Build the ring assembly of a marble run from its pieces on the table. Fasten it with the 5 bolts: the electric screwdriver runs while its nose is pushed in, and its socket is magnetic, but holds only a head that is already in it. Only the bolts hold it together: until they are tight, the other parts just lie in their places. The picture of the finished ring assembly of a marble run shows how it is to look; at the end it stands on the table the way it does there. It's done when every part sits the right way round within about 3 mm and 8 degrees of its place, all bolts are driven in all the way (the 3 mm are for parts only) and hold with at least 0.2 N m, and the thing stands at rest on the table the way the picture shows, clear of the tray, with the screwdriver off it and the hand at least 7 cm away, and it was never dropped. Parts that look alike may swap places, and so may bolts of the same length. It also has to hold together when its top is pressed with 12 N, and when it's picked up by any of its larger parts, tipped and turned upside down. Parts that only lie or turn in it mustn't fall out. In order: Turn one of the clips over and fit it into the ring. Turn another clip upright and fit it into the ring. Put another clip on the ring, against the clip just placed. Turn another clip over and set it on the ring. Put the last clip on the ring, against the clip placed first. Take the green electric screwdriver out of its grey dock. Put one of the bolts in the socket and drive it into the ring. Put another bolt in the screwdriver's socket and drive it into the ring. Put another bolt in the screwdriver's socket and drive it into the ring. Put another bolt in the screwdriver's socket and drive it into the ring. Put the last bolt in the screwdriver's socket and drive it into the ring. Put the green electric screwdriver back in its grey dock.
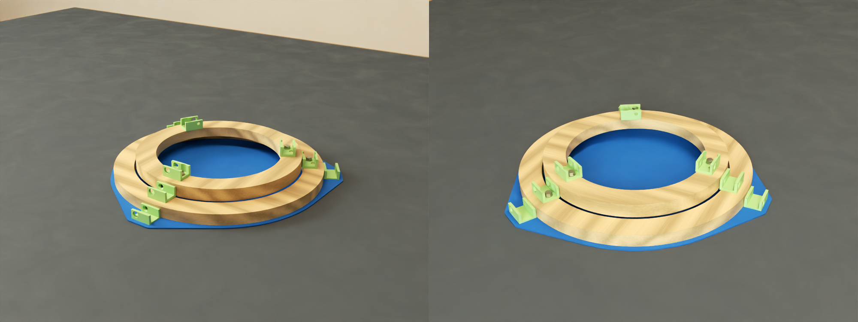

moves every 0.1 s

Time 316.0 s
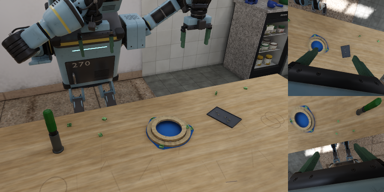C534 R451599478500600500406500467110e388579451 L557600505500600500594500533110e552562581

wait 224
L501500501
L502501502500499500500
L503502504499498501500
L504503506499497502500
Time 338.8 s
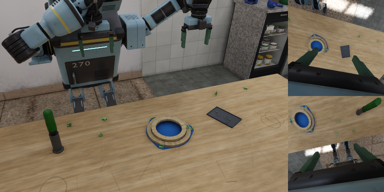C534 R451599478500600500406500467110e388579451 L558601506500600500594500534110e553564582

L506504508499496502500e502506509
L507505510499495502500
L507506511498494503500
L507508511498494503500e504513513
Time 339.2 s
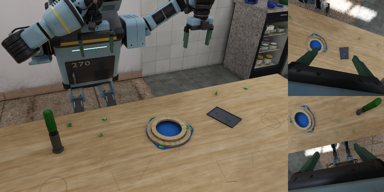C534 R451599478500600500406500467110e388579451 L561603511496600497591505541110e555568586

L507510511498494504500
L506511512498493505500e504517513
L505514511498493505500
L503515509498494506500
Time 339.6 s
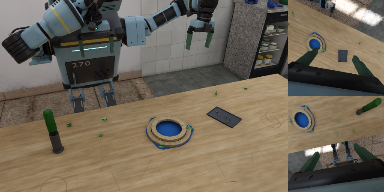C534 R451599478500600500406500467110e388579450 L563608516489599493586513550110e556576592

L501517507498494507500
L500518504499495507500
L497519501499496507500
L494520498499497507500e506525501
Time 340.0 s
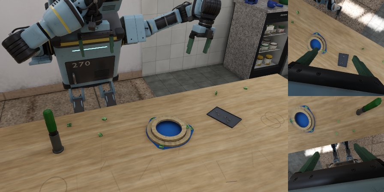C534 R451599478500600500406500467110e388579451 L563616517479597489580523556110e560588595

L491519495499498507500e507528497
L489519492499499506500e508528493
L486518488500500506500e508528488
L483515484500501506500
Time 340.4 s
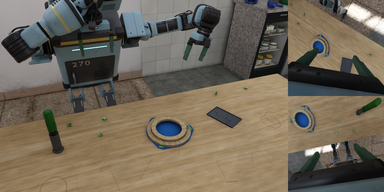C534 R451599478500600500406500467110e388579451 L558624514470595487576532557110e563599592

L480514482500502505500
L478510480500503503500e507521477
L476508479501504502500e506517473
L476505478501505501500e505512472
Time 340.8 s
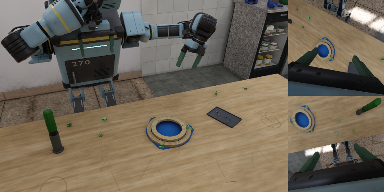C534 R451598478500600500406500467110e388578450 L550628507465593489576535554110e566609582

L474504479501506500500e504509470
L474500479501506499500e503505469
L474498480501506497500e502500469
L474496482501506496500e501496469
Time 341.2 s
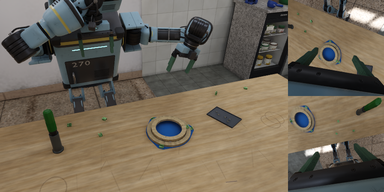C534 R451599478500600500406500467110e388579451 L538629496466594495582533547110e567611568

L475495483501506495500e499493470
L476493485501505494500e498491471
L478493487500505493500e497488474
L480494489500505493500e496487476
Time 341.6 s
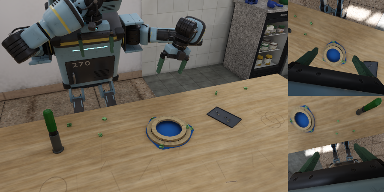C534 R451599478500600500406500467110e388579451 L527627489474597499588524541110e566607555

L482493490500504492500e496484478
L484494491501503492500e495484480
Re500501500 L486493493500503492500e495485482
L488493494499503493500
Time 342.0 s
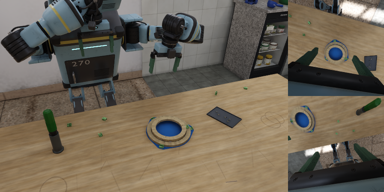C534 R451598478500600500406500467110e388578451 L521624486485599500592514536110e564600546

L490496496500502493500e495487487
L492493496500501494500
L493496497500501495500e495487492
L494498498500501496500
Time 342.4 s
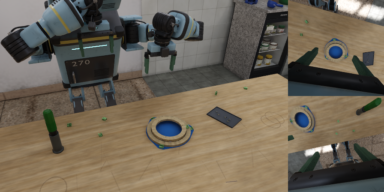C534 R451599478500600500406500467110e388579450 L516622484495600501594505534110e562595541

L497495499500500496500
L498496499e498492497
L499500499500500499500
hold
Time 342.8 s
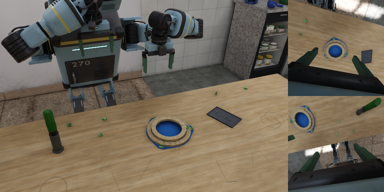C534 R451599478500600500406500467110e388578451 L515620483500600500594500533110e561592539

L500501500
hold
hold
hold
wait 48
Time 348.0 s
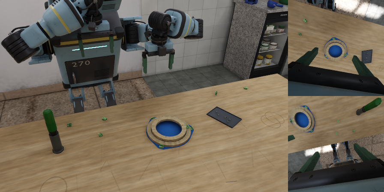C534 R451599478500600500406500467110e388579450 L515621483500600500594500533110e561592539

L499501500500500500460
L496504500501499501460
L491509500501497503460
L483517499503494506460
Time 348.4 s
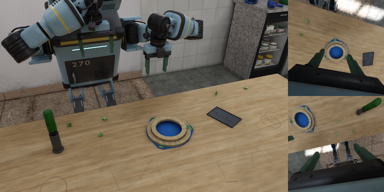C534 R451599478500600500406500467110e388579450 L513623483497600501594502535071e561593539

L476523499504492508460
L468529498506490510500
L463533498507488511500
L462534499508487511500
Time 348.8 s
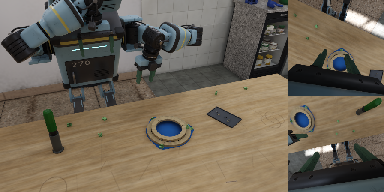C534 R451599478500600500406500467110e388579450 L497637482481598509585512552049e560599533

L463534499508487511500e495516487
L463533497509487511500
L462533496510487511500
L461534497510488511500
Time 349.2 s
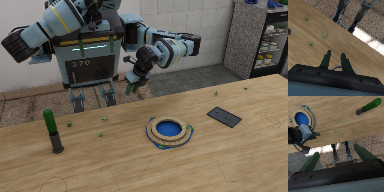C534 R451599478500600500406500467110e388579450 L483650481465592517572515567031e556607526

L461533499510488510500
L463533499511488510500e490523485
L464533498512489510500
L464531498512490510500
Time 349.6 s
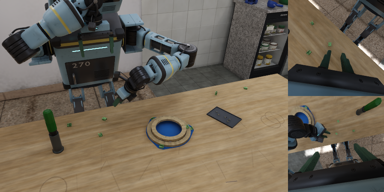C534 R451599478500600500406500467110e388580451 L464666481446580526555511583031e552618519

L464528499512490509500
L467526501511491508500
L472522500510493506500
L480517500507495505500
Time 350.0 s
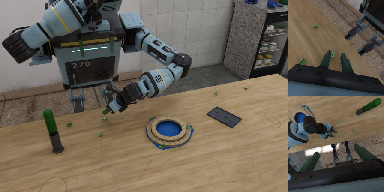C534 R451599478500600500406500467110e388579451 L451677481435569531544501590031e545630514

L488511500504496503500
L495506500
hold
L500500499500500500500
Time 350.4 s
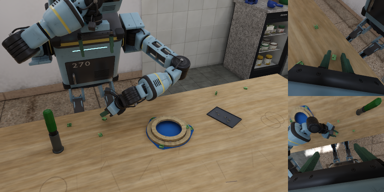C534 R451599478500600500406500467110e388579451 L449679481433567531542500591031e543633514

hold
hold
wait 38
L500502500
L499507501500501500500
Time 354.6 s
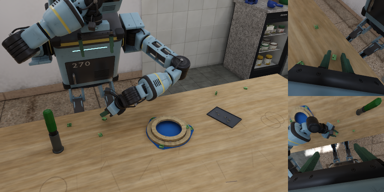C534 R451599478500600500406500467110e388579451 L449679480433567531542500591031e543633514

L499512501
L500516500500502501500e496505499
L500515499500502501500
L500512499500502500500
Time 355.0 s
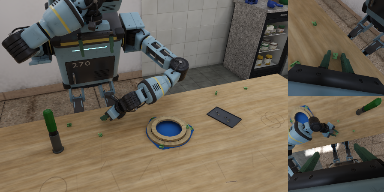C534 R451599478500600500406500467110e388579451 L448684481433567532544500590031e542635513

L501508500
hold
hold
L500500500500500500469
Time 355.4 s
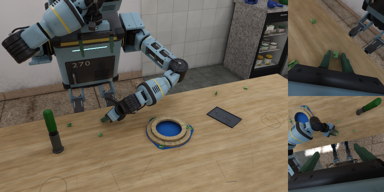C534 R451599478500600500406500467110e388579451 L449687480433567533545500589031e541636513

hold
hold
hold
hold
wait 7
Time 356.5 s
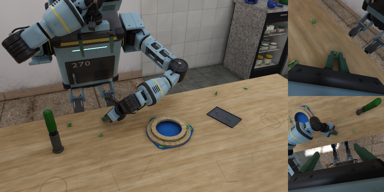C534 R451599478500600500406500467110e388579451 L449687480433567533545500589014e541636513

L501498500499500498500
L503496500498500496500
L507494499495500490500
L512494497492500483500
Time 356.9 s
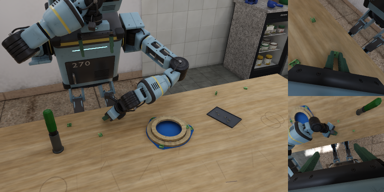C534 R451599478500600500406500467110e388579451 L450686480437571532545500589014e542633512

L518494496489500477500
L522495497487500473500
L523497497485500471500
L523499495485500470500
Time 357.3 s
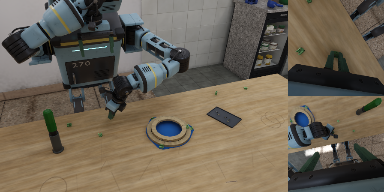C534 R451599478500600500406500467110e388579451 L459684479472595514545500589014e541618507

L523500495485500470500e480469480
L523500495485500470500
L523501495485500470500
L523503496485500470500
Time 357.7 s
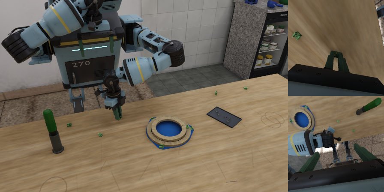C534 R451599478500600500406500467110e388579450 L469684477516598492545500589014e532607499

L522504496486500471500
L521504496487500472500e463496480
L517505497489500477500
L512505498492500484500
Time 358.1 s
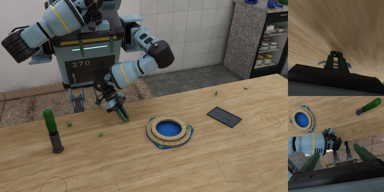C534 R451599478500600500406500467110e388579451 L478686475553580473545500589014e517605490

L507506499496500491500
L502504500
L500502500500500499500
L500502500
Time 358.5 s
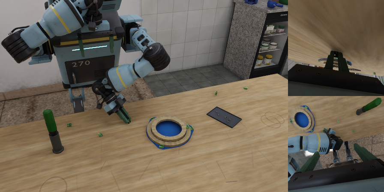C534 R451599478500600500406500467110e388579450 L480687474560574470545500589014e513607489

hold
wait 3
L500502500500500501517
hold
hold
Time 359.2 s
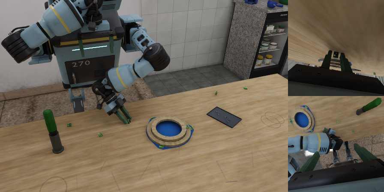C534 R451599478500600500406500467110e388579450 L480688474560574470545500589031e513607489

hold
hold
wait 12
L500499500501500502500
L499497500503500505500
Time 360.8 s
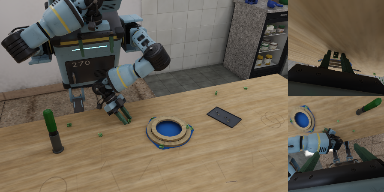C534 R451599478500600500406500467110e388579450 L480687474558576470545500589031e514607489

L499494500507502509500
L498493501510505512500
L498493502513510512500e526487513
L497493502515515510500
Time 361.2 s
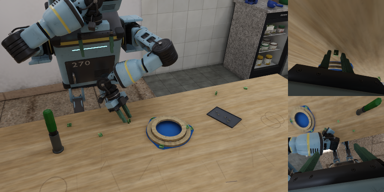C534 R451599478500600500406500467110e388579451 L479685475544587478553495585031e524603494

L498493501515522506500
L500495499515528502500e511488508
Re499499499 L501498499514531500500
L501499500513532499500
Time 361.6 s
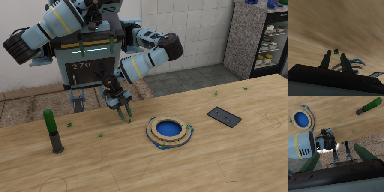C534 R451599478500600500406500467110e388580451 L479683475532593484578483560031e529597498

L501499499513532499500
L501500500513533499500
L501497499511533499500
L501498500511533500500
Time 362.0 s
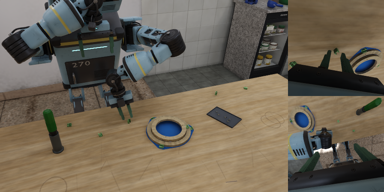C534 R451599478500600500406500467110e388579450 L479682475526596487597475506031e532595500

L502499499511533500500
L502498499510534500500e505494505
L501498500509534501500
L501498500508534501500
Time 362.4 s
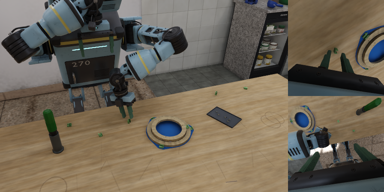C534 R451599478500600500406500467110e388579450 L480681474519598491586479454031e534593502

L501500500508534501500
L501499499508534501500e505496505
L502498499507534502500
L501497500506534502500
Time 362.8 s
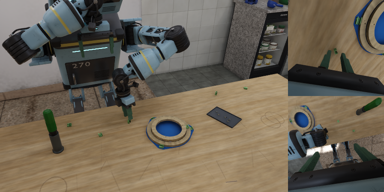C534 R451599478500600500406500467110e388580451 L480681474512599494552488415031e537592505

L501496500506535502500e505496505
L501499500506535502500
L501499499505535503500
L501499500504534504500
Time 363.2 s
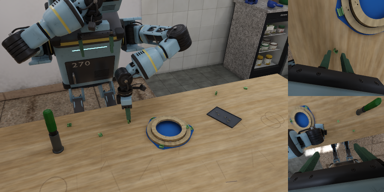C534 R451599478500600500406500467110e388579450 L481680474506600497502497400031e540592507

L501497499503531503500e505499505
L500498500503528503500
L500498500502522502500
L501499500501514502500
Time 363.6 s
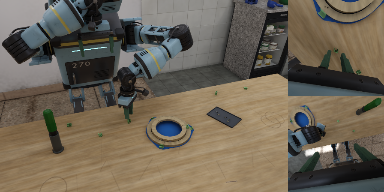C534 R451599478500600500406500467110e388579451 L481679474501600500464500407031e542592509

L500500500500508501500
L500500500
hold
hold
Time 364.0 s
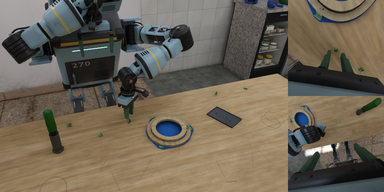C534 R451599478500600500406500467110e388579451 L481679474500600500455500411031e542593509

hold
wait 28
L500500500501500502500
L500502500503500506500
L500505500506500511500
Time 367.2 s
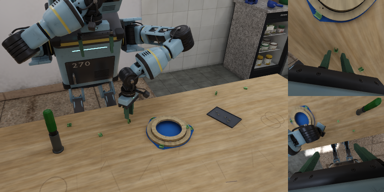C534 R451599478500600500406500467110e388579451 L481679474496600502455500411031e544594510

L501507500509500518500
L501509500512501524500e517527516
L502510500514501526500
L501509499512500525500
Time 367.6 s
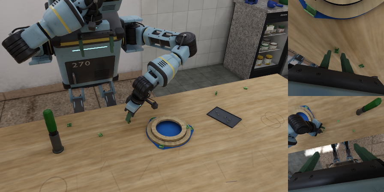C534 R451599478500600500406500467110e388579451 L481682474464592519454501411031e550605517

L501511500510500520500
L501511500507500514500
L500510500503500507500
L500508500501500502500
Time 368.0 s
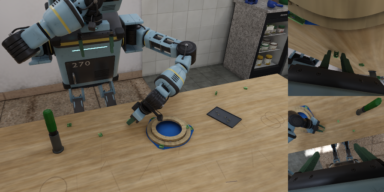C534 R451599478500600500406500467110e388579451 L482687474445579528454500411031e551616519

hold
L500501500500500500469
hold
hold
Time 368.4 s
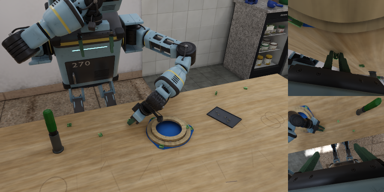C534 R451599478500600500406500467110e388579451 L482688474445579528454500411018e551617519

hold
hold
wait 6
L500499500500500499500
L500497499499500497500
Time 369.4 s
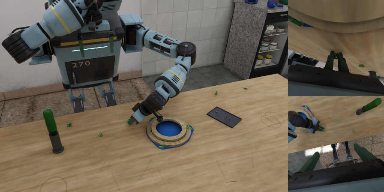C534 R451599478500600500406500467110e388579451 L482688474445579528454500411014e551616519

L499495499496500494500
L500494499493500487500e499478496
L501493499490500480500
L500494499487500475500
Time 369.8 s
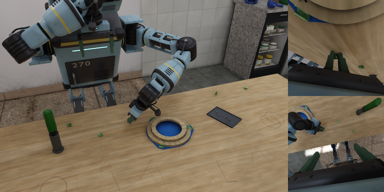C534 R451599478500600500406500467110e388579451 L482685473461590520454500411014e550608517

L500496500485500471500
L500497500485500470500
L500497499485500470500e465468471
L500498500485500471500
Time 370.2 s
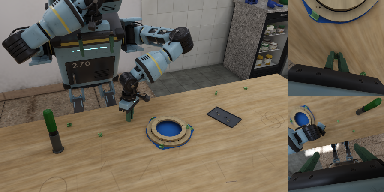C534 R451599478500600500406500467110e388580451 L482684473504600498454500411014e540593507

L500499501485500470500
L499501500485499470500
L499503501485499471500
L499504501485500472500
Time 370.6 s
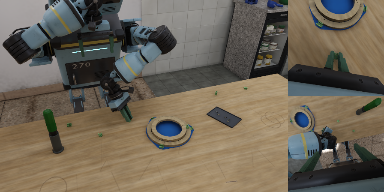C534 R451599478500600500406500467110e388580451 L482684474547585477454501411014e516589492

L499505501487500475500
L499506501490500481500
L499505500494500488500
L500504500497500494500
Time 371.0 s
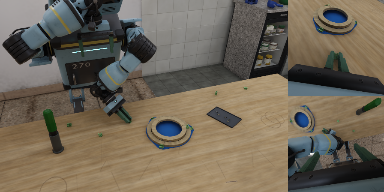C534 R451599478500600500406500467110e389580451 L481686474569563465454500411014e496596485

L501503500
hold
hold
hold
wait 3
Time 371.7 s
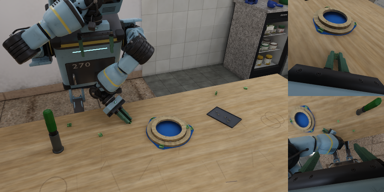C534 R451599478500600500406500467110e388580451 L482687474570561464454500411014e495597485

L500502500501500500517
hold
hold
L500500500500500501500
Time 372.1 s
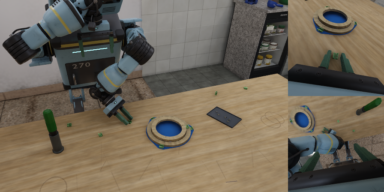C534 R451599478500600500406500467110e388580451 L482687474570561464454501411031e495597485

hold
hold
hold
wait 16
L500499500501500502500
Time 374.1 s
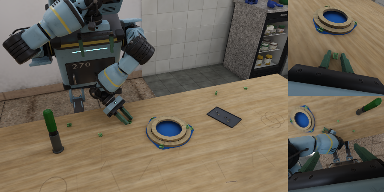C534 R451599478500600500406500467110e388580451 L482687474570562464454500411031e495597485

L499498500503500505500
L497496501505499510500
L497494501506498516500
L497493501505495520500
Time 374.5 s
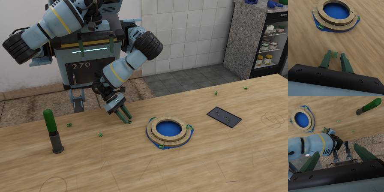C534 R451599478500600500406500467110e388580451 L480685474557577471456498410031e504593487

L497494502504490522500
L498495501500484522500
L499496499496479520505
L500498498495475517500e527504514
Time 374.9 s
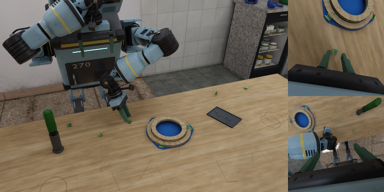C534 R451599478500600500406500467110e388580451 L479683474539590480479488403035e522592495

Re498497501 L500499498495472516500
L501498498495470515500
L501498498496470514500
L501500500498470513500
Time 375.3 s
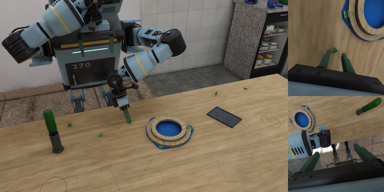C534 R451599478500600500406500467110e388579451 L480683474523597489532482407036e532595500

L500498499499469513500
L500498498500469513500
L501499498501469512500e515507512
L501499498501472510500
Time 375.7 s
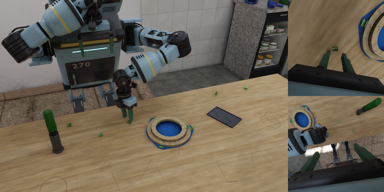C534 R451599478500600500406500467110e388579451 L480682473508600496574492433036e540599506

L500499498502476508500
L500500500502481506500
L501499500502487504500
L500499500501493502500
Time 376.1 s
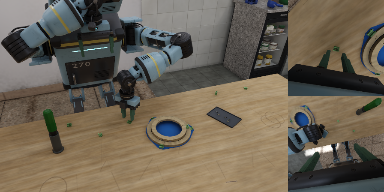C534 R451599478500600500406500467110e388579451 L480681473500600500589500454036e543601509

L500500500500498501500
hold
hold
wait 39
L500501500
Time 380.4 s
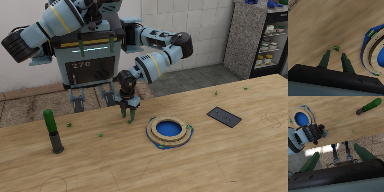C534 R451599478500600500406500467110e388579451 L480681473500600500589500454036e543601509

L500504500
L500509501
L500513502
L499515502500501500500
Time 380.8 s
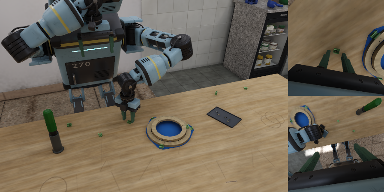C534 R451599478500600500406500467110e388579451 L480686473500600500589500454036e543603509

L499512500e497504496
L499508500
L499503501
hold
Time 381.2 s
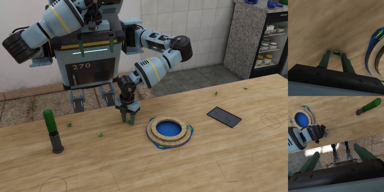C534 R451599478500600500406500467110e388579451 L480689473500600500588500453036e543605507

L500501500
L500501500500500500464
hold
L500500500
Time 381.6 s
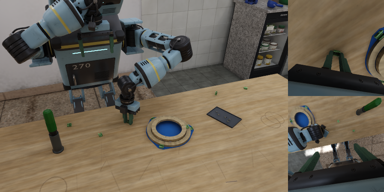C534 R451599478500600500406500467110e388580451 L480689473500600500588500453020e543605507

hold
hold
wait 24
L500497500
L501494499
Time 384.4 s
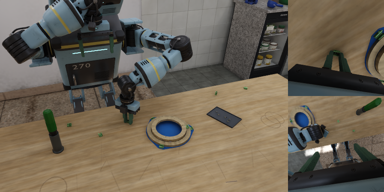C534 R451599478500600500406500467110e388580451 L480688473500600500588500453019e543605508

L506488496
L511482492500499500500
L519478485501498500500
L526477477501497500500
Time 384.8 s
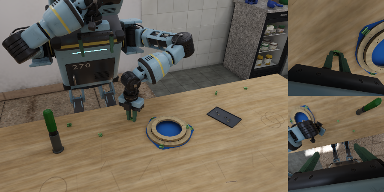C534 R451599478500600500406500467110e388580451 L486680468500600501589501455019e545601510

L530479472500497500500
L531484470500497500500e503493505
L533491467500497499500
L535497465499497499500
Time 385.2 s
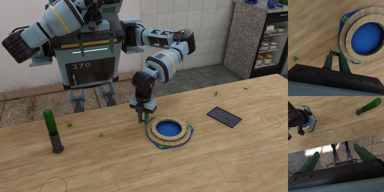C534 R451599478500600500406500467110e388579451 L500674454500600501591501459019e547599513

L534503466499498500500
L534508467500498500500e494507492
L530512471500497499500
L527513475499497499500
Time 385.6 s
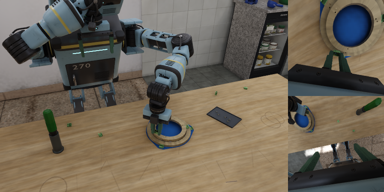C534 R451599478500600500406500467110e388580451 L514678441500600501593501463019e544603509

L521511481
L514509488499499500500
L507506494
hold
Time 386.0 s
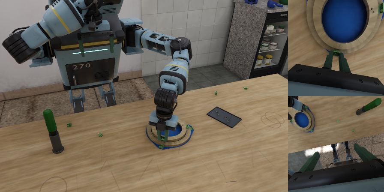C534 R451599478500600500406500467110e388580451 L520681436500600500593500464019e543607507

hold
L500500500
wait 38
L500502500
L500504500
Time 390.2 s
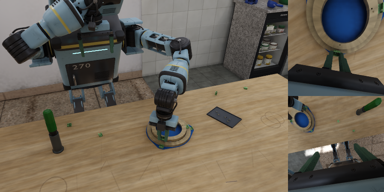C534 R451599478500600500406500467110e388580451 L520681436500600500593500464019e543607507

L500506501
L500507501
L501507500
L501506500
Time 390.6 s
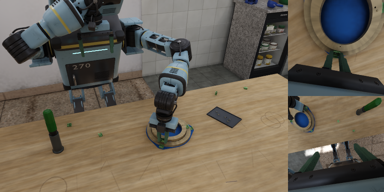C534 R451599478500600500406500467110e388580451 L520684436500600500593500464019e543608507

L501505501
L501504501
L500503500
L500502500
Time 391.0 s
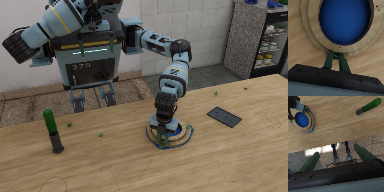C534 R451599478500600500406500467110e388580451 L520686436500600500593500464019e543609507

hold
L501501501
L500501501
L499501501
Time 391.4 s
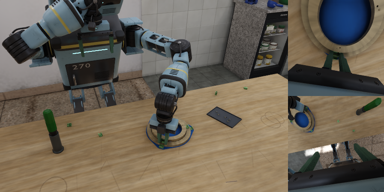C534 R451599478500600500406500467110e388580451 L520686436500600499593500464019e543609507

L498502500
L498502499501500500500
L499502498
L500502497
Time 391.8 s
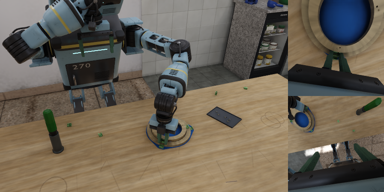C534 R451599478500600500406500467110e388580451 L520686436500600501593500464019e542609507

L501502497
L502502498
L502502499
hold
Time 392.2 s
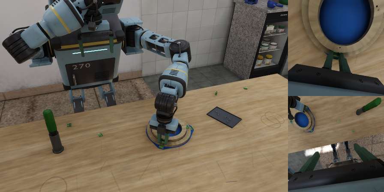C534 R451599478500600500406500467110e388580451 L520686436500600501593501464019e542610507

L501502500
L500502500
hold
L499502499
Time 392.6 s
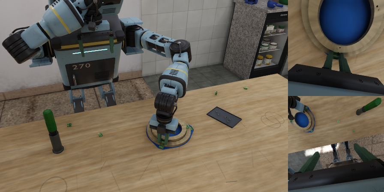C534 R451599478500600500406500467110e388580451 L520686436500600500593500464019e542609507

L500502499e498497498
hold
hold
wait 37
L500501500
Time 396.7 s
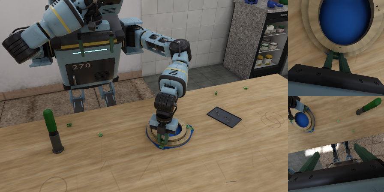C534 R451599478500600500406500467110e388580451 L520686436500600501593500464019e542608507

L500500500
L500500501
L500500501500500500514
L500500500500500500511
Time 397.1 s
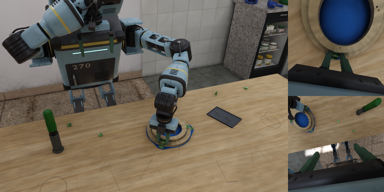C534 R451599478500600500406500467110e388580451 L520686437500600500593500464033e542608507

L500500500
hold
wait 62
L500499500
L500495500
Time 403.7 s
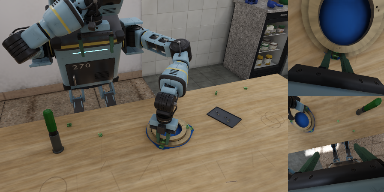C534 R451599478500600500406500467110e388580451 L520686437500600500593500464030e542608507

L501491503500499500500
L505486508500497500500
L511483515500494500500
L518482522500490500500
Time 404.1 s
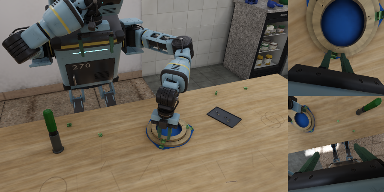C534 R451599478500600500406500467110e388580451 L523680440500600500595500469030e546605511

L524483529500488500500
L529487534500486500500e524489536
L532492537501484500500
L534498539501484501500
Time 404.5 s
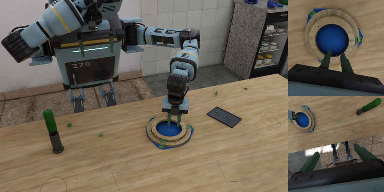C534 R451598478500600500406500467110e388578451 L535674454500600500599500490030e556601526

L534503540501485500500
L533500538500485500500
L531499538500484500500
L530499537500484500500
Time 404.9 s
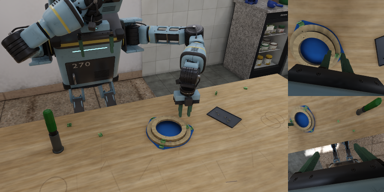C534 R451599478500600500406500467110e388579451 L547674470500600500599500510030e564603546

L530500536501485500500
L533500536501485500500
L534500537500484500500
L532500537500484500500
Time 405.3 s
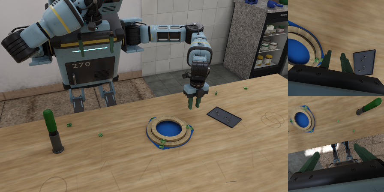C534 R451599478500600500406500467110e388579451 L563674488500600500593500537030e567605564

L531500538500484500500
L532500539500484500500
L533501539501484500500
L534502538501485500500e495511531
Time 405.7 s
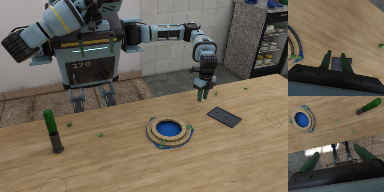C534 R451599478500600500406500467110e388579451 L577674505499600500581501558030e566608580

L534503537500485500500
L534502538500484500500e493512528
L533501538500484500500
L532504538500485500500e493510521
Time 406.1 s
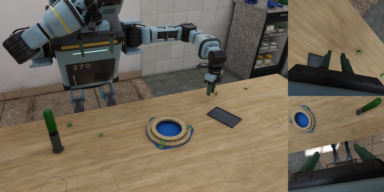C534 R451599478500600500406500467110e388580451 L592675522499600500565501576030e563613593

Re499497500 L530507535501485499500
L526511530501487499500e495506512
Re499498500 L519511522500490500500
L512509517500493500500e497507506
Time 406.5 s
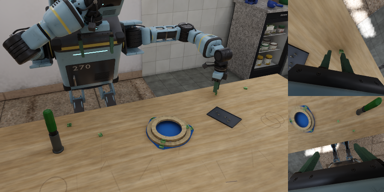C534 R451599478499600500406500467110e388580451 L603680535499600500549500587030e561615598

L507504509500496499500
hold
hold
L499500500500500500500
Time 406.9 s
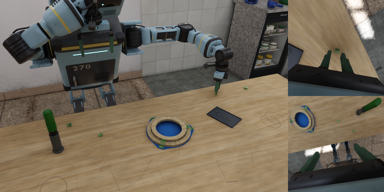C534 R451599478500600500406500467110e388580451 L605681537500600500546500589030e560616599

hold
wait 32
L501501500
L501504501500498500500
L501508501500497500500
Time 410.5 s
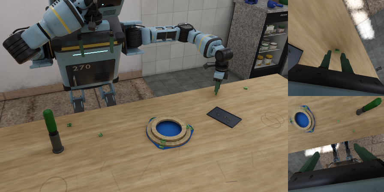C534 R451599478500600500406500467110e388580451 L605681538500600500545500589030e560616600

L501512502500496500500
L501514502500496500500
L501512501
L500507500
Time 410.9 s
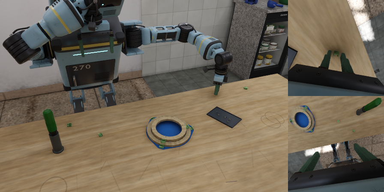C534 R451599478500600500406500467110e388580451 L605687538500600500541500591030e561616599

L500503500
hold
hold
L500500500500500500470
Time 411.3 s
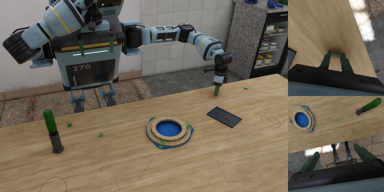C534 R451599478500600500406500467110e388580451 L605687538500600500541500591030e561616599

hold
hold
hold
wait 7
L499499500
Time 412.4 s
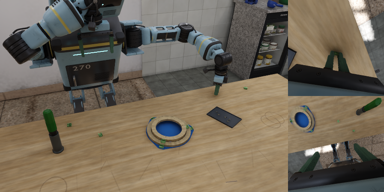C534 R451599478500600500406500467110e388580451 L605687538500600500541500591014e561616599

L498497500
L497494499
L491493497
L484493495500499500500
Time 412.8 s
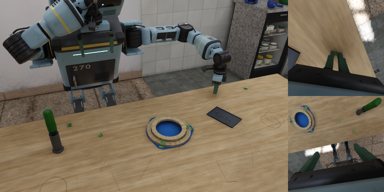C534 R451599478500600500406500467110e388580451 L602685537500600500541500591014e560616600

L477495493500498500500
L473498493
L470500491500499501500
L470500491500498501500e498503504
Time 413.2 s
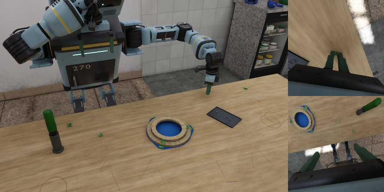C534 R451599478500600500406500467110e388580451 L590684534500600500538500592014e559616603

Re498497501 L470500490
L470500489500499500500
L473502489500499500500
L478505491
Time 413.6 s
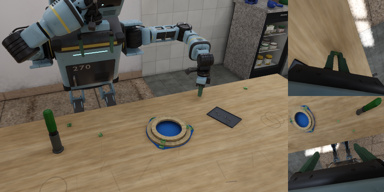C534 R451599478500600500406500467110e388579452 L578685529500600500536500593014e559616603

L485507494500499501500
L491507497
L496505499
L499503500
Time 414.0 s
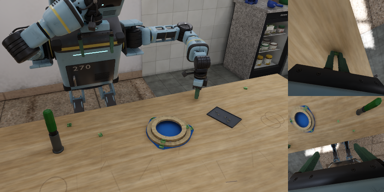C534 R451599478500600500406500467110e388579452 L575687528499600500536500593014e559616602

hold
hold
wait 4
L500500500500500500517
hold
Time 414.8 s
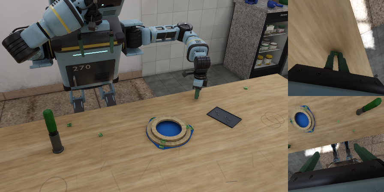C534 R451599478500600500406500467110e388579452 L575687528499600500536500593020e559616602

hold
hold
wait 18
L500499500
L500496499
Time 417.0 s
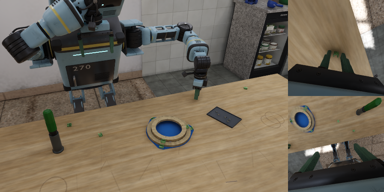C534 R451599478500600500406500467110e388579452 L575687528499600500536500593031e559616602

L500492499501500503500
L499490500503500507500
L500490500505500513500
L501491500508500520500
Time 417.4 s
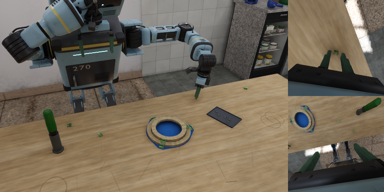C534 R451599478500600500406500467110e388579452 L575683528484599506536500593031e561616599

L501494500510500526500
L501496499512500530500
L501496499512500530500
L502495498510500527500e508497452
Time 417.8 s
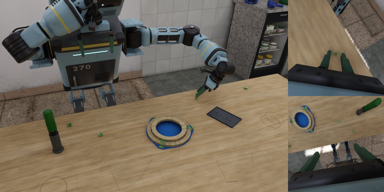C534 R451599478500600500406500467110e388579452 L575681528448583520536500593031e566614581

L502496499508500521500
L501497499505500514500
L500500501503500508500
hold
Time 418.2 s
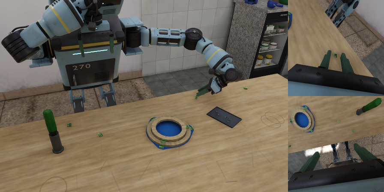C534 R451599478500600500406500467110e387579451 L575679527430567526536501593031e567615568

hold
hold
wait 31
L500501500
L499504500
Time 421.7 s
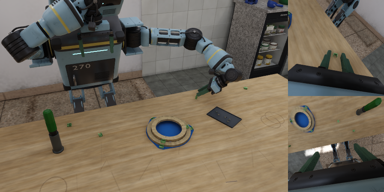C534 R451599478500600500406500467110e387579451 L576680527430567526536501593031e567615568

L498508501501501500500
L499513502
L500515502500501500500
L500513501
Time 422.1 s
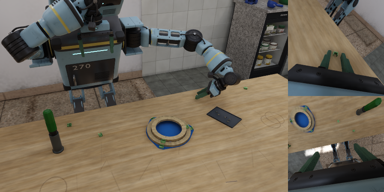C534 R451599478500600500406500467110e387579451 L575685528431566528537500593031e567617566

L500509500
L500504500
hold
L500500500500500500469
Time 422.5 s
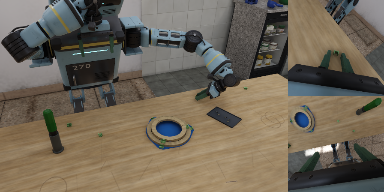C534 R451599478500600500406500467110e387579451 L575687528431567527537500593031e567618565

hold
hold
hold
hold
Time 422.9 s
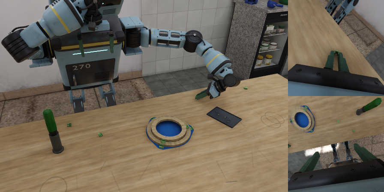C534 R451599478500600500406500467110e387579451 L575687528431567527537500593014e567618565

hold
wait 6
L500499500500500498500
L499497500499500496500
L499495500496500491500
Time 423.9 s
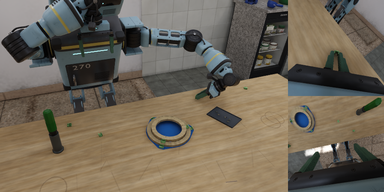C534 R451599478500600500406500467110e387579451 L575686528433569527537499593014e567617567

L500494501493500484500
L500494501491500478500
L500494500489500473500
L500496500488500470500
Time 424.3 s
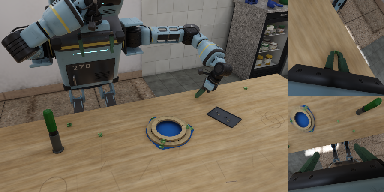C534 R451599478500600500406500467110e387579451 L575684528453586519537499593014e565614585

L500498500487500470500
L500499500487500470500
L499499500487500470500e484505537
L499501500488500470500
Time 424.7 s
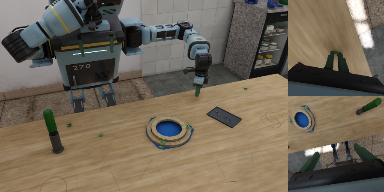C534 R451599478500600500406500467110e388579451 L575684528503600499537500593014e558614604

L500502500488500469500
L500503500488501470500e488502520
Re499498499 L499505500489501473500
L499505499490500477500e497502505
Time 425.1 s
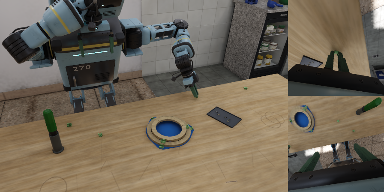C534 R451599478500600500406500467110e388579452 L574685529545587482537500593014e554614612

L499505499492500482500
L500505501495500487500
L501502500
L500503500
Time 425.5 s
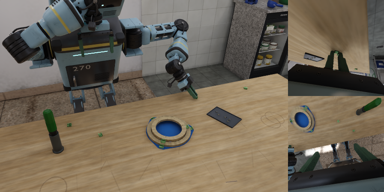C534 R451599478500600500406500467110e388580452 L574687528561575475537500593014e554615612

L501501500500500499500
hold
hold
hold
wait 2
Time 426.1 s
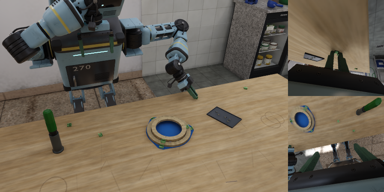C534 R451599478500600500406500467110e388580452 L574687528562575475537500593014e554615612

L500500500500500500517
hold
hold
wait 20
L500500500500500501500
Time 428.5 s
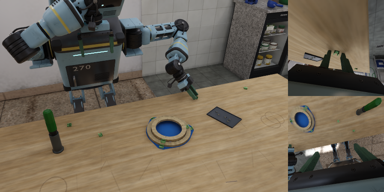C534 R451599478500600500406500467110e388580452 L574687528562575475537500593031e554615612

L499499500501500504500
L499496501503500508500
L499494501504497513500
L498492502503494517500
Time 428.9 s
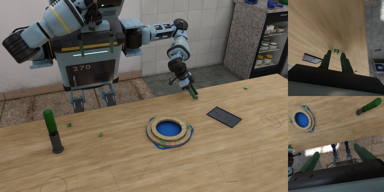C534 R451599478500600500406500467110e388580452 L574686529553582479535501594031e553615613

L497492501500488520500
L497493500498481520500
L498496499496475518500
L500498498494470515505e504506494
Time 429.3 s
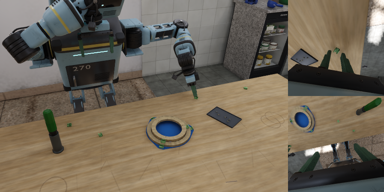C534 R451599478500600500406500467110e388580452 L573683529531594487508511599031e554615611

L501499498494467513500
L500499499495467512500
L501499499496467512500
L501499498498466511500
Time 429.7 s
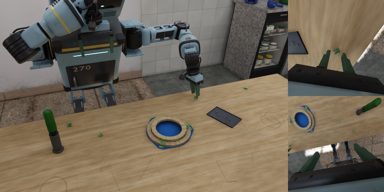C534 R451599478500600500406500467110e388580452 L573682528518598492456515589036e556616608

L501499498499466511500
L501499499500467510500
L500499499500470509500e504503492
Re499498500 L500499499501474507500
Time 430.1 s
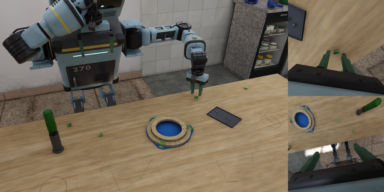C534 R451599478500600500406500467110e388580452 L573682528505600498417505556036e558616604

L501498499501480505500e503501494
L500498499501487503500
L500500500501494502500
hold
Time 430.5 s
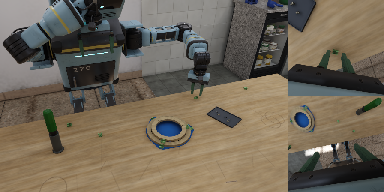C534 R451599478500600500406500467110e388580452 L573681527500600500407500537036e559617602

hold
L500500500
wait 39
L500502500
L500505500
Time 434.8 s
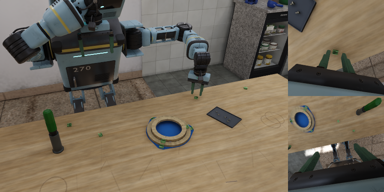C534 R451599478500600500406500467110e388580452 L573681527499600500407499537036e559617602

L500510500
L501515501
L502516501
L501512500
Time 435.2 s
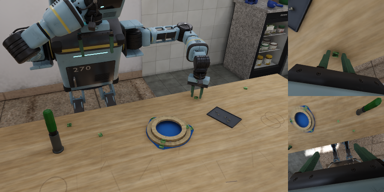C534 R451599478500600500406500467110e388580452 L574687528499600500407499537036e559616602

L499507499
L499503500
hold
L500500500500500499464
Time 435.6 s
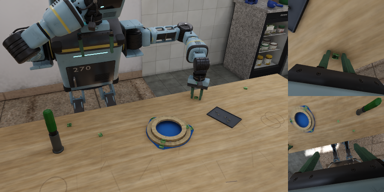C534 R451599478500600500406500467110e388580452 L574689527499600500407499537036e560616601

L500500500
hold
hold
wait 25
L500498500
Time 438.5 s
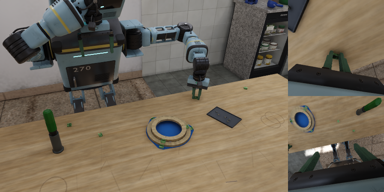C534 R451599478500600500406500467110e388580452 L574689527500600500407500537019e560616601

L500495500500501500500
L497491497500504500500
L493486494500508500500
L487480489500515500500
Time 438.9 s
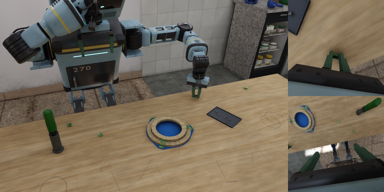C534 R451599478500600500406500467110e388580452 L573686527500600500409500541019e560616601

L480476483500521501500
L474477478500527501500
L470483476501531500500
L468488474501533500500
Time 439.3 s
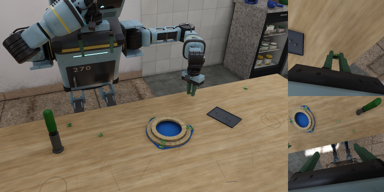C534 R451599478500600500406500467110e388580452 L563676519500600500429500570019e563615594

L466492473500533500500
L465496471500533500500
L465500469500533500500
L466502469500533501500e506496459
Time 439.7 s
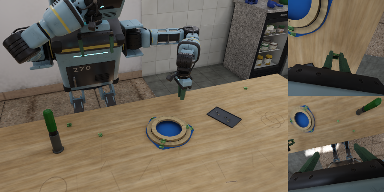C534 R451599478500600500406500467110e388580452 L548674506500600500472500596019e566615578

L466501471500533501500
L465501473500533500500e501495458
L463502473500533500500
L464504472500533500500e496497455
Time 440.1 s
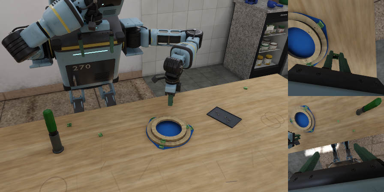C534 R451599478500600500406500467110e387579452 L531674492500600501529499596019e567613559

L466509472500533501500
L470511475500530501500
L474512480499526500500e492503466
L480510484499520500500
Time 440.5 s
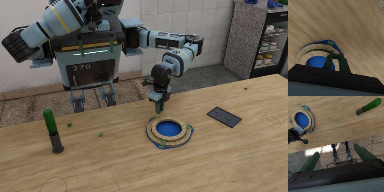C534 R451599478500600500406500467110e388580452 L517679481500600501569499573019e564614542

L486506489500513500500
L492503493500507500500
L497503498500503500500
hold
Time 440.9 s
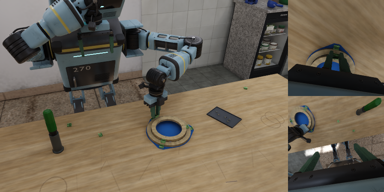C534 R451599478500600500406500467110e388580452 L513681478500600501578499563019e562615536

hold
hold
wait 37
L500502499
L501504498499500500500
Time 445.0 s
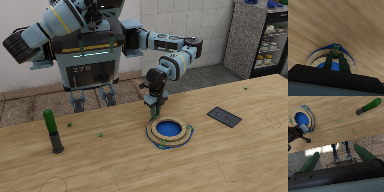C534 R451599478500600500406500467110e388580452 L513681478500600501578499563019e562615536

L501506498
L500507499
L500507498
L500506498
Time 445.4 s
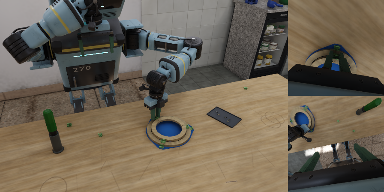C534 R451599478500600500406500467110e388580452 L514684477500600500578500563019e562616536

L500505498
L501505498499500500500
L501504499
L502503499
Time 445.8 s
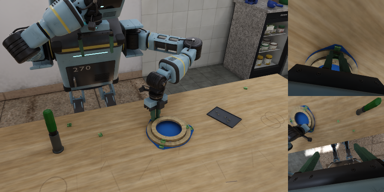C534 R451599478500600500406500467110e388580452 L513686477500600499578500563019e562617536

L502504499
L503504498
L503504499
L504504500
L503504501
L502503501
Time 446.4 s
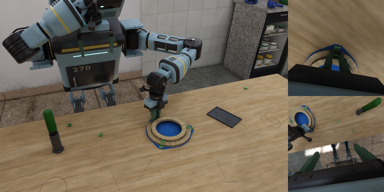C534 R451599478500600500406500467110e388580452 L514686477500600499578501563019e562617536

L500502500
hold
L499502499
L498501498
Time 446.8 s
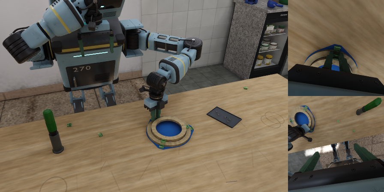C534 R451599478500600500406500467110e388580452 L514686477500600499578500563019e562617536

L499501497
L500501497
L501501497
L502501498
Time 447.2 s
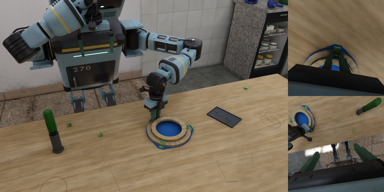C534 R451599478500600500406500467110e388580452 L514686477500600500578500563019e562617536

hold
L501502499
hold
hold
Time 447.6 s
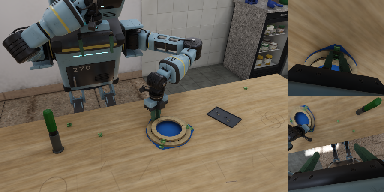C534 R451599478500600500406500467110e388580452 L514686477500600499578500563019e562617536

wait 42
L500501500
L500500500
L500500500500500500515
L500500500500500500511
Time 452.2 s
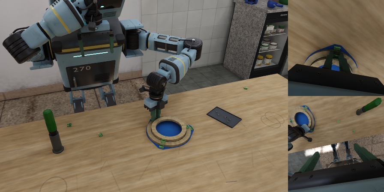C534 R451599478500600500406500467110e388580452 L514686477500600499578500563026e562617536

hold
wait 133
L500499500
L500496500
L498492499500502500500
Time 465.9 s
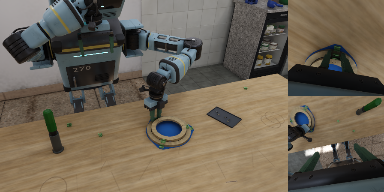C534 R451599478500600500406500467110e388580452 L514685477500600499578500563030e562617536

L493488497500505500500e498492494
L486484495501510500500
L478482492501517500500
L470482488500523500500
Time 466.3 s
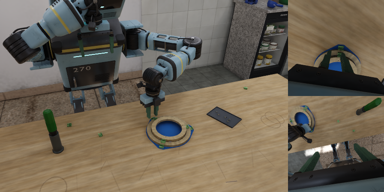C534 R451599478500600500406500467110e388580452 L509680476500600500584500554030e560614531

L463486485500528500500
L458491483500531500506e477493463
L455496483500532500500
L454500484500532500500
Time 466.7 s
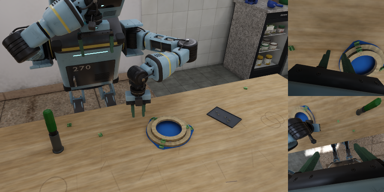C534 R451599478500600500406500467110e388579452 L490674468500600500600500506036e550611515

L455501484501532500500
L456499482500531500500e467499467
L457500482500531500500
L458502483500532500500
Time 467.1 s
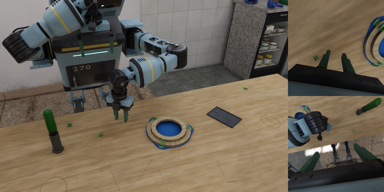C534 R451599478500600500406500467110e388579452 L471674460501600501591500459036e535612500

L457506483500532501500
L458510484500530501500e464505477
Re499500501 L465512487499527500500
L473510490499522500500
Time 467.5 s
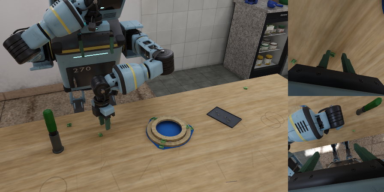C534 R451599478500600500406500467110e388580452 L455678454500600501567501426036e520614490

L482507492499515501500
L489507496500509500500
L496503498500504500500
hold
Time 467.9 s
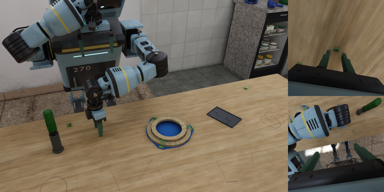C534 R451599478500600500406500467110e388579452 L447681451500600501550500414036e514615488

hold
hold
hold
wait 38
L500503500500501500500
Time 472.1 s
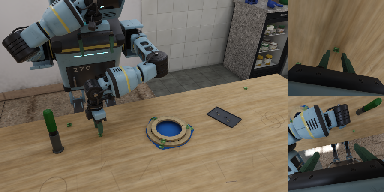C534 R451599478500600500406500467110e388579452 L448681451500600500551500414036e514616488

L500508499500503500500
L499513499500503500500
L499516498500503500500
L500515499
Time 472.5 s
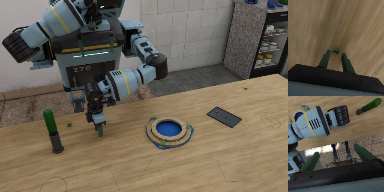C534 R451599478500600500406500467110e388579452 L447686451500600500547500412036e514619488

L500511499500501500500
hold
L500502500
L500500500500500500464
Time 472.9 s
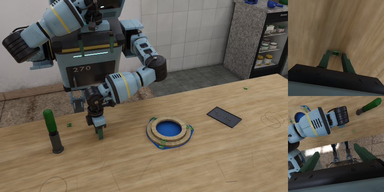C534 R451599478500600500406500467110e388579452 L447689450500600500546500411036e513620488

hold
hold
hold
hold
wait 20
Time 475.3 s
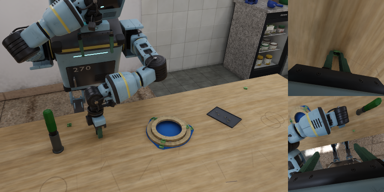C534 R451599478500600500406500467110e388579452 L447689450500600500546500411019e513620488

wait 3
L500498501
L501495501
L504490502500503500500
L509485503500507500500
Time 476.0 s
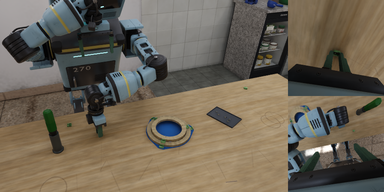C534 R451599478500600500406500467110e388579452 L448687451500600500545500411019e514619488

L516480505500512500500
L525477508500516500500
L533479511500520500500e531485516
L540484512500523500500
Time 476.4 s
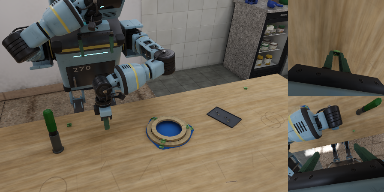C534 R451599478500600500406500467110e387579452 L458677454500600500522500403019e525614493

L543489513500525500500
L544494513500525499500
L545497513500524499500
L545499514501524500500e532496530
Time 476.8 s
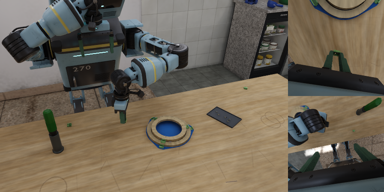C534 R451599478500600500406500467110e387579452 L475674459500600499489499401019e541612505

L547500514501525500500
L548500514500525499500
L547503515500525499500
L545509514500525499500
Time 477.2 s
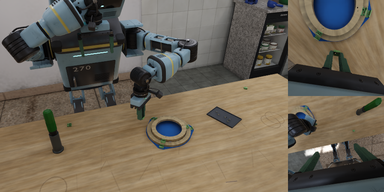C534 R451599478500600500406500467110e387579452 L499674467500600499449500414019e554612520

L541512513500523500500
L535512512500520500500e515502527
L527510509500516499500
L519506506500511499500
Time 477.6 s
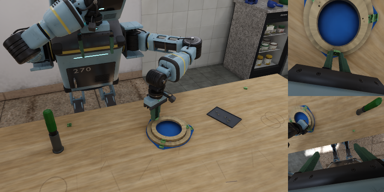C534 R451599478500600500406500467110e388581452 L513680471500600499427500431019e561614532

L511502503500506500500
hold
L501500500
hold
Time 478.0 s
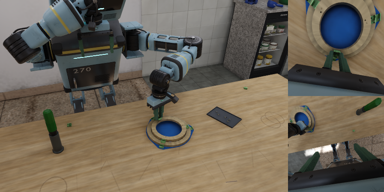C534 R451599478500600500406500467110e388580452 L517680473500600499422500437019e562614535

L500500500
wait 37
L499501500
L499503501
L500504501
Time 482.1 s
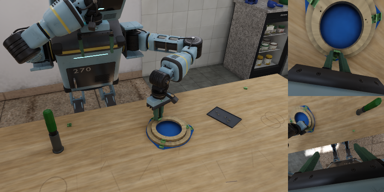C534 R451599478500600500406500467110e388580452 L517681473500600499422500437019e562614535

L500505501501500500500
L501504500
L501503500
L501503499
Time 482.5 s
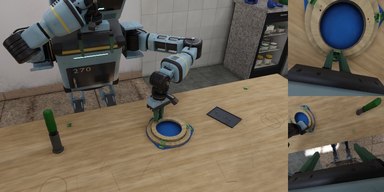C534 R451599478500600500406500467110e388580452 L517683473500600500422500437019e561615534

hold
hold
L501502499
L501502500
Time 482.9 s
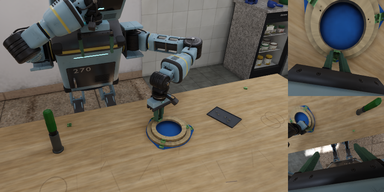C534 R451599478500600500406500467110e388580452 L517683473500600500422500437019e561615534

L501502501
L501502502
L500502503
L499502502
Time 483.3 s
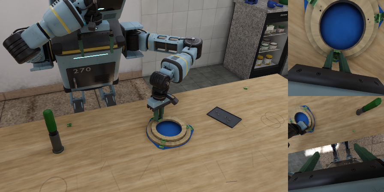C534 R451599478500600500406500467110e388580452 L517683473500600499422500437019e562615535

L498501501
L497501500501500500500
L498501499
L498501498
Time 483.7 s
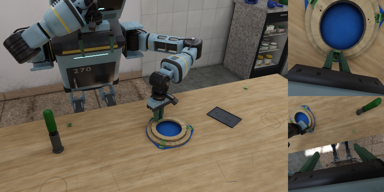C534 R451599478500600500406500467110e388580452 L517683473501600500422501437019e561615534

L499502498
L501502498
L501502499
L501502500
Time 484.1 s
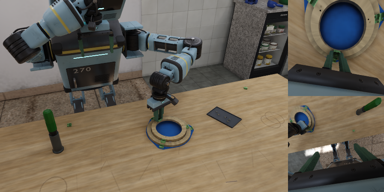C534 R451599478500600500406500467110e388580452 L517683473500600500422501437019e561615534

L500503501
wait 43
L500502501
L499501501
hold
L499501501500500500514
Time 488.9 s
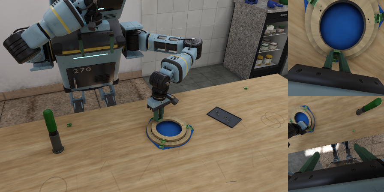C534 R451599478500600500406500467110e388580452 L517683473501600500422500437019e562615535

L500501501500500500511
hold
L500500500
hold
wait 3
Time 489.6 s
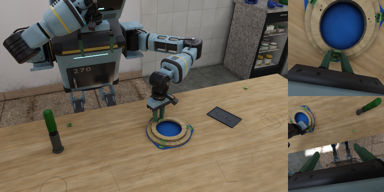C534 R451599478500600500406500467110e388580452 L517683473501600500422500437030e562615535

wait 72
L500498500
L500495500
L501491500
L501487499
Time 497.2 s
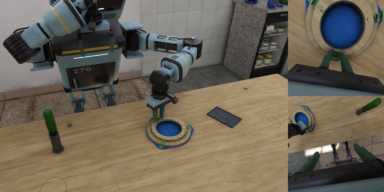C534 R451599478500600500406500467110e388580452 L517681473501600500422500437030e562615535

L500485499
L499484500501500501500
L499487501
L499491500
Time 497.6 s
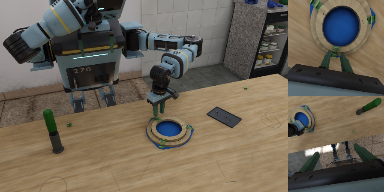C534 R451599478500600500406500467110e388580452 L517674473500600500422500437030e562613535

hold
L500499500
hold
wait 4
B500501500
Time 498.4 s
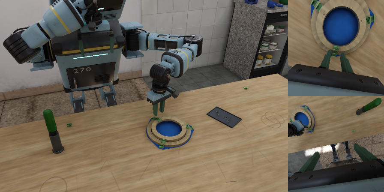C534 R451599478500600500406500467110e388580452 L517673473500600501422500437030e562612535

B501504500
B501507500
B501510500
B502513500
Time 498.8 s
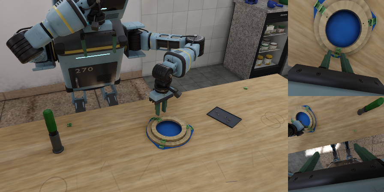C534 R454599479500600500406500467110e391580453 L520673474500600501422500437030e564612536

B502516500
B503519500
B503522500
B503524500
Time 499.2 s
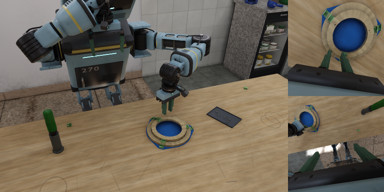C534 R463599480500600500406500467110e399580454 L529673476500600501422500437030e572612537

B504527500
B504529500
B504531500
B505532500
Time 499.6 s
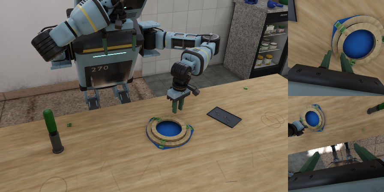C534 R476599483500600500406500467110e411580457 L542673478500600501422500437030e585612540

B505534500
B505536500
B505537500
B506537500
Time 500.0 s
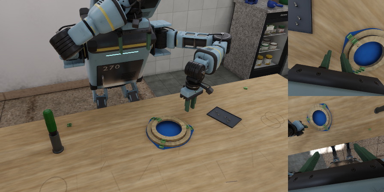C534 R489599486500600500406500467110e427580460 L556673481500600501422500437030e600612543

B506538500
B505539500
B505539500
B505539500
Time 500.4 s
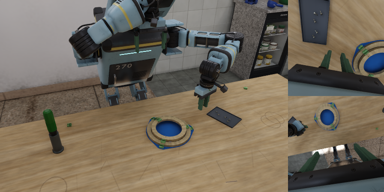C534 R509599490500600500406500467110e444580463 L575673485500600500422500437030e617612546

B506538500
B506538500
B505537500
B505536500
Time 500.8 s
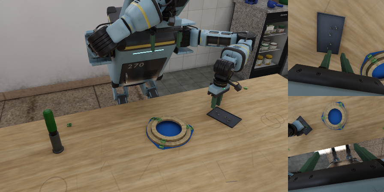C534 R525599493500600500406500467110e460580467 L591673488500600501422500437030e634612549

B505534500
B505533500
B504531500
B504529500
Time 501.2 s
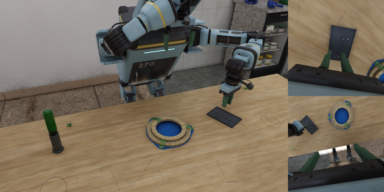C534 R538599495500600500406500467110e475580469 L604673490500600501422500437030e648612552

B504527500
B504525500
B503523500
B503520500
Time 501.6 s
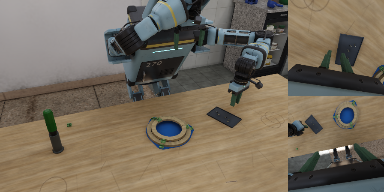C534 R549599497500600500406500467110e486580472 L615673492500600501422500437030e660612554

B502517500
B502513500
B501510500
B501508500
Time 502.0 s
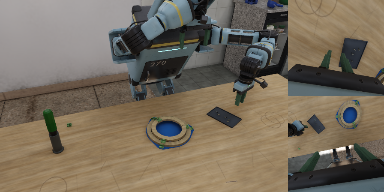C534 R555599499500600500406500467110e492580473 L621673494500600501422500437030e666612556

B501505500
hold
hold
hold
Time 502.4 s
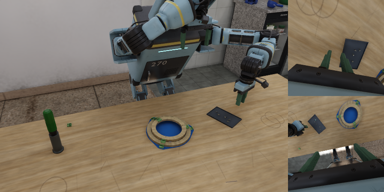C534 R556599499500600500406500467110e493580473 L622673494500600501422500437030e667612556

hold
hold
hold
hold
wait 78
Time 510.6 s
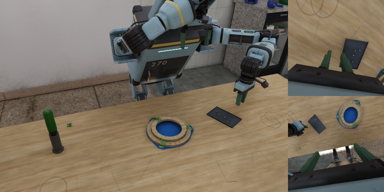C534 R556599499500600500406500467110e493580473 L622673494500600501422500437030e667612556

L500500500500500500506
L501500502501498500500
L503500506502494499500
L506500512504488498500
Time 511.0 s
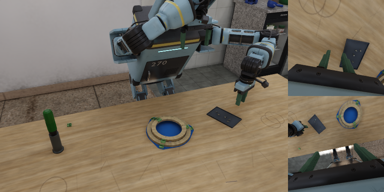C534 R556599499500600500406500467110e493580473 L623673495500600502425502434036e667612556

L509501518506483497500
L513501525508477495500
L516501529510472494500
L518500531510469492500
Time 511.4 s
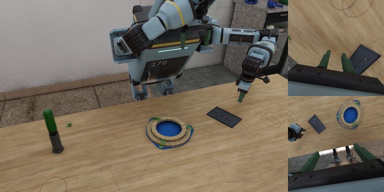C534 R556599499500600500406500467110e493580473 L628674505504599514452515414036e669612561

L518500532510469490500e504496513
L517499532509470488500
L516499532509470487500
L516499532509470486500
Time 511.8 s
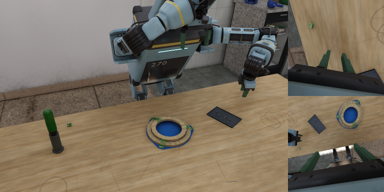C534 R556599499500600500406500467110e493581473 L636673519510594531499532405036e670612567

L517500532508471485500
L517500531508472484500
L517500529508472483500e502499511
L517501528507473481500
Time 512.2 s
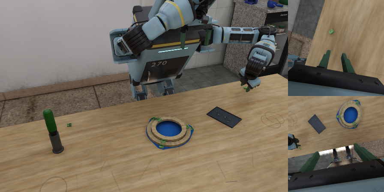C534 R556599499500600500406500467110e493580473 L642673531514588546541537417036e672612573

L516502529506474479500
L515506530506475479500e501499509
L514509529506475478500
L513510525505478478500
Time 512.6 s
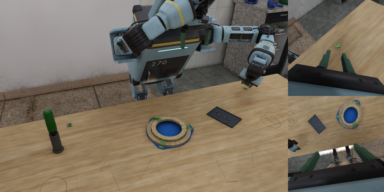C534 R556599499500600500406500467110e493580473 L650676546519576562583521449036e672613578

L511511521504482481500
L509508515503487485500e500501501
L507506510502491490500
L504503505501495494500
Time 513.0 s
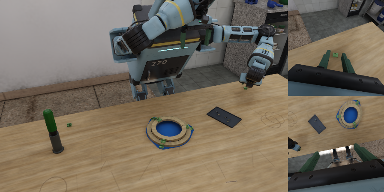C534 R556599499500600500406500467110e493580473 L654679553522568570595502469036e672614579

hold
hold
hold
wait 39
L500501500
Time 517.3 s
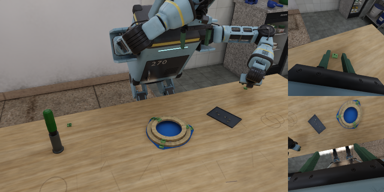C534 R556599499500600500406500467110e493580473 L654680554522567571595500470036e672614579

L500504500500499500500
L500508501500498500500
L501513502500497500500
L502515502
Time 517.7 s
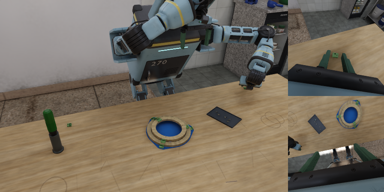C534 R556599499500600500406500467110e493580473 L654684554520567572596500473036e672615579

L501512501500499500500
L500508500
hold
hold
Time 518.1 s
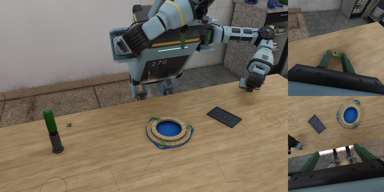C534 R556599499500600500406500467110e493580473 L655687554519567572596500474036e672616578

L500500500500500500464
hold
hold
hold
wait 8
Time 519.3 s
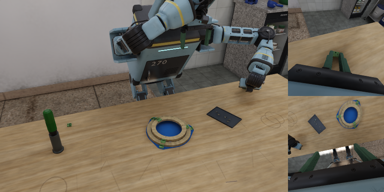C534 R556599499500600500406500467110e493580473 L655687554519567572596500474019e672616578

L500498500498500501500
L500496500495500501500
L500494501489500503500
L500492502482500505500
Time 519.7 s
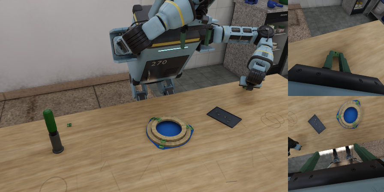C534 R556599499500600500406500467110e493580473 L654685554518573566596501473019e673616584

L500493502475500507500
L500496501471500508500
L500498501469500509500e482518574
L500499501468500509500e472526576
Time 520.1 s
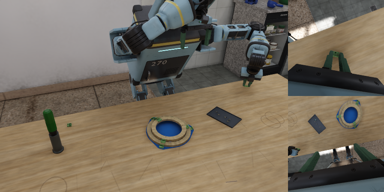C534 R556599499500600500406500467110e493580473 L654683555508595530596501473019e669619612

L500499502468499509500
L500500501468500509500e454530567
L500503501469500509500
L500504499468500509500e444533550
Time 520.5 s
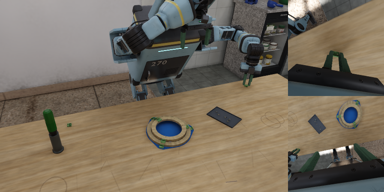C534 R556598499500600500406500467110e493580473 L654683555496599487596501473019e650632642

L500506500469500508500
L501506500470500508500e451515531
L501505501476500507500e466500522
L501506502483499505500e479496514
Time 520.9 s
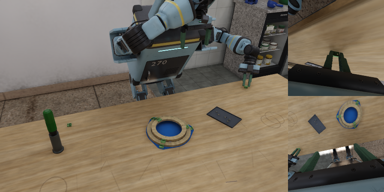C534 R556599499500600500406500467110e493580473 L655685555484582445596500473019e629639656

L500505501490499502500e490495508
L500504501
Le502494500
hold
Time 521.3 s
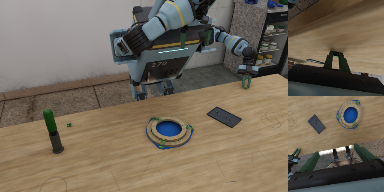C534 R556599499500600500406500467110e493581473 L655687555483574435597499474019e627637658

hold
hold
hold
hold
L500501500500500501517
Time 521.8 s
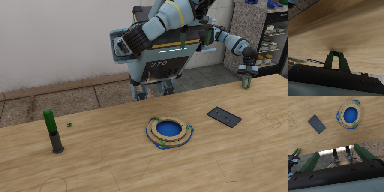C534 R556599499500600500406500467110e493581473 L655687555483574435597500474019e627637658

hold
L499500500
L499500500501501500500
hold
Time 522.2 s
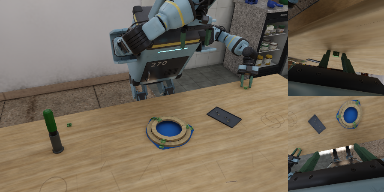C534 R556599499500600500406500467110e493581473 L655687555482574435597500474036e627637658

hold
hold
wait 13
L500499500502500499500
L500498501506500498500e511480498
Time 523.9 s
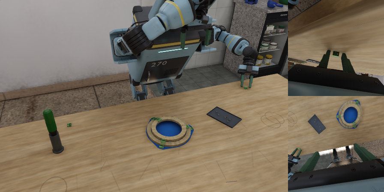C534 R556599499500600500406500467110e493581473 L655687555483575437597500474036e628636658

L500496502511500497500
L500495503518500496500
L500494503525500494500
L500493502530500492500
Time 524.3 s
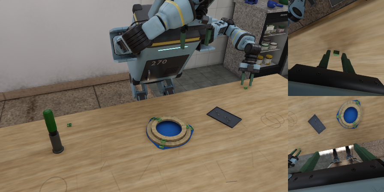C534 R556599499500600500406500467110e493580473 L655684557489592463596501473036e639624653

L500495500532500491500e551480455
Re501503501 L500497498533500491500
L500497496534500490500e550493431
L500497497534500490500
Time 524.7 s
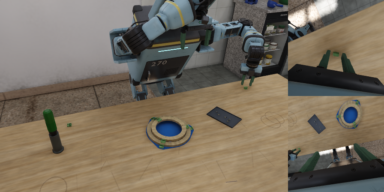C534 R556599499500600500406500467110e493580473 L655683556503599511596500473036e661618629

L500496496534500491500
L499496496534500491500
L499494496531500491500
L498495497525500493500
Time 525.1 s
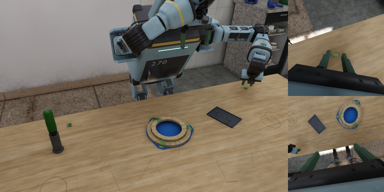C534 R556599499500600500406500467110e493580473 L655681554514585552596500474036e672618597

L497496498520500495500e503494454
L498496498515500496500e501485462
L500495498511500497500e499485472
L500497500507500498500
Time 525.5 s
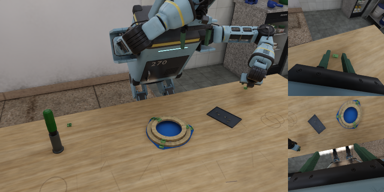C534 R556599499500600500406500467110e493580473 L654679554519568571597501474036e673614581

hold
hold
hold
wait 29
L500501500
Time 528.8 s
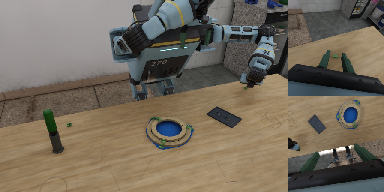C534 R556599499500600500406500467110e493580473 L654679554519567572597500474036e672614579

L501505500
L501509500
L501514501500499500500
L501516501
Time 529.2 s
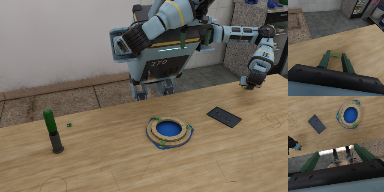C534 R556599499500600500406500467110e493580473 L654684554519567572597500475036e672615578

L501514501
L501508500
hold
L500501500
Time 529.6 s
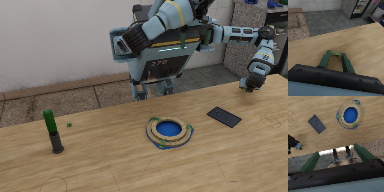C534 R556599499500600500406500467110e493580473 L654687554519567572597500475036e672616577

L500500500500500501464
hold
hold
hold
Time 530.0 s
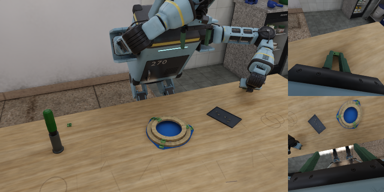C534 R556599499500600500406500467110e493580473 L654687554518567572597501475019e672616577

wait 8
L500499500498500500500
L500497499495500501500
L501494499489500503500
L500493500482500505500
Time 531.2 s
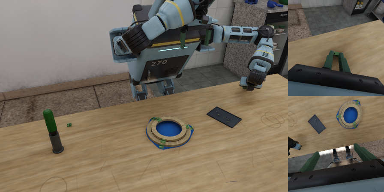C534 R556599499500600500406500467110e493580473 L655686554517573566597501475019e673615583

L500494501475499506500
L500495501471499508500
L500496500469500508500
L501498500468500508500e475519575
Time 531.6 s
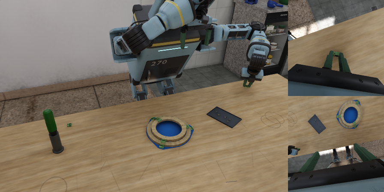C534 R556599499500600500406500467110e493580473 L655683554507595530597501475019e669618611

L500500501468500508500
L500501501468500508500e456528570
L500502501468500508500
L500504501467500509500
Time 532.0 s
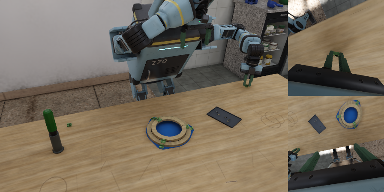C534 R556598499500600500406500467110e493579473 L655683554495598481597500475019e651629641

L501507503469500509500e443531544
L501507502471500508500e450522533
L500507501476500506500e464507522
L500506501483500504500e479498514
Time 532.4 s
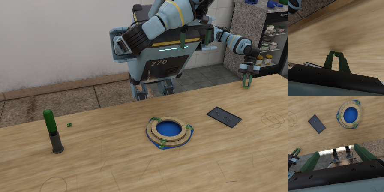C534 R556599499500600500406500467110e493579473 L655686554485580442597500475019e630638656

L500506501490500502500e491495507
L500504501496500501500e499494503
L500502500
hold
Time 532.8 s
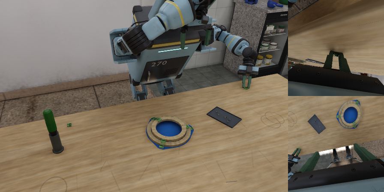C534 R556599499500600500406500467110e493580473 L655688555483574435597500475019e628636658

hold
hold
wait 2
L500500500500500500517
hold
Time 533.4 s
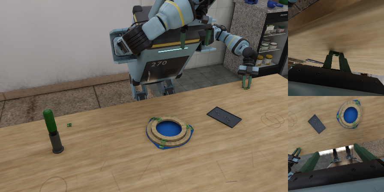C534 R556599499500600500406500467110e493580473 L655688555483574435597500475021e628636658

hold
hold
hold
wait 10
L500499500503500499500
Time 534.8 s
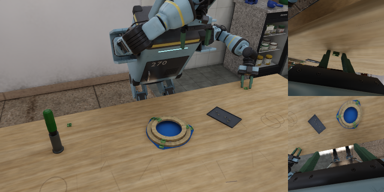C534 R556599499500600500406500467110e493580473 L655688555483574435597500475036e628636658

L500496501508500498500
L501494501514500497500
L501492501520500495500
L500491500525500494500e539476475
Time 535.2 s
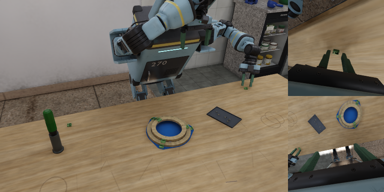C534 R556599499500600500406500467110e493580473 L655685555487586451597500475036e637627654

L499491498529500493500
L499493496528500492500
L499494494524500493500
L499496495517500495500
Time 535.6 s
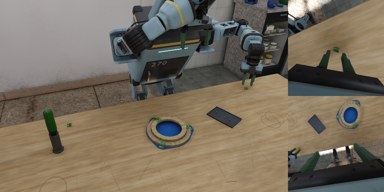C534 R556599499500600500406500467110e493580473 L655682553498600492597500475036e656619636

L499497497511500497500
L500499499506500499500
hold
L500500500
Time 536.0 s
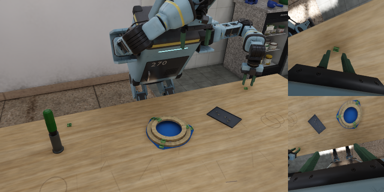C534 R556599499500600500406500467110e493580473 L655681553500600500597500475036e661618629

hold
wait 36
L500503500
L500506500
L499511500500499500500
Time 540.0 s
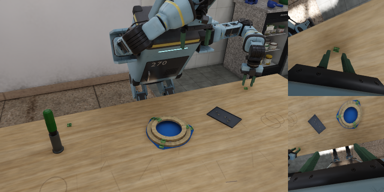C534 R556599499500600500406500467110e493580473 L655682553499600500597500475036e661618629

L499515500e501503498
Re498497501 L500515500
L500511500
L500506500
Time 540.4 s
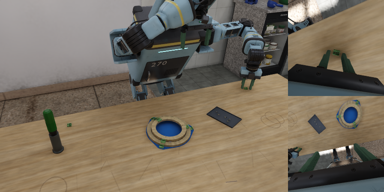C534 R556599499500600500406500467110e493579473 L654688553499600500597501475036e662618628

L500503500
hold
hold
L500500500500500500464
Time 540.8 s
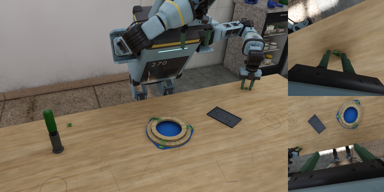C534 R556599499500600500406500467110e493580473 L654689553499600500597500475035e662618628

hold
hold
hold
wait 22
L500497500500499500500
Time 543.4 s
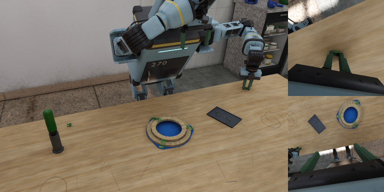C534 R556599499500600500406500467110e493580473 L654689553500600500597500476019e662618628

L499493499
L495488496500497500500e501504498
L490482492500495500500
L485478486500491500500
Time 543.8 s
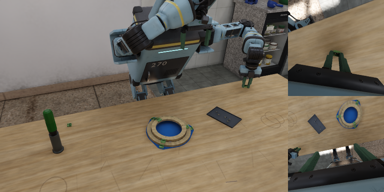C534 R556599499500600500406500467110e493580473 L651683550500600500598500482019e662619627

L480477479501486500500
L476479472501483500500
L475483465500481500500
L473489462500481500500
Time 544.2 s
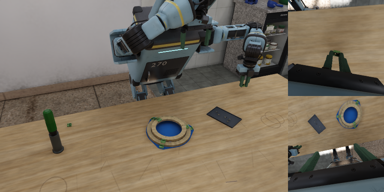C534 R556599499500600500406500467110e493580473 L641675537500600500600500508019e669618612

L470494460500481500500e513491442
L467497461500480500500
L464500464499480500500e504492441
L462501467499481500500
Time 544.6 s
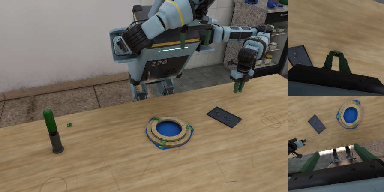C534 R556599499500600500406500467110e493579473 L627674521501600501593499536019e673615585

L461499469499481500500
L459500470500480501500
L458500469500480501500e485495443
L458500469499481500500
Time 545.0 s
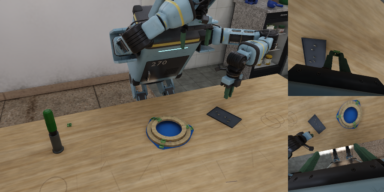C534 R556599499500600500406500467110e493579473 L611674509500600501580499559019e668613560

L459500470499481500500
L460500472499480500500
L461500473500480500500e473497457
L461500472500481500500
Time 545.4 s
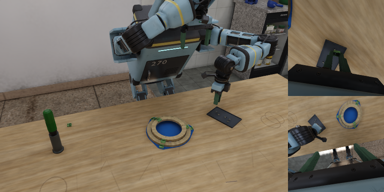C534 R556599499500600500406500467110e493579473 L591674495501600501556499583019e657612538

L460501470499481500500
L459501470499481501500e466501463
L460500470499481501500
L461499471499481500500
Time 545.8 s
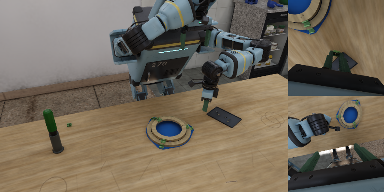C534 R556599499499600500406500467110e493580473 L573675481500600501530499595019e642613521

L460497470499480500500
L459502470500480500500e457500475
L459507470499481500500
L464511472499483500500
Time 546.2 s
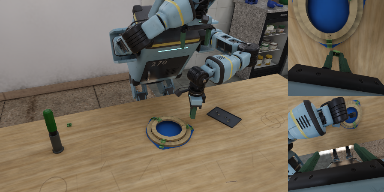C534 R556599499500600500406500467110e493579473 L555676468501600501501499600019e623613510

L471513476499485500500
L479510481499488500500
L486507488499492500500
L493504494499496500500
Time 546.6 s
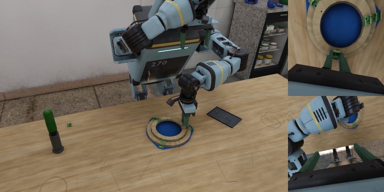C534 R556599499500600500406500467110e493579473 L547680461501600500485500599019e610617505

L498502497
hold
hold
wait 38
L500502501
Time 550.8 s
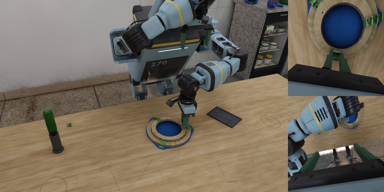C534 R556599499500600500406500467110e493579473 L547680461501600500485500599019e609617505

L501504502
L501506501
L501506500
L500504499
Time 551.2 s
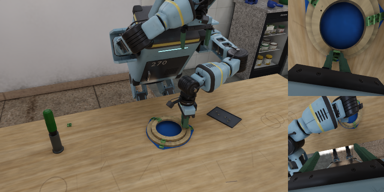C534 R556599499500600500406500467110e493579473 L547682461501600500485500599019e609618505

L500503499
L500503500
L499503500
hold
L498504499
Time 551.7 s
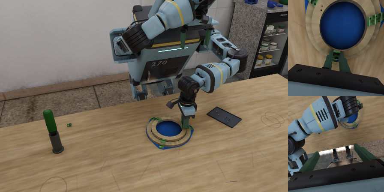C534 R556599499500600500406500467110e493579473 L547683461501600500485500599019e609619505

L499503498
hold
L501503498
L502503499e502498500
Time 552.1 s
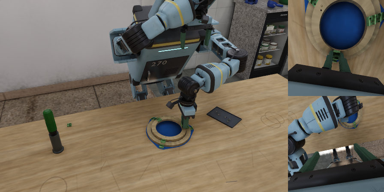C534 R556599499500600500406500467110e493579473 L547683461501600500485500599019e609619505

L502503500
L502503501
L501503502
L500503502
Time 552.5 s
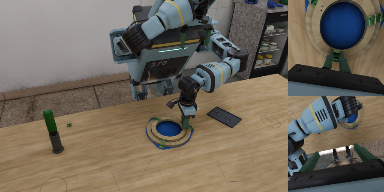C534 R556599499500600500406500467110e493580473 L547683461500600499485501599019e610618505

L499503502
L498503502
L498503501
L498503500
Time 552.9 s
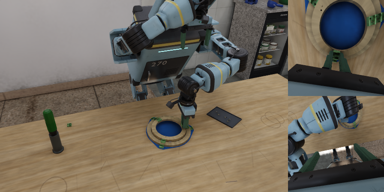C534 R556599499500600500406500467110e493580473 L547683461501600499485501599019e609618505

L499503500
L500503500
L500504500
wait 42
L500503501
L500503502
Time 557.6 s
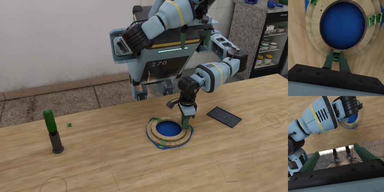C534 R556599499500600500406500467110e493580473 L547683461501600499485501599019e609618505

L499503503
L499502504
L498502503
L498502500
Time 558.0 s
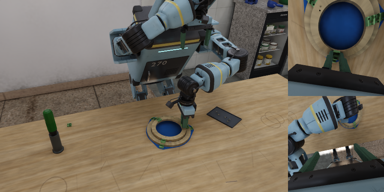C534 R556599499500600500406500467110e493580473 L547683462501600499485501599019e609618505

L499502499
L499502498
L500501498
hold
L501501498
hold
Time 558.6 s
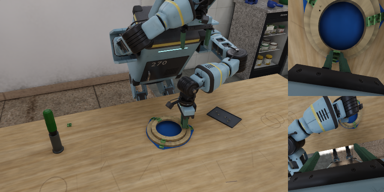C534 R556599499500600500406500467110e493580473 L547683462501600500485500599019e609618505

L502501498
hold
L502500499
L502500500
L502500501
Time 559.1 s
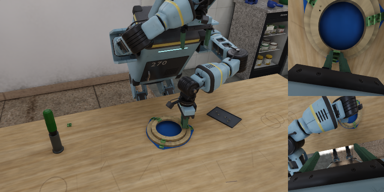C534 R556599499500600500406500467110e493580473 L547683462500600500485500599019e609618505

L502500502
L501500502
L500500503
hold
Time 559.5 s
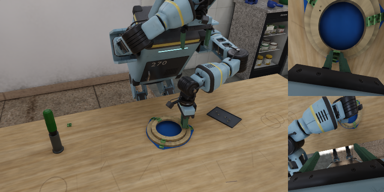C534 R556599499500600500406500467110e493580473 L547683462500600499485501599019e610618505

L499500502
L500501501
L500501500
L501502500
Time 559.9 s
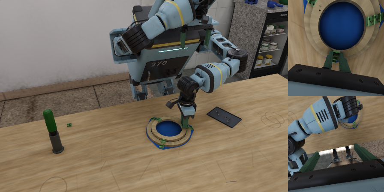C534 R556599499500600500406500467110e493580473 L547683462501600500485501599019e609618505

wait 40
L501501500
hold
L501500499
L501500499500500500514
L501500500500500500511
hold
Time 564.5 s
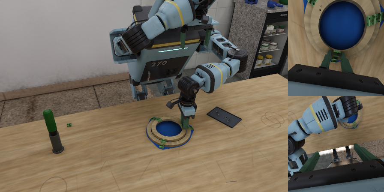C534 R556599499500600500406500467110e493580473 L547683462500600500485500599033e610619505

hold
hold
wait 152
L500499500
L500496500
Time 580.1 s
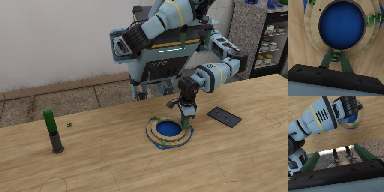C534 R556599499500600500406500467110e493580473 L547683462501600500485500599030e610619505

L502492501500501500500
L508488504500503500500
L517486508500506500500
L528486512501510500500e529488510
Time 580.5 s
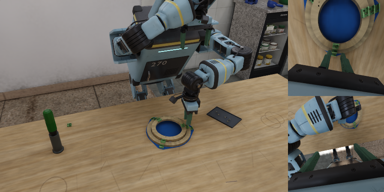C534 R556599499500600500406500467110e493580473 L551678463501600500490500599030e614616506

L536488516501513500500
L540492519500514500500
L542495521500515500500
L544497521501516500500e541496524
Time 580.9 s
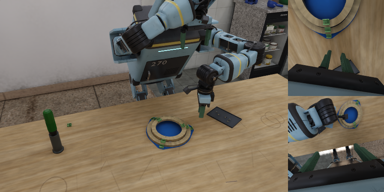C534 R556599499500600500406500467110e493579473 L570674473500600499514500599030e631613514

L545498521501517500500
L545498522501517500500
L546497521500516500500
L546499521501516500500e534498535
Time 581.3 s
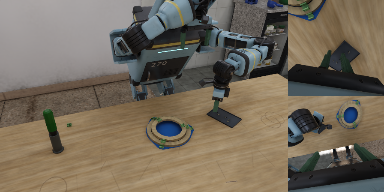C534 R556599499500600500406500467110e493580473 L590673482500600500539501592030e649613528

L546499521501516500500
L547498522501516499500
L547498523500516499500
L548499523500516500500e525499546
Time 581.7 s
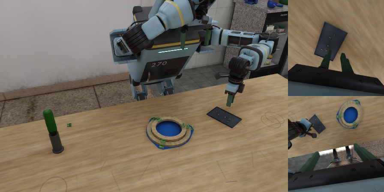C534 R556599499500600500406500467110e493580473 L610672492500600500560500580030e662613545

L549500524501516500500
L547501523501516500500
L545502523501516500500
L545501522500516500500
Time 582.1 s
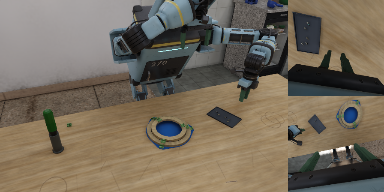C534 R556599499500600500406500467110e493579473 L628673501499600500576500565030e670614566

L545500522500516499500
L546500521500516499500
L544500519500516500500
L539501517501514500500
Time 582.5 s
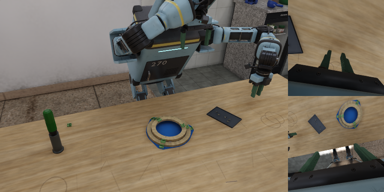C534 R556599499500600500406500467110e493579473 L650673511499600500591501542030e673615584

L531501514501511500500
L520500510500508499500
L511500506500505499500
L505500503
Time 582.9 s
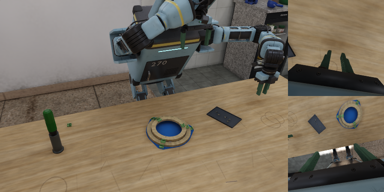C534 R556599499500600500406500467110e493579473 L658673515500600500595500533030e673616591

L502500500500500500500
hold
hold
hold
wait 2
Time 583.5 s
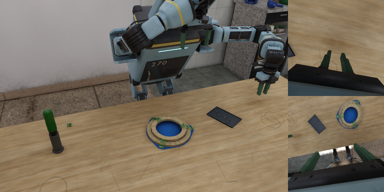C534 R556599499500600500406500467110e493579473 L659673515500600500594500533030e673616591

B495496500
B486489500
B476481501
B468474501
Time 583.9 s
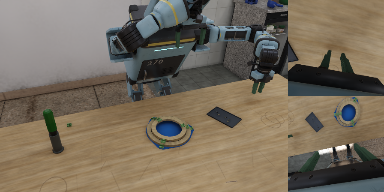C534 R549599504499600500406500467110e487579477 L651673520500600500594500533030e667616595

L498498502 B463470501
B461469500
B462470500
B467473501
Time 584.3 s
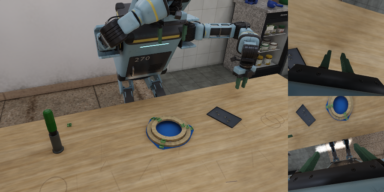C534 R530599516500600500406500467110e469579488 L632673532500600500594500533030e649616607

B473478501
B481485500
B491493500
hold
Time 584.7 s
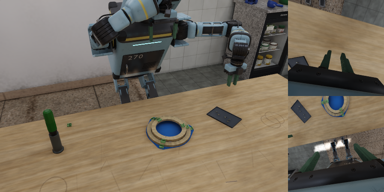C534 R522599521500600500406500466110e459579494 L625673537500600500594500533030e639616613

hold
hold
hold
hold
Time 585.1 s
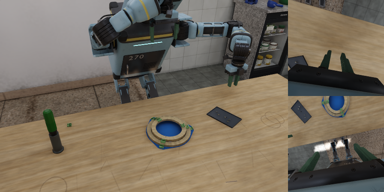C534 R523599520500600500406500466110e460579494 L625673537500600500594500533030e639616613

hold
hold
hold
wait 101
R500500500500500500460
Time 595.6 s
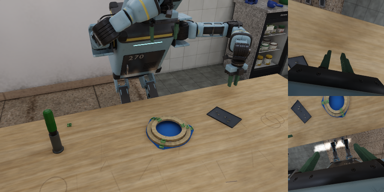C534 R523599520500600500406500466110e460579494 L625673537500600500594500533030e639616613

R498503498500498500460
R496508494500494500460e492502496
R493517488500489500460e484503494
R490525484500484500460e477505492
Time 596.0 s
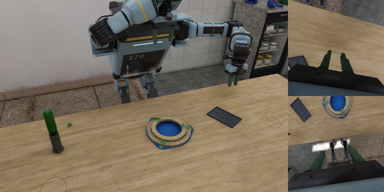C534 R521603517500600500409500458065e456580492 L625673537500600500594500533030e639616613

R486532479500479500472e471506491
R482536476500475500500e466505492
R480537475500473500500e467513491
R479536476500472500500e469515492
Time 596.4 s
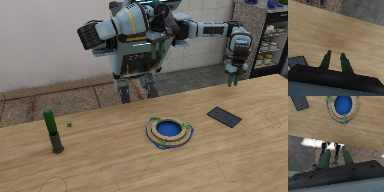C534 R514618507500600500430500429037e442584488 L625673537500600500594500533030e639616613

R476534478500472500500e468517493
R471532479500473500500
R465528482500473500500
R459523485500472501500
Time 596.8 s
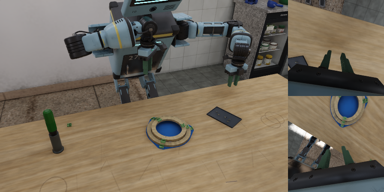C534 R501632498500600500465501406037e427594485 L625673537500600500594500533030e639616613

R457521485500472501500e456521504
R458521484500473500500
R459521485500473500500
R458523486500472500500
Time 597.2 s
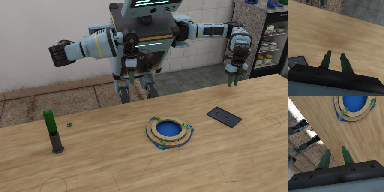C534 R483642492500600501506501400037e408604488 L625673537500600500594500533030e639617613

R457523487500472501500e457517517
R458521486499473501500 Le500496500
R458521486499472500500
R456523486500472500500
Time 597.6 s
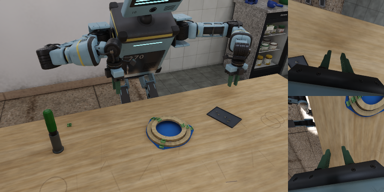C534 R464651485500600500547500412037e389611497 L625673537500600500594500533030e639616613

R455524485500473500500
R456523485500473500500
R456522486500472501500
R457520486500472501500
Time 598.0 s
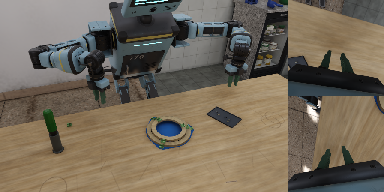C534 R444662479500600501579500438037e374617510 L625673537500600500594500533030e639616613

R457520485500472500500
R456522485499472500500
R457523485499472500500
R458523485500472500500
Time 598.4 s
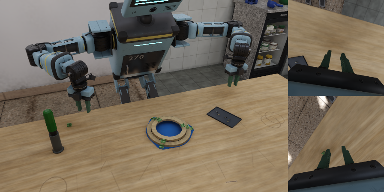C534 R428670473500600500596500471037e366618522 L625673537500600500594500533030e639616613

R462522487500475500500
R467519490499478500500
R475515493499483501500
R483510495500489501500
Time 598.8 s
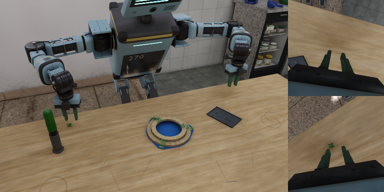C534 R411680468500600501600499509037e363618528 L625673537500600500594500533030e639616613

R491505497500494500500
hold
hold
R500500500
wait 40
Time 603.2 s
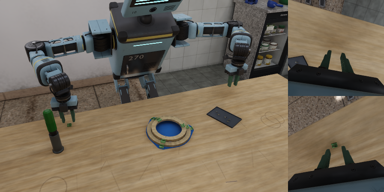C534 R409681467500600501599499514037e362618528 L625673537500600500594500533030e639616613

R500503500500499500500
R499507500500498500500
R498512499500497500500
R498516499500497500500
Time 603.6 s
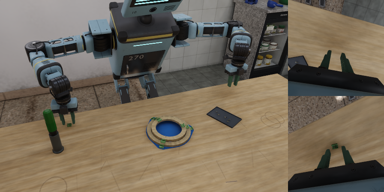C534 R408685467500600501599499517037e362618528 L625673537500600500594500533030e639616613

R499514500
R499510500
R499505500
hold
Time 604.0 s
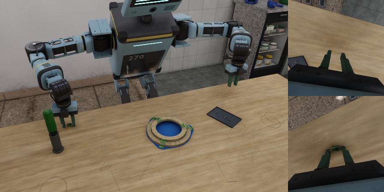C534 R408689467500600501598499518037e363619528 L625673537500600500594500533030e639616613

hold
R500500500500500500464
hold
hold
hold
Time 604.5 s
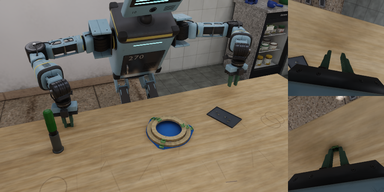C534 R408689467500600501598499518019e363619528 L625673537500600500594500533030e639616613

hold
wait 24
R500499500
R500497500
R501494500
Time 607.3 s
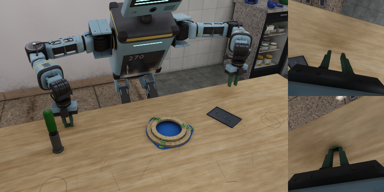C534 R408688467500600501598499518019e363619528 L625673537500600500594500533030e639616613

R505489499500501500500
R511483497500502500500
R521479495500503500500
R531477494500504500500
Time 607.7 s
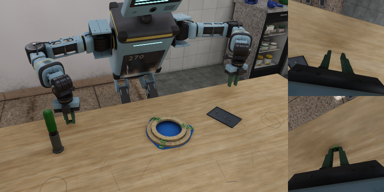C534 R413681466501600500599499515019e364619525 L625673537500600500594500533030e639616613

R537480492500505500500e516499474
R541484491500506500500
R545490489500507500500
R549497489500507500500
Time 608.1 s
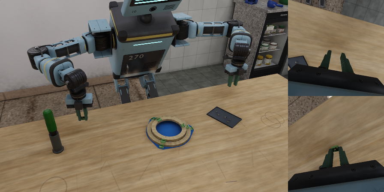C534 R428674462500600500600500508019e372620513 L625673537500600500594500533030e639615613

R550499488500506500500
R548499488500506500500e534502468
R548499489500506500500
R548499489500506500500
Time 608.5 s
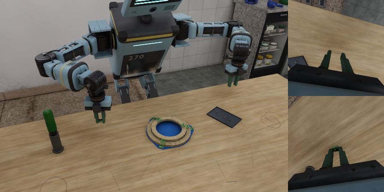C534 R452674457500600501600500497019e388621498 L625673537500600500594500533030e639616613

R548500489500507499500
R547502488499507499500
R547503489499506500500
R547502490500506500500e544499482
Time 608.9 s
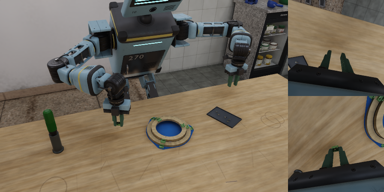C534 R473674452500600501599500487019e405623488 L625673537500600500594500533030e639616613

R548501491500506500500
R548500492499506500500
R548501492499506500500
R548501491500507500500
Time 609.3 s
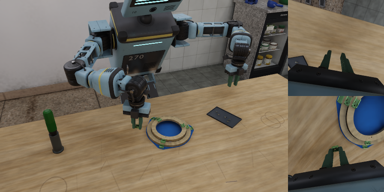C534 R494675448500600501597500477019e426623483 L625673537500600500594500533030e639616613

R547503491500507499500
R546506492499506499500
R541509492499505500500
R536510492499505500500e543499506
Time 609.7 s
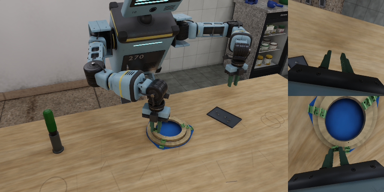C534 R514677444500600501595500468019e448624483 L625673537500600500594500533030e639616613

R526509494499504500500
R517506495
R508504497500501499500
R503501499
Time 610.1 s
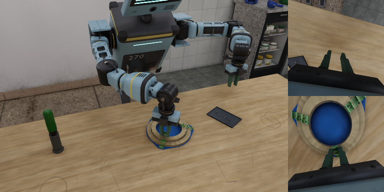C534 R523680442500600501593500465019e459624485 L625673537500600500594500533030e639615613

hold
hold
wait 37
R499500499
R498501498499500501500
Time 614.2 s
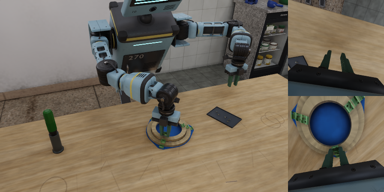C534 R523680442501600501593500464019e458624485 L625673537500600500594500533030e639615613

R498501497
R498502497499500501500
R498504498
R498505498
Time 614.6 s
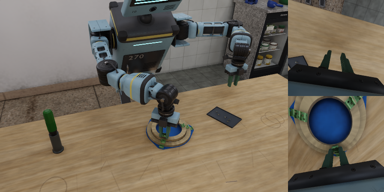C534 R522681441499600499593500464019e459625485 L625673537500600500594500533030e639615613

R499505498
hold
R501501501
R501501502
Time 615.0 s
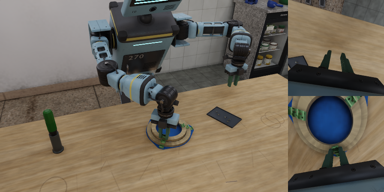C534 R521682440499600499593501464019e459625485 L625673537500600500594500533030e639615613

hold
hold
R499501500
R499500499
hold
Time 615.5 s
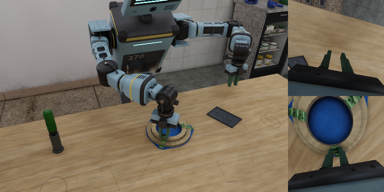C534 R522682441499600499593500464019e459625485 L625673537500600500594500533030e639615613

R501500498
R502501498
R503501498
R503501499
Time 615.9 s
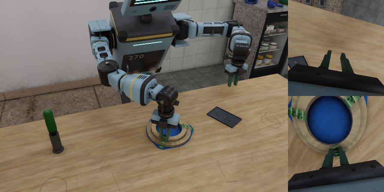C534 R522682440499600500593501464019e460625486 L625673537500600500594500533030e639615613

R502502501
R501501502
R500501503
R499501503
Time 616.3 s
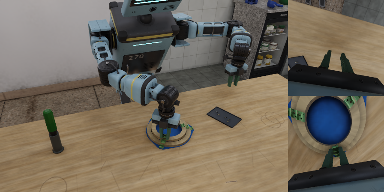C534 R522682440499600499593500464019e460625486 L625673537500600500594500533030e639615613

R498501500
hold
hold
hold
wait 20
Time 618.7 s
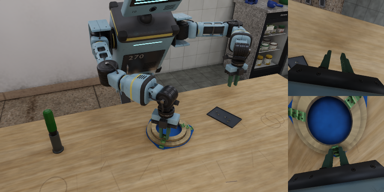C534 R522682441499600499593500464019e459625486 L625673537500600500594500533030e639615613

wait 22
R501502500
hold
R501503501
R501503502
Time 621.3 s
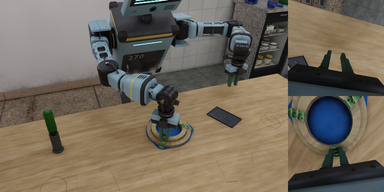C534 R522682441499600499593501464019e459625486 L625673537500600500594500533030e639615613

R500503502
hold
R499503501
R499503500
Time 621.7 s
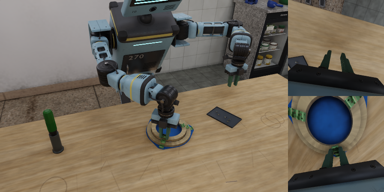C534 R522682441499600499593500464019e459625485 L625673537500600500594500533030e639615613

R499503499500500500500
hold
R500502498
hold
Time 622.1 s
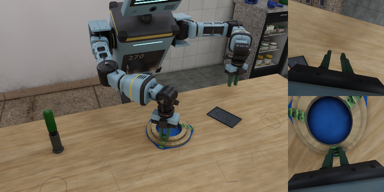C534 R522682441500600499593500464019e459625486 L625673537500600500594500533030e639615613

R501503498
hold
R502503498
R502503499
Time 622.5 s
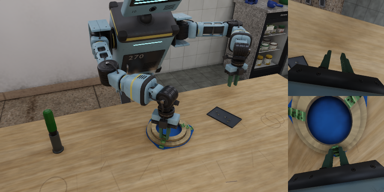C534 R522682440499600499593501464019e460625486 L625673537500600500594500533030e639615613

R502503500
R502502501
R502502502
R501503503
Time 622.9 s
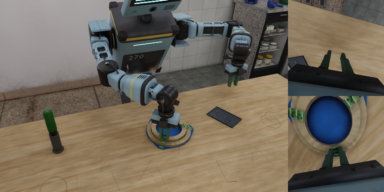C534 R522682441499600498593500464019e459625486 L625673537500600500594500533030e639615613

hold
R500503502
R500503501
R500503500
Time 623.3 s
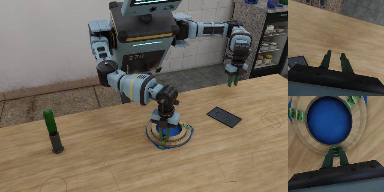C534 R522682441500600499593500464019e459625485 L625673537500600500594500533030e639615613

R499504500
hold
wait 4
R499504499
hold
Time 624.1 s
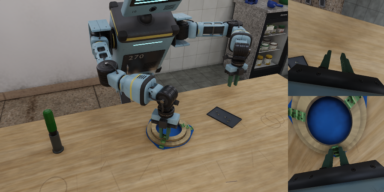C534 R522682441500600499593500464019e459625485 L625673537500600500594500533030e639615613

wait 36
R499503499
R499503501
R499503502
hold
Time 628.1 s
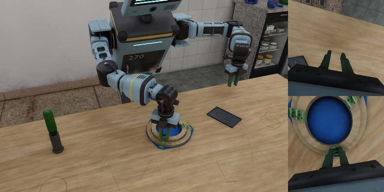C534 R522682441500600498593500464019e458625485 L625673537500600500594500533030e639615613

R498503501
R498502501
R498502500
R499502498
R499502497
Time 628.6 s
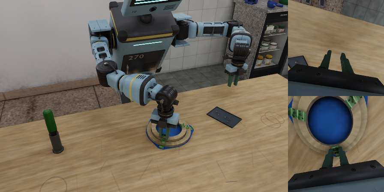C534 R522682441500600499593500464019e458625485 L625673537500600500594500533030e639615613

R500502497
R501502497
hold
R502502498
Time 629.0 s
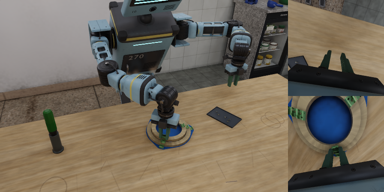C534 R522682440499600499593500464019e459625486 L625673537500600500594500533030e639615613

R503502499
R503502500
R502502501
R502502502
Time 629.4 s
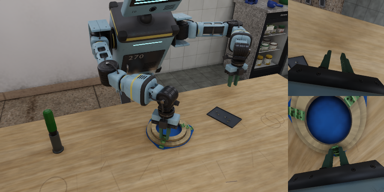C534 R522682440499600499593500464019e460625486 L625673537500600500594500533030e639615613

R502503503
R502503504
R500503503
R499503503
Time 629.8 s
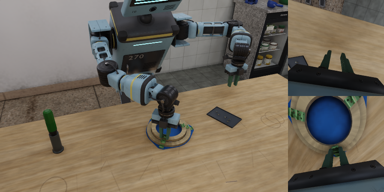C534 R522682441499600498593500464019e459625485 L625673537500600500594500533030e639615613

R499503501
R499503498
hold
R499503499
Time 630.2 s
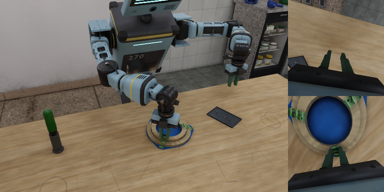C534 R522682441500600499593500464019e459626486 L625673537500600500594500533030e639615613

hold
hold
hold
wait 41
R500503502
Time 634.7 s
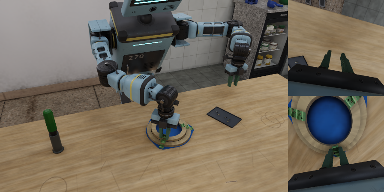C534 R522682441500600499593500464019e459626485 L625673537500600500594500533030e639615613

hold
R499503502
R498503501
R498503500
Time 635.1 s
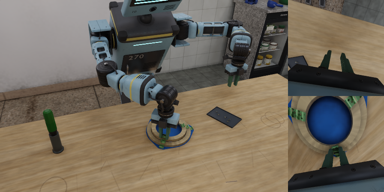C534 R522682441500600498593500464019e458626485 L625673537500600500594500533030e639615613

R497503499
R497503498
R497503497
R499503497
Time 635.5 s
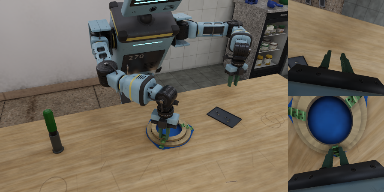C534 R521682441500600499593500464019e458626485 L625673537500600500594500533030e639615613

R500503497
R502503497
R503503497
R503503499
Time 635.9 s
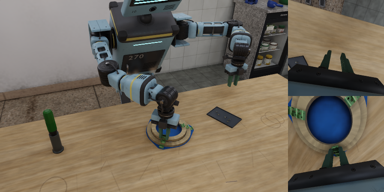C534 R522682440499600500593501464019e460625486 L625673537500600500594500533030e639615613

R503503500
R502503501
R502503502
R501503503
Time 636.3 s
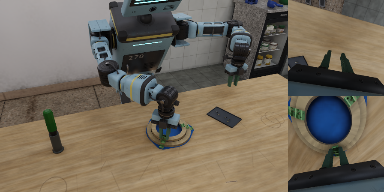C534 R522682440499600499593500464019e460625486 L625673537500600500594500533030e639615613

R501503504
R500503504
R499503503
R499503500
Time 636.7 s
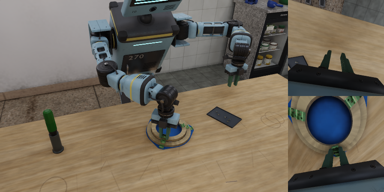C534 R522682441500600498593500464019e458626485 L625673537500600500594500533030e639615613

R499503499
hold
hold
hold
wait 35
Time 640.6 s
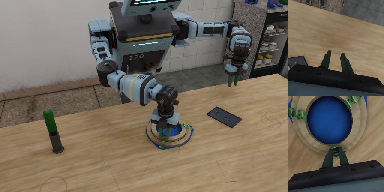C534 R522682441500600499593500464019e459626485 L625673537500600500594500533030e639615613

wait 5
R499501499
R498497500
R492491503e488493496
R485485507
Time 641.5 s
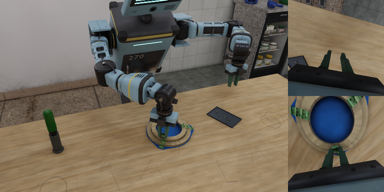C534 R520681441499600499593500464019e456625485 L625673537500600500594500533030e639615613

R476483511501500499500
R469484515
R463489518
R460496521
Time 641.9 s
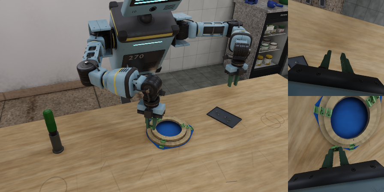C534 R505674448500600499593499464019e438623482 L625673537500600500594500533030e639615613

R460504521e454502502
R462511520502500500500
R468516517
R475518513
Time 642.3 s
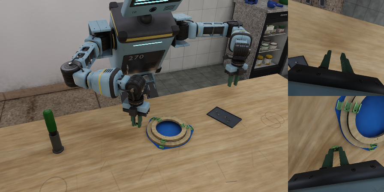C534 R490679456500600500593500464019e419625484 L625673537500600500594500533030e639616613

R482516509
R488511506
R494506503
hold
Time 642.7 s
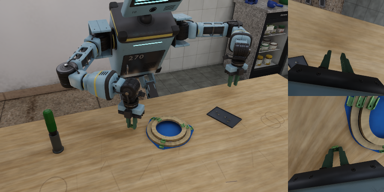C534 R485683458500600501593500464019e413628486 L625673537500600500594500533030e639616613

hold
R501500500
hold
R500500500
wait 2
R500501500
R500503499
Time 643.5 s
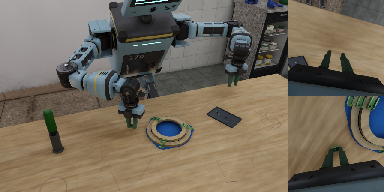C534 R485683459500600501593500464019e413628486 L625673537500600500594500533030e639616613

R500504499
R500504500
R500504501
R499505500
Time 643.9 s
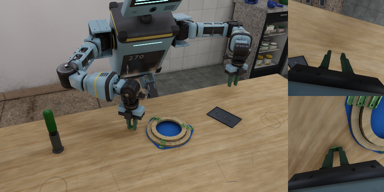C534 R485685458500600501593500464019e413629486 L625673537500600500594500533030e639616613

R499505499
R499505499
R500505500
R500505500
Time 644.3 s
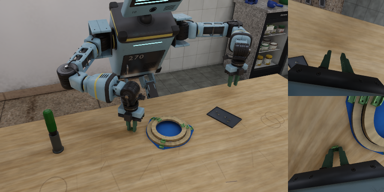C534 R485687458500600501593500464019e413630486 L625673537500600500594500533030e639616613

R500504500
R500503500
R500502501
hold
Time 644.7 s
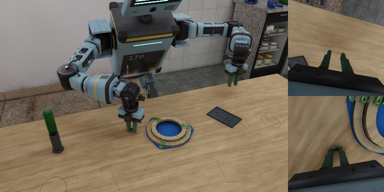C534 R485689458500600500593500464019e413630487 L625673537500600500594500533030e639616613

R499501500
hold
hold
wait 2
R500501500500500500517
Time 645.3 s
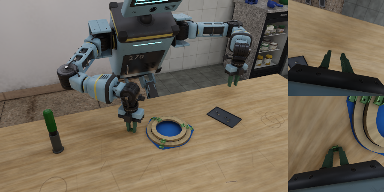C534 R485689458500600501593500464019e413630487 L625673537500600500594500533030e639616613

hold
hold
hold
hold
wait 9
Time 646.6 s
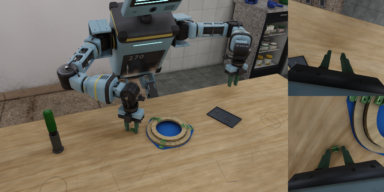C534 R485689458500600501593500464036e413630487 L625673537500600500594500533030e639616613

R500498500
R500495500500499500500
R500491499500496500500
R500489499500492500500
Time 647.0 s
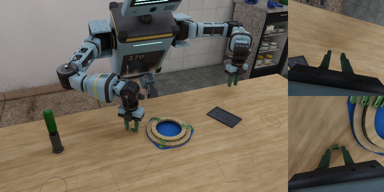C534 R485686458500600500595500468036e413630487 L625673537500600500594500533030e639616613

R500488498500485500500e500490499
R500488498500478500500
R500490498500475500500
R500494499500475501500
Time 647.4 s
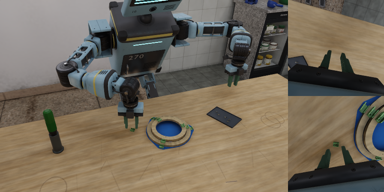C534 R485682457500600501600500496036e413626486 L625673537500600500594500533030e639615613

R501496499500480500500
R501498499500486500500
R500499499500493500500
hold
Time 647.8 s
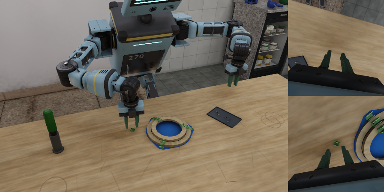C534 R485681457500600500598500519036e414626486 L625673537500600500594500533030e639615613

R500500500500500500500
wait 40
R500500500500501500500
R500500500500504500500
R500500500500509500500
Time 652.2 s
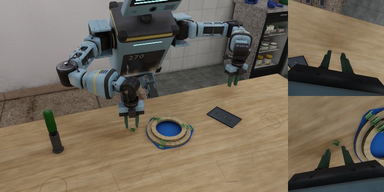C534 R485681457500600500599500516036e414626486 L625673537500600500594500533030e639615613

R499500501500517500500
R499501502500523500500
R499501502500526500500e499499500
R500501502500525500500
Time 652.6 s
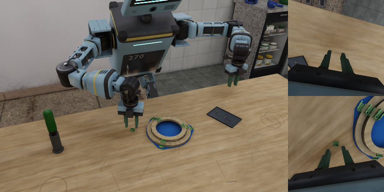C534 R485681458500600501599500484036e413626486 L625673537500600500594500533030e639615613

R501500502500518500500
R501501501500511500500
R500500500500505500500
R500500500
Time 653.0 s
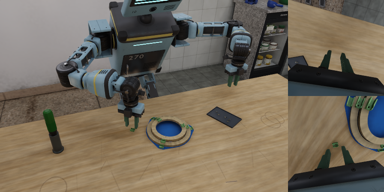C534 R485681458500600500594500465036e413626486 L625673537500600500594500533030e639615613

hold
R500500500500500500500
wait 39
R500501500
R500505501
R499509501
R499513499
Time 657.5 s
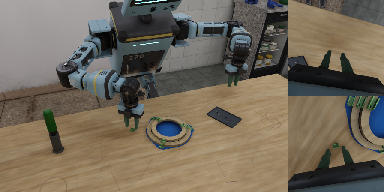C534 R485683458500600501594500465036e413627486 L625673537500600500594500533030e639615613

R500515499
R501513500
R501508501
hold
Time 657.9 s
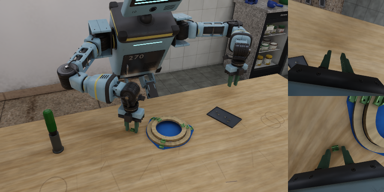C534 R485688458500600501594500465036e413630487 L625673537500600500594500533030e639615613

R500501500
R499500500500500500464
hold
R500500500
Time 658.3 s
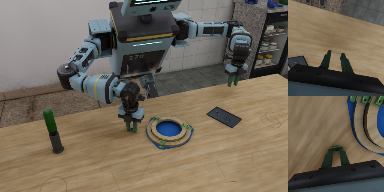C534 R485689458500600501594500465020e413630487 L625673537500600500594500533030e639615613

hold
hold
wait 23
R500497500
R501493499
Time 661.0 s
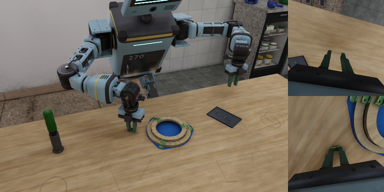C534 R485688458500600501594500465019e413630487 L625673537500600500594500533030e639615613

R506487497
R512482496
R520478492
R527476488e528486492
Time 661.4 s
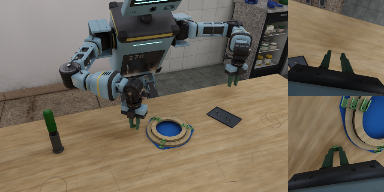C534 R490681456500600501594500465019e418627485 L625673537500600500594500533030e639615613

R533479485499501500500
R537485483
R540494481499500500500
R541502480
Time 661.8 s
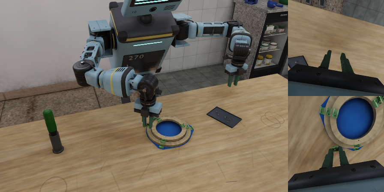C534 R506674449500600500593500464019e436623482 L625673537500600500594500533030e639615613

R538508483
R532509486498500500500
R523510490
R515510493
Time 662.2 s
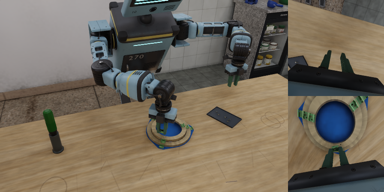C534 R520678443500600499593500464019e455624484 L625673537500600500594500533030e639615613

R508507496
hold
R500500499
hold
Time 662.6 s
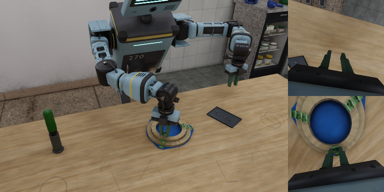C534 R522679442500600499593500464019e458624485 L625673537500600500594500533030e639615613

hold
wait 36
R500501500
R501502500
R501504500
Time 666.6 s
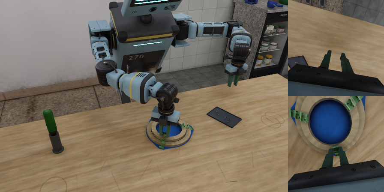C534 R522680441500600499593500464019e458624485 L625673537500600500594500533030e639615613

R500505499
R500505499
R500505500
R500505500
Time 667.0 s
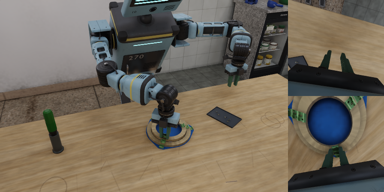C534 R522682441500600499593499464019e458626485 L625673537500600500594500533030e639615613

hold
R500502500
R500502501
hold
R499501501
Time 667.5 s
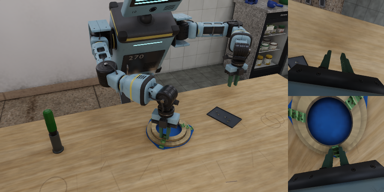C534 R522682441500600498593499464019e458626485 L625673537500600500594500533030e639615613

R498501500
R498502499
R499501498
R500501497500501501500
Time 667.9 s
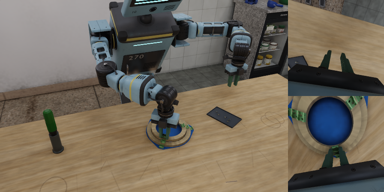C534 R522683441500600499593499464019e458626485 L625673537500600500594500533030e639615613

R501500497
R502500498
R503500498
R503500499
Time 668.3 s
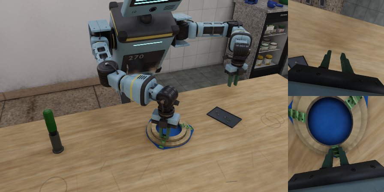C534 R522683441499600500593501464019e459626486 L625673537500600500594500533030e639615613

R502500500
R501500501
hold
R501500500
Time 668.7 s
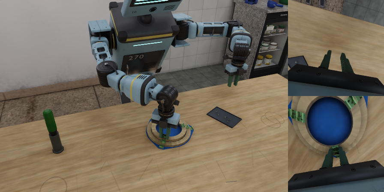C534 R522683441499600499593500464019e459626485 L625673537500600500594500533030e639615613

R500501499
hold
hold
R501501500
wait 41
R500501500
hold
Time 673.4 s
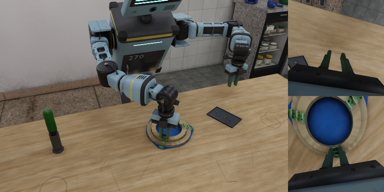C534 R522683441499600499593500464019e459626485 L625673537500600500594500533030e639615613

hold
R500501499500500500514
R500501499500500500511
hold
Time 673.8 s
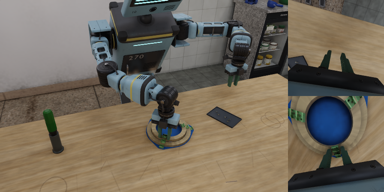C534 R522683441499600499593500464030e459626485 L625673537500600500594500533030e639615613

hold
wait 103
R500499501
R499496501
R499492500
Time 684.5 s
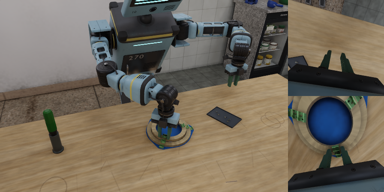C534 R522682441499600499593500464030e458626485 L625673537500600500594500533030e639615613

R500488500501500500500e500490499
R500485501
R500484501501500499500
R500486501
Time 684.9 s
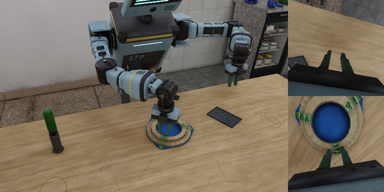C534 R522675442500600500593500464030e458622485 L625673537500600500594500533030e639616613

R500489501501500500500
R501493501
hold
hold
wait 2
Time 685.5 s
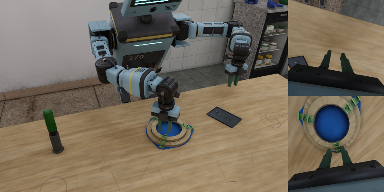C534 R522673442500600501593500464030e458621485 L625673537500600500594500533030e639616613

hold
hold
B504500500
B516500500
B531501500
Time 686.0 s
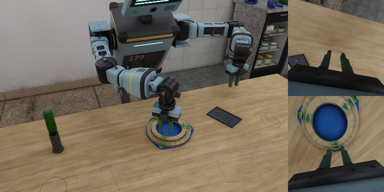C534 R523672439500600500593500464030e459621482 L626672534500600500594500533030e640616610

B541501501
B541501501
B531501500
B514500500
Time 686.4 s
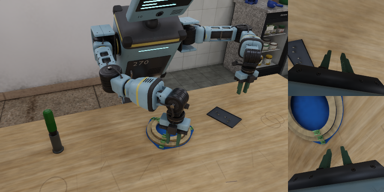C534 R529674422500600501593501464030e465621467 L633673518500600501594500533030e646616595

hold
hold
hold
hold
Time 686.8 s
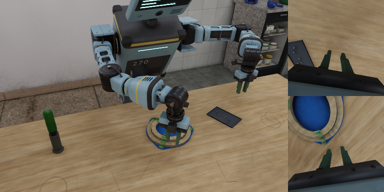C534 R529673424500600501593500464030e465621466 L632673519500600500594500533030e646616595

hold
hold
hold
hold
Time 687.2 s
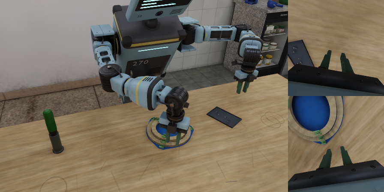C534 R529673424500600501593500464030e465621466 L632673519500600500594500533030e646616595

hold
hold
hold
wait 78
R499499500500501500534 L499500499500499500479
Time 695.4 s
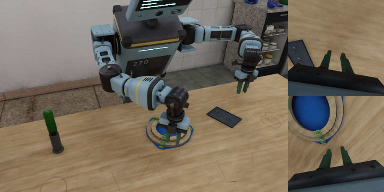C534 R529673424500600501593500464030e465621466 L632673519500600500594500534028e646616595

R494498500500504500500 L497500496500495500500
R488495500500508500500 L492501492500490500500
R478490501500514500500 L485501486500483500500
R469486502500519500500 L478500480500476500500
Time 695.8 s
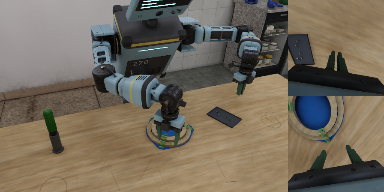C534 R522670424500600500586500449064e459620465 L628673514500600500586500552009e646616590

R460483502500524500500 L473501476500470500500
R456482501500528500500 L471503474500466500500
R454481502500529500500e455492500 L470504474500464500500e496498465
R454481503501529500500 L470504475499464500500
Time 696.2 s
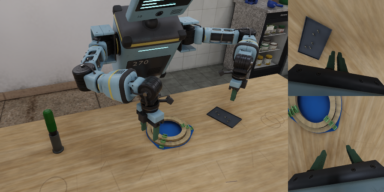C534 R503662425500600500558500418064e439618464 L615675503500600501549500587009e645616575

R455481503501530500500 L470506474499464500500
R456480502501530500500 L471510474500465500500
R456480500501529500500 L475512477500469500500
R455480500500529500500e465491510 L481512482499474500500e491502477
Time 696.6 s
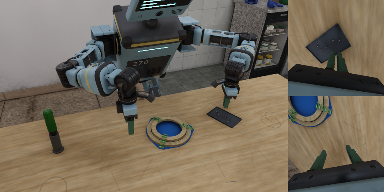C534 R485654425500600500521500402064e422615466 L604678493500600501506499600009e641617560

R454481502500529500500 L486510488499481500500
R453480502500530500500 L491506493500488500500
R452481502501530500500 L496503497500494501500
R453480502501529500500
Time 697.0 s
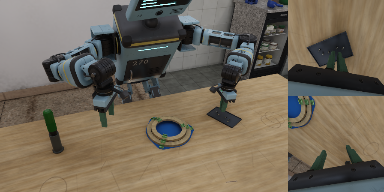C534 R462644426501600500471500404064e407612472 L600681489499600500485500599009e639618555

R454479503500529501500e471486518 L500500500
R454479503500529501500 Le500500499
R453479503500529500500e474488519
R452483503501529500500 Le501504500
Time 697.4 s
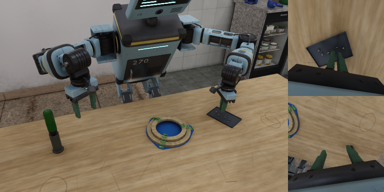C534 R441634427501600500432500426064e394608480 L600681489499600500486500599009e639618555

R453482502500529500500e478493519
R452492504501529501500
R453491503500529500500
R454498503501529500500
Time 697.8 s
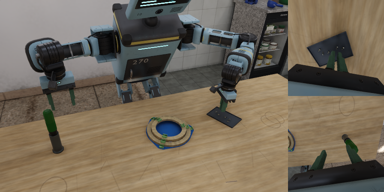C534 R420631429501600500407501463064e385607488 L600681490499600500486500599009e639617555

R459499502500525500500
R466500501500521500500
R476500501500515501500
R485500501500509501500
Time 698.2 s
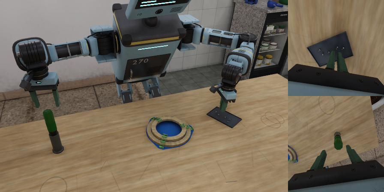C534 R407630429500600500400500491064e380608494 L600681489499600500486500599009e639617555

R493500500500504500500
hold
hold
hold
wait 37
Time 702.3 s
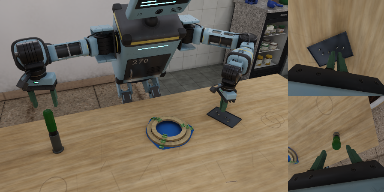C534 R406630429501600500400501493064e380608494 L600681489499600500486500599009e639617555

R500503500500501500500
R500507499500503500500
R499514499500506500500
R499521500500508500500
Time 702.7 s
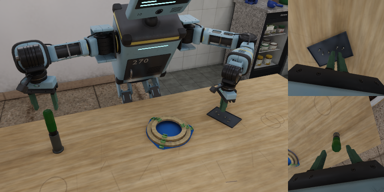C534 R406634429501600500400501498064e379609495 L600681489499600500486500599009e639617555

R500526501500508500500
R500529501500506500500
R500530500
R500529499
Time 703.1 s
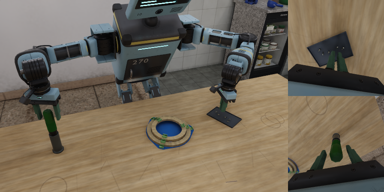C534 R406648429500600500400500506064e377612497 L600681489499600500486500599009e639617555

R500523498
R500516498
R501509499
hold
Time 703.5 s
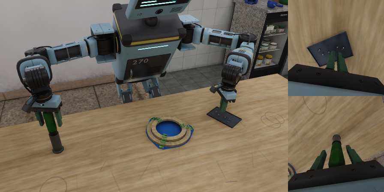C534 R406654429501600500400500506064e376614498 L600681489499600500486500599009e639617555

R500501500
R500500500500500500460
R500500500500500500460
R500500500500500500460
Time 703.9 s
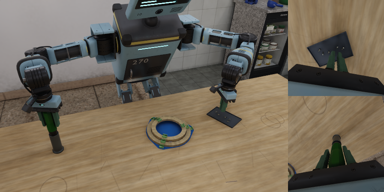C534 R406654429500600500400500506036e376614498 L600681489499600500486500599009e639617555

R500500500500500500460
R502500500500500500490
R502500500500500500490
R502500500500500499490
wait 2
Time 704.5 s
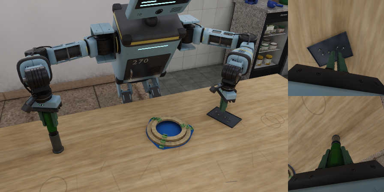C534 R406654429500600500400500507034e376614498 L600681489499600500486500599009e639617555

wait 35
R502497500
R501492501
R501484500
R501476500
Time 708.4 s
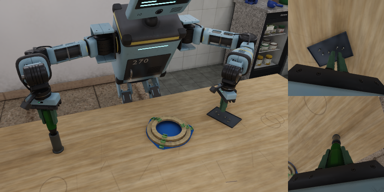C534 R406650429501600500400501507034e376613498 L600681489499600500486500599009e639617555

R501469499
R500465499
R503460500e507488492
R506458502
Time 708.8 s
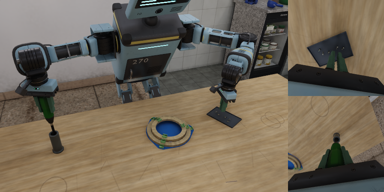C534 R407634429501600500400501507034e379610495 L600681489499600500486500599009e639617555

R514462504e508479493
R522470506e507476496 Le501504500
R532479507
R540485510500500500500e511488492
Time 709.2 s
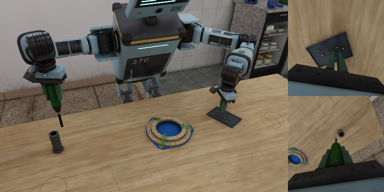C534 R418623431500600500400500507034e382602492 L599681489499600500486500599009e639618556

R547490510 Le500498500
R547499510500499500500e513495488
R549502510
R549505511
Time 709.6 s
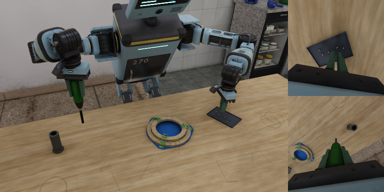C534 R439623436500600500400500506034e388599487 L600681489499600500486500599009e639618556

R549500511e519492485
R549501511501499500500
R549502510
R548504509500499500500e526494485
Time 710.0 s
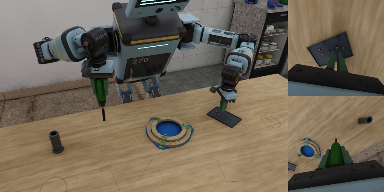C534 R460624440500600501400499505034e398597480 L600681489499600500486500599009e639617556

R548501510
R548498512
R549497513500499499500
R549500512e534491488
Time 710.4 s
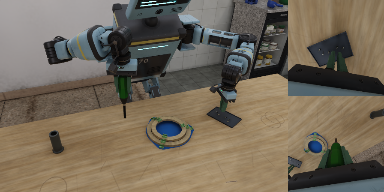C534 R482624446500600501400500503034e412594473 L600681489499600500486500599009e639618556

R547500510
R545500508
R546502510500499500500
R547503512e539494494
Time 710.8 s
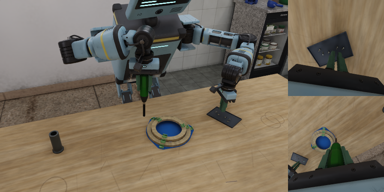C534 R502625450499600501400499503034e428591469 L600681489499600500486500599009e639618556

R548503513
R547502513
R542502510500499499500
R535500507
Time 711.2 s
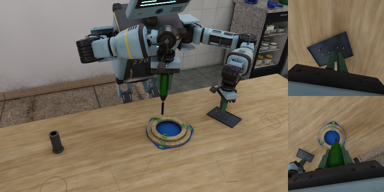C534 R522627455500600501400500502034e446589468 L600681489499600500486500599009e639618556

R525499505
R517498504e516495503
R508498502
hold
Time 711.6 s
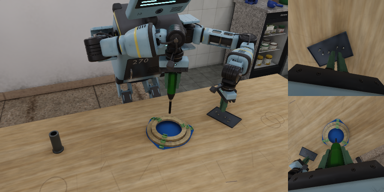C534 R528626456500600501400500502034e454588469 L600681489499600500486500599009e639617556

hold
R500499500
hold
hold
hold
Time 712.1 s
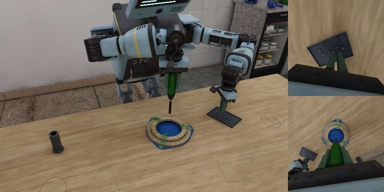C534 R528626456500600501400500502034e454588469 L600681489499600500486500599009e639618556

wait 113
L500503500500502499500
L499506500500505499500
L498510500500507500500
L499513500500508500500
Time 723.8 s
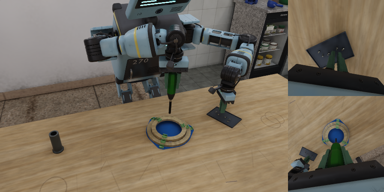C534 R528626456500600501400500502034e454588469 L599684489500600500492500600009e638619555

L499513500500506500500
L499511500500503500500
L500508500500502500500
L500504500
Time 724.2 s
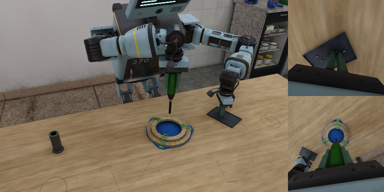C534 R528626456500600501400500502034e454588469 L599688489500600500498500600009e638621555

L500502500
L500502500500500500491
hold
hold
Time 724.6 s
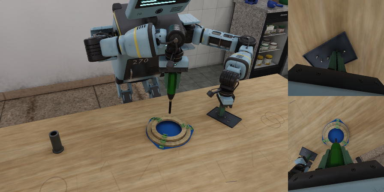C534 R528626456500600501400500502034e454588469 L599689489500600500499500600001e638621554

hold
hold
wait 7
L500501501
L500498501
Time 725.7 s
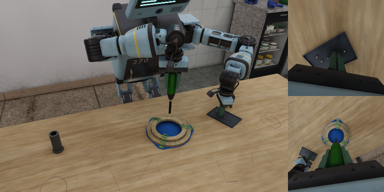C534 R528626456500600501400500502034e454588469 L599689489500600500499500600002e638621555

L499494500500499501500
L495486496500499504500e500492499
L489481493499500508500
L481477487499500513500
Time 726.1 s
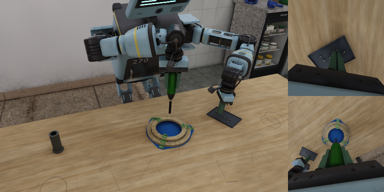C534 R528626456500600501400500502034e454588469 L596682487491600499498500600002e638619554

L475475483499499518500
L467475479499499524500
L461478477498499528500
L458484474498499529500
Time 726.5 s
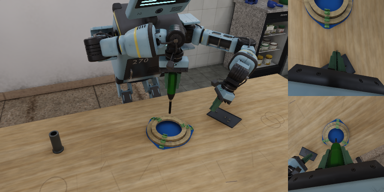C534 R528626456500600501400500502034e454588469 L580672477456590497496501600002e636621551

L457490471498499529500e488519482
L457495470499499529500
L456497471499498529500
R500498500 L454497476498498529500
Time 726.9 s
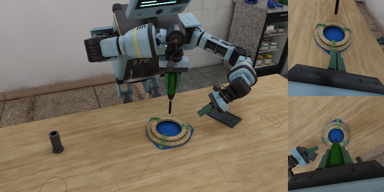C534 R528626456500600501400500502034e454589469 L561669465422562495494501600002e629632542

L453498482498499528500
L454499487499499525500e477532489
L456500491499499521500
L459499495499500516500
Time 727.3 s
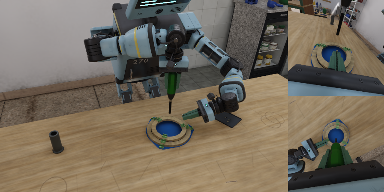C534 R528626456500600501400500502034e454588469 L541669459405531493493500600002e619646537

L464500498500500511500
L472499499500500506500
L479499500
L486500500
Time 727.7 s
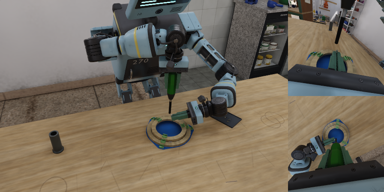C534 R528626456500600501400500502034e454588469 L530669459403524493493500600002e612652534

L492500500
L497500500
hold
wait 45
R500500501
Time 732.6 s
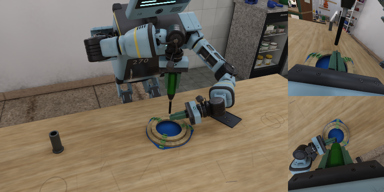C534 R528626456500600501400500502034e454588469 L529669459403524493493500600002e612652533

R501501502
R501504503
R501506504
R501507504
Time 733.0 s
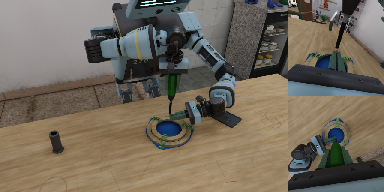C534 R529629457500600501400500502034e454589468 L529669459403524493493500600002e612652533

R501505502 L500499500
R500504501
R500502501
R500501500
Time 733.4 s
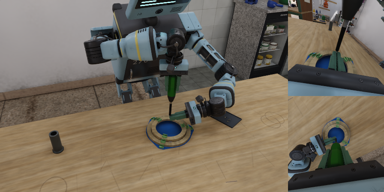C534 R529631458500600501400500502034e453590468 L529669459403524494493500600002e612652533

R501501498
hold
R501500500
R501500503
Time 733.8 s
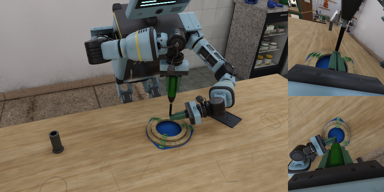C534 R529631458500600501400500502034e454591468 L529669459403524493493500600002e612652533

R500500504
hold
R498500500
R498501499
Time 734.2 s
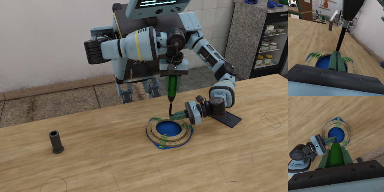C534 R529631458500600501400500502034e454590468 L529669459403524494493500600002e612652533

R498501499
R500501498
R501500498
R502500499
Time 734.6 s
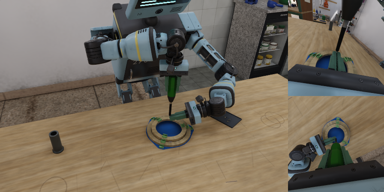C534 R529631458500600502400500502034e454591468 L529669458403524493493500600002e612652533

R502500501
hold
R501500502
R500501502
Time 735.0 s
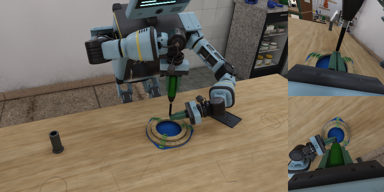C534 R529631458499600501400499502034e454591468 L529669459403524493493500600002e612652533

R499501502
R499500501501489499500
R499499500501466500500e500503499
R500499500501449500500
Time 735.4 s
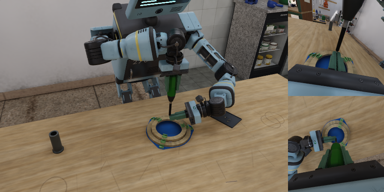C534 R529630458500600500405500468034e454591468 L528668459403524494493500600002e612651533

R501499500500444500500e502505499
R501500501500443500500
R501499501500442500500
R500499501500442500500e502505499
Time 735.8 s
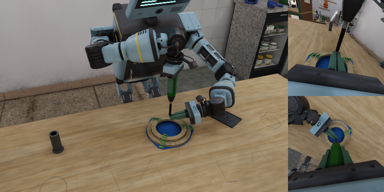C534 R529631458500600500463500407034e455594467 L529668459403524493493500600001e612652533

R500499500501443500500 Le502498500
R500498501501454500500
R500497501500477500500e500496501
R500497501500493500500
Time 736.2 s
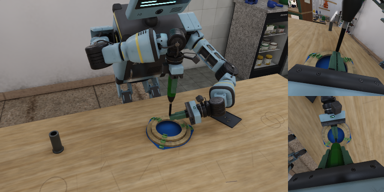C534 R529631459500600500516500401034e455595467 L529668459403524493493500600001e612651533

hold
L500501500
hold
hold
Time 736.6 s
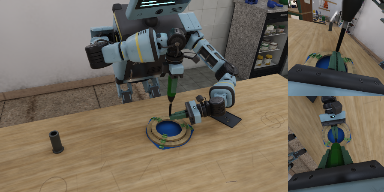C534 R529630458500600500516500401034e455594467 L529668459403523493493500600002e612651533

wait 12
L500502500500499499515
L500502500500499499508
L500502501500500500500
hold
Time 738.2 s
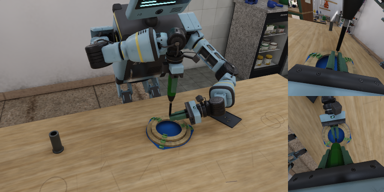C534 R529630459500600501516501401034e455594467 L529669459403524493493500600009e612651533

L500500500
hold
hold
hold
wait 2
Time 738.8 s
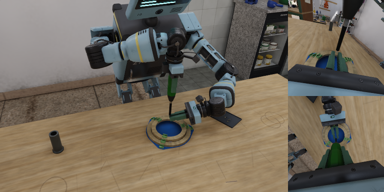C534 R529630459500600501516501401034e455594467 L529669459403524493493500600009e612651533

hold
hold
L505501501
L510503502500500499500
R497501504 L509505506500500496500
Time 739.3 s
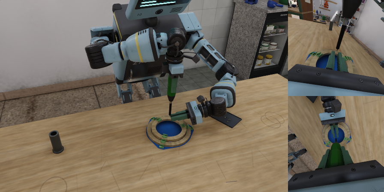C534 R529630459500600501516501401034e455594467 L531669459403524493493500600009e613651534

R493503508 L503506511500500491500
R487506514 L500509519501500482500
R481510521e479503498 L500512527502500475500
R477513525 L501514529502500474500e518461500
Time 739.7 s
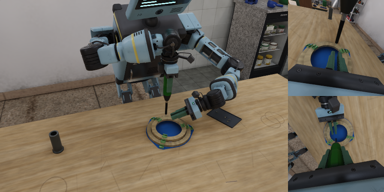C534 R525633463500600500516500401034e448596466 L532673465410543493493500600009e620643536

R477512524 L501515527502500476500
R481512520 L501513518501500483500
R485516515 L500515511501500491500
R492515509 L500510504500500496500
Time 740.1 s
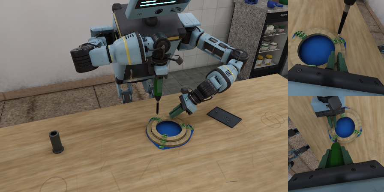C534 R515640473500600500516500401034e439598465 L532680476427569494492500600009e623633535

R498516505 L499507502
R500514502 L500505501
R500511500 L500503500
R499506500
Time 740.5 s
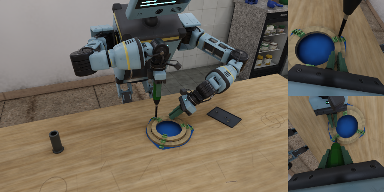C534 R515646475500600501516501401034e439602465 L532682476428569494492501600009e623633535

R499503501 L500503501
hold
hold
hold
hold
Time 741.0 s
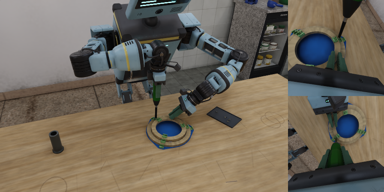C534 R514648475500600501516501401034e438603465 L531682476428569494492501600009e623633535

hold
hold
hold
hold
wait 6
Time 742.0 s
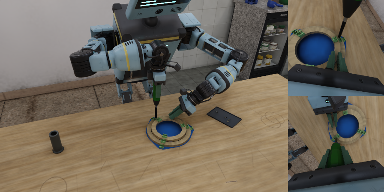C534 R514648475500600501516501401034e438603465 L531682476428569494492501600009e623634535

hold
hold
hold
hold
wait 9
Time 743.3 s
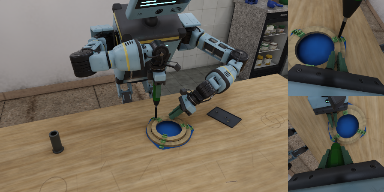C534 R514648475500600501516501401034e438603465 L531682476428569494492501600009e623634535

hold
hold
hold
hold
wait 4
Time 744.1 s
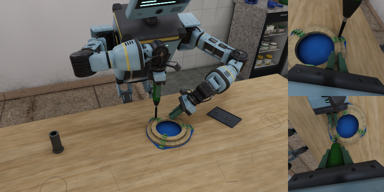C534 R514648475500600501516501401034e438603465 L531682476428569494492501600009e623634535

hold
hold
hold
hold
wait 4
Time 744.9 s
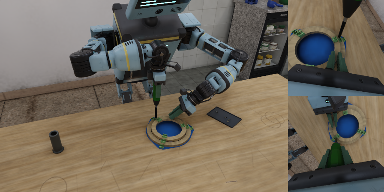C534 R514648475500600501516501401034e438603465 L531682476428569494492501600009e623634535

hold
hold
hold
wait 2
R499501500
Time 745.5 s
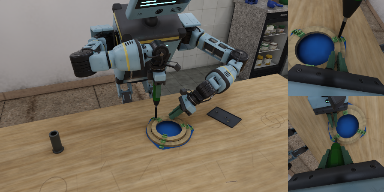C534 R514648475500600501516501401034e438603465 L532682476428569494492501600009e623634535

R498502501
R499502501
R500501500
R500501501
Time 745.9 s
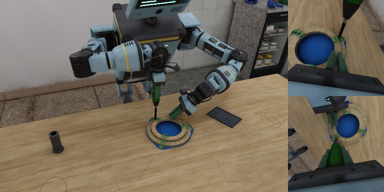C534 R514649475500600501516501401034e438603465 L532682476428569494492501600009e623634535

hold
R499500499
R500499498
R501499498
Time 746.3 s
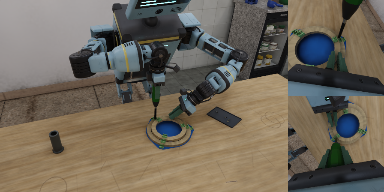C534 R514649475500600501516501401034e438604465 L531682476428569494492501600009e623633535

R502499500
R501500501
R500500502
R498499501
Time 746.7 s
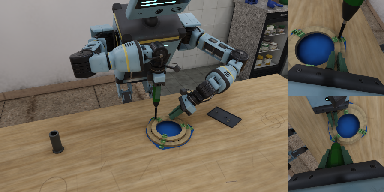C534 R514650475500600500516500401034e438604465 L532682476428569494492501600009e623633535

hold
hold
R500499499
R501499499
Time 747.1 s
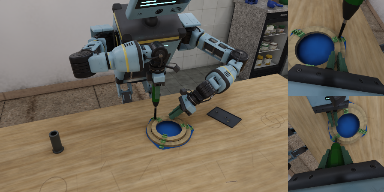C534 R513649475500600501516501401034e438604465 L532682476428569494492501600009e623633535

R502499500
hold
R500499501
R499499500
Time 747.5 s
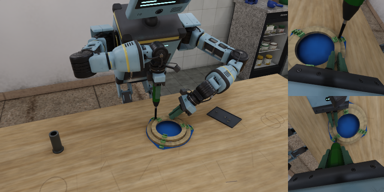C534 R514649475500600500516500401034e438604465 L532682476428569494492501600009e623633535

hold
hold
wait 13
R500500499
R500501499
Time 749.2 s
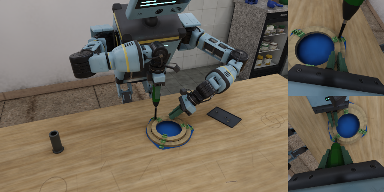C534 R514649475500600501516501401034e438604465 L532682476428569494492501600009e623633535

R500501499
R499501500
R500500500
R501500500
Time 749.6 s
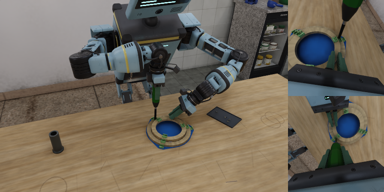C534 R514650475500600501516501401034e438604465 L531682476428569494492501600009e623634535

hold
R499500501
hold
R501500499
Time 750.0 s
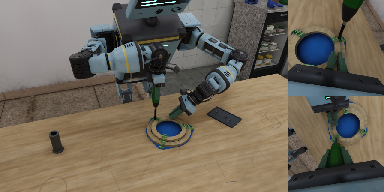C534 R514651475500600500516500401034e438604465 L532682476428569494492501600009e623633535

R501500499
hold
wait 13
R500501500
R500503500 L500504501
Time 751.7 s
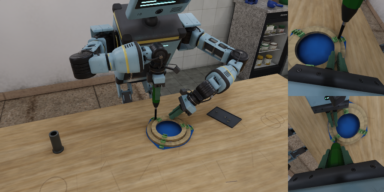C534 R514651475500600501516501401034e438605465 L532682476428569494492501600009e623633535

R500505500
R500506500
R500506500
R501506500
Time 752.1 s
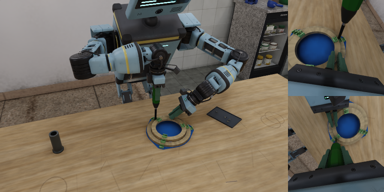C534 R514652475500600500516500401034e438605465 L531682476428569494492501600009e623634535

hold
R500505499
hold
R500506500
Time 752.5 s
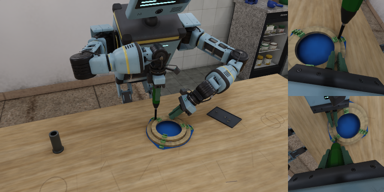C534 R514652475500600501516501401034e438605464 L531682476428569494492501600009e623634535

hold
hold
hold
hold
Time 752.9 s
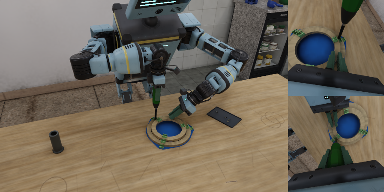C534 R514652475500600500516500401034e438605464 L531682476428569494492501600009e623634535

R499505499
hold
hold
R500505500
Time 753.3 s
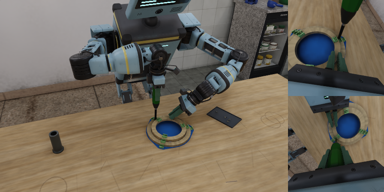C534 R514652475500600501516501401034e438606464 L531682476428569494492501600009e623634535

hold
R500506500
hold
hold
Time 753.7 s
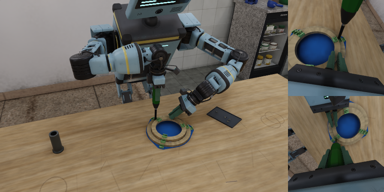C534 R514652475500600500516500401034e438606464 L531682476428569494492501600009e623634535

L501504500
hold
hold
hold
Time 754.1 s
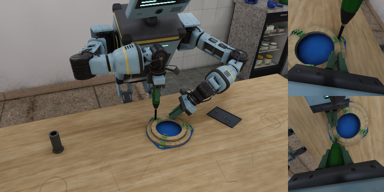C534 R514652475500600500516500401034e438606464 L532682476428569494492501600009e623634535

hold
hold
hold
hold
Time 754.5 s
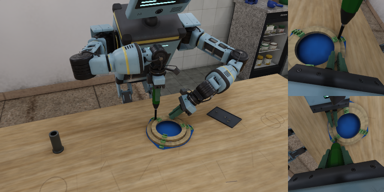C534 R514652475500600500516500401034e438606464 L532682476428569494492501600009e623634535

hold
hold
hold
R500505500
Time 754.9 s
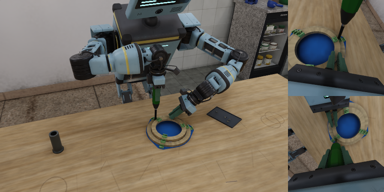C534 R514653475500600500516500401034e438606464 L532682476428569494492501600009e623634535

hold
hold
hold
hold
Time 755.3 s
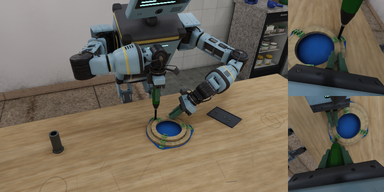C534 R514653475500600500516500401034e438606464 L532682476428569494492501600009e623634535

hold
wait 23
R500503500
R500500500
R500498500
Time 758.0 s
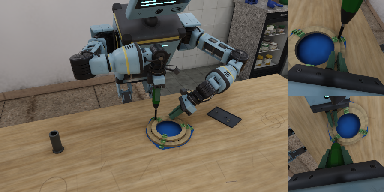C534 R514652475500600500516500401034e438605464 L532682476428569494492501600009e623634535

R500496500
R500494500
R500490500
R500488500 L501503501
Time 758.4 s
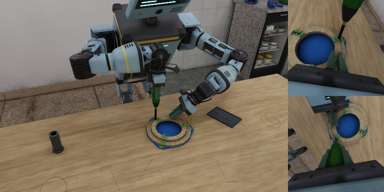C534 R514650475500600501516501401034e438605465 L532682476428569494492501600009e623634535

R500488500 L502501501501500499500
R500486500 L505497501501500498500
R499481500e500487502 L513492501501500494500
R499477500 L522487502500500489500
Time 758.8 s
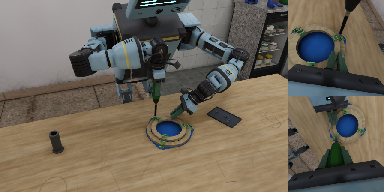C534 R514644475500600501516501401034e438601465 L535680476431572495492500600009e624630536

R500480499 L532484505501501484500
R501488499500501500500 L539487508501501481500
R502492498500505500500 L545488509500502480500
R502495496500510500500 L548493511500503481500
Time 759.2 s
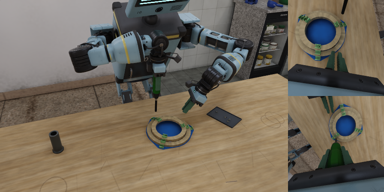C534 R514638475500600501513501401034e439598466 L551674479452588496494502600009e628618539

R504495494500516500500 L549498513500504483500
R507494492500522500500 L549501515500505485500e513486518
R509492490500528501500e508490502 L549502516500505486500
R510491489500531501500 L549503517500505486500
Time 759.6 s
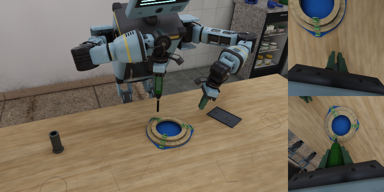C534 R517636471499600501480501402034e441595466 L573674486474596498501503600009e634612547

R510490489499532500500 L548506517500505486500
R510491488499532500500 L545511516500505487500
R509491487500532499500e508490503 L537514514501505489500e507498515
R509491487500533499500 L530513511501504490500
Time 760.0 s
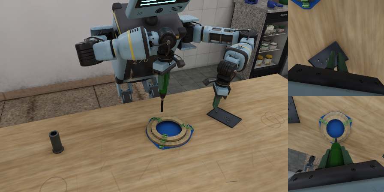C534 R521632466500600501436500423034e445591467 L592678493492600499509501600009e639611556

R509491488500533500500 L521509506500503493500
R510491489500532500500 L513506503500502496500
R509492488500532500500e510491504 L507504502
R507492487500531500500
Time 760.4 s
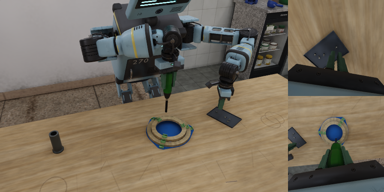C534 R525628460500600501407500463034e450588468 L598681495499600500513500599009e640611558

R507491489500528500500
R507492491499523500500
R505495494499516500500
R502497496500510500500
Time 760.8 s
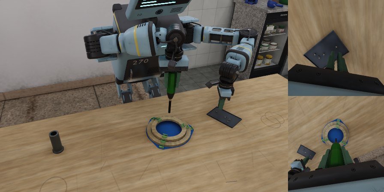C534 R528626456500600501400500498034e454586469 L598681495499600500512500599009e640612558

hold
R500499500
hold
hold
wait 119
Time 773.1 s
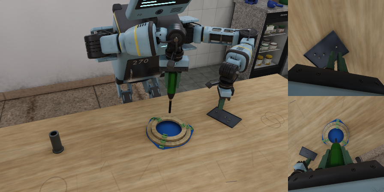C534 R528626456500600501400500501034e454586470 L598681495499600500512500599009e640612558

L499503500
L498506499500501499500
L499511498500502499500
L499513498500502500500e498502495
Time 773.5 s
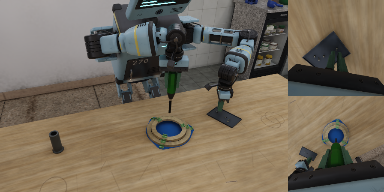C534 R528626456500600501400500501034e454586470 L598685494500600500514500599009e640613557

Re499497501 L499513499
L500510499500501500500
L500506500
L499504501
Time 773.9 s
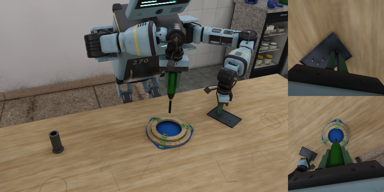C534 R528626456500600501400500501034e454585470 L598689494500600500515500599009e639613556

hold
L500501500500500500491
hold
hold
hold
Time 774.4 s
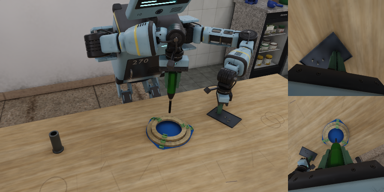C534 R528626456500600501400500501034e454585470 L598689494500600500516500599002e639613556

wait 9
L500498501
L500494500
L497487497500500503500
L492480494500499507500
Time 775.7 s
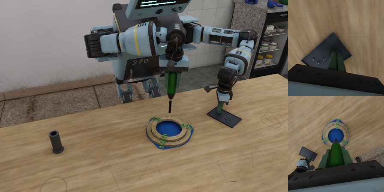C534 R528626456500600501400500501034e454585470 L597686493498600500516500599002e639613556

L485476488499498512500
L477474482499497517500
L470476475500496523500
L466479470500496527500
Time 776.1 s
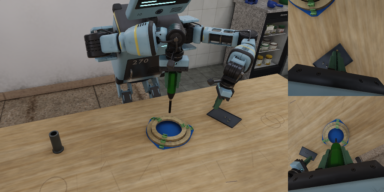C534 R528625456500600501400500501034e454585470 L588675486473596499510504599002e638613554

L461484467499495528500
L458487465500495528500e488517478
L457491465500496529500
L457493465500496529500
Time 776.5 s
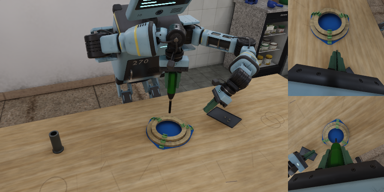C534 R528626456500600501400500501034e454586470 L570669471436577496501506600002e633621544

L456496470501496528500
L453498476502497528500e477534481
R500499500 L453501484502497527500
L454502491502498524500
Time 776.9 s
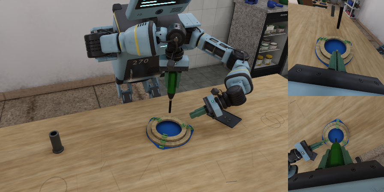C534 R528625456500600501400500501034e454585470 L552667460413548494495503600002e623635536

L458503497501499519500
L462500500501499513500e482528497
L470499501501499507500
L477500501
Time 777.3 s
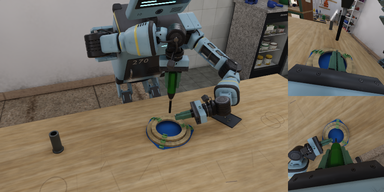C534 R528625456500600501400500501034e454585470 L535668459403525493493500600002e615647534

L484500500
L489500501500500500500
L495500500
hold
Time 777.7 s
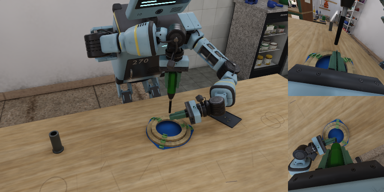C534 R528626456500600501400500501034e454585470 L528668459403524493493499600002e613648532

L500500500
hold
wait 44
R500501502
R500504503
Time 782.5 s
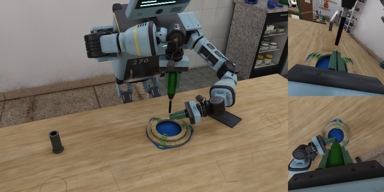C534 R528626456500600501400500501034e454585470 L528668459403524493493499600002e613648532

R500507504
R500509504
R500508504
R500505502 L500499500
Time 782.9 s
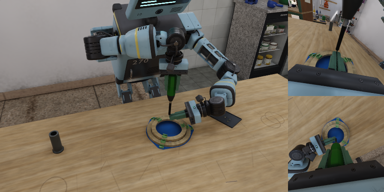C534 R528630458500600501400500501034e453587469 L528668459403524493493499600002e613648532

R500502501
R500501501
R501501500
R501501498
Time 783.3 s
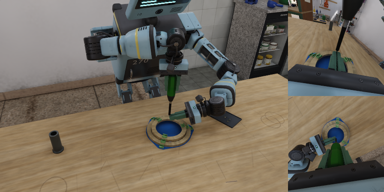C534 R528630458500600501400500501034e453587469 L528668459403525493493499600002e613648532

R502501499
R502501502
R501501503
R499500503
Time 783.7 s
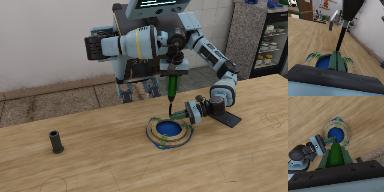C534 R529630458499600500400499501034e454587469 L528668459403525493493499600002e613648532

R498501502
R497501501
R497501499
R499501498
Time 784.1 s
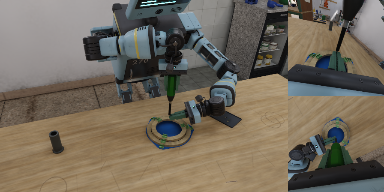C534 R528630458501600501400501501034e452587469 L528668459403525493493499600002e613648532

R501501498
hold
R501501500
R502500500 L500499501
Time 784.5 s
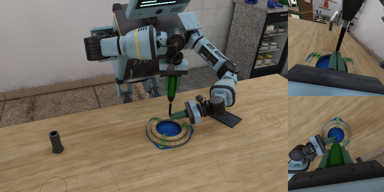C534 R529630458500600501400500501034e453588469 L528668459403525493493499600002e613648532

R501501501
R500501502
R499500501
R498500500500498499500
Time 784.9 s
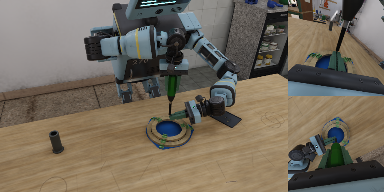C534 R529630458500600501400500501034e453588469 L528668459403525493493499600002e613648532

R499500499500479499500
R500500499500456500500e501505499
R500500499500445501500
R500500500500443500500e502506498
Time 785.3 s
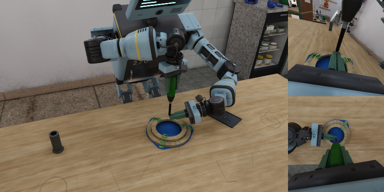C534 R529631458500600501420501440034e453590468 L528668459403524493493499600001e614648532

R500499500500442500500
R499500501499442500500
R500500501499443500500e502506499
R500499501500445501500
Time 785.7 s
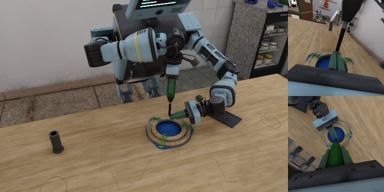C534 R528631458500600501494501400034e454593467 L528668459403524493493499600001e614648532

R500498501500464501500
R500496501
R500497501500498500500
hold
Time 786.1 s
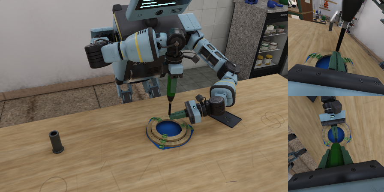C534 R529630458500600501516501401034e454594467 L528668459403524493493500600001e614649532

R500498500
hold
hold
hold
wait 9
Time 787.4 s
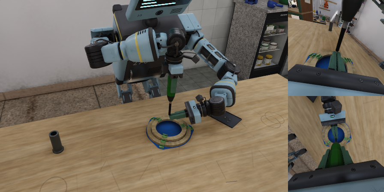C534 R529630458500600501516501401034e454594467 L528668459403524493493499600002e614649532

hold
L500501500500500500514
L500501500500500500508
hold
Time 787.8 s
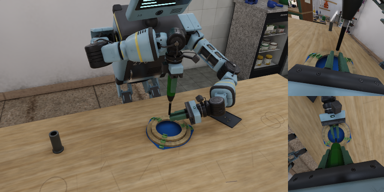C534 R529630458500600501516501401034e454594467 L528668459403524493493499600009e614649532

hold
hold
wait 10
L503501500
L509503500
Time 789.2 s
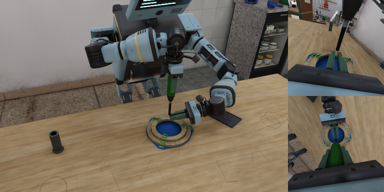C534 R529630458500600501516501401034e454594467 L529668459403524493493499600009e614649532

R498500502 L512505503500500497500
R495503506 L508506508500500493500
R489507511 L506507515501500486500
R483511516 L507510524501500477500
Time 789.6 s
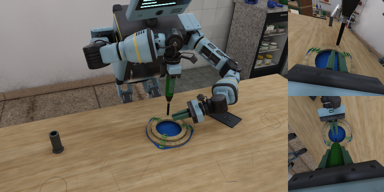C534 R526632461500600501516501401034e451595466 L533671462406535493493500600009e618645535

R480513519 L509513527501500474500
R481514521 L509515526502500475500
R485515517 L506515520502500480500e507470498
R490516511 L504514511501500488500
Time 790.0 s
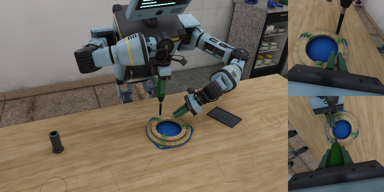C534 R519638468500600501516501401034e443599465 L536676472423563494492500600009e625631536

R495514506 L501512505500500494500
R499511503 L499510502
R501507501 L498506500
R500504501 L499504500
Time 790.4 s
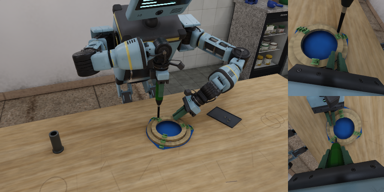C534 R517644471500600501516501401034e441602465 L536681474428569494492500600009e625630535

R500501500 L500502500
hold
R500499500
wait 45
R501500500
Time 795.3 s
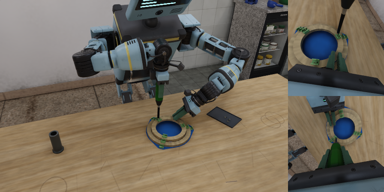C534 R517645471500600501516501401034e441602465 L536682474428569494492500600009e625631535

R501502500e501497500
R501502500
R501502500
hold
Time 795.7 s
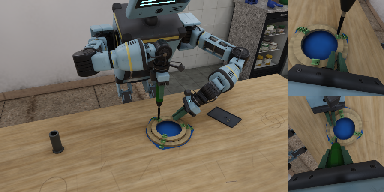C534 R517646471500600501516501401034e442602465 L536682474428569494492500600009e624630536

hold
R500499500
hold
R499500500
hold
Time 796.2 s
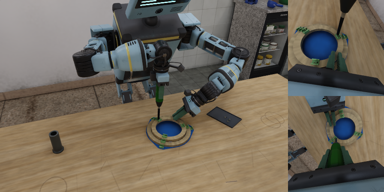C534 R517647471500600501516501401034e441602465 L536682474428569494492500600009e624630536

R500499499
R501499498
R502499499
R502499500
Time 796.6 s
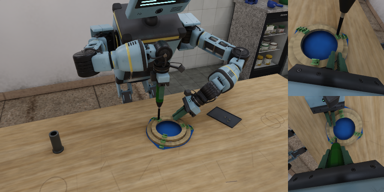C534 R518647470499600501516501401034e442603465 L536682474428569494492500600009e624630536

R501500501499500500500
R500500502
hold
R498499500
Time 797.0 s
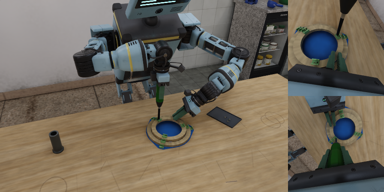C534 R518647471499600500516500401034e442602465 L536682474428569494492500600009e624630536

R498499499
hold
hold
R501500500
hold
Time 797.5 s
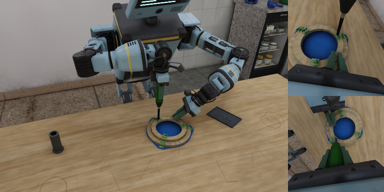C534 R517647471500600501516501401034e441603465 L536682474428569494492500600009e624630536

hold
hold
hold
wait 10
R500500500
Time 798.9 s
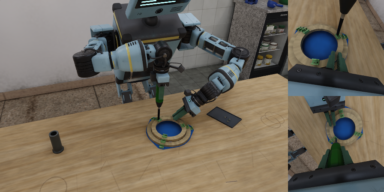C534 R517647471499600501516501401034e442603465 L536682474428569494492500600009e624630536

hold
R499500500
hold
R500500500
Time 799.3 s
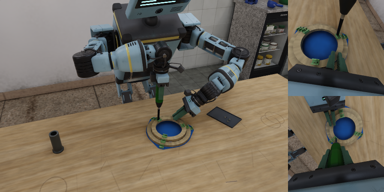C534 R517648471500600501516501401034e441603465 L536682474428569494492500600009e624630536

R501500499
hold
R499500500
R499500500
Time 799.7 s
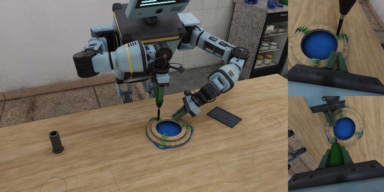C534 R517648471499600501516501401034e441603465 L536682474428569494492500600009e624630536

R500500499
hold
R500501499
hold
hold
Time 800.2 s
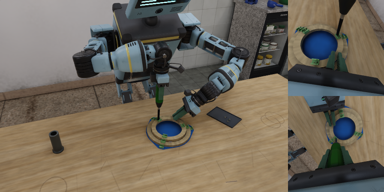C534 R517648471500600501516501401034e441603465 L536682474428569494492500600009e624630536

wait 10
R500500500
R501498500
hold
R501499500
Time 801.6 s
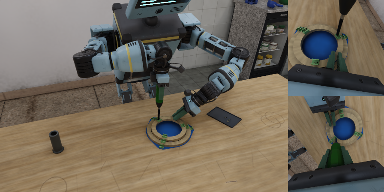C534 R517647471499600501516501401034e442603465 L536682474428569494492500600009e624630536

R500500500
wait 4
R500500500
hold
hold
R500501500
hold
hold
hold
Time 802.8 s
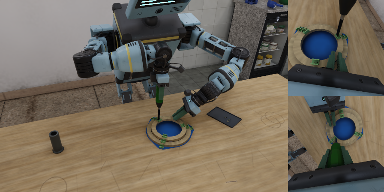C534 R517648471500600501516501401034e442603465 L536682474428569494492500600009e624630536

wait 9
R500502500 L500502500
R500503500 L500503500
R500505500
R500506500
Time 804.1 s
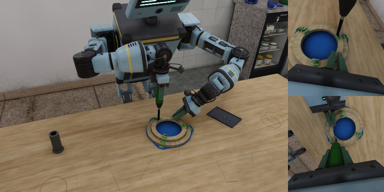C534 R517648471499600500516500401034e442604465 L536682474428569494492501600009e624630536

R500506499
R500506499
hold
hold
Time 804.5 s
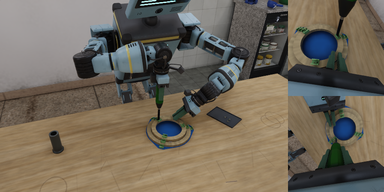C534 R517649471500600500516500401034e442604464 L536682474428569494492501600009e624630536

R500505500
hold
hold
hold
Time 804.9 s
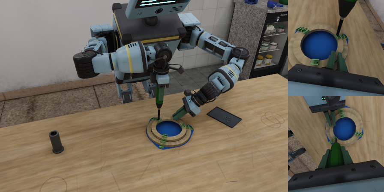C534 R518649471499600500516500401034e442604464 L536682474428569494492501600009e624630536

R500505499
hold
R501505499
hold
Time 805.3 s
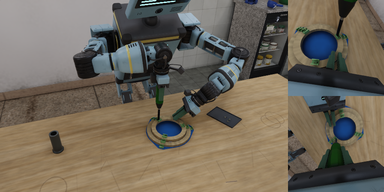C534 R518649471499600501516501401034e442604464 L536682474428569494492501600009e624630536

hold
hold
R501505500
R500505500
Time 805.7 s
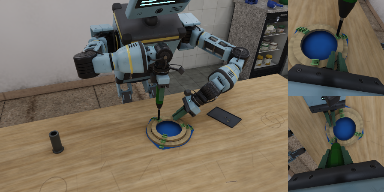C534 R518649471499600500516500401034e442604464 L536682474428569494492501600009e624630536

hold
hold
hold
R500505499
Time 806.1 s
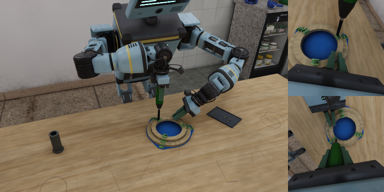C534 R518649471499600500516500401034e442604464 L536682474428569494492501600009e624630536

hold
hold
hold
hold
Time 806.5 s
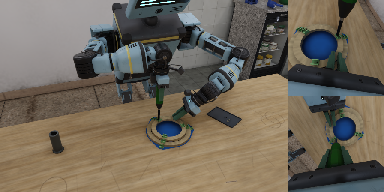C534 R518649471499600500516501401034e442604464 L536682474428569494492501600009e624630536

R500505499
hold
hold
hold
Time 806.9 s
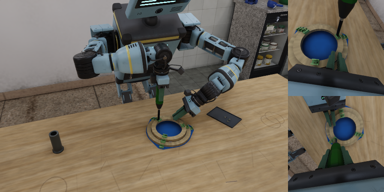C534 R518650471499600501516501401034e442604464 L536682474428569494492501600009e624630536

hold
hold
hold
hold
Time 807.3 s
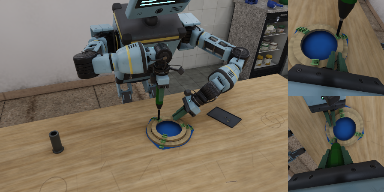C534 R518650471499600501516501401034e442604464 L536682474428569494492501600009e624630536

hold
hold
hold
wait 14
R500501499
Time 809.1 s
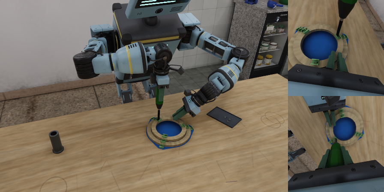C534 R518650471499600501516501401034e442604464 L536682474428569494492501600009e624630536

R500498499
R500496499
R500494500
R500491500
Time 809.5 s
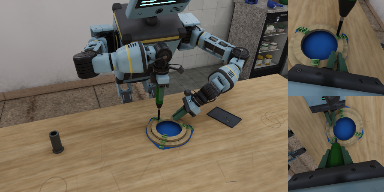C534 R517649471499600501516501401034e442604464 L536682474428569494492501600009e624630536

R500487500 L501503501
R500489500 L502501501
R500490500 L504498501501500498500
R500486500 L511493501501500494500
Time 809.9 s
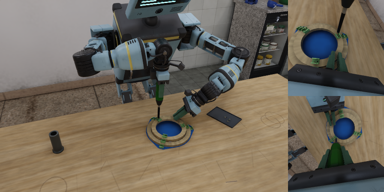C534 R517644471499600501516501401034e442602465 L537681474429570495492500600009e624629536

R500482500 L519487501500501490500
R500484500 L530484502500501484500
R501489500500501500500 L540485502499503480500
R502494499500504500500e501493501 L546489501496506477500e505467504
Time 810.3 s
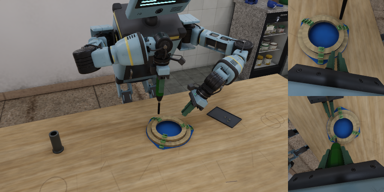C534 R517638471499600501515501401034e442599465 L549675475446584496495502600009e627618537

R503495498500509500500 L548494499494509476500
R503495496500516500500 L552497499492513477500
R504494493500522500500 L555499499492516478500
R507492491500527500500 L556500498493518478500e507485511
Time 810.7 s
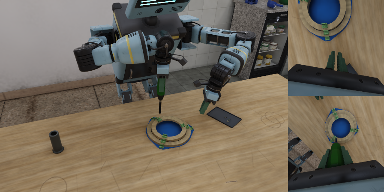C534 R519636469500600501492501400034e444597466 L572673475476597492516512598009e630609541

R508491491500531500500 L556503497494518478500
R507491491500532500500e506489503 L554506497495518478500
R507490491499532500500 L551509497496518479500e504494507
R506490490499532500500 L543511498498516481500
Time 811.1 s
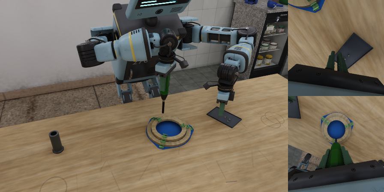C534 R522633465499600501452501412034e447592467 L593675474502599488542510590009e632605545

R506490490500532500500 L534512498499513484500
R506491491500532500500 L524511499499509488500
R506491491500533500500 L516507499500506492500
R506491491500533499500 L507504500
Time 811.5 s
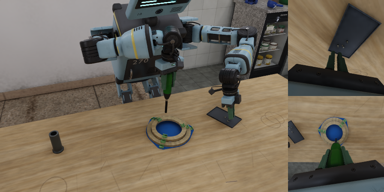C534 R525629461499600501416500445034e450590468 L607680473520597484558501581009e633606546

R506491491500531499500e506490503 L501501500
R505492491500528500500
R504494493500524500500
R503496495500517500500 L500501501500500500500
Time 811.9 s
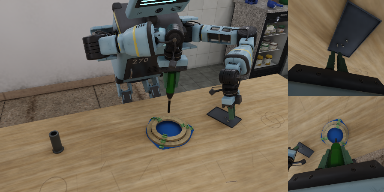C534 R527626457500600501401500488034e453587469 L608680473522596484560500580009e633605545

R502496496499510500500
R501498498500505500500
hold
R500499500500500500500
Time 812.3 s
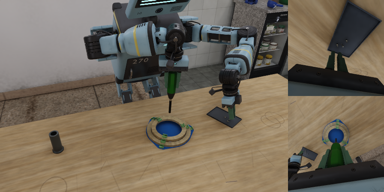C534 R528625455500600501400500502034e454586469 L608681473522596484560500580009e633605545

hold
L500500500
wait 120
L499503500
L498506501500499500500
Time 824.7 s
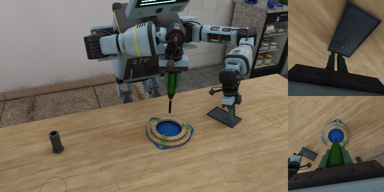C534 R528625456500600501400500502034e453586469 L608681473522596484560500580009e633605545

L498510501500498500500
L498513502
L499513502499499500500
L500510501
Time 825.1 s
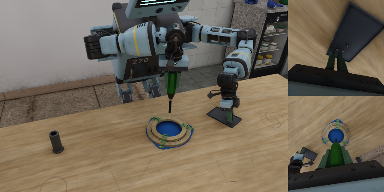C534 R528625455500600501400500502034e453586469 L607686474522596484558500582009e633608544

L501507501
L500504501
L500502501
hold
L500501501501500500491
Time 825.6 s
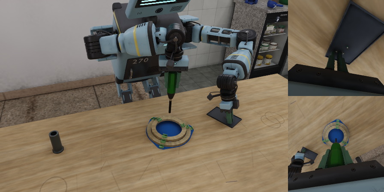C534 R528625456500600501400500502034e453586469 L607688474522596484558500582009e633609545

hold
hold
hold
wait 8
L500500500
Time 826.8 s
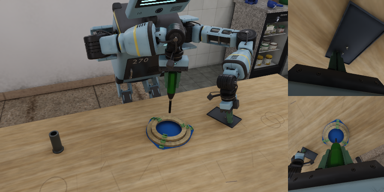C534 R528625456500600501400500502034e453586469 L607688474522596485558500582002e633609544

L500498499
L498493499500499502500
L494486498499498505500
L488480496499496509500e501491503
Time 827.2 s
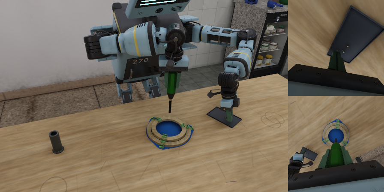C534 R528625456500600501400500502034e453586469 L605684473518597484556503583002e633608545

L480475495500494515500
L469474493501492521500
L459478491502489526500
L453480487503488529500
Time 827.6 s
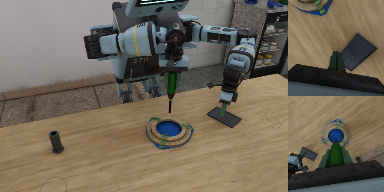C534 R528625456500600501400500502034e453586469 L593674470492599486542516589002e633607545

L450485486505488530500e494511489
Re501500501 L448489486506488531500
L447491485507489531500
L447492486508489530500
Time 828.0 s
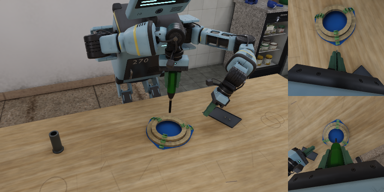C534 R528625456500600501400500502034e454586469 L567668463446583490513520597002e629613539

L447499490510490530500
R500499500 L449500492511492529500
L453501495510493526500e486530490
L456502497509494521500
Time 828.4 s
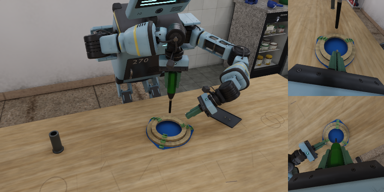C534 R528625455500600501400500502034e454586469 L546668460418557493496506600002e623627534

L460502498507496515500
L465501499504498510500
L473500500
L481500500
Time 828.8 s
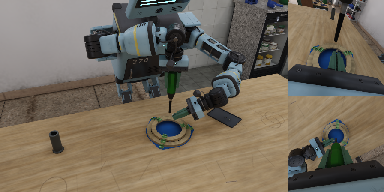C534 R528625455500600501400500502034e454586469 L532668459412547493493500600002e618634530

L489500500500500500500
L494499500
hold
hold
L500500500
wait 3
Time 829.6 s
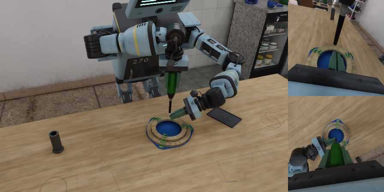C534 R528625456500600501400500502034e454586469 L529668459412546493493500600002e616634529

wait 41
R500500501
R501502503
R501506505
R501509507
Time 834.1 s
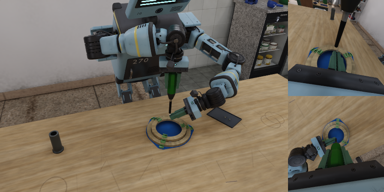C534 R528627457500600501400500502034e453586469 L529668459412546493493500600002e616634529

R502510506
R502508503
R501505502
hold
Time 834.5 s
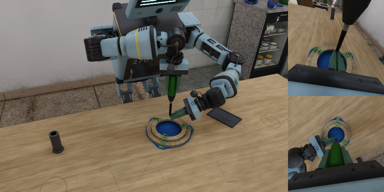C534 R529630458500600501400500502034e453588468 L529669459412547493493500600002e616634529

R500500500 L500498500
R500500498
R501501498
R502501500
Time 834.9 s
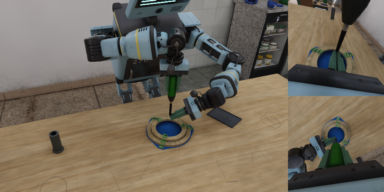C534 R529630458500600502400500502034e454588468 L530669459412547493492500600002e616634529

R502500502
R501500503
R499500503
R498500502
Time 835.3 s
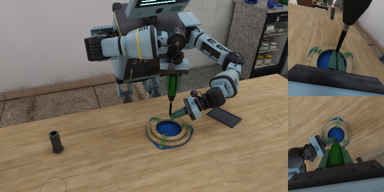C534 R529630459500600500400500502034e454588469 L530668459412547494493500600002e616634529

R498500500
R499501499
R500501498
R501501499
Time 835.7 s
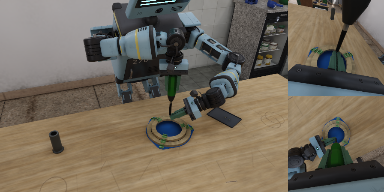C534 R529630458500600501400500502034e453588468 L529668459412547493493500600002e616634529

R502501500
hold
R502500501
R501501502
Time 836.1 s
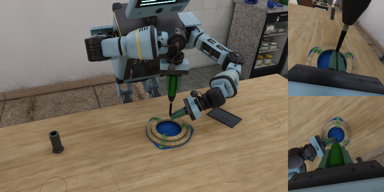C534 R529630458499600501400499502034e454588469 L530668459412547493493500600002e616634529

R500501502
R498501502
R498500501501489499500
R500500500501466500500e500504499
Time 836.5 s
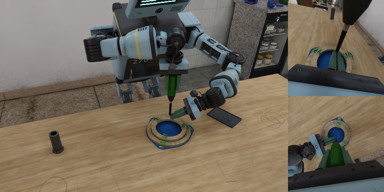C534 R529630459500600500401500488034e453589468 L529668459412547494493500600002e616634529

R501501500501449501500
R501500501500443500500
R500500501501443500500e501506498
R500500501501443500500
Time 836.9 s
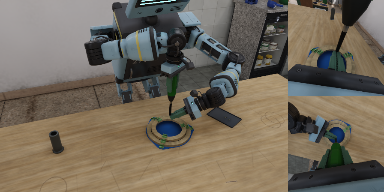C534 R529630459500600500444500417034e454591468 L529668459412547493493500600001e616634529

R500500501501443500500
R500500501501443500500e502506499
R500498501500453500500
R500497502500476500500
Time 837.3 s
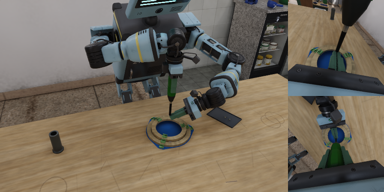C534 R529630459500600500514500401034e454594467 L529668459412547493493500600001e616634529

hold
hold
hold
hold
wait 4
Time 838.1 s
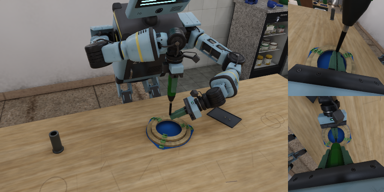C534 R529630459500600500515500401034e455594467 L529668459412546494493500600001e616634529

hold
R500497501
hold
hold
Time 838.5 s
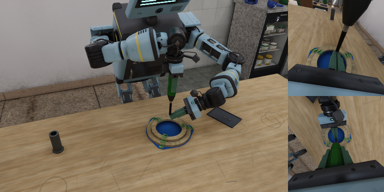C534 R529630459500600500515500401034e455594467 L529668459412546494493500600001e616634529

L500501500
hold
hold
hold
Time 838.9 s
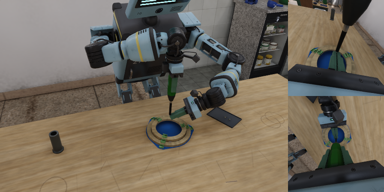C534 R529630459500600500515500401034e455594467 L529668459412546494493500600001e616634529

hold
hold
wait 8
L500501500500500500514
L500501500500500500509
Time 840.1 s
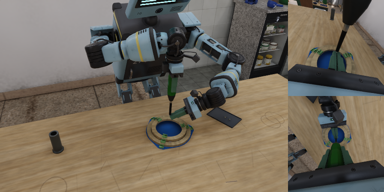C534 R529630459500600500515500401034e455594467 L529668459412546494493500600001e616634529

hold
hold
hold
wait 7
L504501500
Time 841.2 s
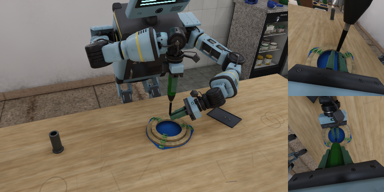C534 R529630459500600501515501401034e455594467 L529668459412546494493500600010e616634529

L510503500
R499500496 L510504497500500499500e502497500
R497502491 L506505491500500497500
R494505484 L505509481500500495500
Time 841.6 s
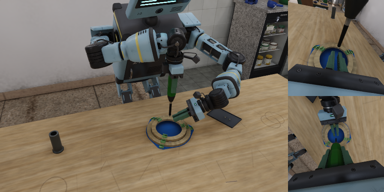C534 R529631458500600501515501401034e454595467 L533670457413548493493500600010e616634529

R491507478 L508514473501500493500
R491510473 L509516472501500492500
R491511470e497504499 L508515476500500493500
R492512472 L505514484500500495500e484500489
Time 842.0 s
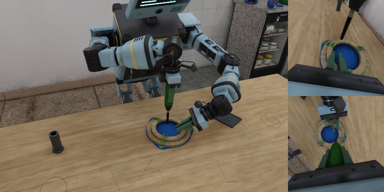C534 R525635446500600501515501401034e452597466 L537676446418557494493500600010e607634521

R493512476 L502513492
R495512482 L500508496
R495516489 L499511501
R497514495 L500505500
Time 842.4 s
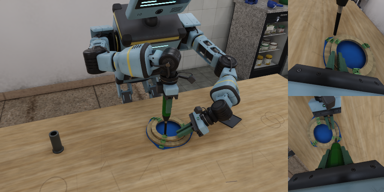C534 R522642438500600501515501401034e452600465 L537681444419558494493500600010e603635520

R499512499 L500502500
R500511500 L500502500
R500509500
R500506500 L500502500
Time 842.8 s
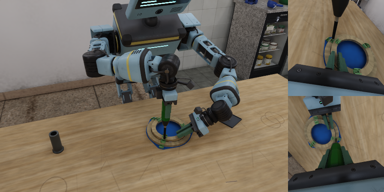C534 R522647437500600501515500401034e451603465 L537681444419558494493500600010e603635519

R500503500
hold
hold
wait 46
R500500500
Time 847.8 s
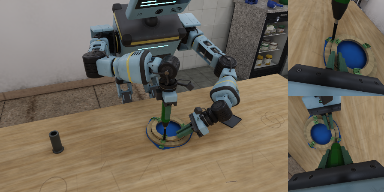C534 R522648437500600501515501401034e451604465 L537681444419558494493500600010e603635519

R500501499
R500502499
R501501500
R501501500
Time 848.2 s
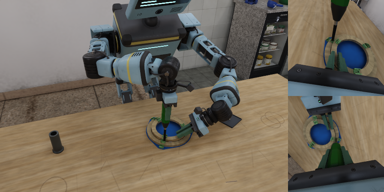C534 R522649437500600501515501401034e451604465 L537681444419558494493500600010e603635519

hold
hold
R500500501
hold
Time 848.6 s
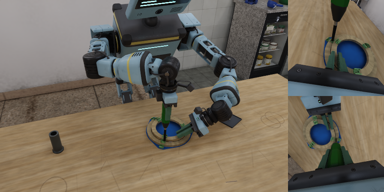C534 R522649437500600500515500401034e451604465 L537681444419558494493500600010e603635519

R499500501
hold
R498500499
R499500498
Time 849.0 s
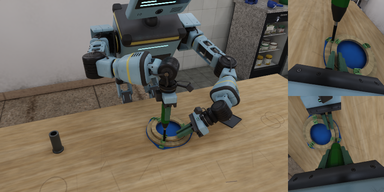C534 R522650437500600500515500401034e450604465 L537681444419558494493500600010e603635519

R501499498
hold
R502499501
R501499502
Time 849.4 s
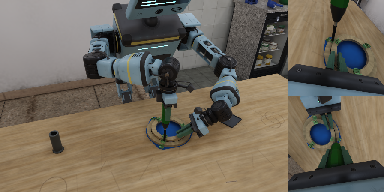C534 R522650437500600501515501401034e451605465 L537681444419558494493500600010e603635519

R500499502
R499498500
hold
R500499499
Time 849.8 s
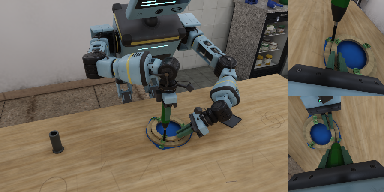C534 R522650437500600501515501401034e451605465 L537681444419558494493500600010e603635519

R500500499
hold
hold
hold
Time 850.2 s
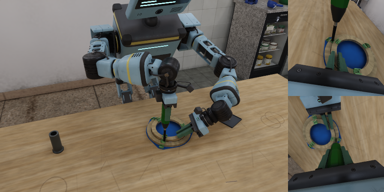C534 R522650437500600501515501401034e451605465 L537681444419558494493500600010e603635519

hold
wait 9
R500500500
hold
R501501500
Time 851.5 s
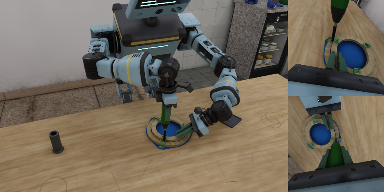C534 R522650437500600501515501401034e451605465 L537681444419558494493500600010e603635519

hold
hold
R500500500
hold
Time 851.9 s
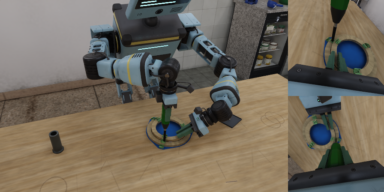C534 R522651437500600501515501401034e451605465 L537681444419558494493500600010e603635519

R500500499
hold
R500500500
R500501501
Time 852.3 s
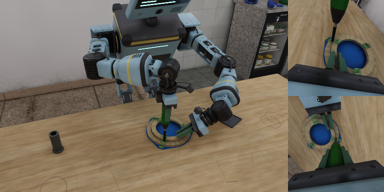C534 R522651437500600501515501401034e451605465 L537681444419558494493500600010e603635519

hold
R499501500
hold
hold
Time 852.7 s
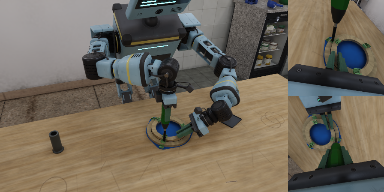C534 R522651437500600500515500401034e450605465 L537681444419558494493500600010e603635519

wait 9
R500502500
R500503500 L500503500
R500504500 L500504499
R500505500
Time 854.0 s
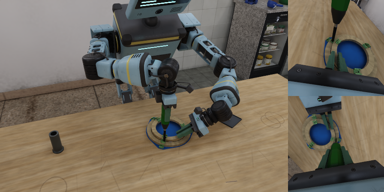C534 R522651437501600500515500401034e450605464 L537681443419558494493500600010e603635519

R500506499
R500506499
R500506499
hold
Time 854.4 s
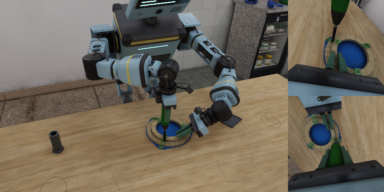C534 R522652437501600500515500401034e450606464 L537681443419558494493500600010e603635519

hold
R500506500
R501506500
hold
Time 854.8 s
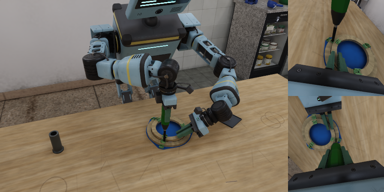C534 R522652437500600500515500401034e450606464 L537681443419558494493500600010e603635519

hold
hold
hold
R500505500
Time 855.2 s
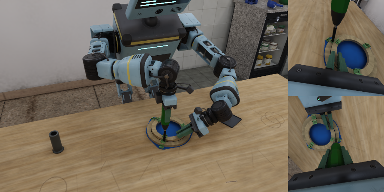C534 R522652437500600500515500401034e451606464 L537681443419558494493500600010e603635519

hold
hold
R500506499
hold
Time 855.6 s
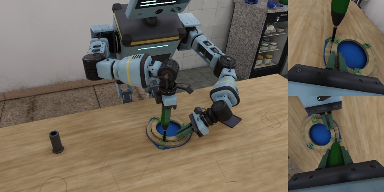C534 R522652437500600500515500401034e450606464 L537681443419558494493500600010e603635519

hold
hold
hold
hold
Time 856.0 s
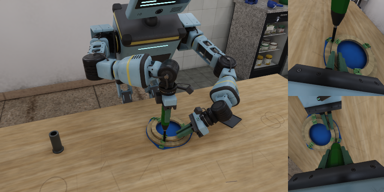C534 R522652437500600500515500401034e450606464 L537681443419558494493500600010e603635519

hold
hold
hold
R501506499
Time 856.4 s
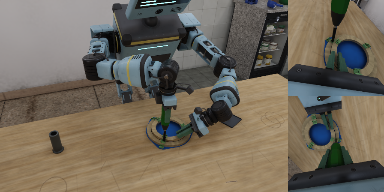C534 R522652437500600500515500401034e450606464 L537681443419558494493500600010e603635519

hold
hold
R500506500
hold
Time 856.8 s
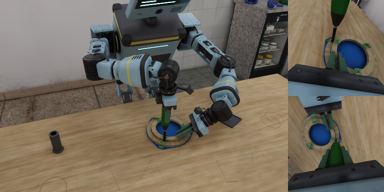C534 R522653437500600500515500401034e451606464 L537681443419558494493500600010e603635519

hold
R500506500
hold
hold
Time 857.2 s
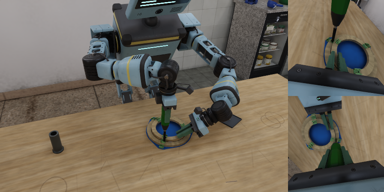C534 R522653437500600500516500401034e450606464 L537681443419558494493500600010e603635519

hold
hold
hold
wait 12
R500503500
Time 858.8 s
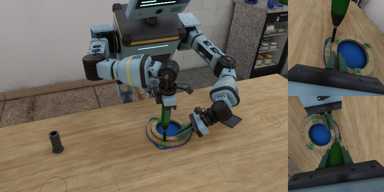C534 R522653437500600500515500401034e450606464 L537681443419558494493500600010e603635519

R500500500
R500497500
R500496500
R500494500
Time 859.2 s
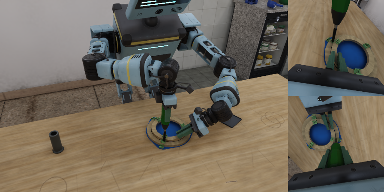C534 R522652437500600500515500401034e450606464 L537681443419558494493500600010e603635519

R501490499
R501486499 L501502501
R501486500 L503499500500500498500
R500481500 L511492500500500493500
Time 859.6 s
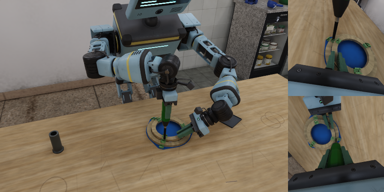C534 R522646437500600501515501401034e451604465 L538681443420560494493500600010e603635519

R499476500e502485502 L519485502501500489500
R499478500 L527483504499502483500
R499484501 L533485507497505478500
R500492502500503501500 L536490510493511478500
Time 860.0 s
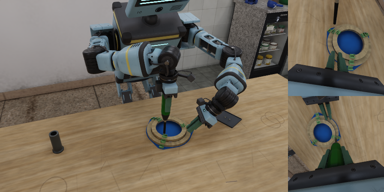C534 R522638437500600501515501401034e452599466 L551674445439579495499505600010e608622520

R501493502500507500500 L534491511489518481500
R502495505500514500500 L530497513486525485500
R503494508500520500500 L525501515484530489500e516491510
R504492511500526500500e500493502 L524502516484533491500
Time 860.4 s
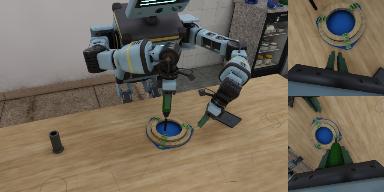C534 R523636440500600501490501400034e452598466 L563674451455589497540523589010e614615524

R504490513500530500500 L524502517484535491500
R504488512500532500500 L523500516485536492500
R504492512501532500500 L523502517487536492500
R504493512500532500500e500492502 L524502516488536491500e513495513
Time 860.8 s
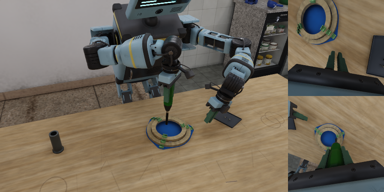C534 R525632445500600501445501417034e453595466 L574674459466594498582531548010e621614530

R504492513500532500500 L524501517488536491500
R503491513500532500500 L523500516489537492500
R504491512500533500500 L523500515491537492500e511497513
R505492512500533500500 L523501515492537492500
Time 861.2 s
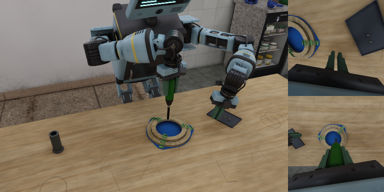C534 R526629451500600501412500453034e453592467 L584674466477597498597523492010e627612536

R504492512500532500500e502490503 L524502515493538492500
R504491511500529500500 L522504515494538492500
R504491510501525500500 L521506515495538492500e508498512
R503494507501519500500 L522509515496538492500
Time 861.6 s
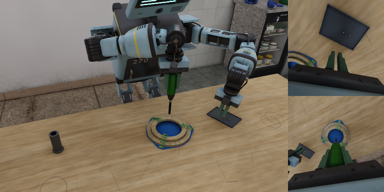C534 R528626455500600501401500489034e454588469 L593676472487599499582511444010e631612542

R502496504500513500500 L522510514497538493500
R500498502500507500500 L520512513498535493500
L517509510499530494500e505499508
L512507507500522495500
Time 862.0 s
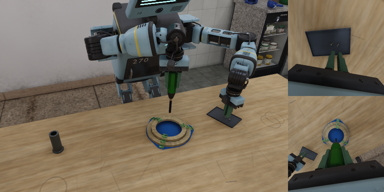C534 R528625456500600501400500501034e454587469 L602681477498600500539501408010e634613546

R500499500 L508504504500515497500
L504502503500508499500
hold
hold
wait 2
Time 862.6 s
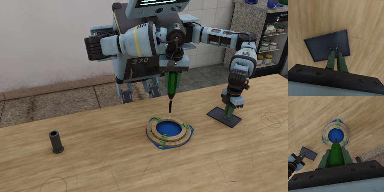C534 R528625456500600501400500501034e454587469 L604681478499600500530500405010e635613548

hold
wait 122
L500502500500501499500
L500505501500502499500
L501510501500503500500
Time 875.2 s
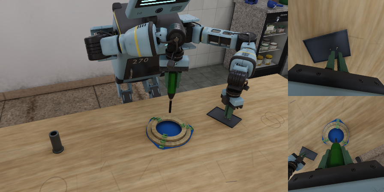C534 R528625456500600501400500501034e454587469 L604683478500600500528500404010e634613547

L503513501500503500500
L502513501500503500500
L501511501
L500507500
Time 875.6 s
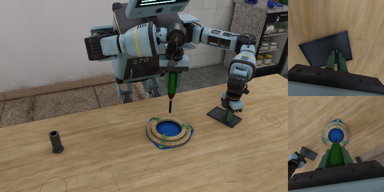C534 R528625456500600501400500501034e454587469 L604688479500600500525500403010e635616547

L500505500
hold
hold
L500501500500500500490
hold
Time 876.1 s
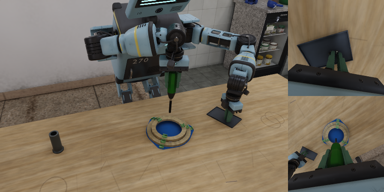C534 R528625456500600501400500501034e454587469 L604689479500600500525500403006e634616547

hold
hold
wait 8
L500500500
L500496500
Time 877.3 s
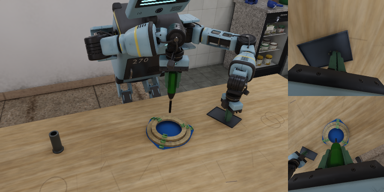C534 R528625456500600501400500501034e454587469 L604689479500600500525500403002e634616547

L499491500500498501500
L497486499500494503500
L493483498500488505500
L487481496500482508500e501492500
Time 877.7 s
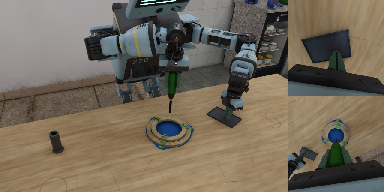C534 R528625456500600501400500501034e454587469 L603683478496600500534501406002e635615548

L482481494502475512500
L479483493504470514500
L477484490505467516500
L476487490507467516500
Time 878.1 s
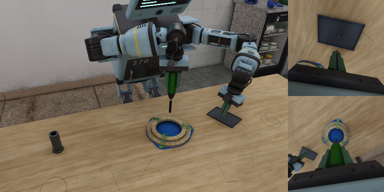C534 R528625456500600501400500501034e454588469 L594676475476597499569516429002e635614547

L474488490510467516500e496501494
L472491490512468517500
L472494490513468517500
L472497491515469516500
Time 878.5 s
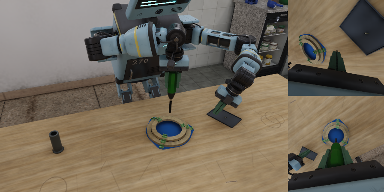C534 R528625456500600501400500501034e454588469 L582672470454589498586544475002e633616544

L473495490516471516500e495506493
L473496489518472517500
L473496489520473517500
L473497491522474517500
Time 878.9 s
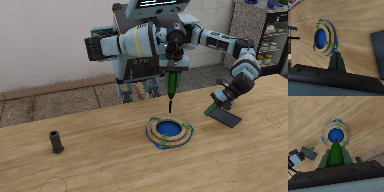C534 R528625456500600501400500501034e454588469 L570670466434575496572564526002e630620540

L472496491523475518500e493509493
L472496492525477518500
L472497493526479517500
L472499494527480517500e492521494
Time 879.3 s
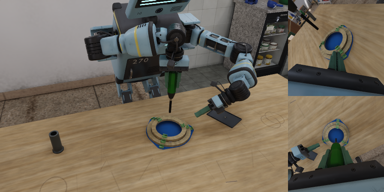C534 R528625456500600501400500501034e454587469 L558668462418557495538560571002e626625537

L473500495528482517500e491529497
L474501498529484518500e490536499
L474501499529486517500e488535500
L474500498527489515500e485533500
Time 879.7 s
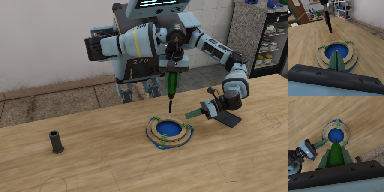C534 R528625456500600501400500501034e454587469 L546669460407536494505528596002e622638536

L473499497523492513500
L473500498517494510500e486520497
L475499498510496506500e487517497
L477499499
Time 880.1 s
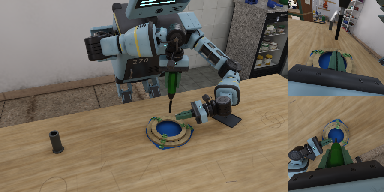C534 R528625456500600501400500501034e454587469 L534668459403523493493501600002e615648535

L482499499501500501500
L487500499
L492500500
hold
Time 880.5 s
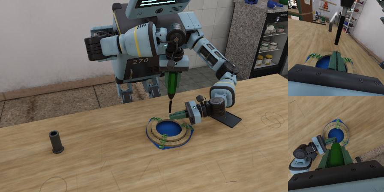C534 R528625456500600501400500501034e454587469 L528668459403523493493500600002e613649533

hold
hold
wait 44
R500501501
R500503502
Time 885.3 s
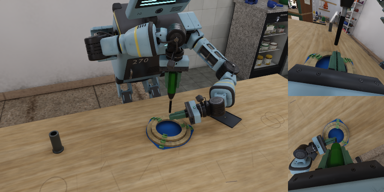C534 R528626456500600501400500501034e454587469 L528668459403523493493500600002e613649533

R500506504
R500509506
R500509505
R500507503 L500499500
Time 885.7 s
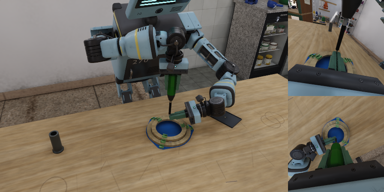C534 R528630458500600501400500501034e453589468 L528668459403523493493500600002e613649533

R500504501
R500502500
R500502499
R500502498
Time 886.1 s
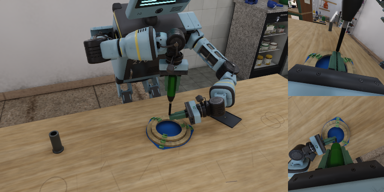C534 R528631458500600501400500501034e453590468 L528668459403523493493500600002e613649533

R501502498
R503501501
R502501503
R500500504499500499500
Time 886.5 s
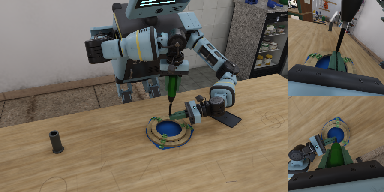C534 R529631458499600501400499501034e454590468 L528668459403523493493500600002e613649533

R498500503
R497500501
R498501499
R498501498
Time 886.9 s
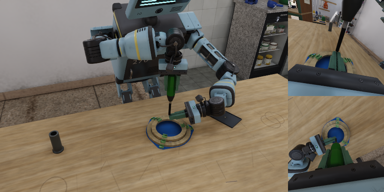C534 R528630458501600500400501501034e452590468 L528668459403523493493500600002e613649533

R499501498
R501501499
R502501500
R503501501
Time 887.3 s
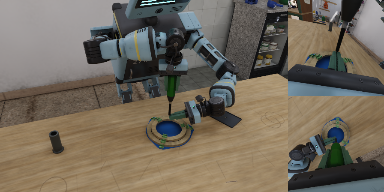C534 R528630458500600501400500501034e453590468 L528668459403523493493500600002e613649533

R502501501 L500499500
R500501502
R499501502
R498501501
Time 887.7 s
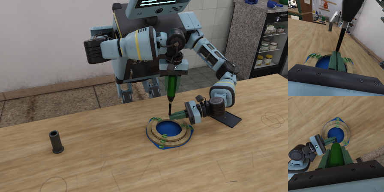C534 R528631458500600500400500501034e453590468 L528668459403523493493500600002e613649533

R499500501501485500500e499501500
R501500500501461500500
R502500500501447500500e503506499
R501499500500443500500
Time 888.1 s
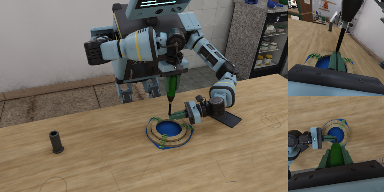C534 R528631458500600501407500464034e454591468 L528668459403523493493500600002e613649533

R500499501500443500500
R501500501501443500500e502505499
R501500500501442500500
R500499501500442500500
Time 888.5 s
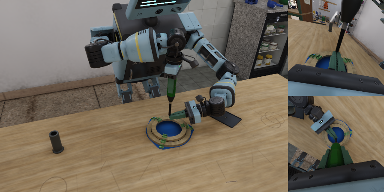C534 R529631458500600501478501403034e455594467 L528668459403523493493500600001e613649533

R500499501500458500500e500501500
R500498500500481500500
R501497500e500494501
hold
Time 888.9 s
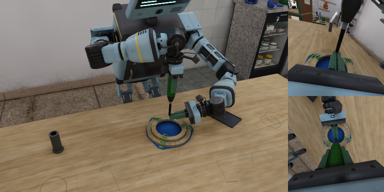C534 R529631458500600501516501401034e455594467 L528667459403523493493500600001e613649533

hold
hold
R500497500
hold
hold
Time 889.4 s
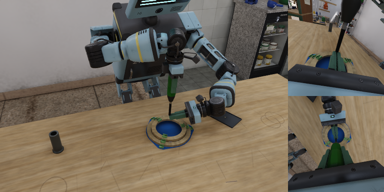C534 R529631458499600501516501401034e455594467 L528668459403522493493500600002e612649533

hold
R499497500
hold
hold
hold
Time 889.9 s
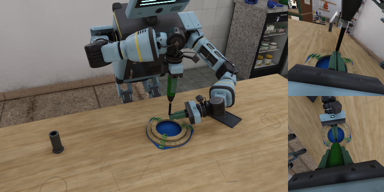C534 R529630458500600501516501401034e454593467 L528668459403523493493500600002e612649533

hold
hold
hold
hold
hold
hold
hold
R500498501
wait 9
R500498500
R501497500
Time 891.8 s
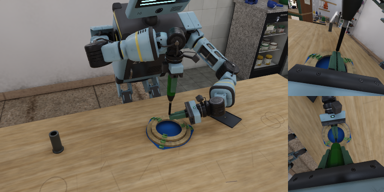C534 R529630459500600501516501401034e454593467 L528668459403523493493500600002e612649533

R502495500
R503492500e504492503
R504490500
R504492501e504489504
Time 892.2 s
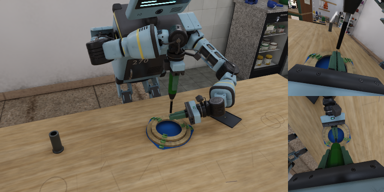C534 R530627458500600501516501401034e456591468 L528668459403523493493500600002e613650533

R503494500
R501497500
hold
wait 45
R499500500
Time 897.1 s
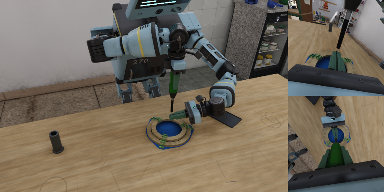C534 R531626458500600501516501401034e456589469 L528668459403523493493500600002e613649533

R498502500e497498500
R496505500
R495507500
R496508500
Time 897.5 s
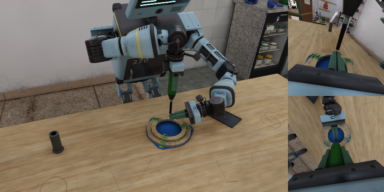C534 R529629458500600500516500401034e454590468 L528668459403523493493500600002e613649533

R498507500
R499505501
hold
R500500501
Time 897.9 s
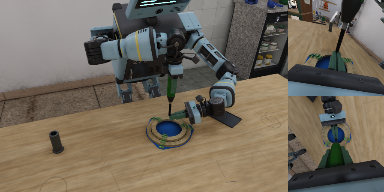C534 R529631459500600501516501401034e453591468 L528668459403523493493500600002e613649533

R501500502
R500500502
R498499502
R497499500
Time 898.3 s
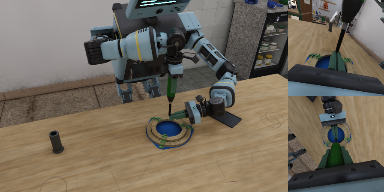C534 R529631459500600500516500401034e453591468 L528668459403523493493500600002e613649533

R498500498
R500500498
R501500498
R502499499
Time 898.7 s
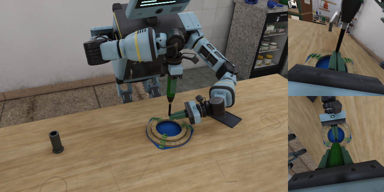C534 R528631458501600501516501401034e453591468 L528668459403523493493500600002e613649533

R502499500
R501499502 L500499501500500500500
R500499502
R499499502
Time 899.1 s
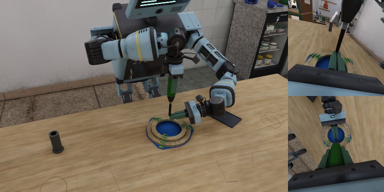C534 R529631459500600500516500401034e454591468 L528668459403523493493500600002e613649533

R498499500
R497500499
hold
R499500499
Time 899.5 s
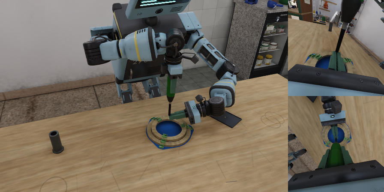C534 R528631458501600501516501401034e453591467 L528668459403523493493500600002e613649533

R501500498
R501499499500511501500
R501498500499534501500e501492502
R500498501499551501500
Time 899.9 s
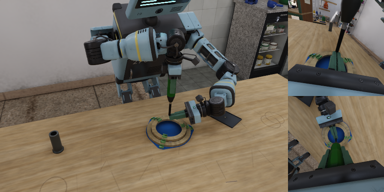C534 R529631458500600501492501400034e453590468 L528668459403523493493500600001e613649533

R499499500500556500500e498490503
R499500500500557500500
R499498500500558500500
R499498500500558500500e498490503
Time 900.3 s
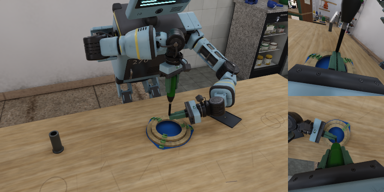C534 R528631458500600501419501441034e453587469 L528668459403523493493500600001e613649533

R499499500500557500500
R499498500500546500500
R500497501500523501500
R500496500500506501500
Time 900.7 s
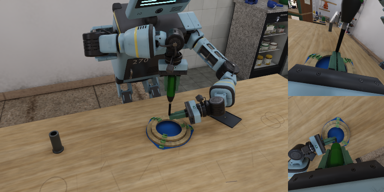C534 R528631458500600501400500501034e452584470 L528667459403523493493500600002e613649533

R500497500e500496502
hold
R500498500500500500500
hold
hold
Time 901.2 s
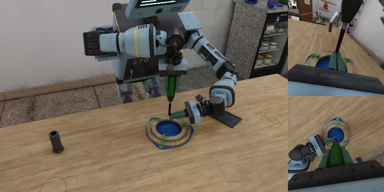C534 R528630458500600501400500501034e452584470 L528667459403523493493500600002e613649533

hold
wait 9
L500502500500500500514
L500502500500500500508
hold
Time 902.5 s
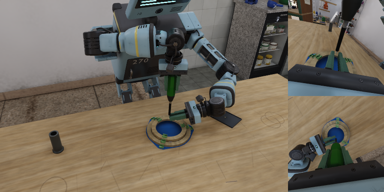C534 R528630458500600501400500501034e452583470 L528668459403523493493500600009e613649533

R500498501
hold
hold
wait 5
L502500500
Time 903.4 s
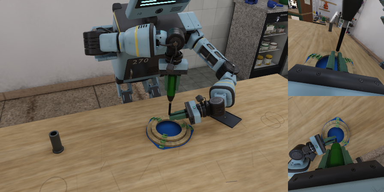C534 R528630458500600501400500501034e452583470 L528668459403523493493500600009e613649533

L507502501
R499500498 L512504499500500499500
R498502494 L511506494501500495500
R497505488 L508507487501500490500
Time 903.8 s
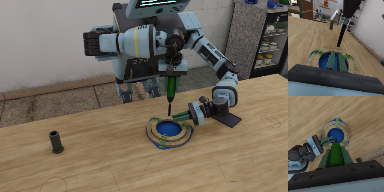C534 R528631456500600501400500501034e452584470 L533670457404528493493500600009e613648533

R494510480 L508511478501500483500
R493514475 L511515472501500479500
R493515473 L510516473501500480500
R494516475 L508516479501499484500
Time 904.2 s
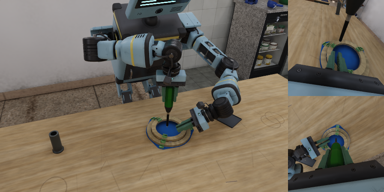C534 R525637447500600501400500501034e451589468 L536675447414551494493500600009e607639523

R496515483 L504515488501499490500
R498514491e499505499 L501512495500500495500
R499511497 L499509499
R500508500 L500506499
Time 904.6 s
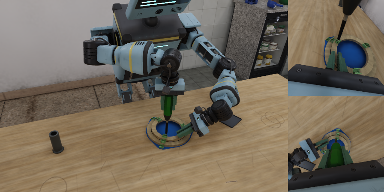C534 R524644442500600501400500501034e451592467 L537681443419559494493500600009e603638520

R500504501 L500504500
R499502501 L500503500
hold
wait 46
R500500499
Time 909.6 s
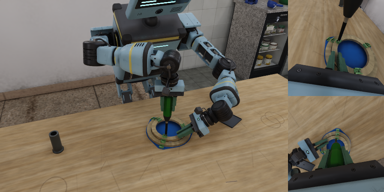C534 R524645442500600501400500501034e451593467 L537681443419558494493500600009e602638520

R500502499
R500503500
R500502500
R500501499
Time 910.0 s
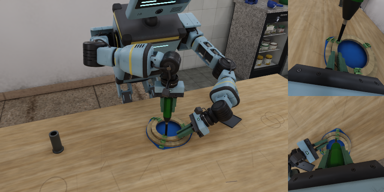C534 R524646442500600501400500501034e451593467 L537681443419558494493500600009e602638520

R500501499
R500500499
R501499499
R501499500
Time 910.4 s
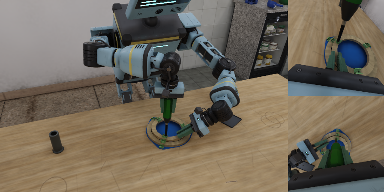C534 R524647442500600501400500501034e451594467 L537681443419558494493500600009e602638520

hold
R500500501
R498499500
R498499499
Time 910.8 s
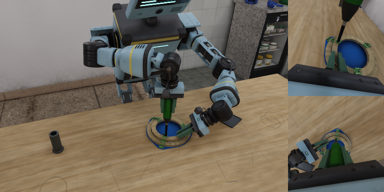C534 R524647442500600501400500501034e451594467 L537681443419558494493500600009e602638520

R499499498
R501500499
R502499500
R502499501
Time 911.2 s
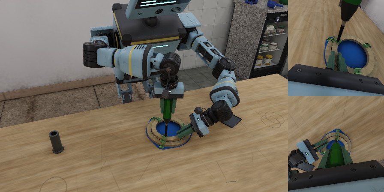C534 R524647441500600501400500501034e451594467 L537681443419558494493500600009e602638520

R501499502
R500500502
R499499500
hold
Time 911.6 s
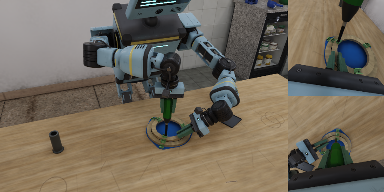C534 R524647442500600501400500501034e451594467 L537681443419558494493500600009e602638520

R500500500
R500500500
hold
hold
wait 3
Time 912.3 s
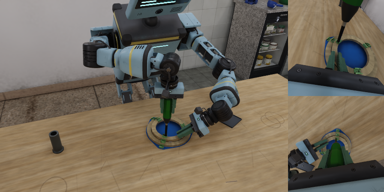C534 R524647442500600501400500501034e451594467 L537681443419558494493500600009e602638520

hold
hold
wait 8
R501500500
hold
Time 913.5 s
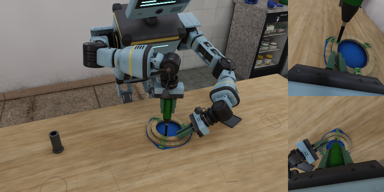C534 R524648442500600501400500501034e451594467 L537681443419558494493500600009e602638520

R500500500
hold
R499500499
hold
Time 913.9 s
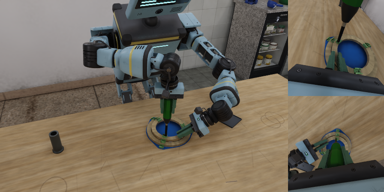C534 R524648442500600501400500501034e451594467 L537681443419558494493500600009e602638520

hold
hold
R500501499
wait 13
R500502499
R500503500 L499504501
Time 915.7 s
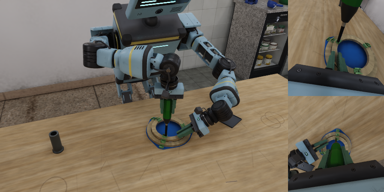C534 R524648442500600501400500501034e451594466 L537681443419558494493501600009e602638520

R500505500
R500506499
R501507499
hold
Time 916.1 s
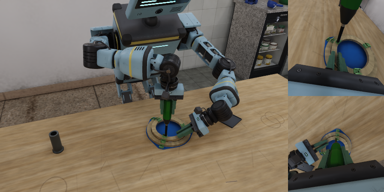C534 R524649442500600501400500502034e451595466 L537681443419558494493501600009e602638520

R501506499
hold
R500506499
hold
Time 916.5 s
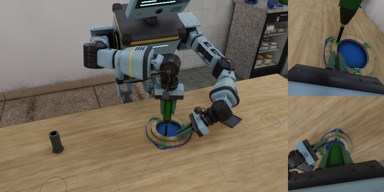C534 R524649442500600501400500501034e451595466 L537681443419558494493501600009e602638520

hold
hold
hold
hold
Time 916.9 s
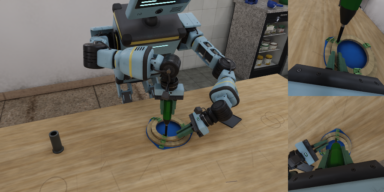C534 R524649442500600501400500501034e451595466 L537681443419558494493501600009e602638520

hold
R500506499
hold
hold
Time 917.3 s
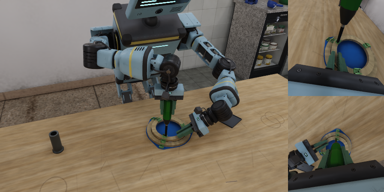C534 R524649442500600501400500501034e451595466 L537681443419558494493501600009e602638520

hold
hold
hold
hold
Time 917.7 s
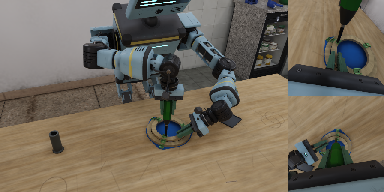C534 R524649442500600501400500501034e451595466 L537681443419558494493501600009e602638520

hold
hold
hold
R500506499
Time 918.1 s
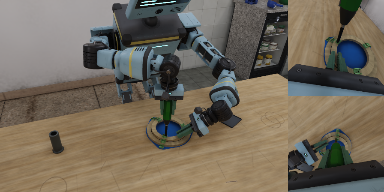C534 R524649442500600501400500501034e451595466 L537681443419558494493501600009e602638520

hold
R500506499
hold
hold
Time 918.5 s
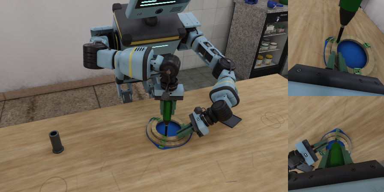C534 R524649442500600501400500501034e451595466 L537681443419558494493501600009e602638520

hold
hold
R500506500
hold
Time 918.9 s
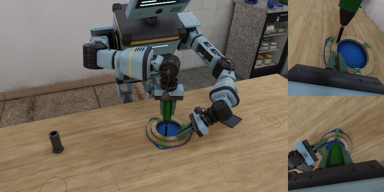C534 R524650442500600501400500502034e450595466 L537681443419558494493501600009e602638520

hold
hold
hold
hold
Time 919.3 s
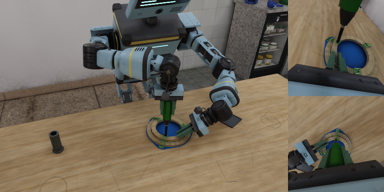C534 R524650442500600501400500501034e450595466 L537681443419558494493501600009e602638520

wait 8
R500503499
R500500499
R501497499
R501496499
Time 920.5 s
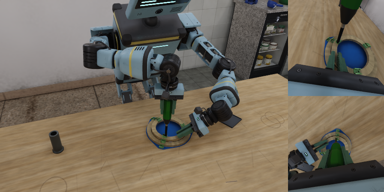C534 R524649442500600501400500501034e451595466 L537681443419558494493501600009e602638520

R501494499e500493501
R500490499 Le499498500
R500487500e499493502 L501502501
R499491502 L503500502501500499500
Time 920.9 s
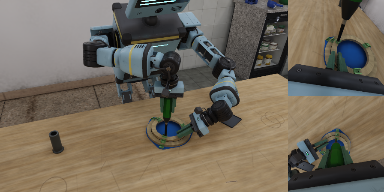C534 R524645442500600501400500501034e451594467 L538681443419559494493500600009e602638520

R501484500 L509495501501500495500
R500484500 L516490502501500490500
R500483500 L525485504501500484500
R500487501 L534484507501500479500
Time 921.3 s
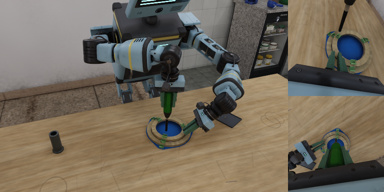C534 R524639442500600501400500501034e451590467 L546677445431572495493500600009e606630520

R500491502 L540487512500501478500
R501492504 L544491517500502478500
R502491509 L545495522500502481500e523473515
R504487513 L544497527500503484500
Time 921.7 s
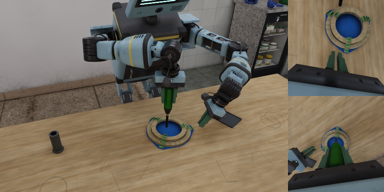C534 R524635444500600501400500501034e451588468 L565673453456590496495502600009e616617526

R506484517 L543500530500504486500
R507483520 L542502531500504487500
R507483520e503488506 L541503531501504487500e523488525
R506484518 L540503531501504487500
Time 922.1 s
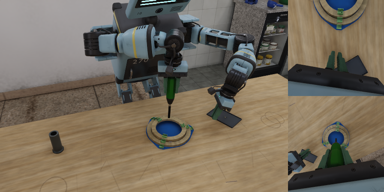C534 R527629453500600501400500501034e452584470 L584674467475597498502502600009e627611536

R504488514 L540505531500504487500
R503490508 L541507529500504487500e517492526
R501495504 L537512526501503489500
L532513522501503490500
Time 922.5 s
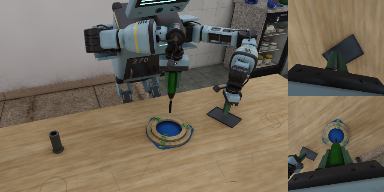C534 R528625456500600501400500501034e453581471 L599677478491600499507502600009e635609548

L524512518501502492500
L516507511501501495500
L508504505501501497500
R500499500
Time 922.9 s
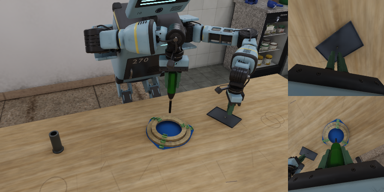C534 R528625456500600501400500501034e453581471 L607681483500600500510500600009e637610552

hold
hold
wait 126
L500501500
L499504500500502500500
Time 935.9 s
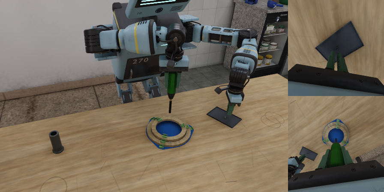C534 R528626456500600501400500501034e453581471 L606681483500600500510500600009e637610552

L499508500500504500500
L499512501499504500500
L499514501499504500500
L500512500e499502497
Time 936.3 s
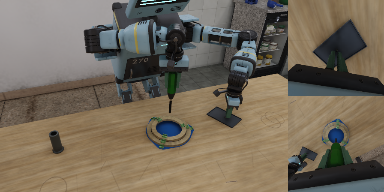C534 R528626456500600501400500501034e453581471 L606686483500600500516500599009e637612552

L501509499500501500500
L500506500
L500503501
L500502501
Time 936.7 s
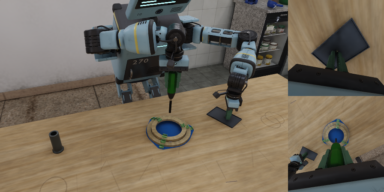C534 R528625456500600501400500501034e453582471 L606689483500600499517501599009e637612551

hold
L500502501501500500491
hold
hold
hold
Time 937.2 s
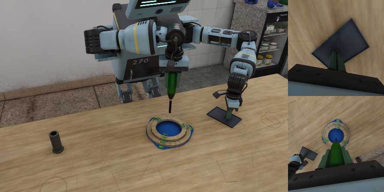C534 R528625456500600501400500501034e453582471 L606689483500600500517500599002e636612551

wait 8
L500500501
L500497501
L497491499500500502500
L492484497499499505500
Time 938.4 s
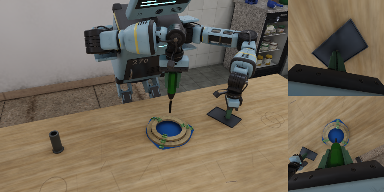C534 R528626456500600501400500501034e453582471 L606687483499600500517500599002e637612551

L485479493499498510500
L475476489499497515500
L466475485500496521500
L459478482500496525500e495505491
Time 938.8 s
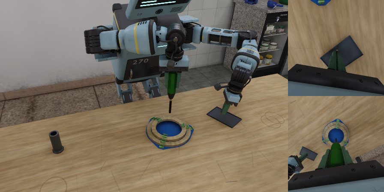C534 R528625456500600501400500501034e453582471 L595677478477597498512504599002e636612550

L454483479500496528500
L452487477499495529500
L451491477500495528500
L449492477501496528500e486525482
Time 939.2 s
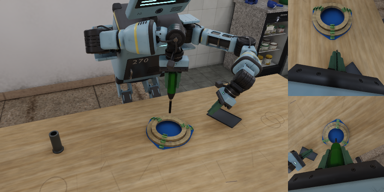C534 R528626456500600501400500501034e453582471 L575670469439579496502507600002e632619544

L448493478501497529500
L450495481502496529500
L452497486502497528500
L453499491502497525500
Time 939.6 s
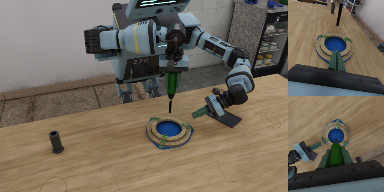C534 R528626456500600501400500501034e453582471 L553668460412547494495504600002e624633537

L456501495502498521500
L459502497501499516500e480532495
L466501498500499510500e482527497
L473499499
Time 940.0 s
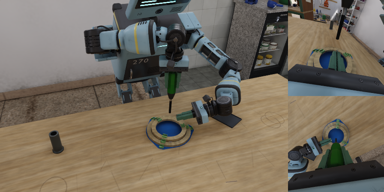C534 R528626456500600501400500501034e453582471 L535669458403524493493500600002e616647534

L481498500500500501500
L487500501
L492500501
hold
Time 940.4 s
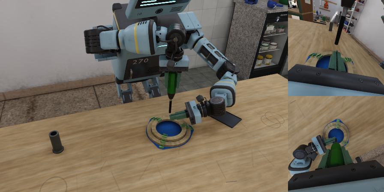C534 R528626456500600501400500501034e453582471 L529668458403523493493500600002e613648533

hold
hold
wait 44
R500501501
R501503502
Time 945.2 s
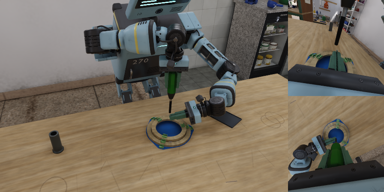C534 R528626456500600501400500501034e453582471 L528668458403524493493500600002e613648533

R501506503
R501508505
R500507504
R499505502 L500499500
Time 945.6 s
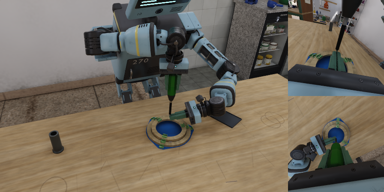C534 R529629458500600501400500501034e453583470 L528668458403524493493500600002e613648533

R499503501
hold
R500500499
R501500497
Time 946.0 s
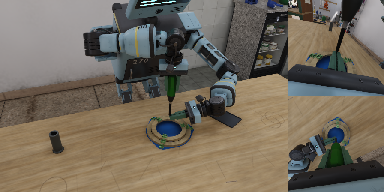C534 R528630458500600501400500501034e452584470 L528668458403524493493500600002e613648533

R502499498
R502499501
R500499503
R499499503
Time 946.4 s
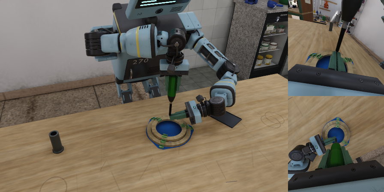C534 R529630458500600501400499501034e453584470 L529668458403524493493500600002e613648533

R497500502
R497500501
R497500500
R499500499
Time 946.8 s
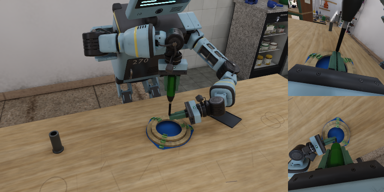C534 R528630458501600501400501501034e451584470 L528668459403524493493500600002e613648533

R500500498
R501500498
R501500499
R502499501
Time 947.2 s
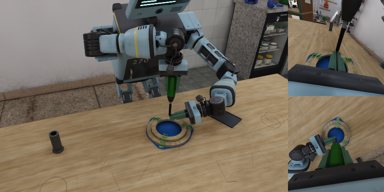C534 R528631457501600502400501501034e452584470 L528668458403524493493500600002e613648533

hold
R500499502
R498500501
R498500501500499500500
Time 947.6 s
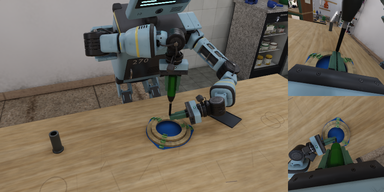C534 R528630458500600500400500501034e452584470 L529668458403524493493500600002e613648533

R499500500501481500500e499500500
R500499499500457501500
R501499499500446501500
R500499500500443501500e503508498
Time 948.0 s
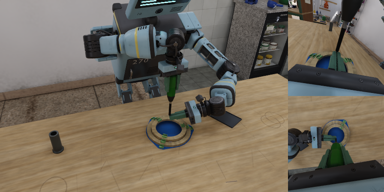C534 R528630458500600501413501451034e453586469 L528668458403524493493500600001e613648533

R500499500500442500500
R500498501500443500500e502506498
R500498501500443501500
R500499501500444501500e502505499
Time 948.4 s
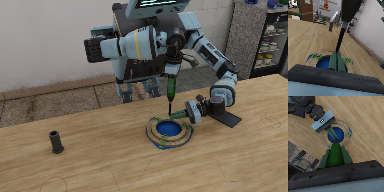C534 R529630458500600501482501402034e454590468 L528668458403524493493500600001e613648533

R500499500500462500500
R500496500
hold
R500497500499500501500
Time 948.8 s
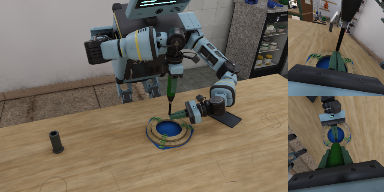C534 R529630458500600501515501401034e454591468 L528667458403523493493500600001e613648533

hold
hold
R499498500500500500500
hold
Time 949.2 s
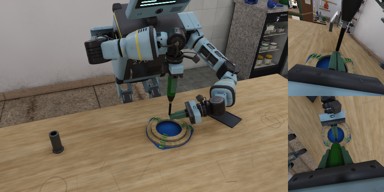C534 R529630458500600501516501401034e454590468 L528667458403523493493500600001e613648533

hold
hold
hold
hold
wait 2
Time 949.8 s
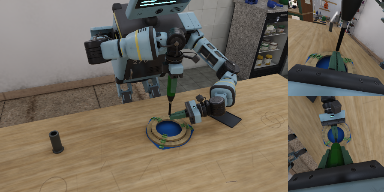C534 R529630458500600501516501401034e454591468 L528668458403523493493500600001e613648533

hold
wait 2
L500501500500500500514
L500501501500500500509
hold
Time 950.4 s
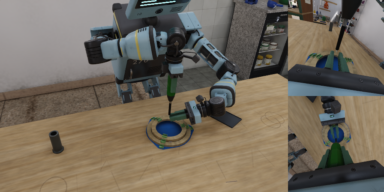C534 R528630458500600501516501401034e454590468 L528668459403523493493500600014e613649533

hold
hold
hold
hold
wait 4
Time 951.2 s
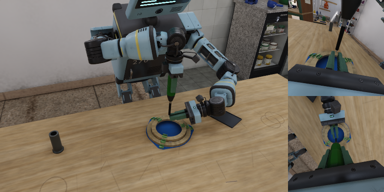C534 R529630458500600501516501401034e454590468 L528668459403523493493500600010e613649533

L502501500
L508503501
L512505499500500499500
L512506496500500496500
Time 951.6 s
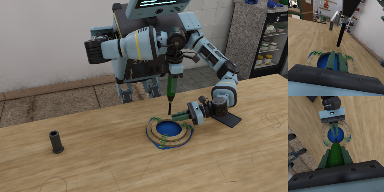C534 R529630458500600501516501401034e454590468 L532670458403525493493500600010e614649534

R502500501 L513508491501500492500
R506502502 L520512484501500487500
R514506504 L523515482501500485500
R522511505 L521516484501500487500
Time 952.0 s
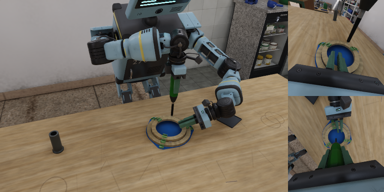C534 R532631459500600501516501401034e457591468 L539674453409540493493500600010e613643529

R527514506 L515515489501500491500
R527516507 L506514495500500495500
R523517507e520505504 L500512498500500497500
R515516505 L498509500
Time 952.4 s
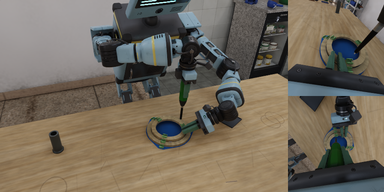C534 R544639462499600501516501401034e467594470 L543681449413548494493500600010e610642527

R508514503 L498505500
R503512501 L499504501
R501508500
R499504500
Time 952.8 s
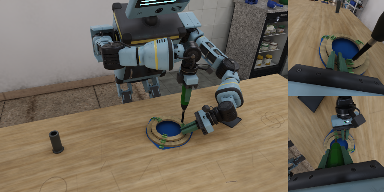C534 R545645462500600501516501401034e469597470 L542681450413548494493500600010e609642527

R499502500
hold
hold
hold
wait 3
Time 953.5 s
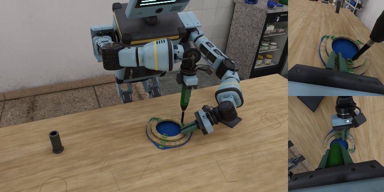C534 R545645462500600501516501401034e469598469 L543681450413548494493500600010e609642527

hold
hold
hold
hold
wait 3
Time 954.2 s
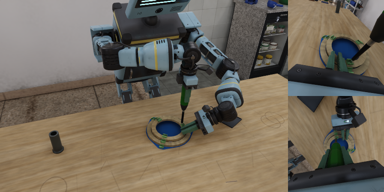C534 R545645462500600501516501401034e469597469 L543681450413548494493500600010e609642527

hold
hold
hold
hold
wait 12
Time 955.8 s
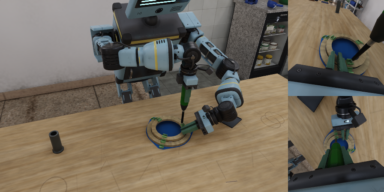C534 R545645462500600501516501401034e469597469 L543681450413548494493500600010e609642527

hold
hold
hold
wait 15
R501500500
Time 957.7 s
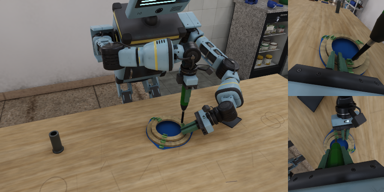C534 R545645462500600501516501401034e469597469 L543681450413548494493500600010e609642527

R502501500
R502502500
R502502500
hold
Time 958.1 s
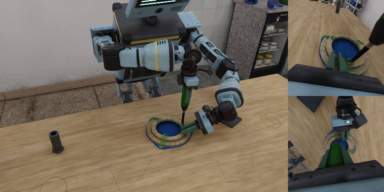C534 R546646462499600501516501401034e469598469 L543681450413548494493500600010e609642527

R501499499
hold
R500499500
hold
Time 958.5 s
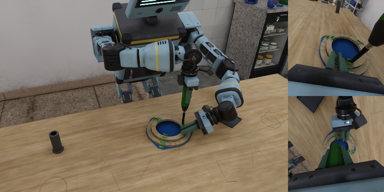C534 R546646462499600501516501401034e470598470 L543681450413548494493500600010e609642527

R499499500
R499500498
R500500497
R502500499
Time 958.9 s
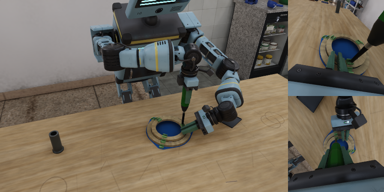C534 R546646462499600501516501401034e470598469 L543681450413548494493500600010e609642527

R503500501
R502499501
R500499501
R499499501
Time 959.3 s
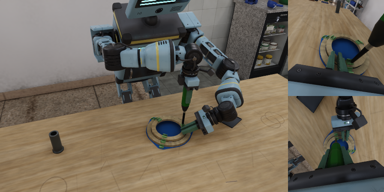C534 R546646462499600501516501401034e470598470 L543681450413548494493500600010e609642527

R498500500
hold
hold
hold
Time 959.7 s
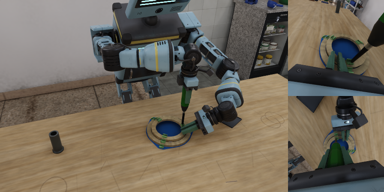C534 R546647462500600501516501401034e469599469 L543681450413548494493500600010e609642527

hold
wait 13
R500500500
R500501500
R500502500
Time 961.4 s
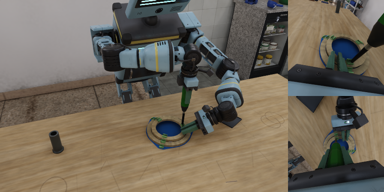C534 R546647462500600501516501401034e469599469 L543681450413548494493500600010e609642527

hold
R500500500
R500500499
hold
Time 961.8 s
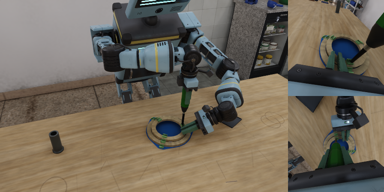C534 R546648462500600501516501401034e469599469 L543681450413548494493500600010e609642527

R501500500
hold
R500500500
hold
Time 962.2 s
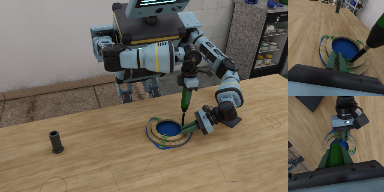C534 R546648462499600501516501401034e470599469 L543681450413548494493500600010e609642527

R500501500
hold
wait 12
R500503500 L500504500
R500504500
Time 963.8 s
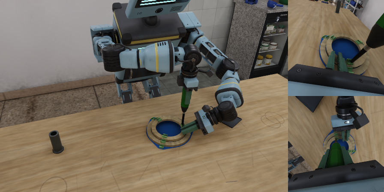C534 R546648463499600500516501401034e469599469 L542681450413548494493500600010e609642527

R500505500
R500506499
R500506499
R500506499
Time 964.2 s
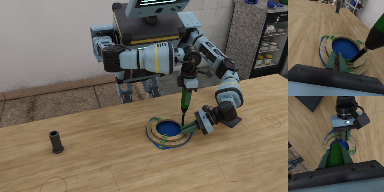C534 R546649462500600501516501401034e469600469 L542681450413548494493500600010e609642527

R500506499
hold
hold
R500506499
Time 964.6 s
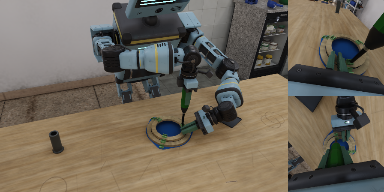C534 R546649462500600501516501401034e469600469 L542681450413548494493500600010e609642527

hold
R500506499
hold
hold
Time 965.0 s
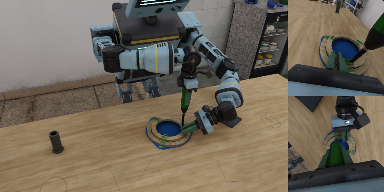C534 R546649462500600501516501401034e469600469 L542681450413548494493500600010e609642527

hold
hold
hold
hold
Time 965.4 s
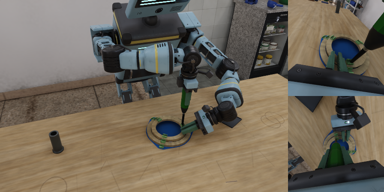C534 R546649462500600501516501401034e469600469 L542681450413548494493500600010e609642527

R501505500
hold
R501505499
hold
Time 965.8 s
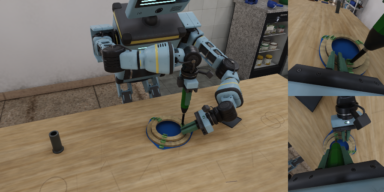C534 R546649462499600501516501401034e470600469 L542681450413548494493500600010e609642527

R500505499
hold
R500505499
hold
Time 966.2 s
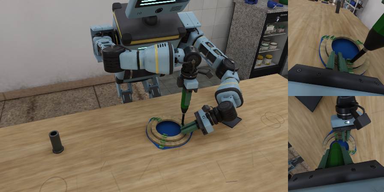C534 R546649462499600501516501401034e469600469 L542681450413548494493500600010e609642527

hold
R500505499
hold
R500505499
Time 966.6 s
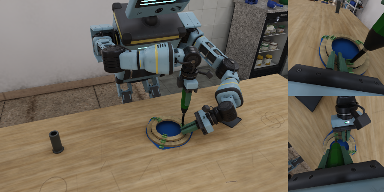C534 R546649462500600501516501401034e469600469 L542681450413548494493500600010e609642527

hold
hold
R500505500
hold
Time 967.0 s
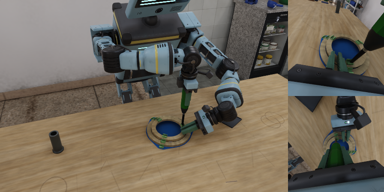C534 R546650462500600501516501401034e469600469 L542681450413548494493500600010e609642527

hold
R500505499
hold
hold
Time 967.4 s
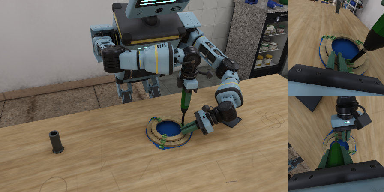C534 R546650463500600501516501401034e469600469 L542681450413548494493500600010e609642527

hold
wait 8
R500503499
R500500499
R500498499e500496501
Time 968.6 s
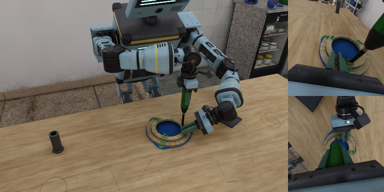C534 R546649462500600501516501401034e469600469 L542681450412548494493500600010e609642527

R501497499 L501504501
R501495499
R501492499
R501487499
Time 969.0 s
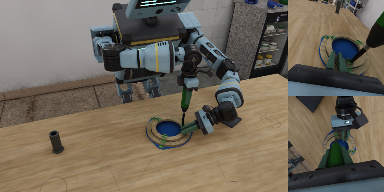C534 R546647462499600501516501401034e470599469 L543681450412548494493500600010e610643527

R500487500 L501502501
R500487500 L505498501500500496500
R499484500 L513493500501500492500
R499482500 L521486500501500486500
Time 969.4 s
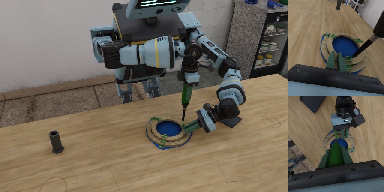C534 R546641462500600501516501401034e470596470 L547679450417555494493500600010e612640527

R499485500 L528483503501500480500
R500491501 L534483508502500477500e517459503
R500496501 L539487514502500476500
R500498500 L541490520501500478500
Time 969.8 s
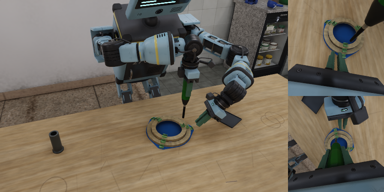C534 R545638462500600501516501401034e470594471 L562673454440580495493500600010e619624529

L541491525501500481500
L540490528502500484540e521476522
L538491530502500487540
L537492532501500488540
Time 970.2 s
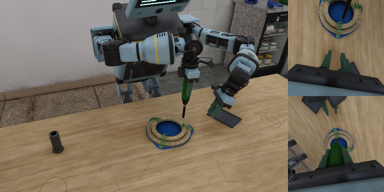C534 R546637462500600501516501401034e470594471 L577669465458591496492500600028e629614539

L538491533501501487540
L539489533501501487527e517483529
L539489533502500487500
L539490532502500487500
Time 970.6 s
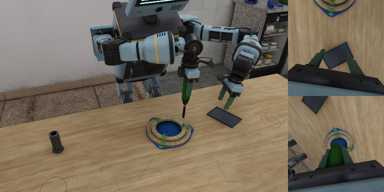C534 R546637462500600501516501401034e470593471 L596664482479598498492500600070e637607552

L539492531502500488500
L537491529501500489500
L532492527501500490500
L525494522501500491500
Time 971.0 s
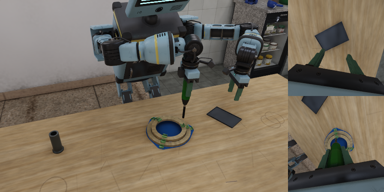C534 R546637462500600501516501401034e470593471 L610661493493600499492500600070e642605565

L517496514501500494500
L510498508501500497500e501496507
L504499503
hold
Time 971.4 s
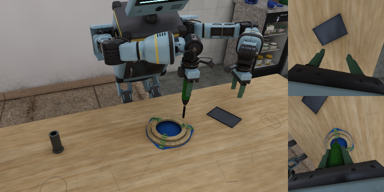C534 R546637462500600501516501401034e470593471 L615660497499600500492500600070e643604569

hold
L500500500
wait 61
R499499500
R495497499
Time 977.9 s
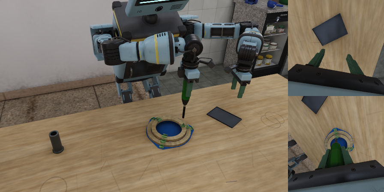C534 R546637462500600501516501401034e470593471 L615660497499600500492500600070e643604569

R490494498499501500500
R480492496499502500500
R470491495499503500500
R460491493499503501500
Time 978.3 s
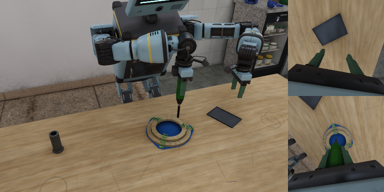C534 R537635460500600499513499401034e461592469 L615660497499600500492500600070e643604569

R454492491499504501500e457495495
R451494490499504501500
R451495490499504501500
R453495489498504501500e456499502
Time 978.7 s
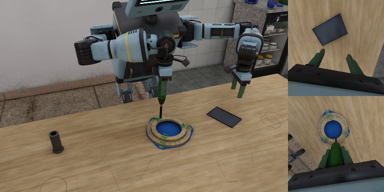C534 R519633457499600497508498400034e442591467 L615660497499600500492500600070e643604569

R454494488498504501500
R453494489499504501500
R451495490499504500500e456501509
R449497491498504500500
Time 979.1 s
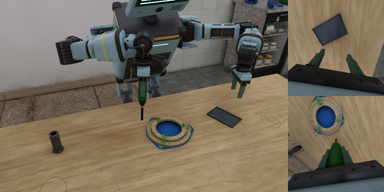C534 R495631451498600495501495400034e423592470 L615660497499600500492500600070e643605569

R448497492498504501500
R450496493498504501500
R452495493498504500500e462504518
R453496492498504500500
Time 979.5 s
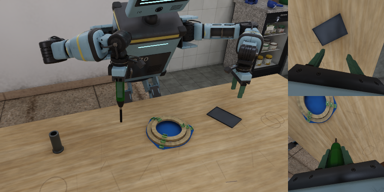C534 R473630448497600492495491401034e404594477 L615660497499600500492500600070e643605569

R453497491499504501500
R453496490499504501500
R454495490498504500500e472505521
R453494490498504500500
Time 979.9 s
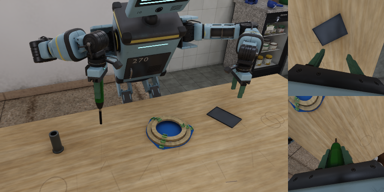C534 R452628443497599490489489401034e390597485 L615660497499600500492500600070e643605569

R453494489498504501500
R452495488498504501500
R452497488498504500500e480505520
R452497488
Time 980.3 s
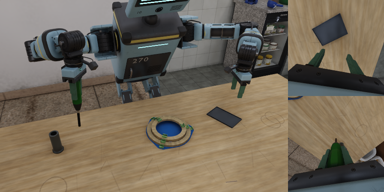C534 R431627438496599487483487402034e381601494 L615660497499600500492500600070e643604569

R452496489499502500500
R456498492
R463498494
R474499496499500501500
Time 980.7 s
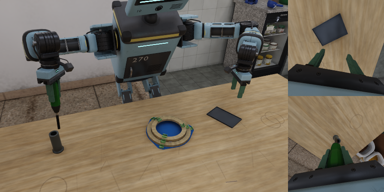C534 R412626434496599487481486403034e375603501 L615660497499600500492500600070e643604569

R484499498
R493498499
hold
hold
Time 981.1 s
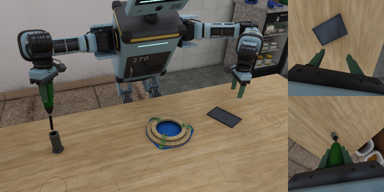C534 R408626434495599486481485403034e374604502 L615660497499600500492500600070e643604569

hold
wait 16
R501501501
R500504501
R499509500501500499500
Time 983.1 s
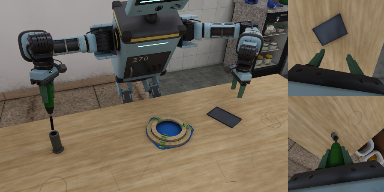C534 R408627434495599486481485403034e374604502 L615660497499600500492500600070e643604569

R498513498502500499500
R498515495504500499500
R498517493506500498500
R498520492507500498500
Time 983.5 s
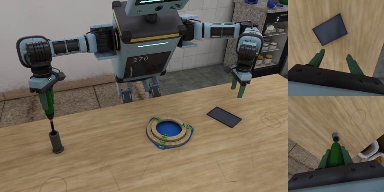C534 R407634432498600492481492402034e375605501 L615660497499600500492500600070e643604569

R497521493506500498500
R497522494505500498500
R498521496503500499500
R499518499502500500500
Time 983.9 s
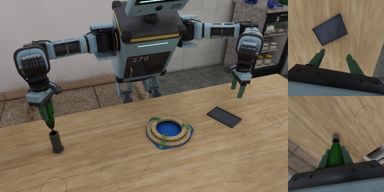C534 R406644429500600500481500402034e376607499 L615660497499600500492500600070e643604569

R500515500
R499511500
R499508500
R500506501
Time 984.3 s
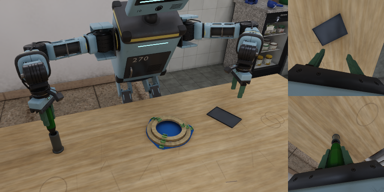C534 R405650429500600501481501402034e376608499 L615660497499600500492500600070e643604569

R501506501
R501506500
R500505500
R500503501
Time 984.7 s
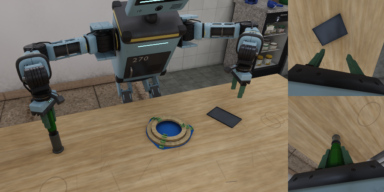C534 R406653429500600501481501402034e376609499 L615660497499600500492500600070e643604569

R500502501
hold
hold
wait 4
R499501501501500500530
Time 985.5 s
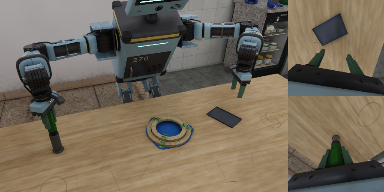C534 R406654429501600500481500402034e376609499 L615660497499600500492500600070e643604569

hold
hold
hold
hold
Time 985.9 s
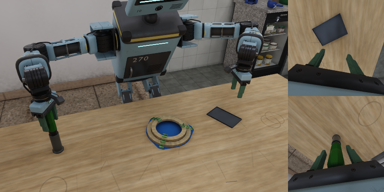C534 R406654429501600501481501402064e376609499 L615660497499600500492500600070e643604569

hold
R500498500
R500492500
R499484500e501493500
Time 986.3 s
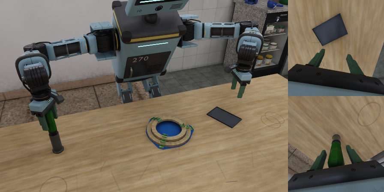C534 R406652429501600501481501402064e376609499 L615660497499600500492500600070e643604569

R499475500 Le500501500
R499468499
R500465499
R501466500e505488495
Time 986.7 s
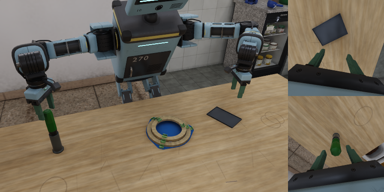C534 R405639429501600501481501402064e377606497 L615660497499600500492500600070e643604569

R501476501
R501485500
R500494500
hold
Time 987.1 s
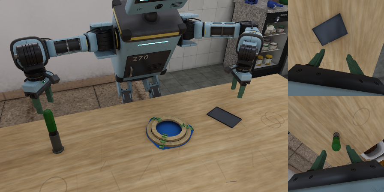C534 R406632429501600501481501402064e378603496 L615660497499600500492500600070e643603569

R500500500
hold
hold
hold
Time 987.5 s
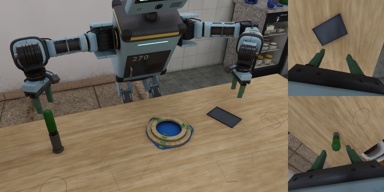C534 R406632429501600501481501402064e378603496 L615660497499600500492500600070e643603569

hold
hold
hold
hold
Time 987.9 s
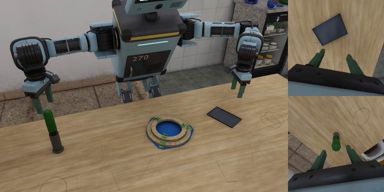C534 R406632429501600501481501402064e378603496 L615660497499600500492500600070e643603569

done
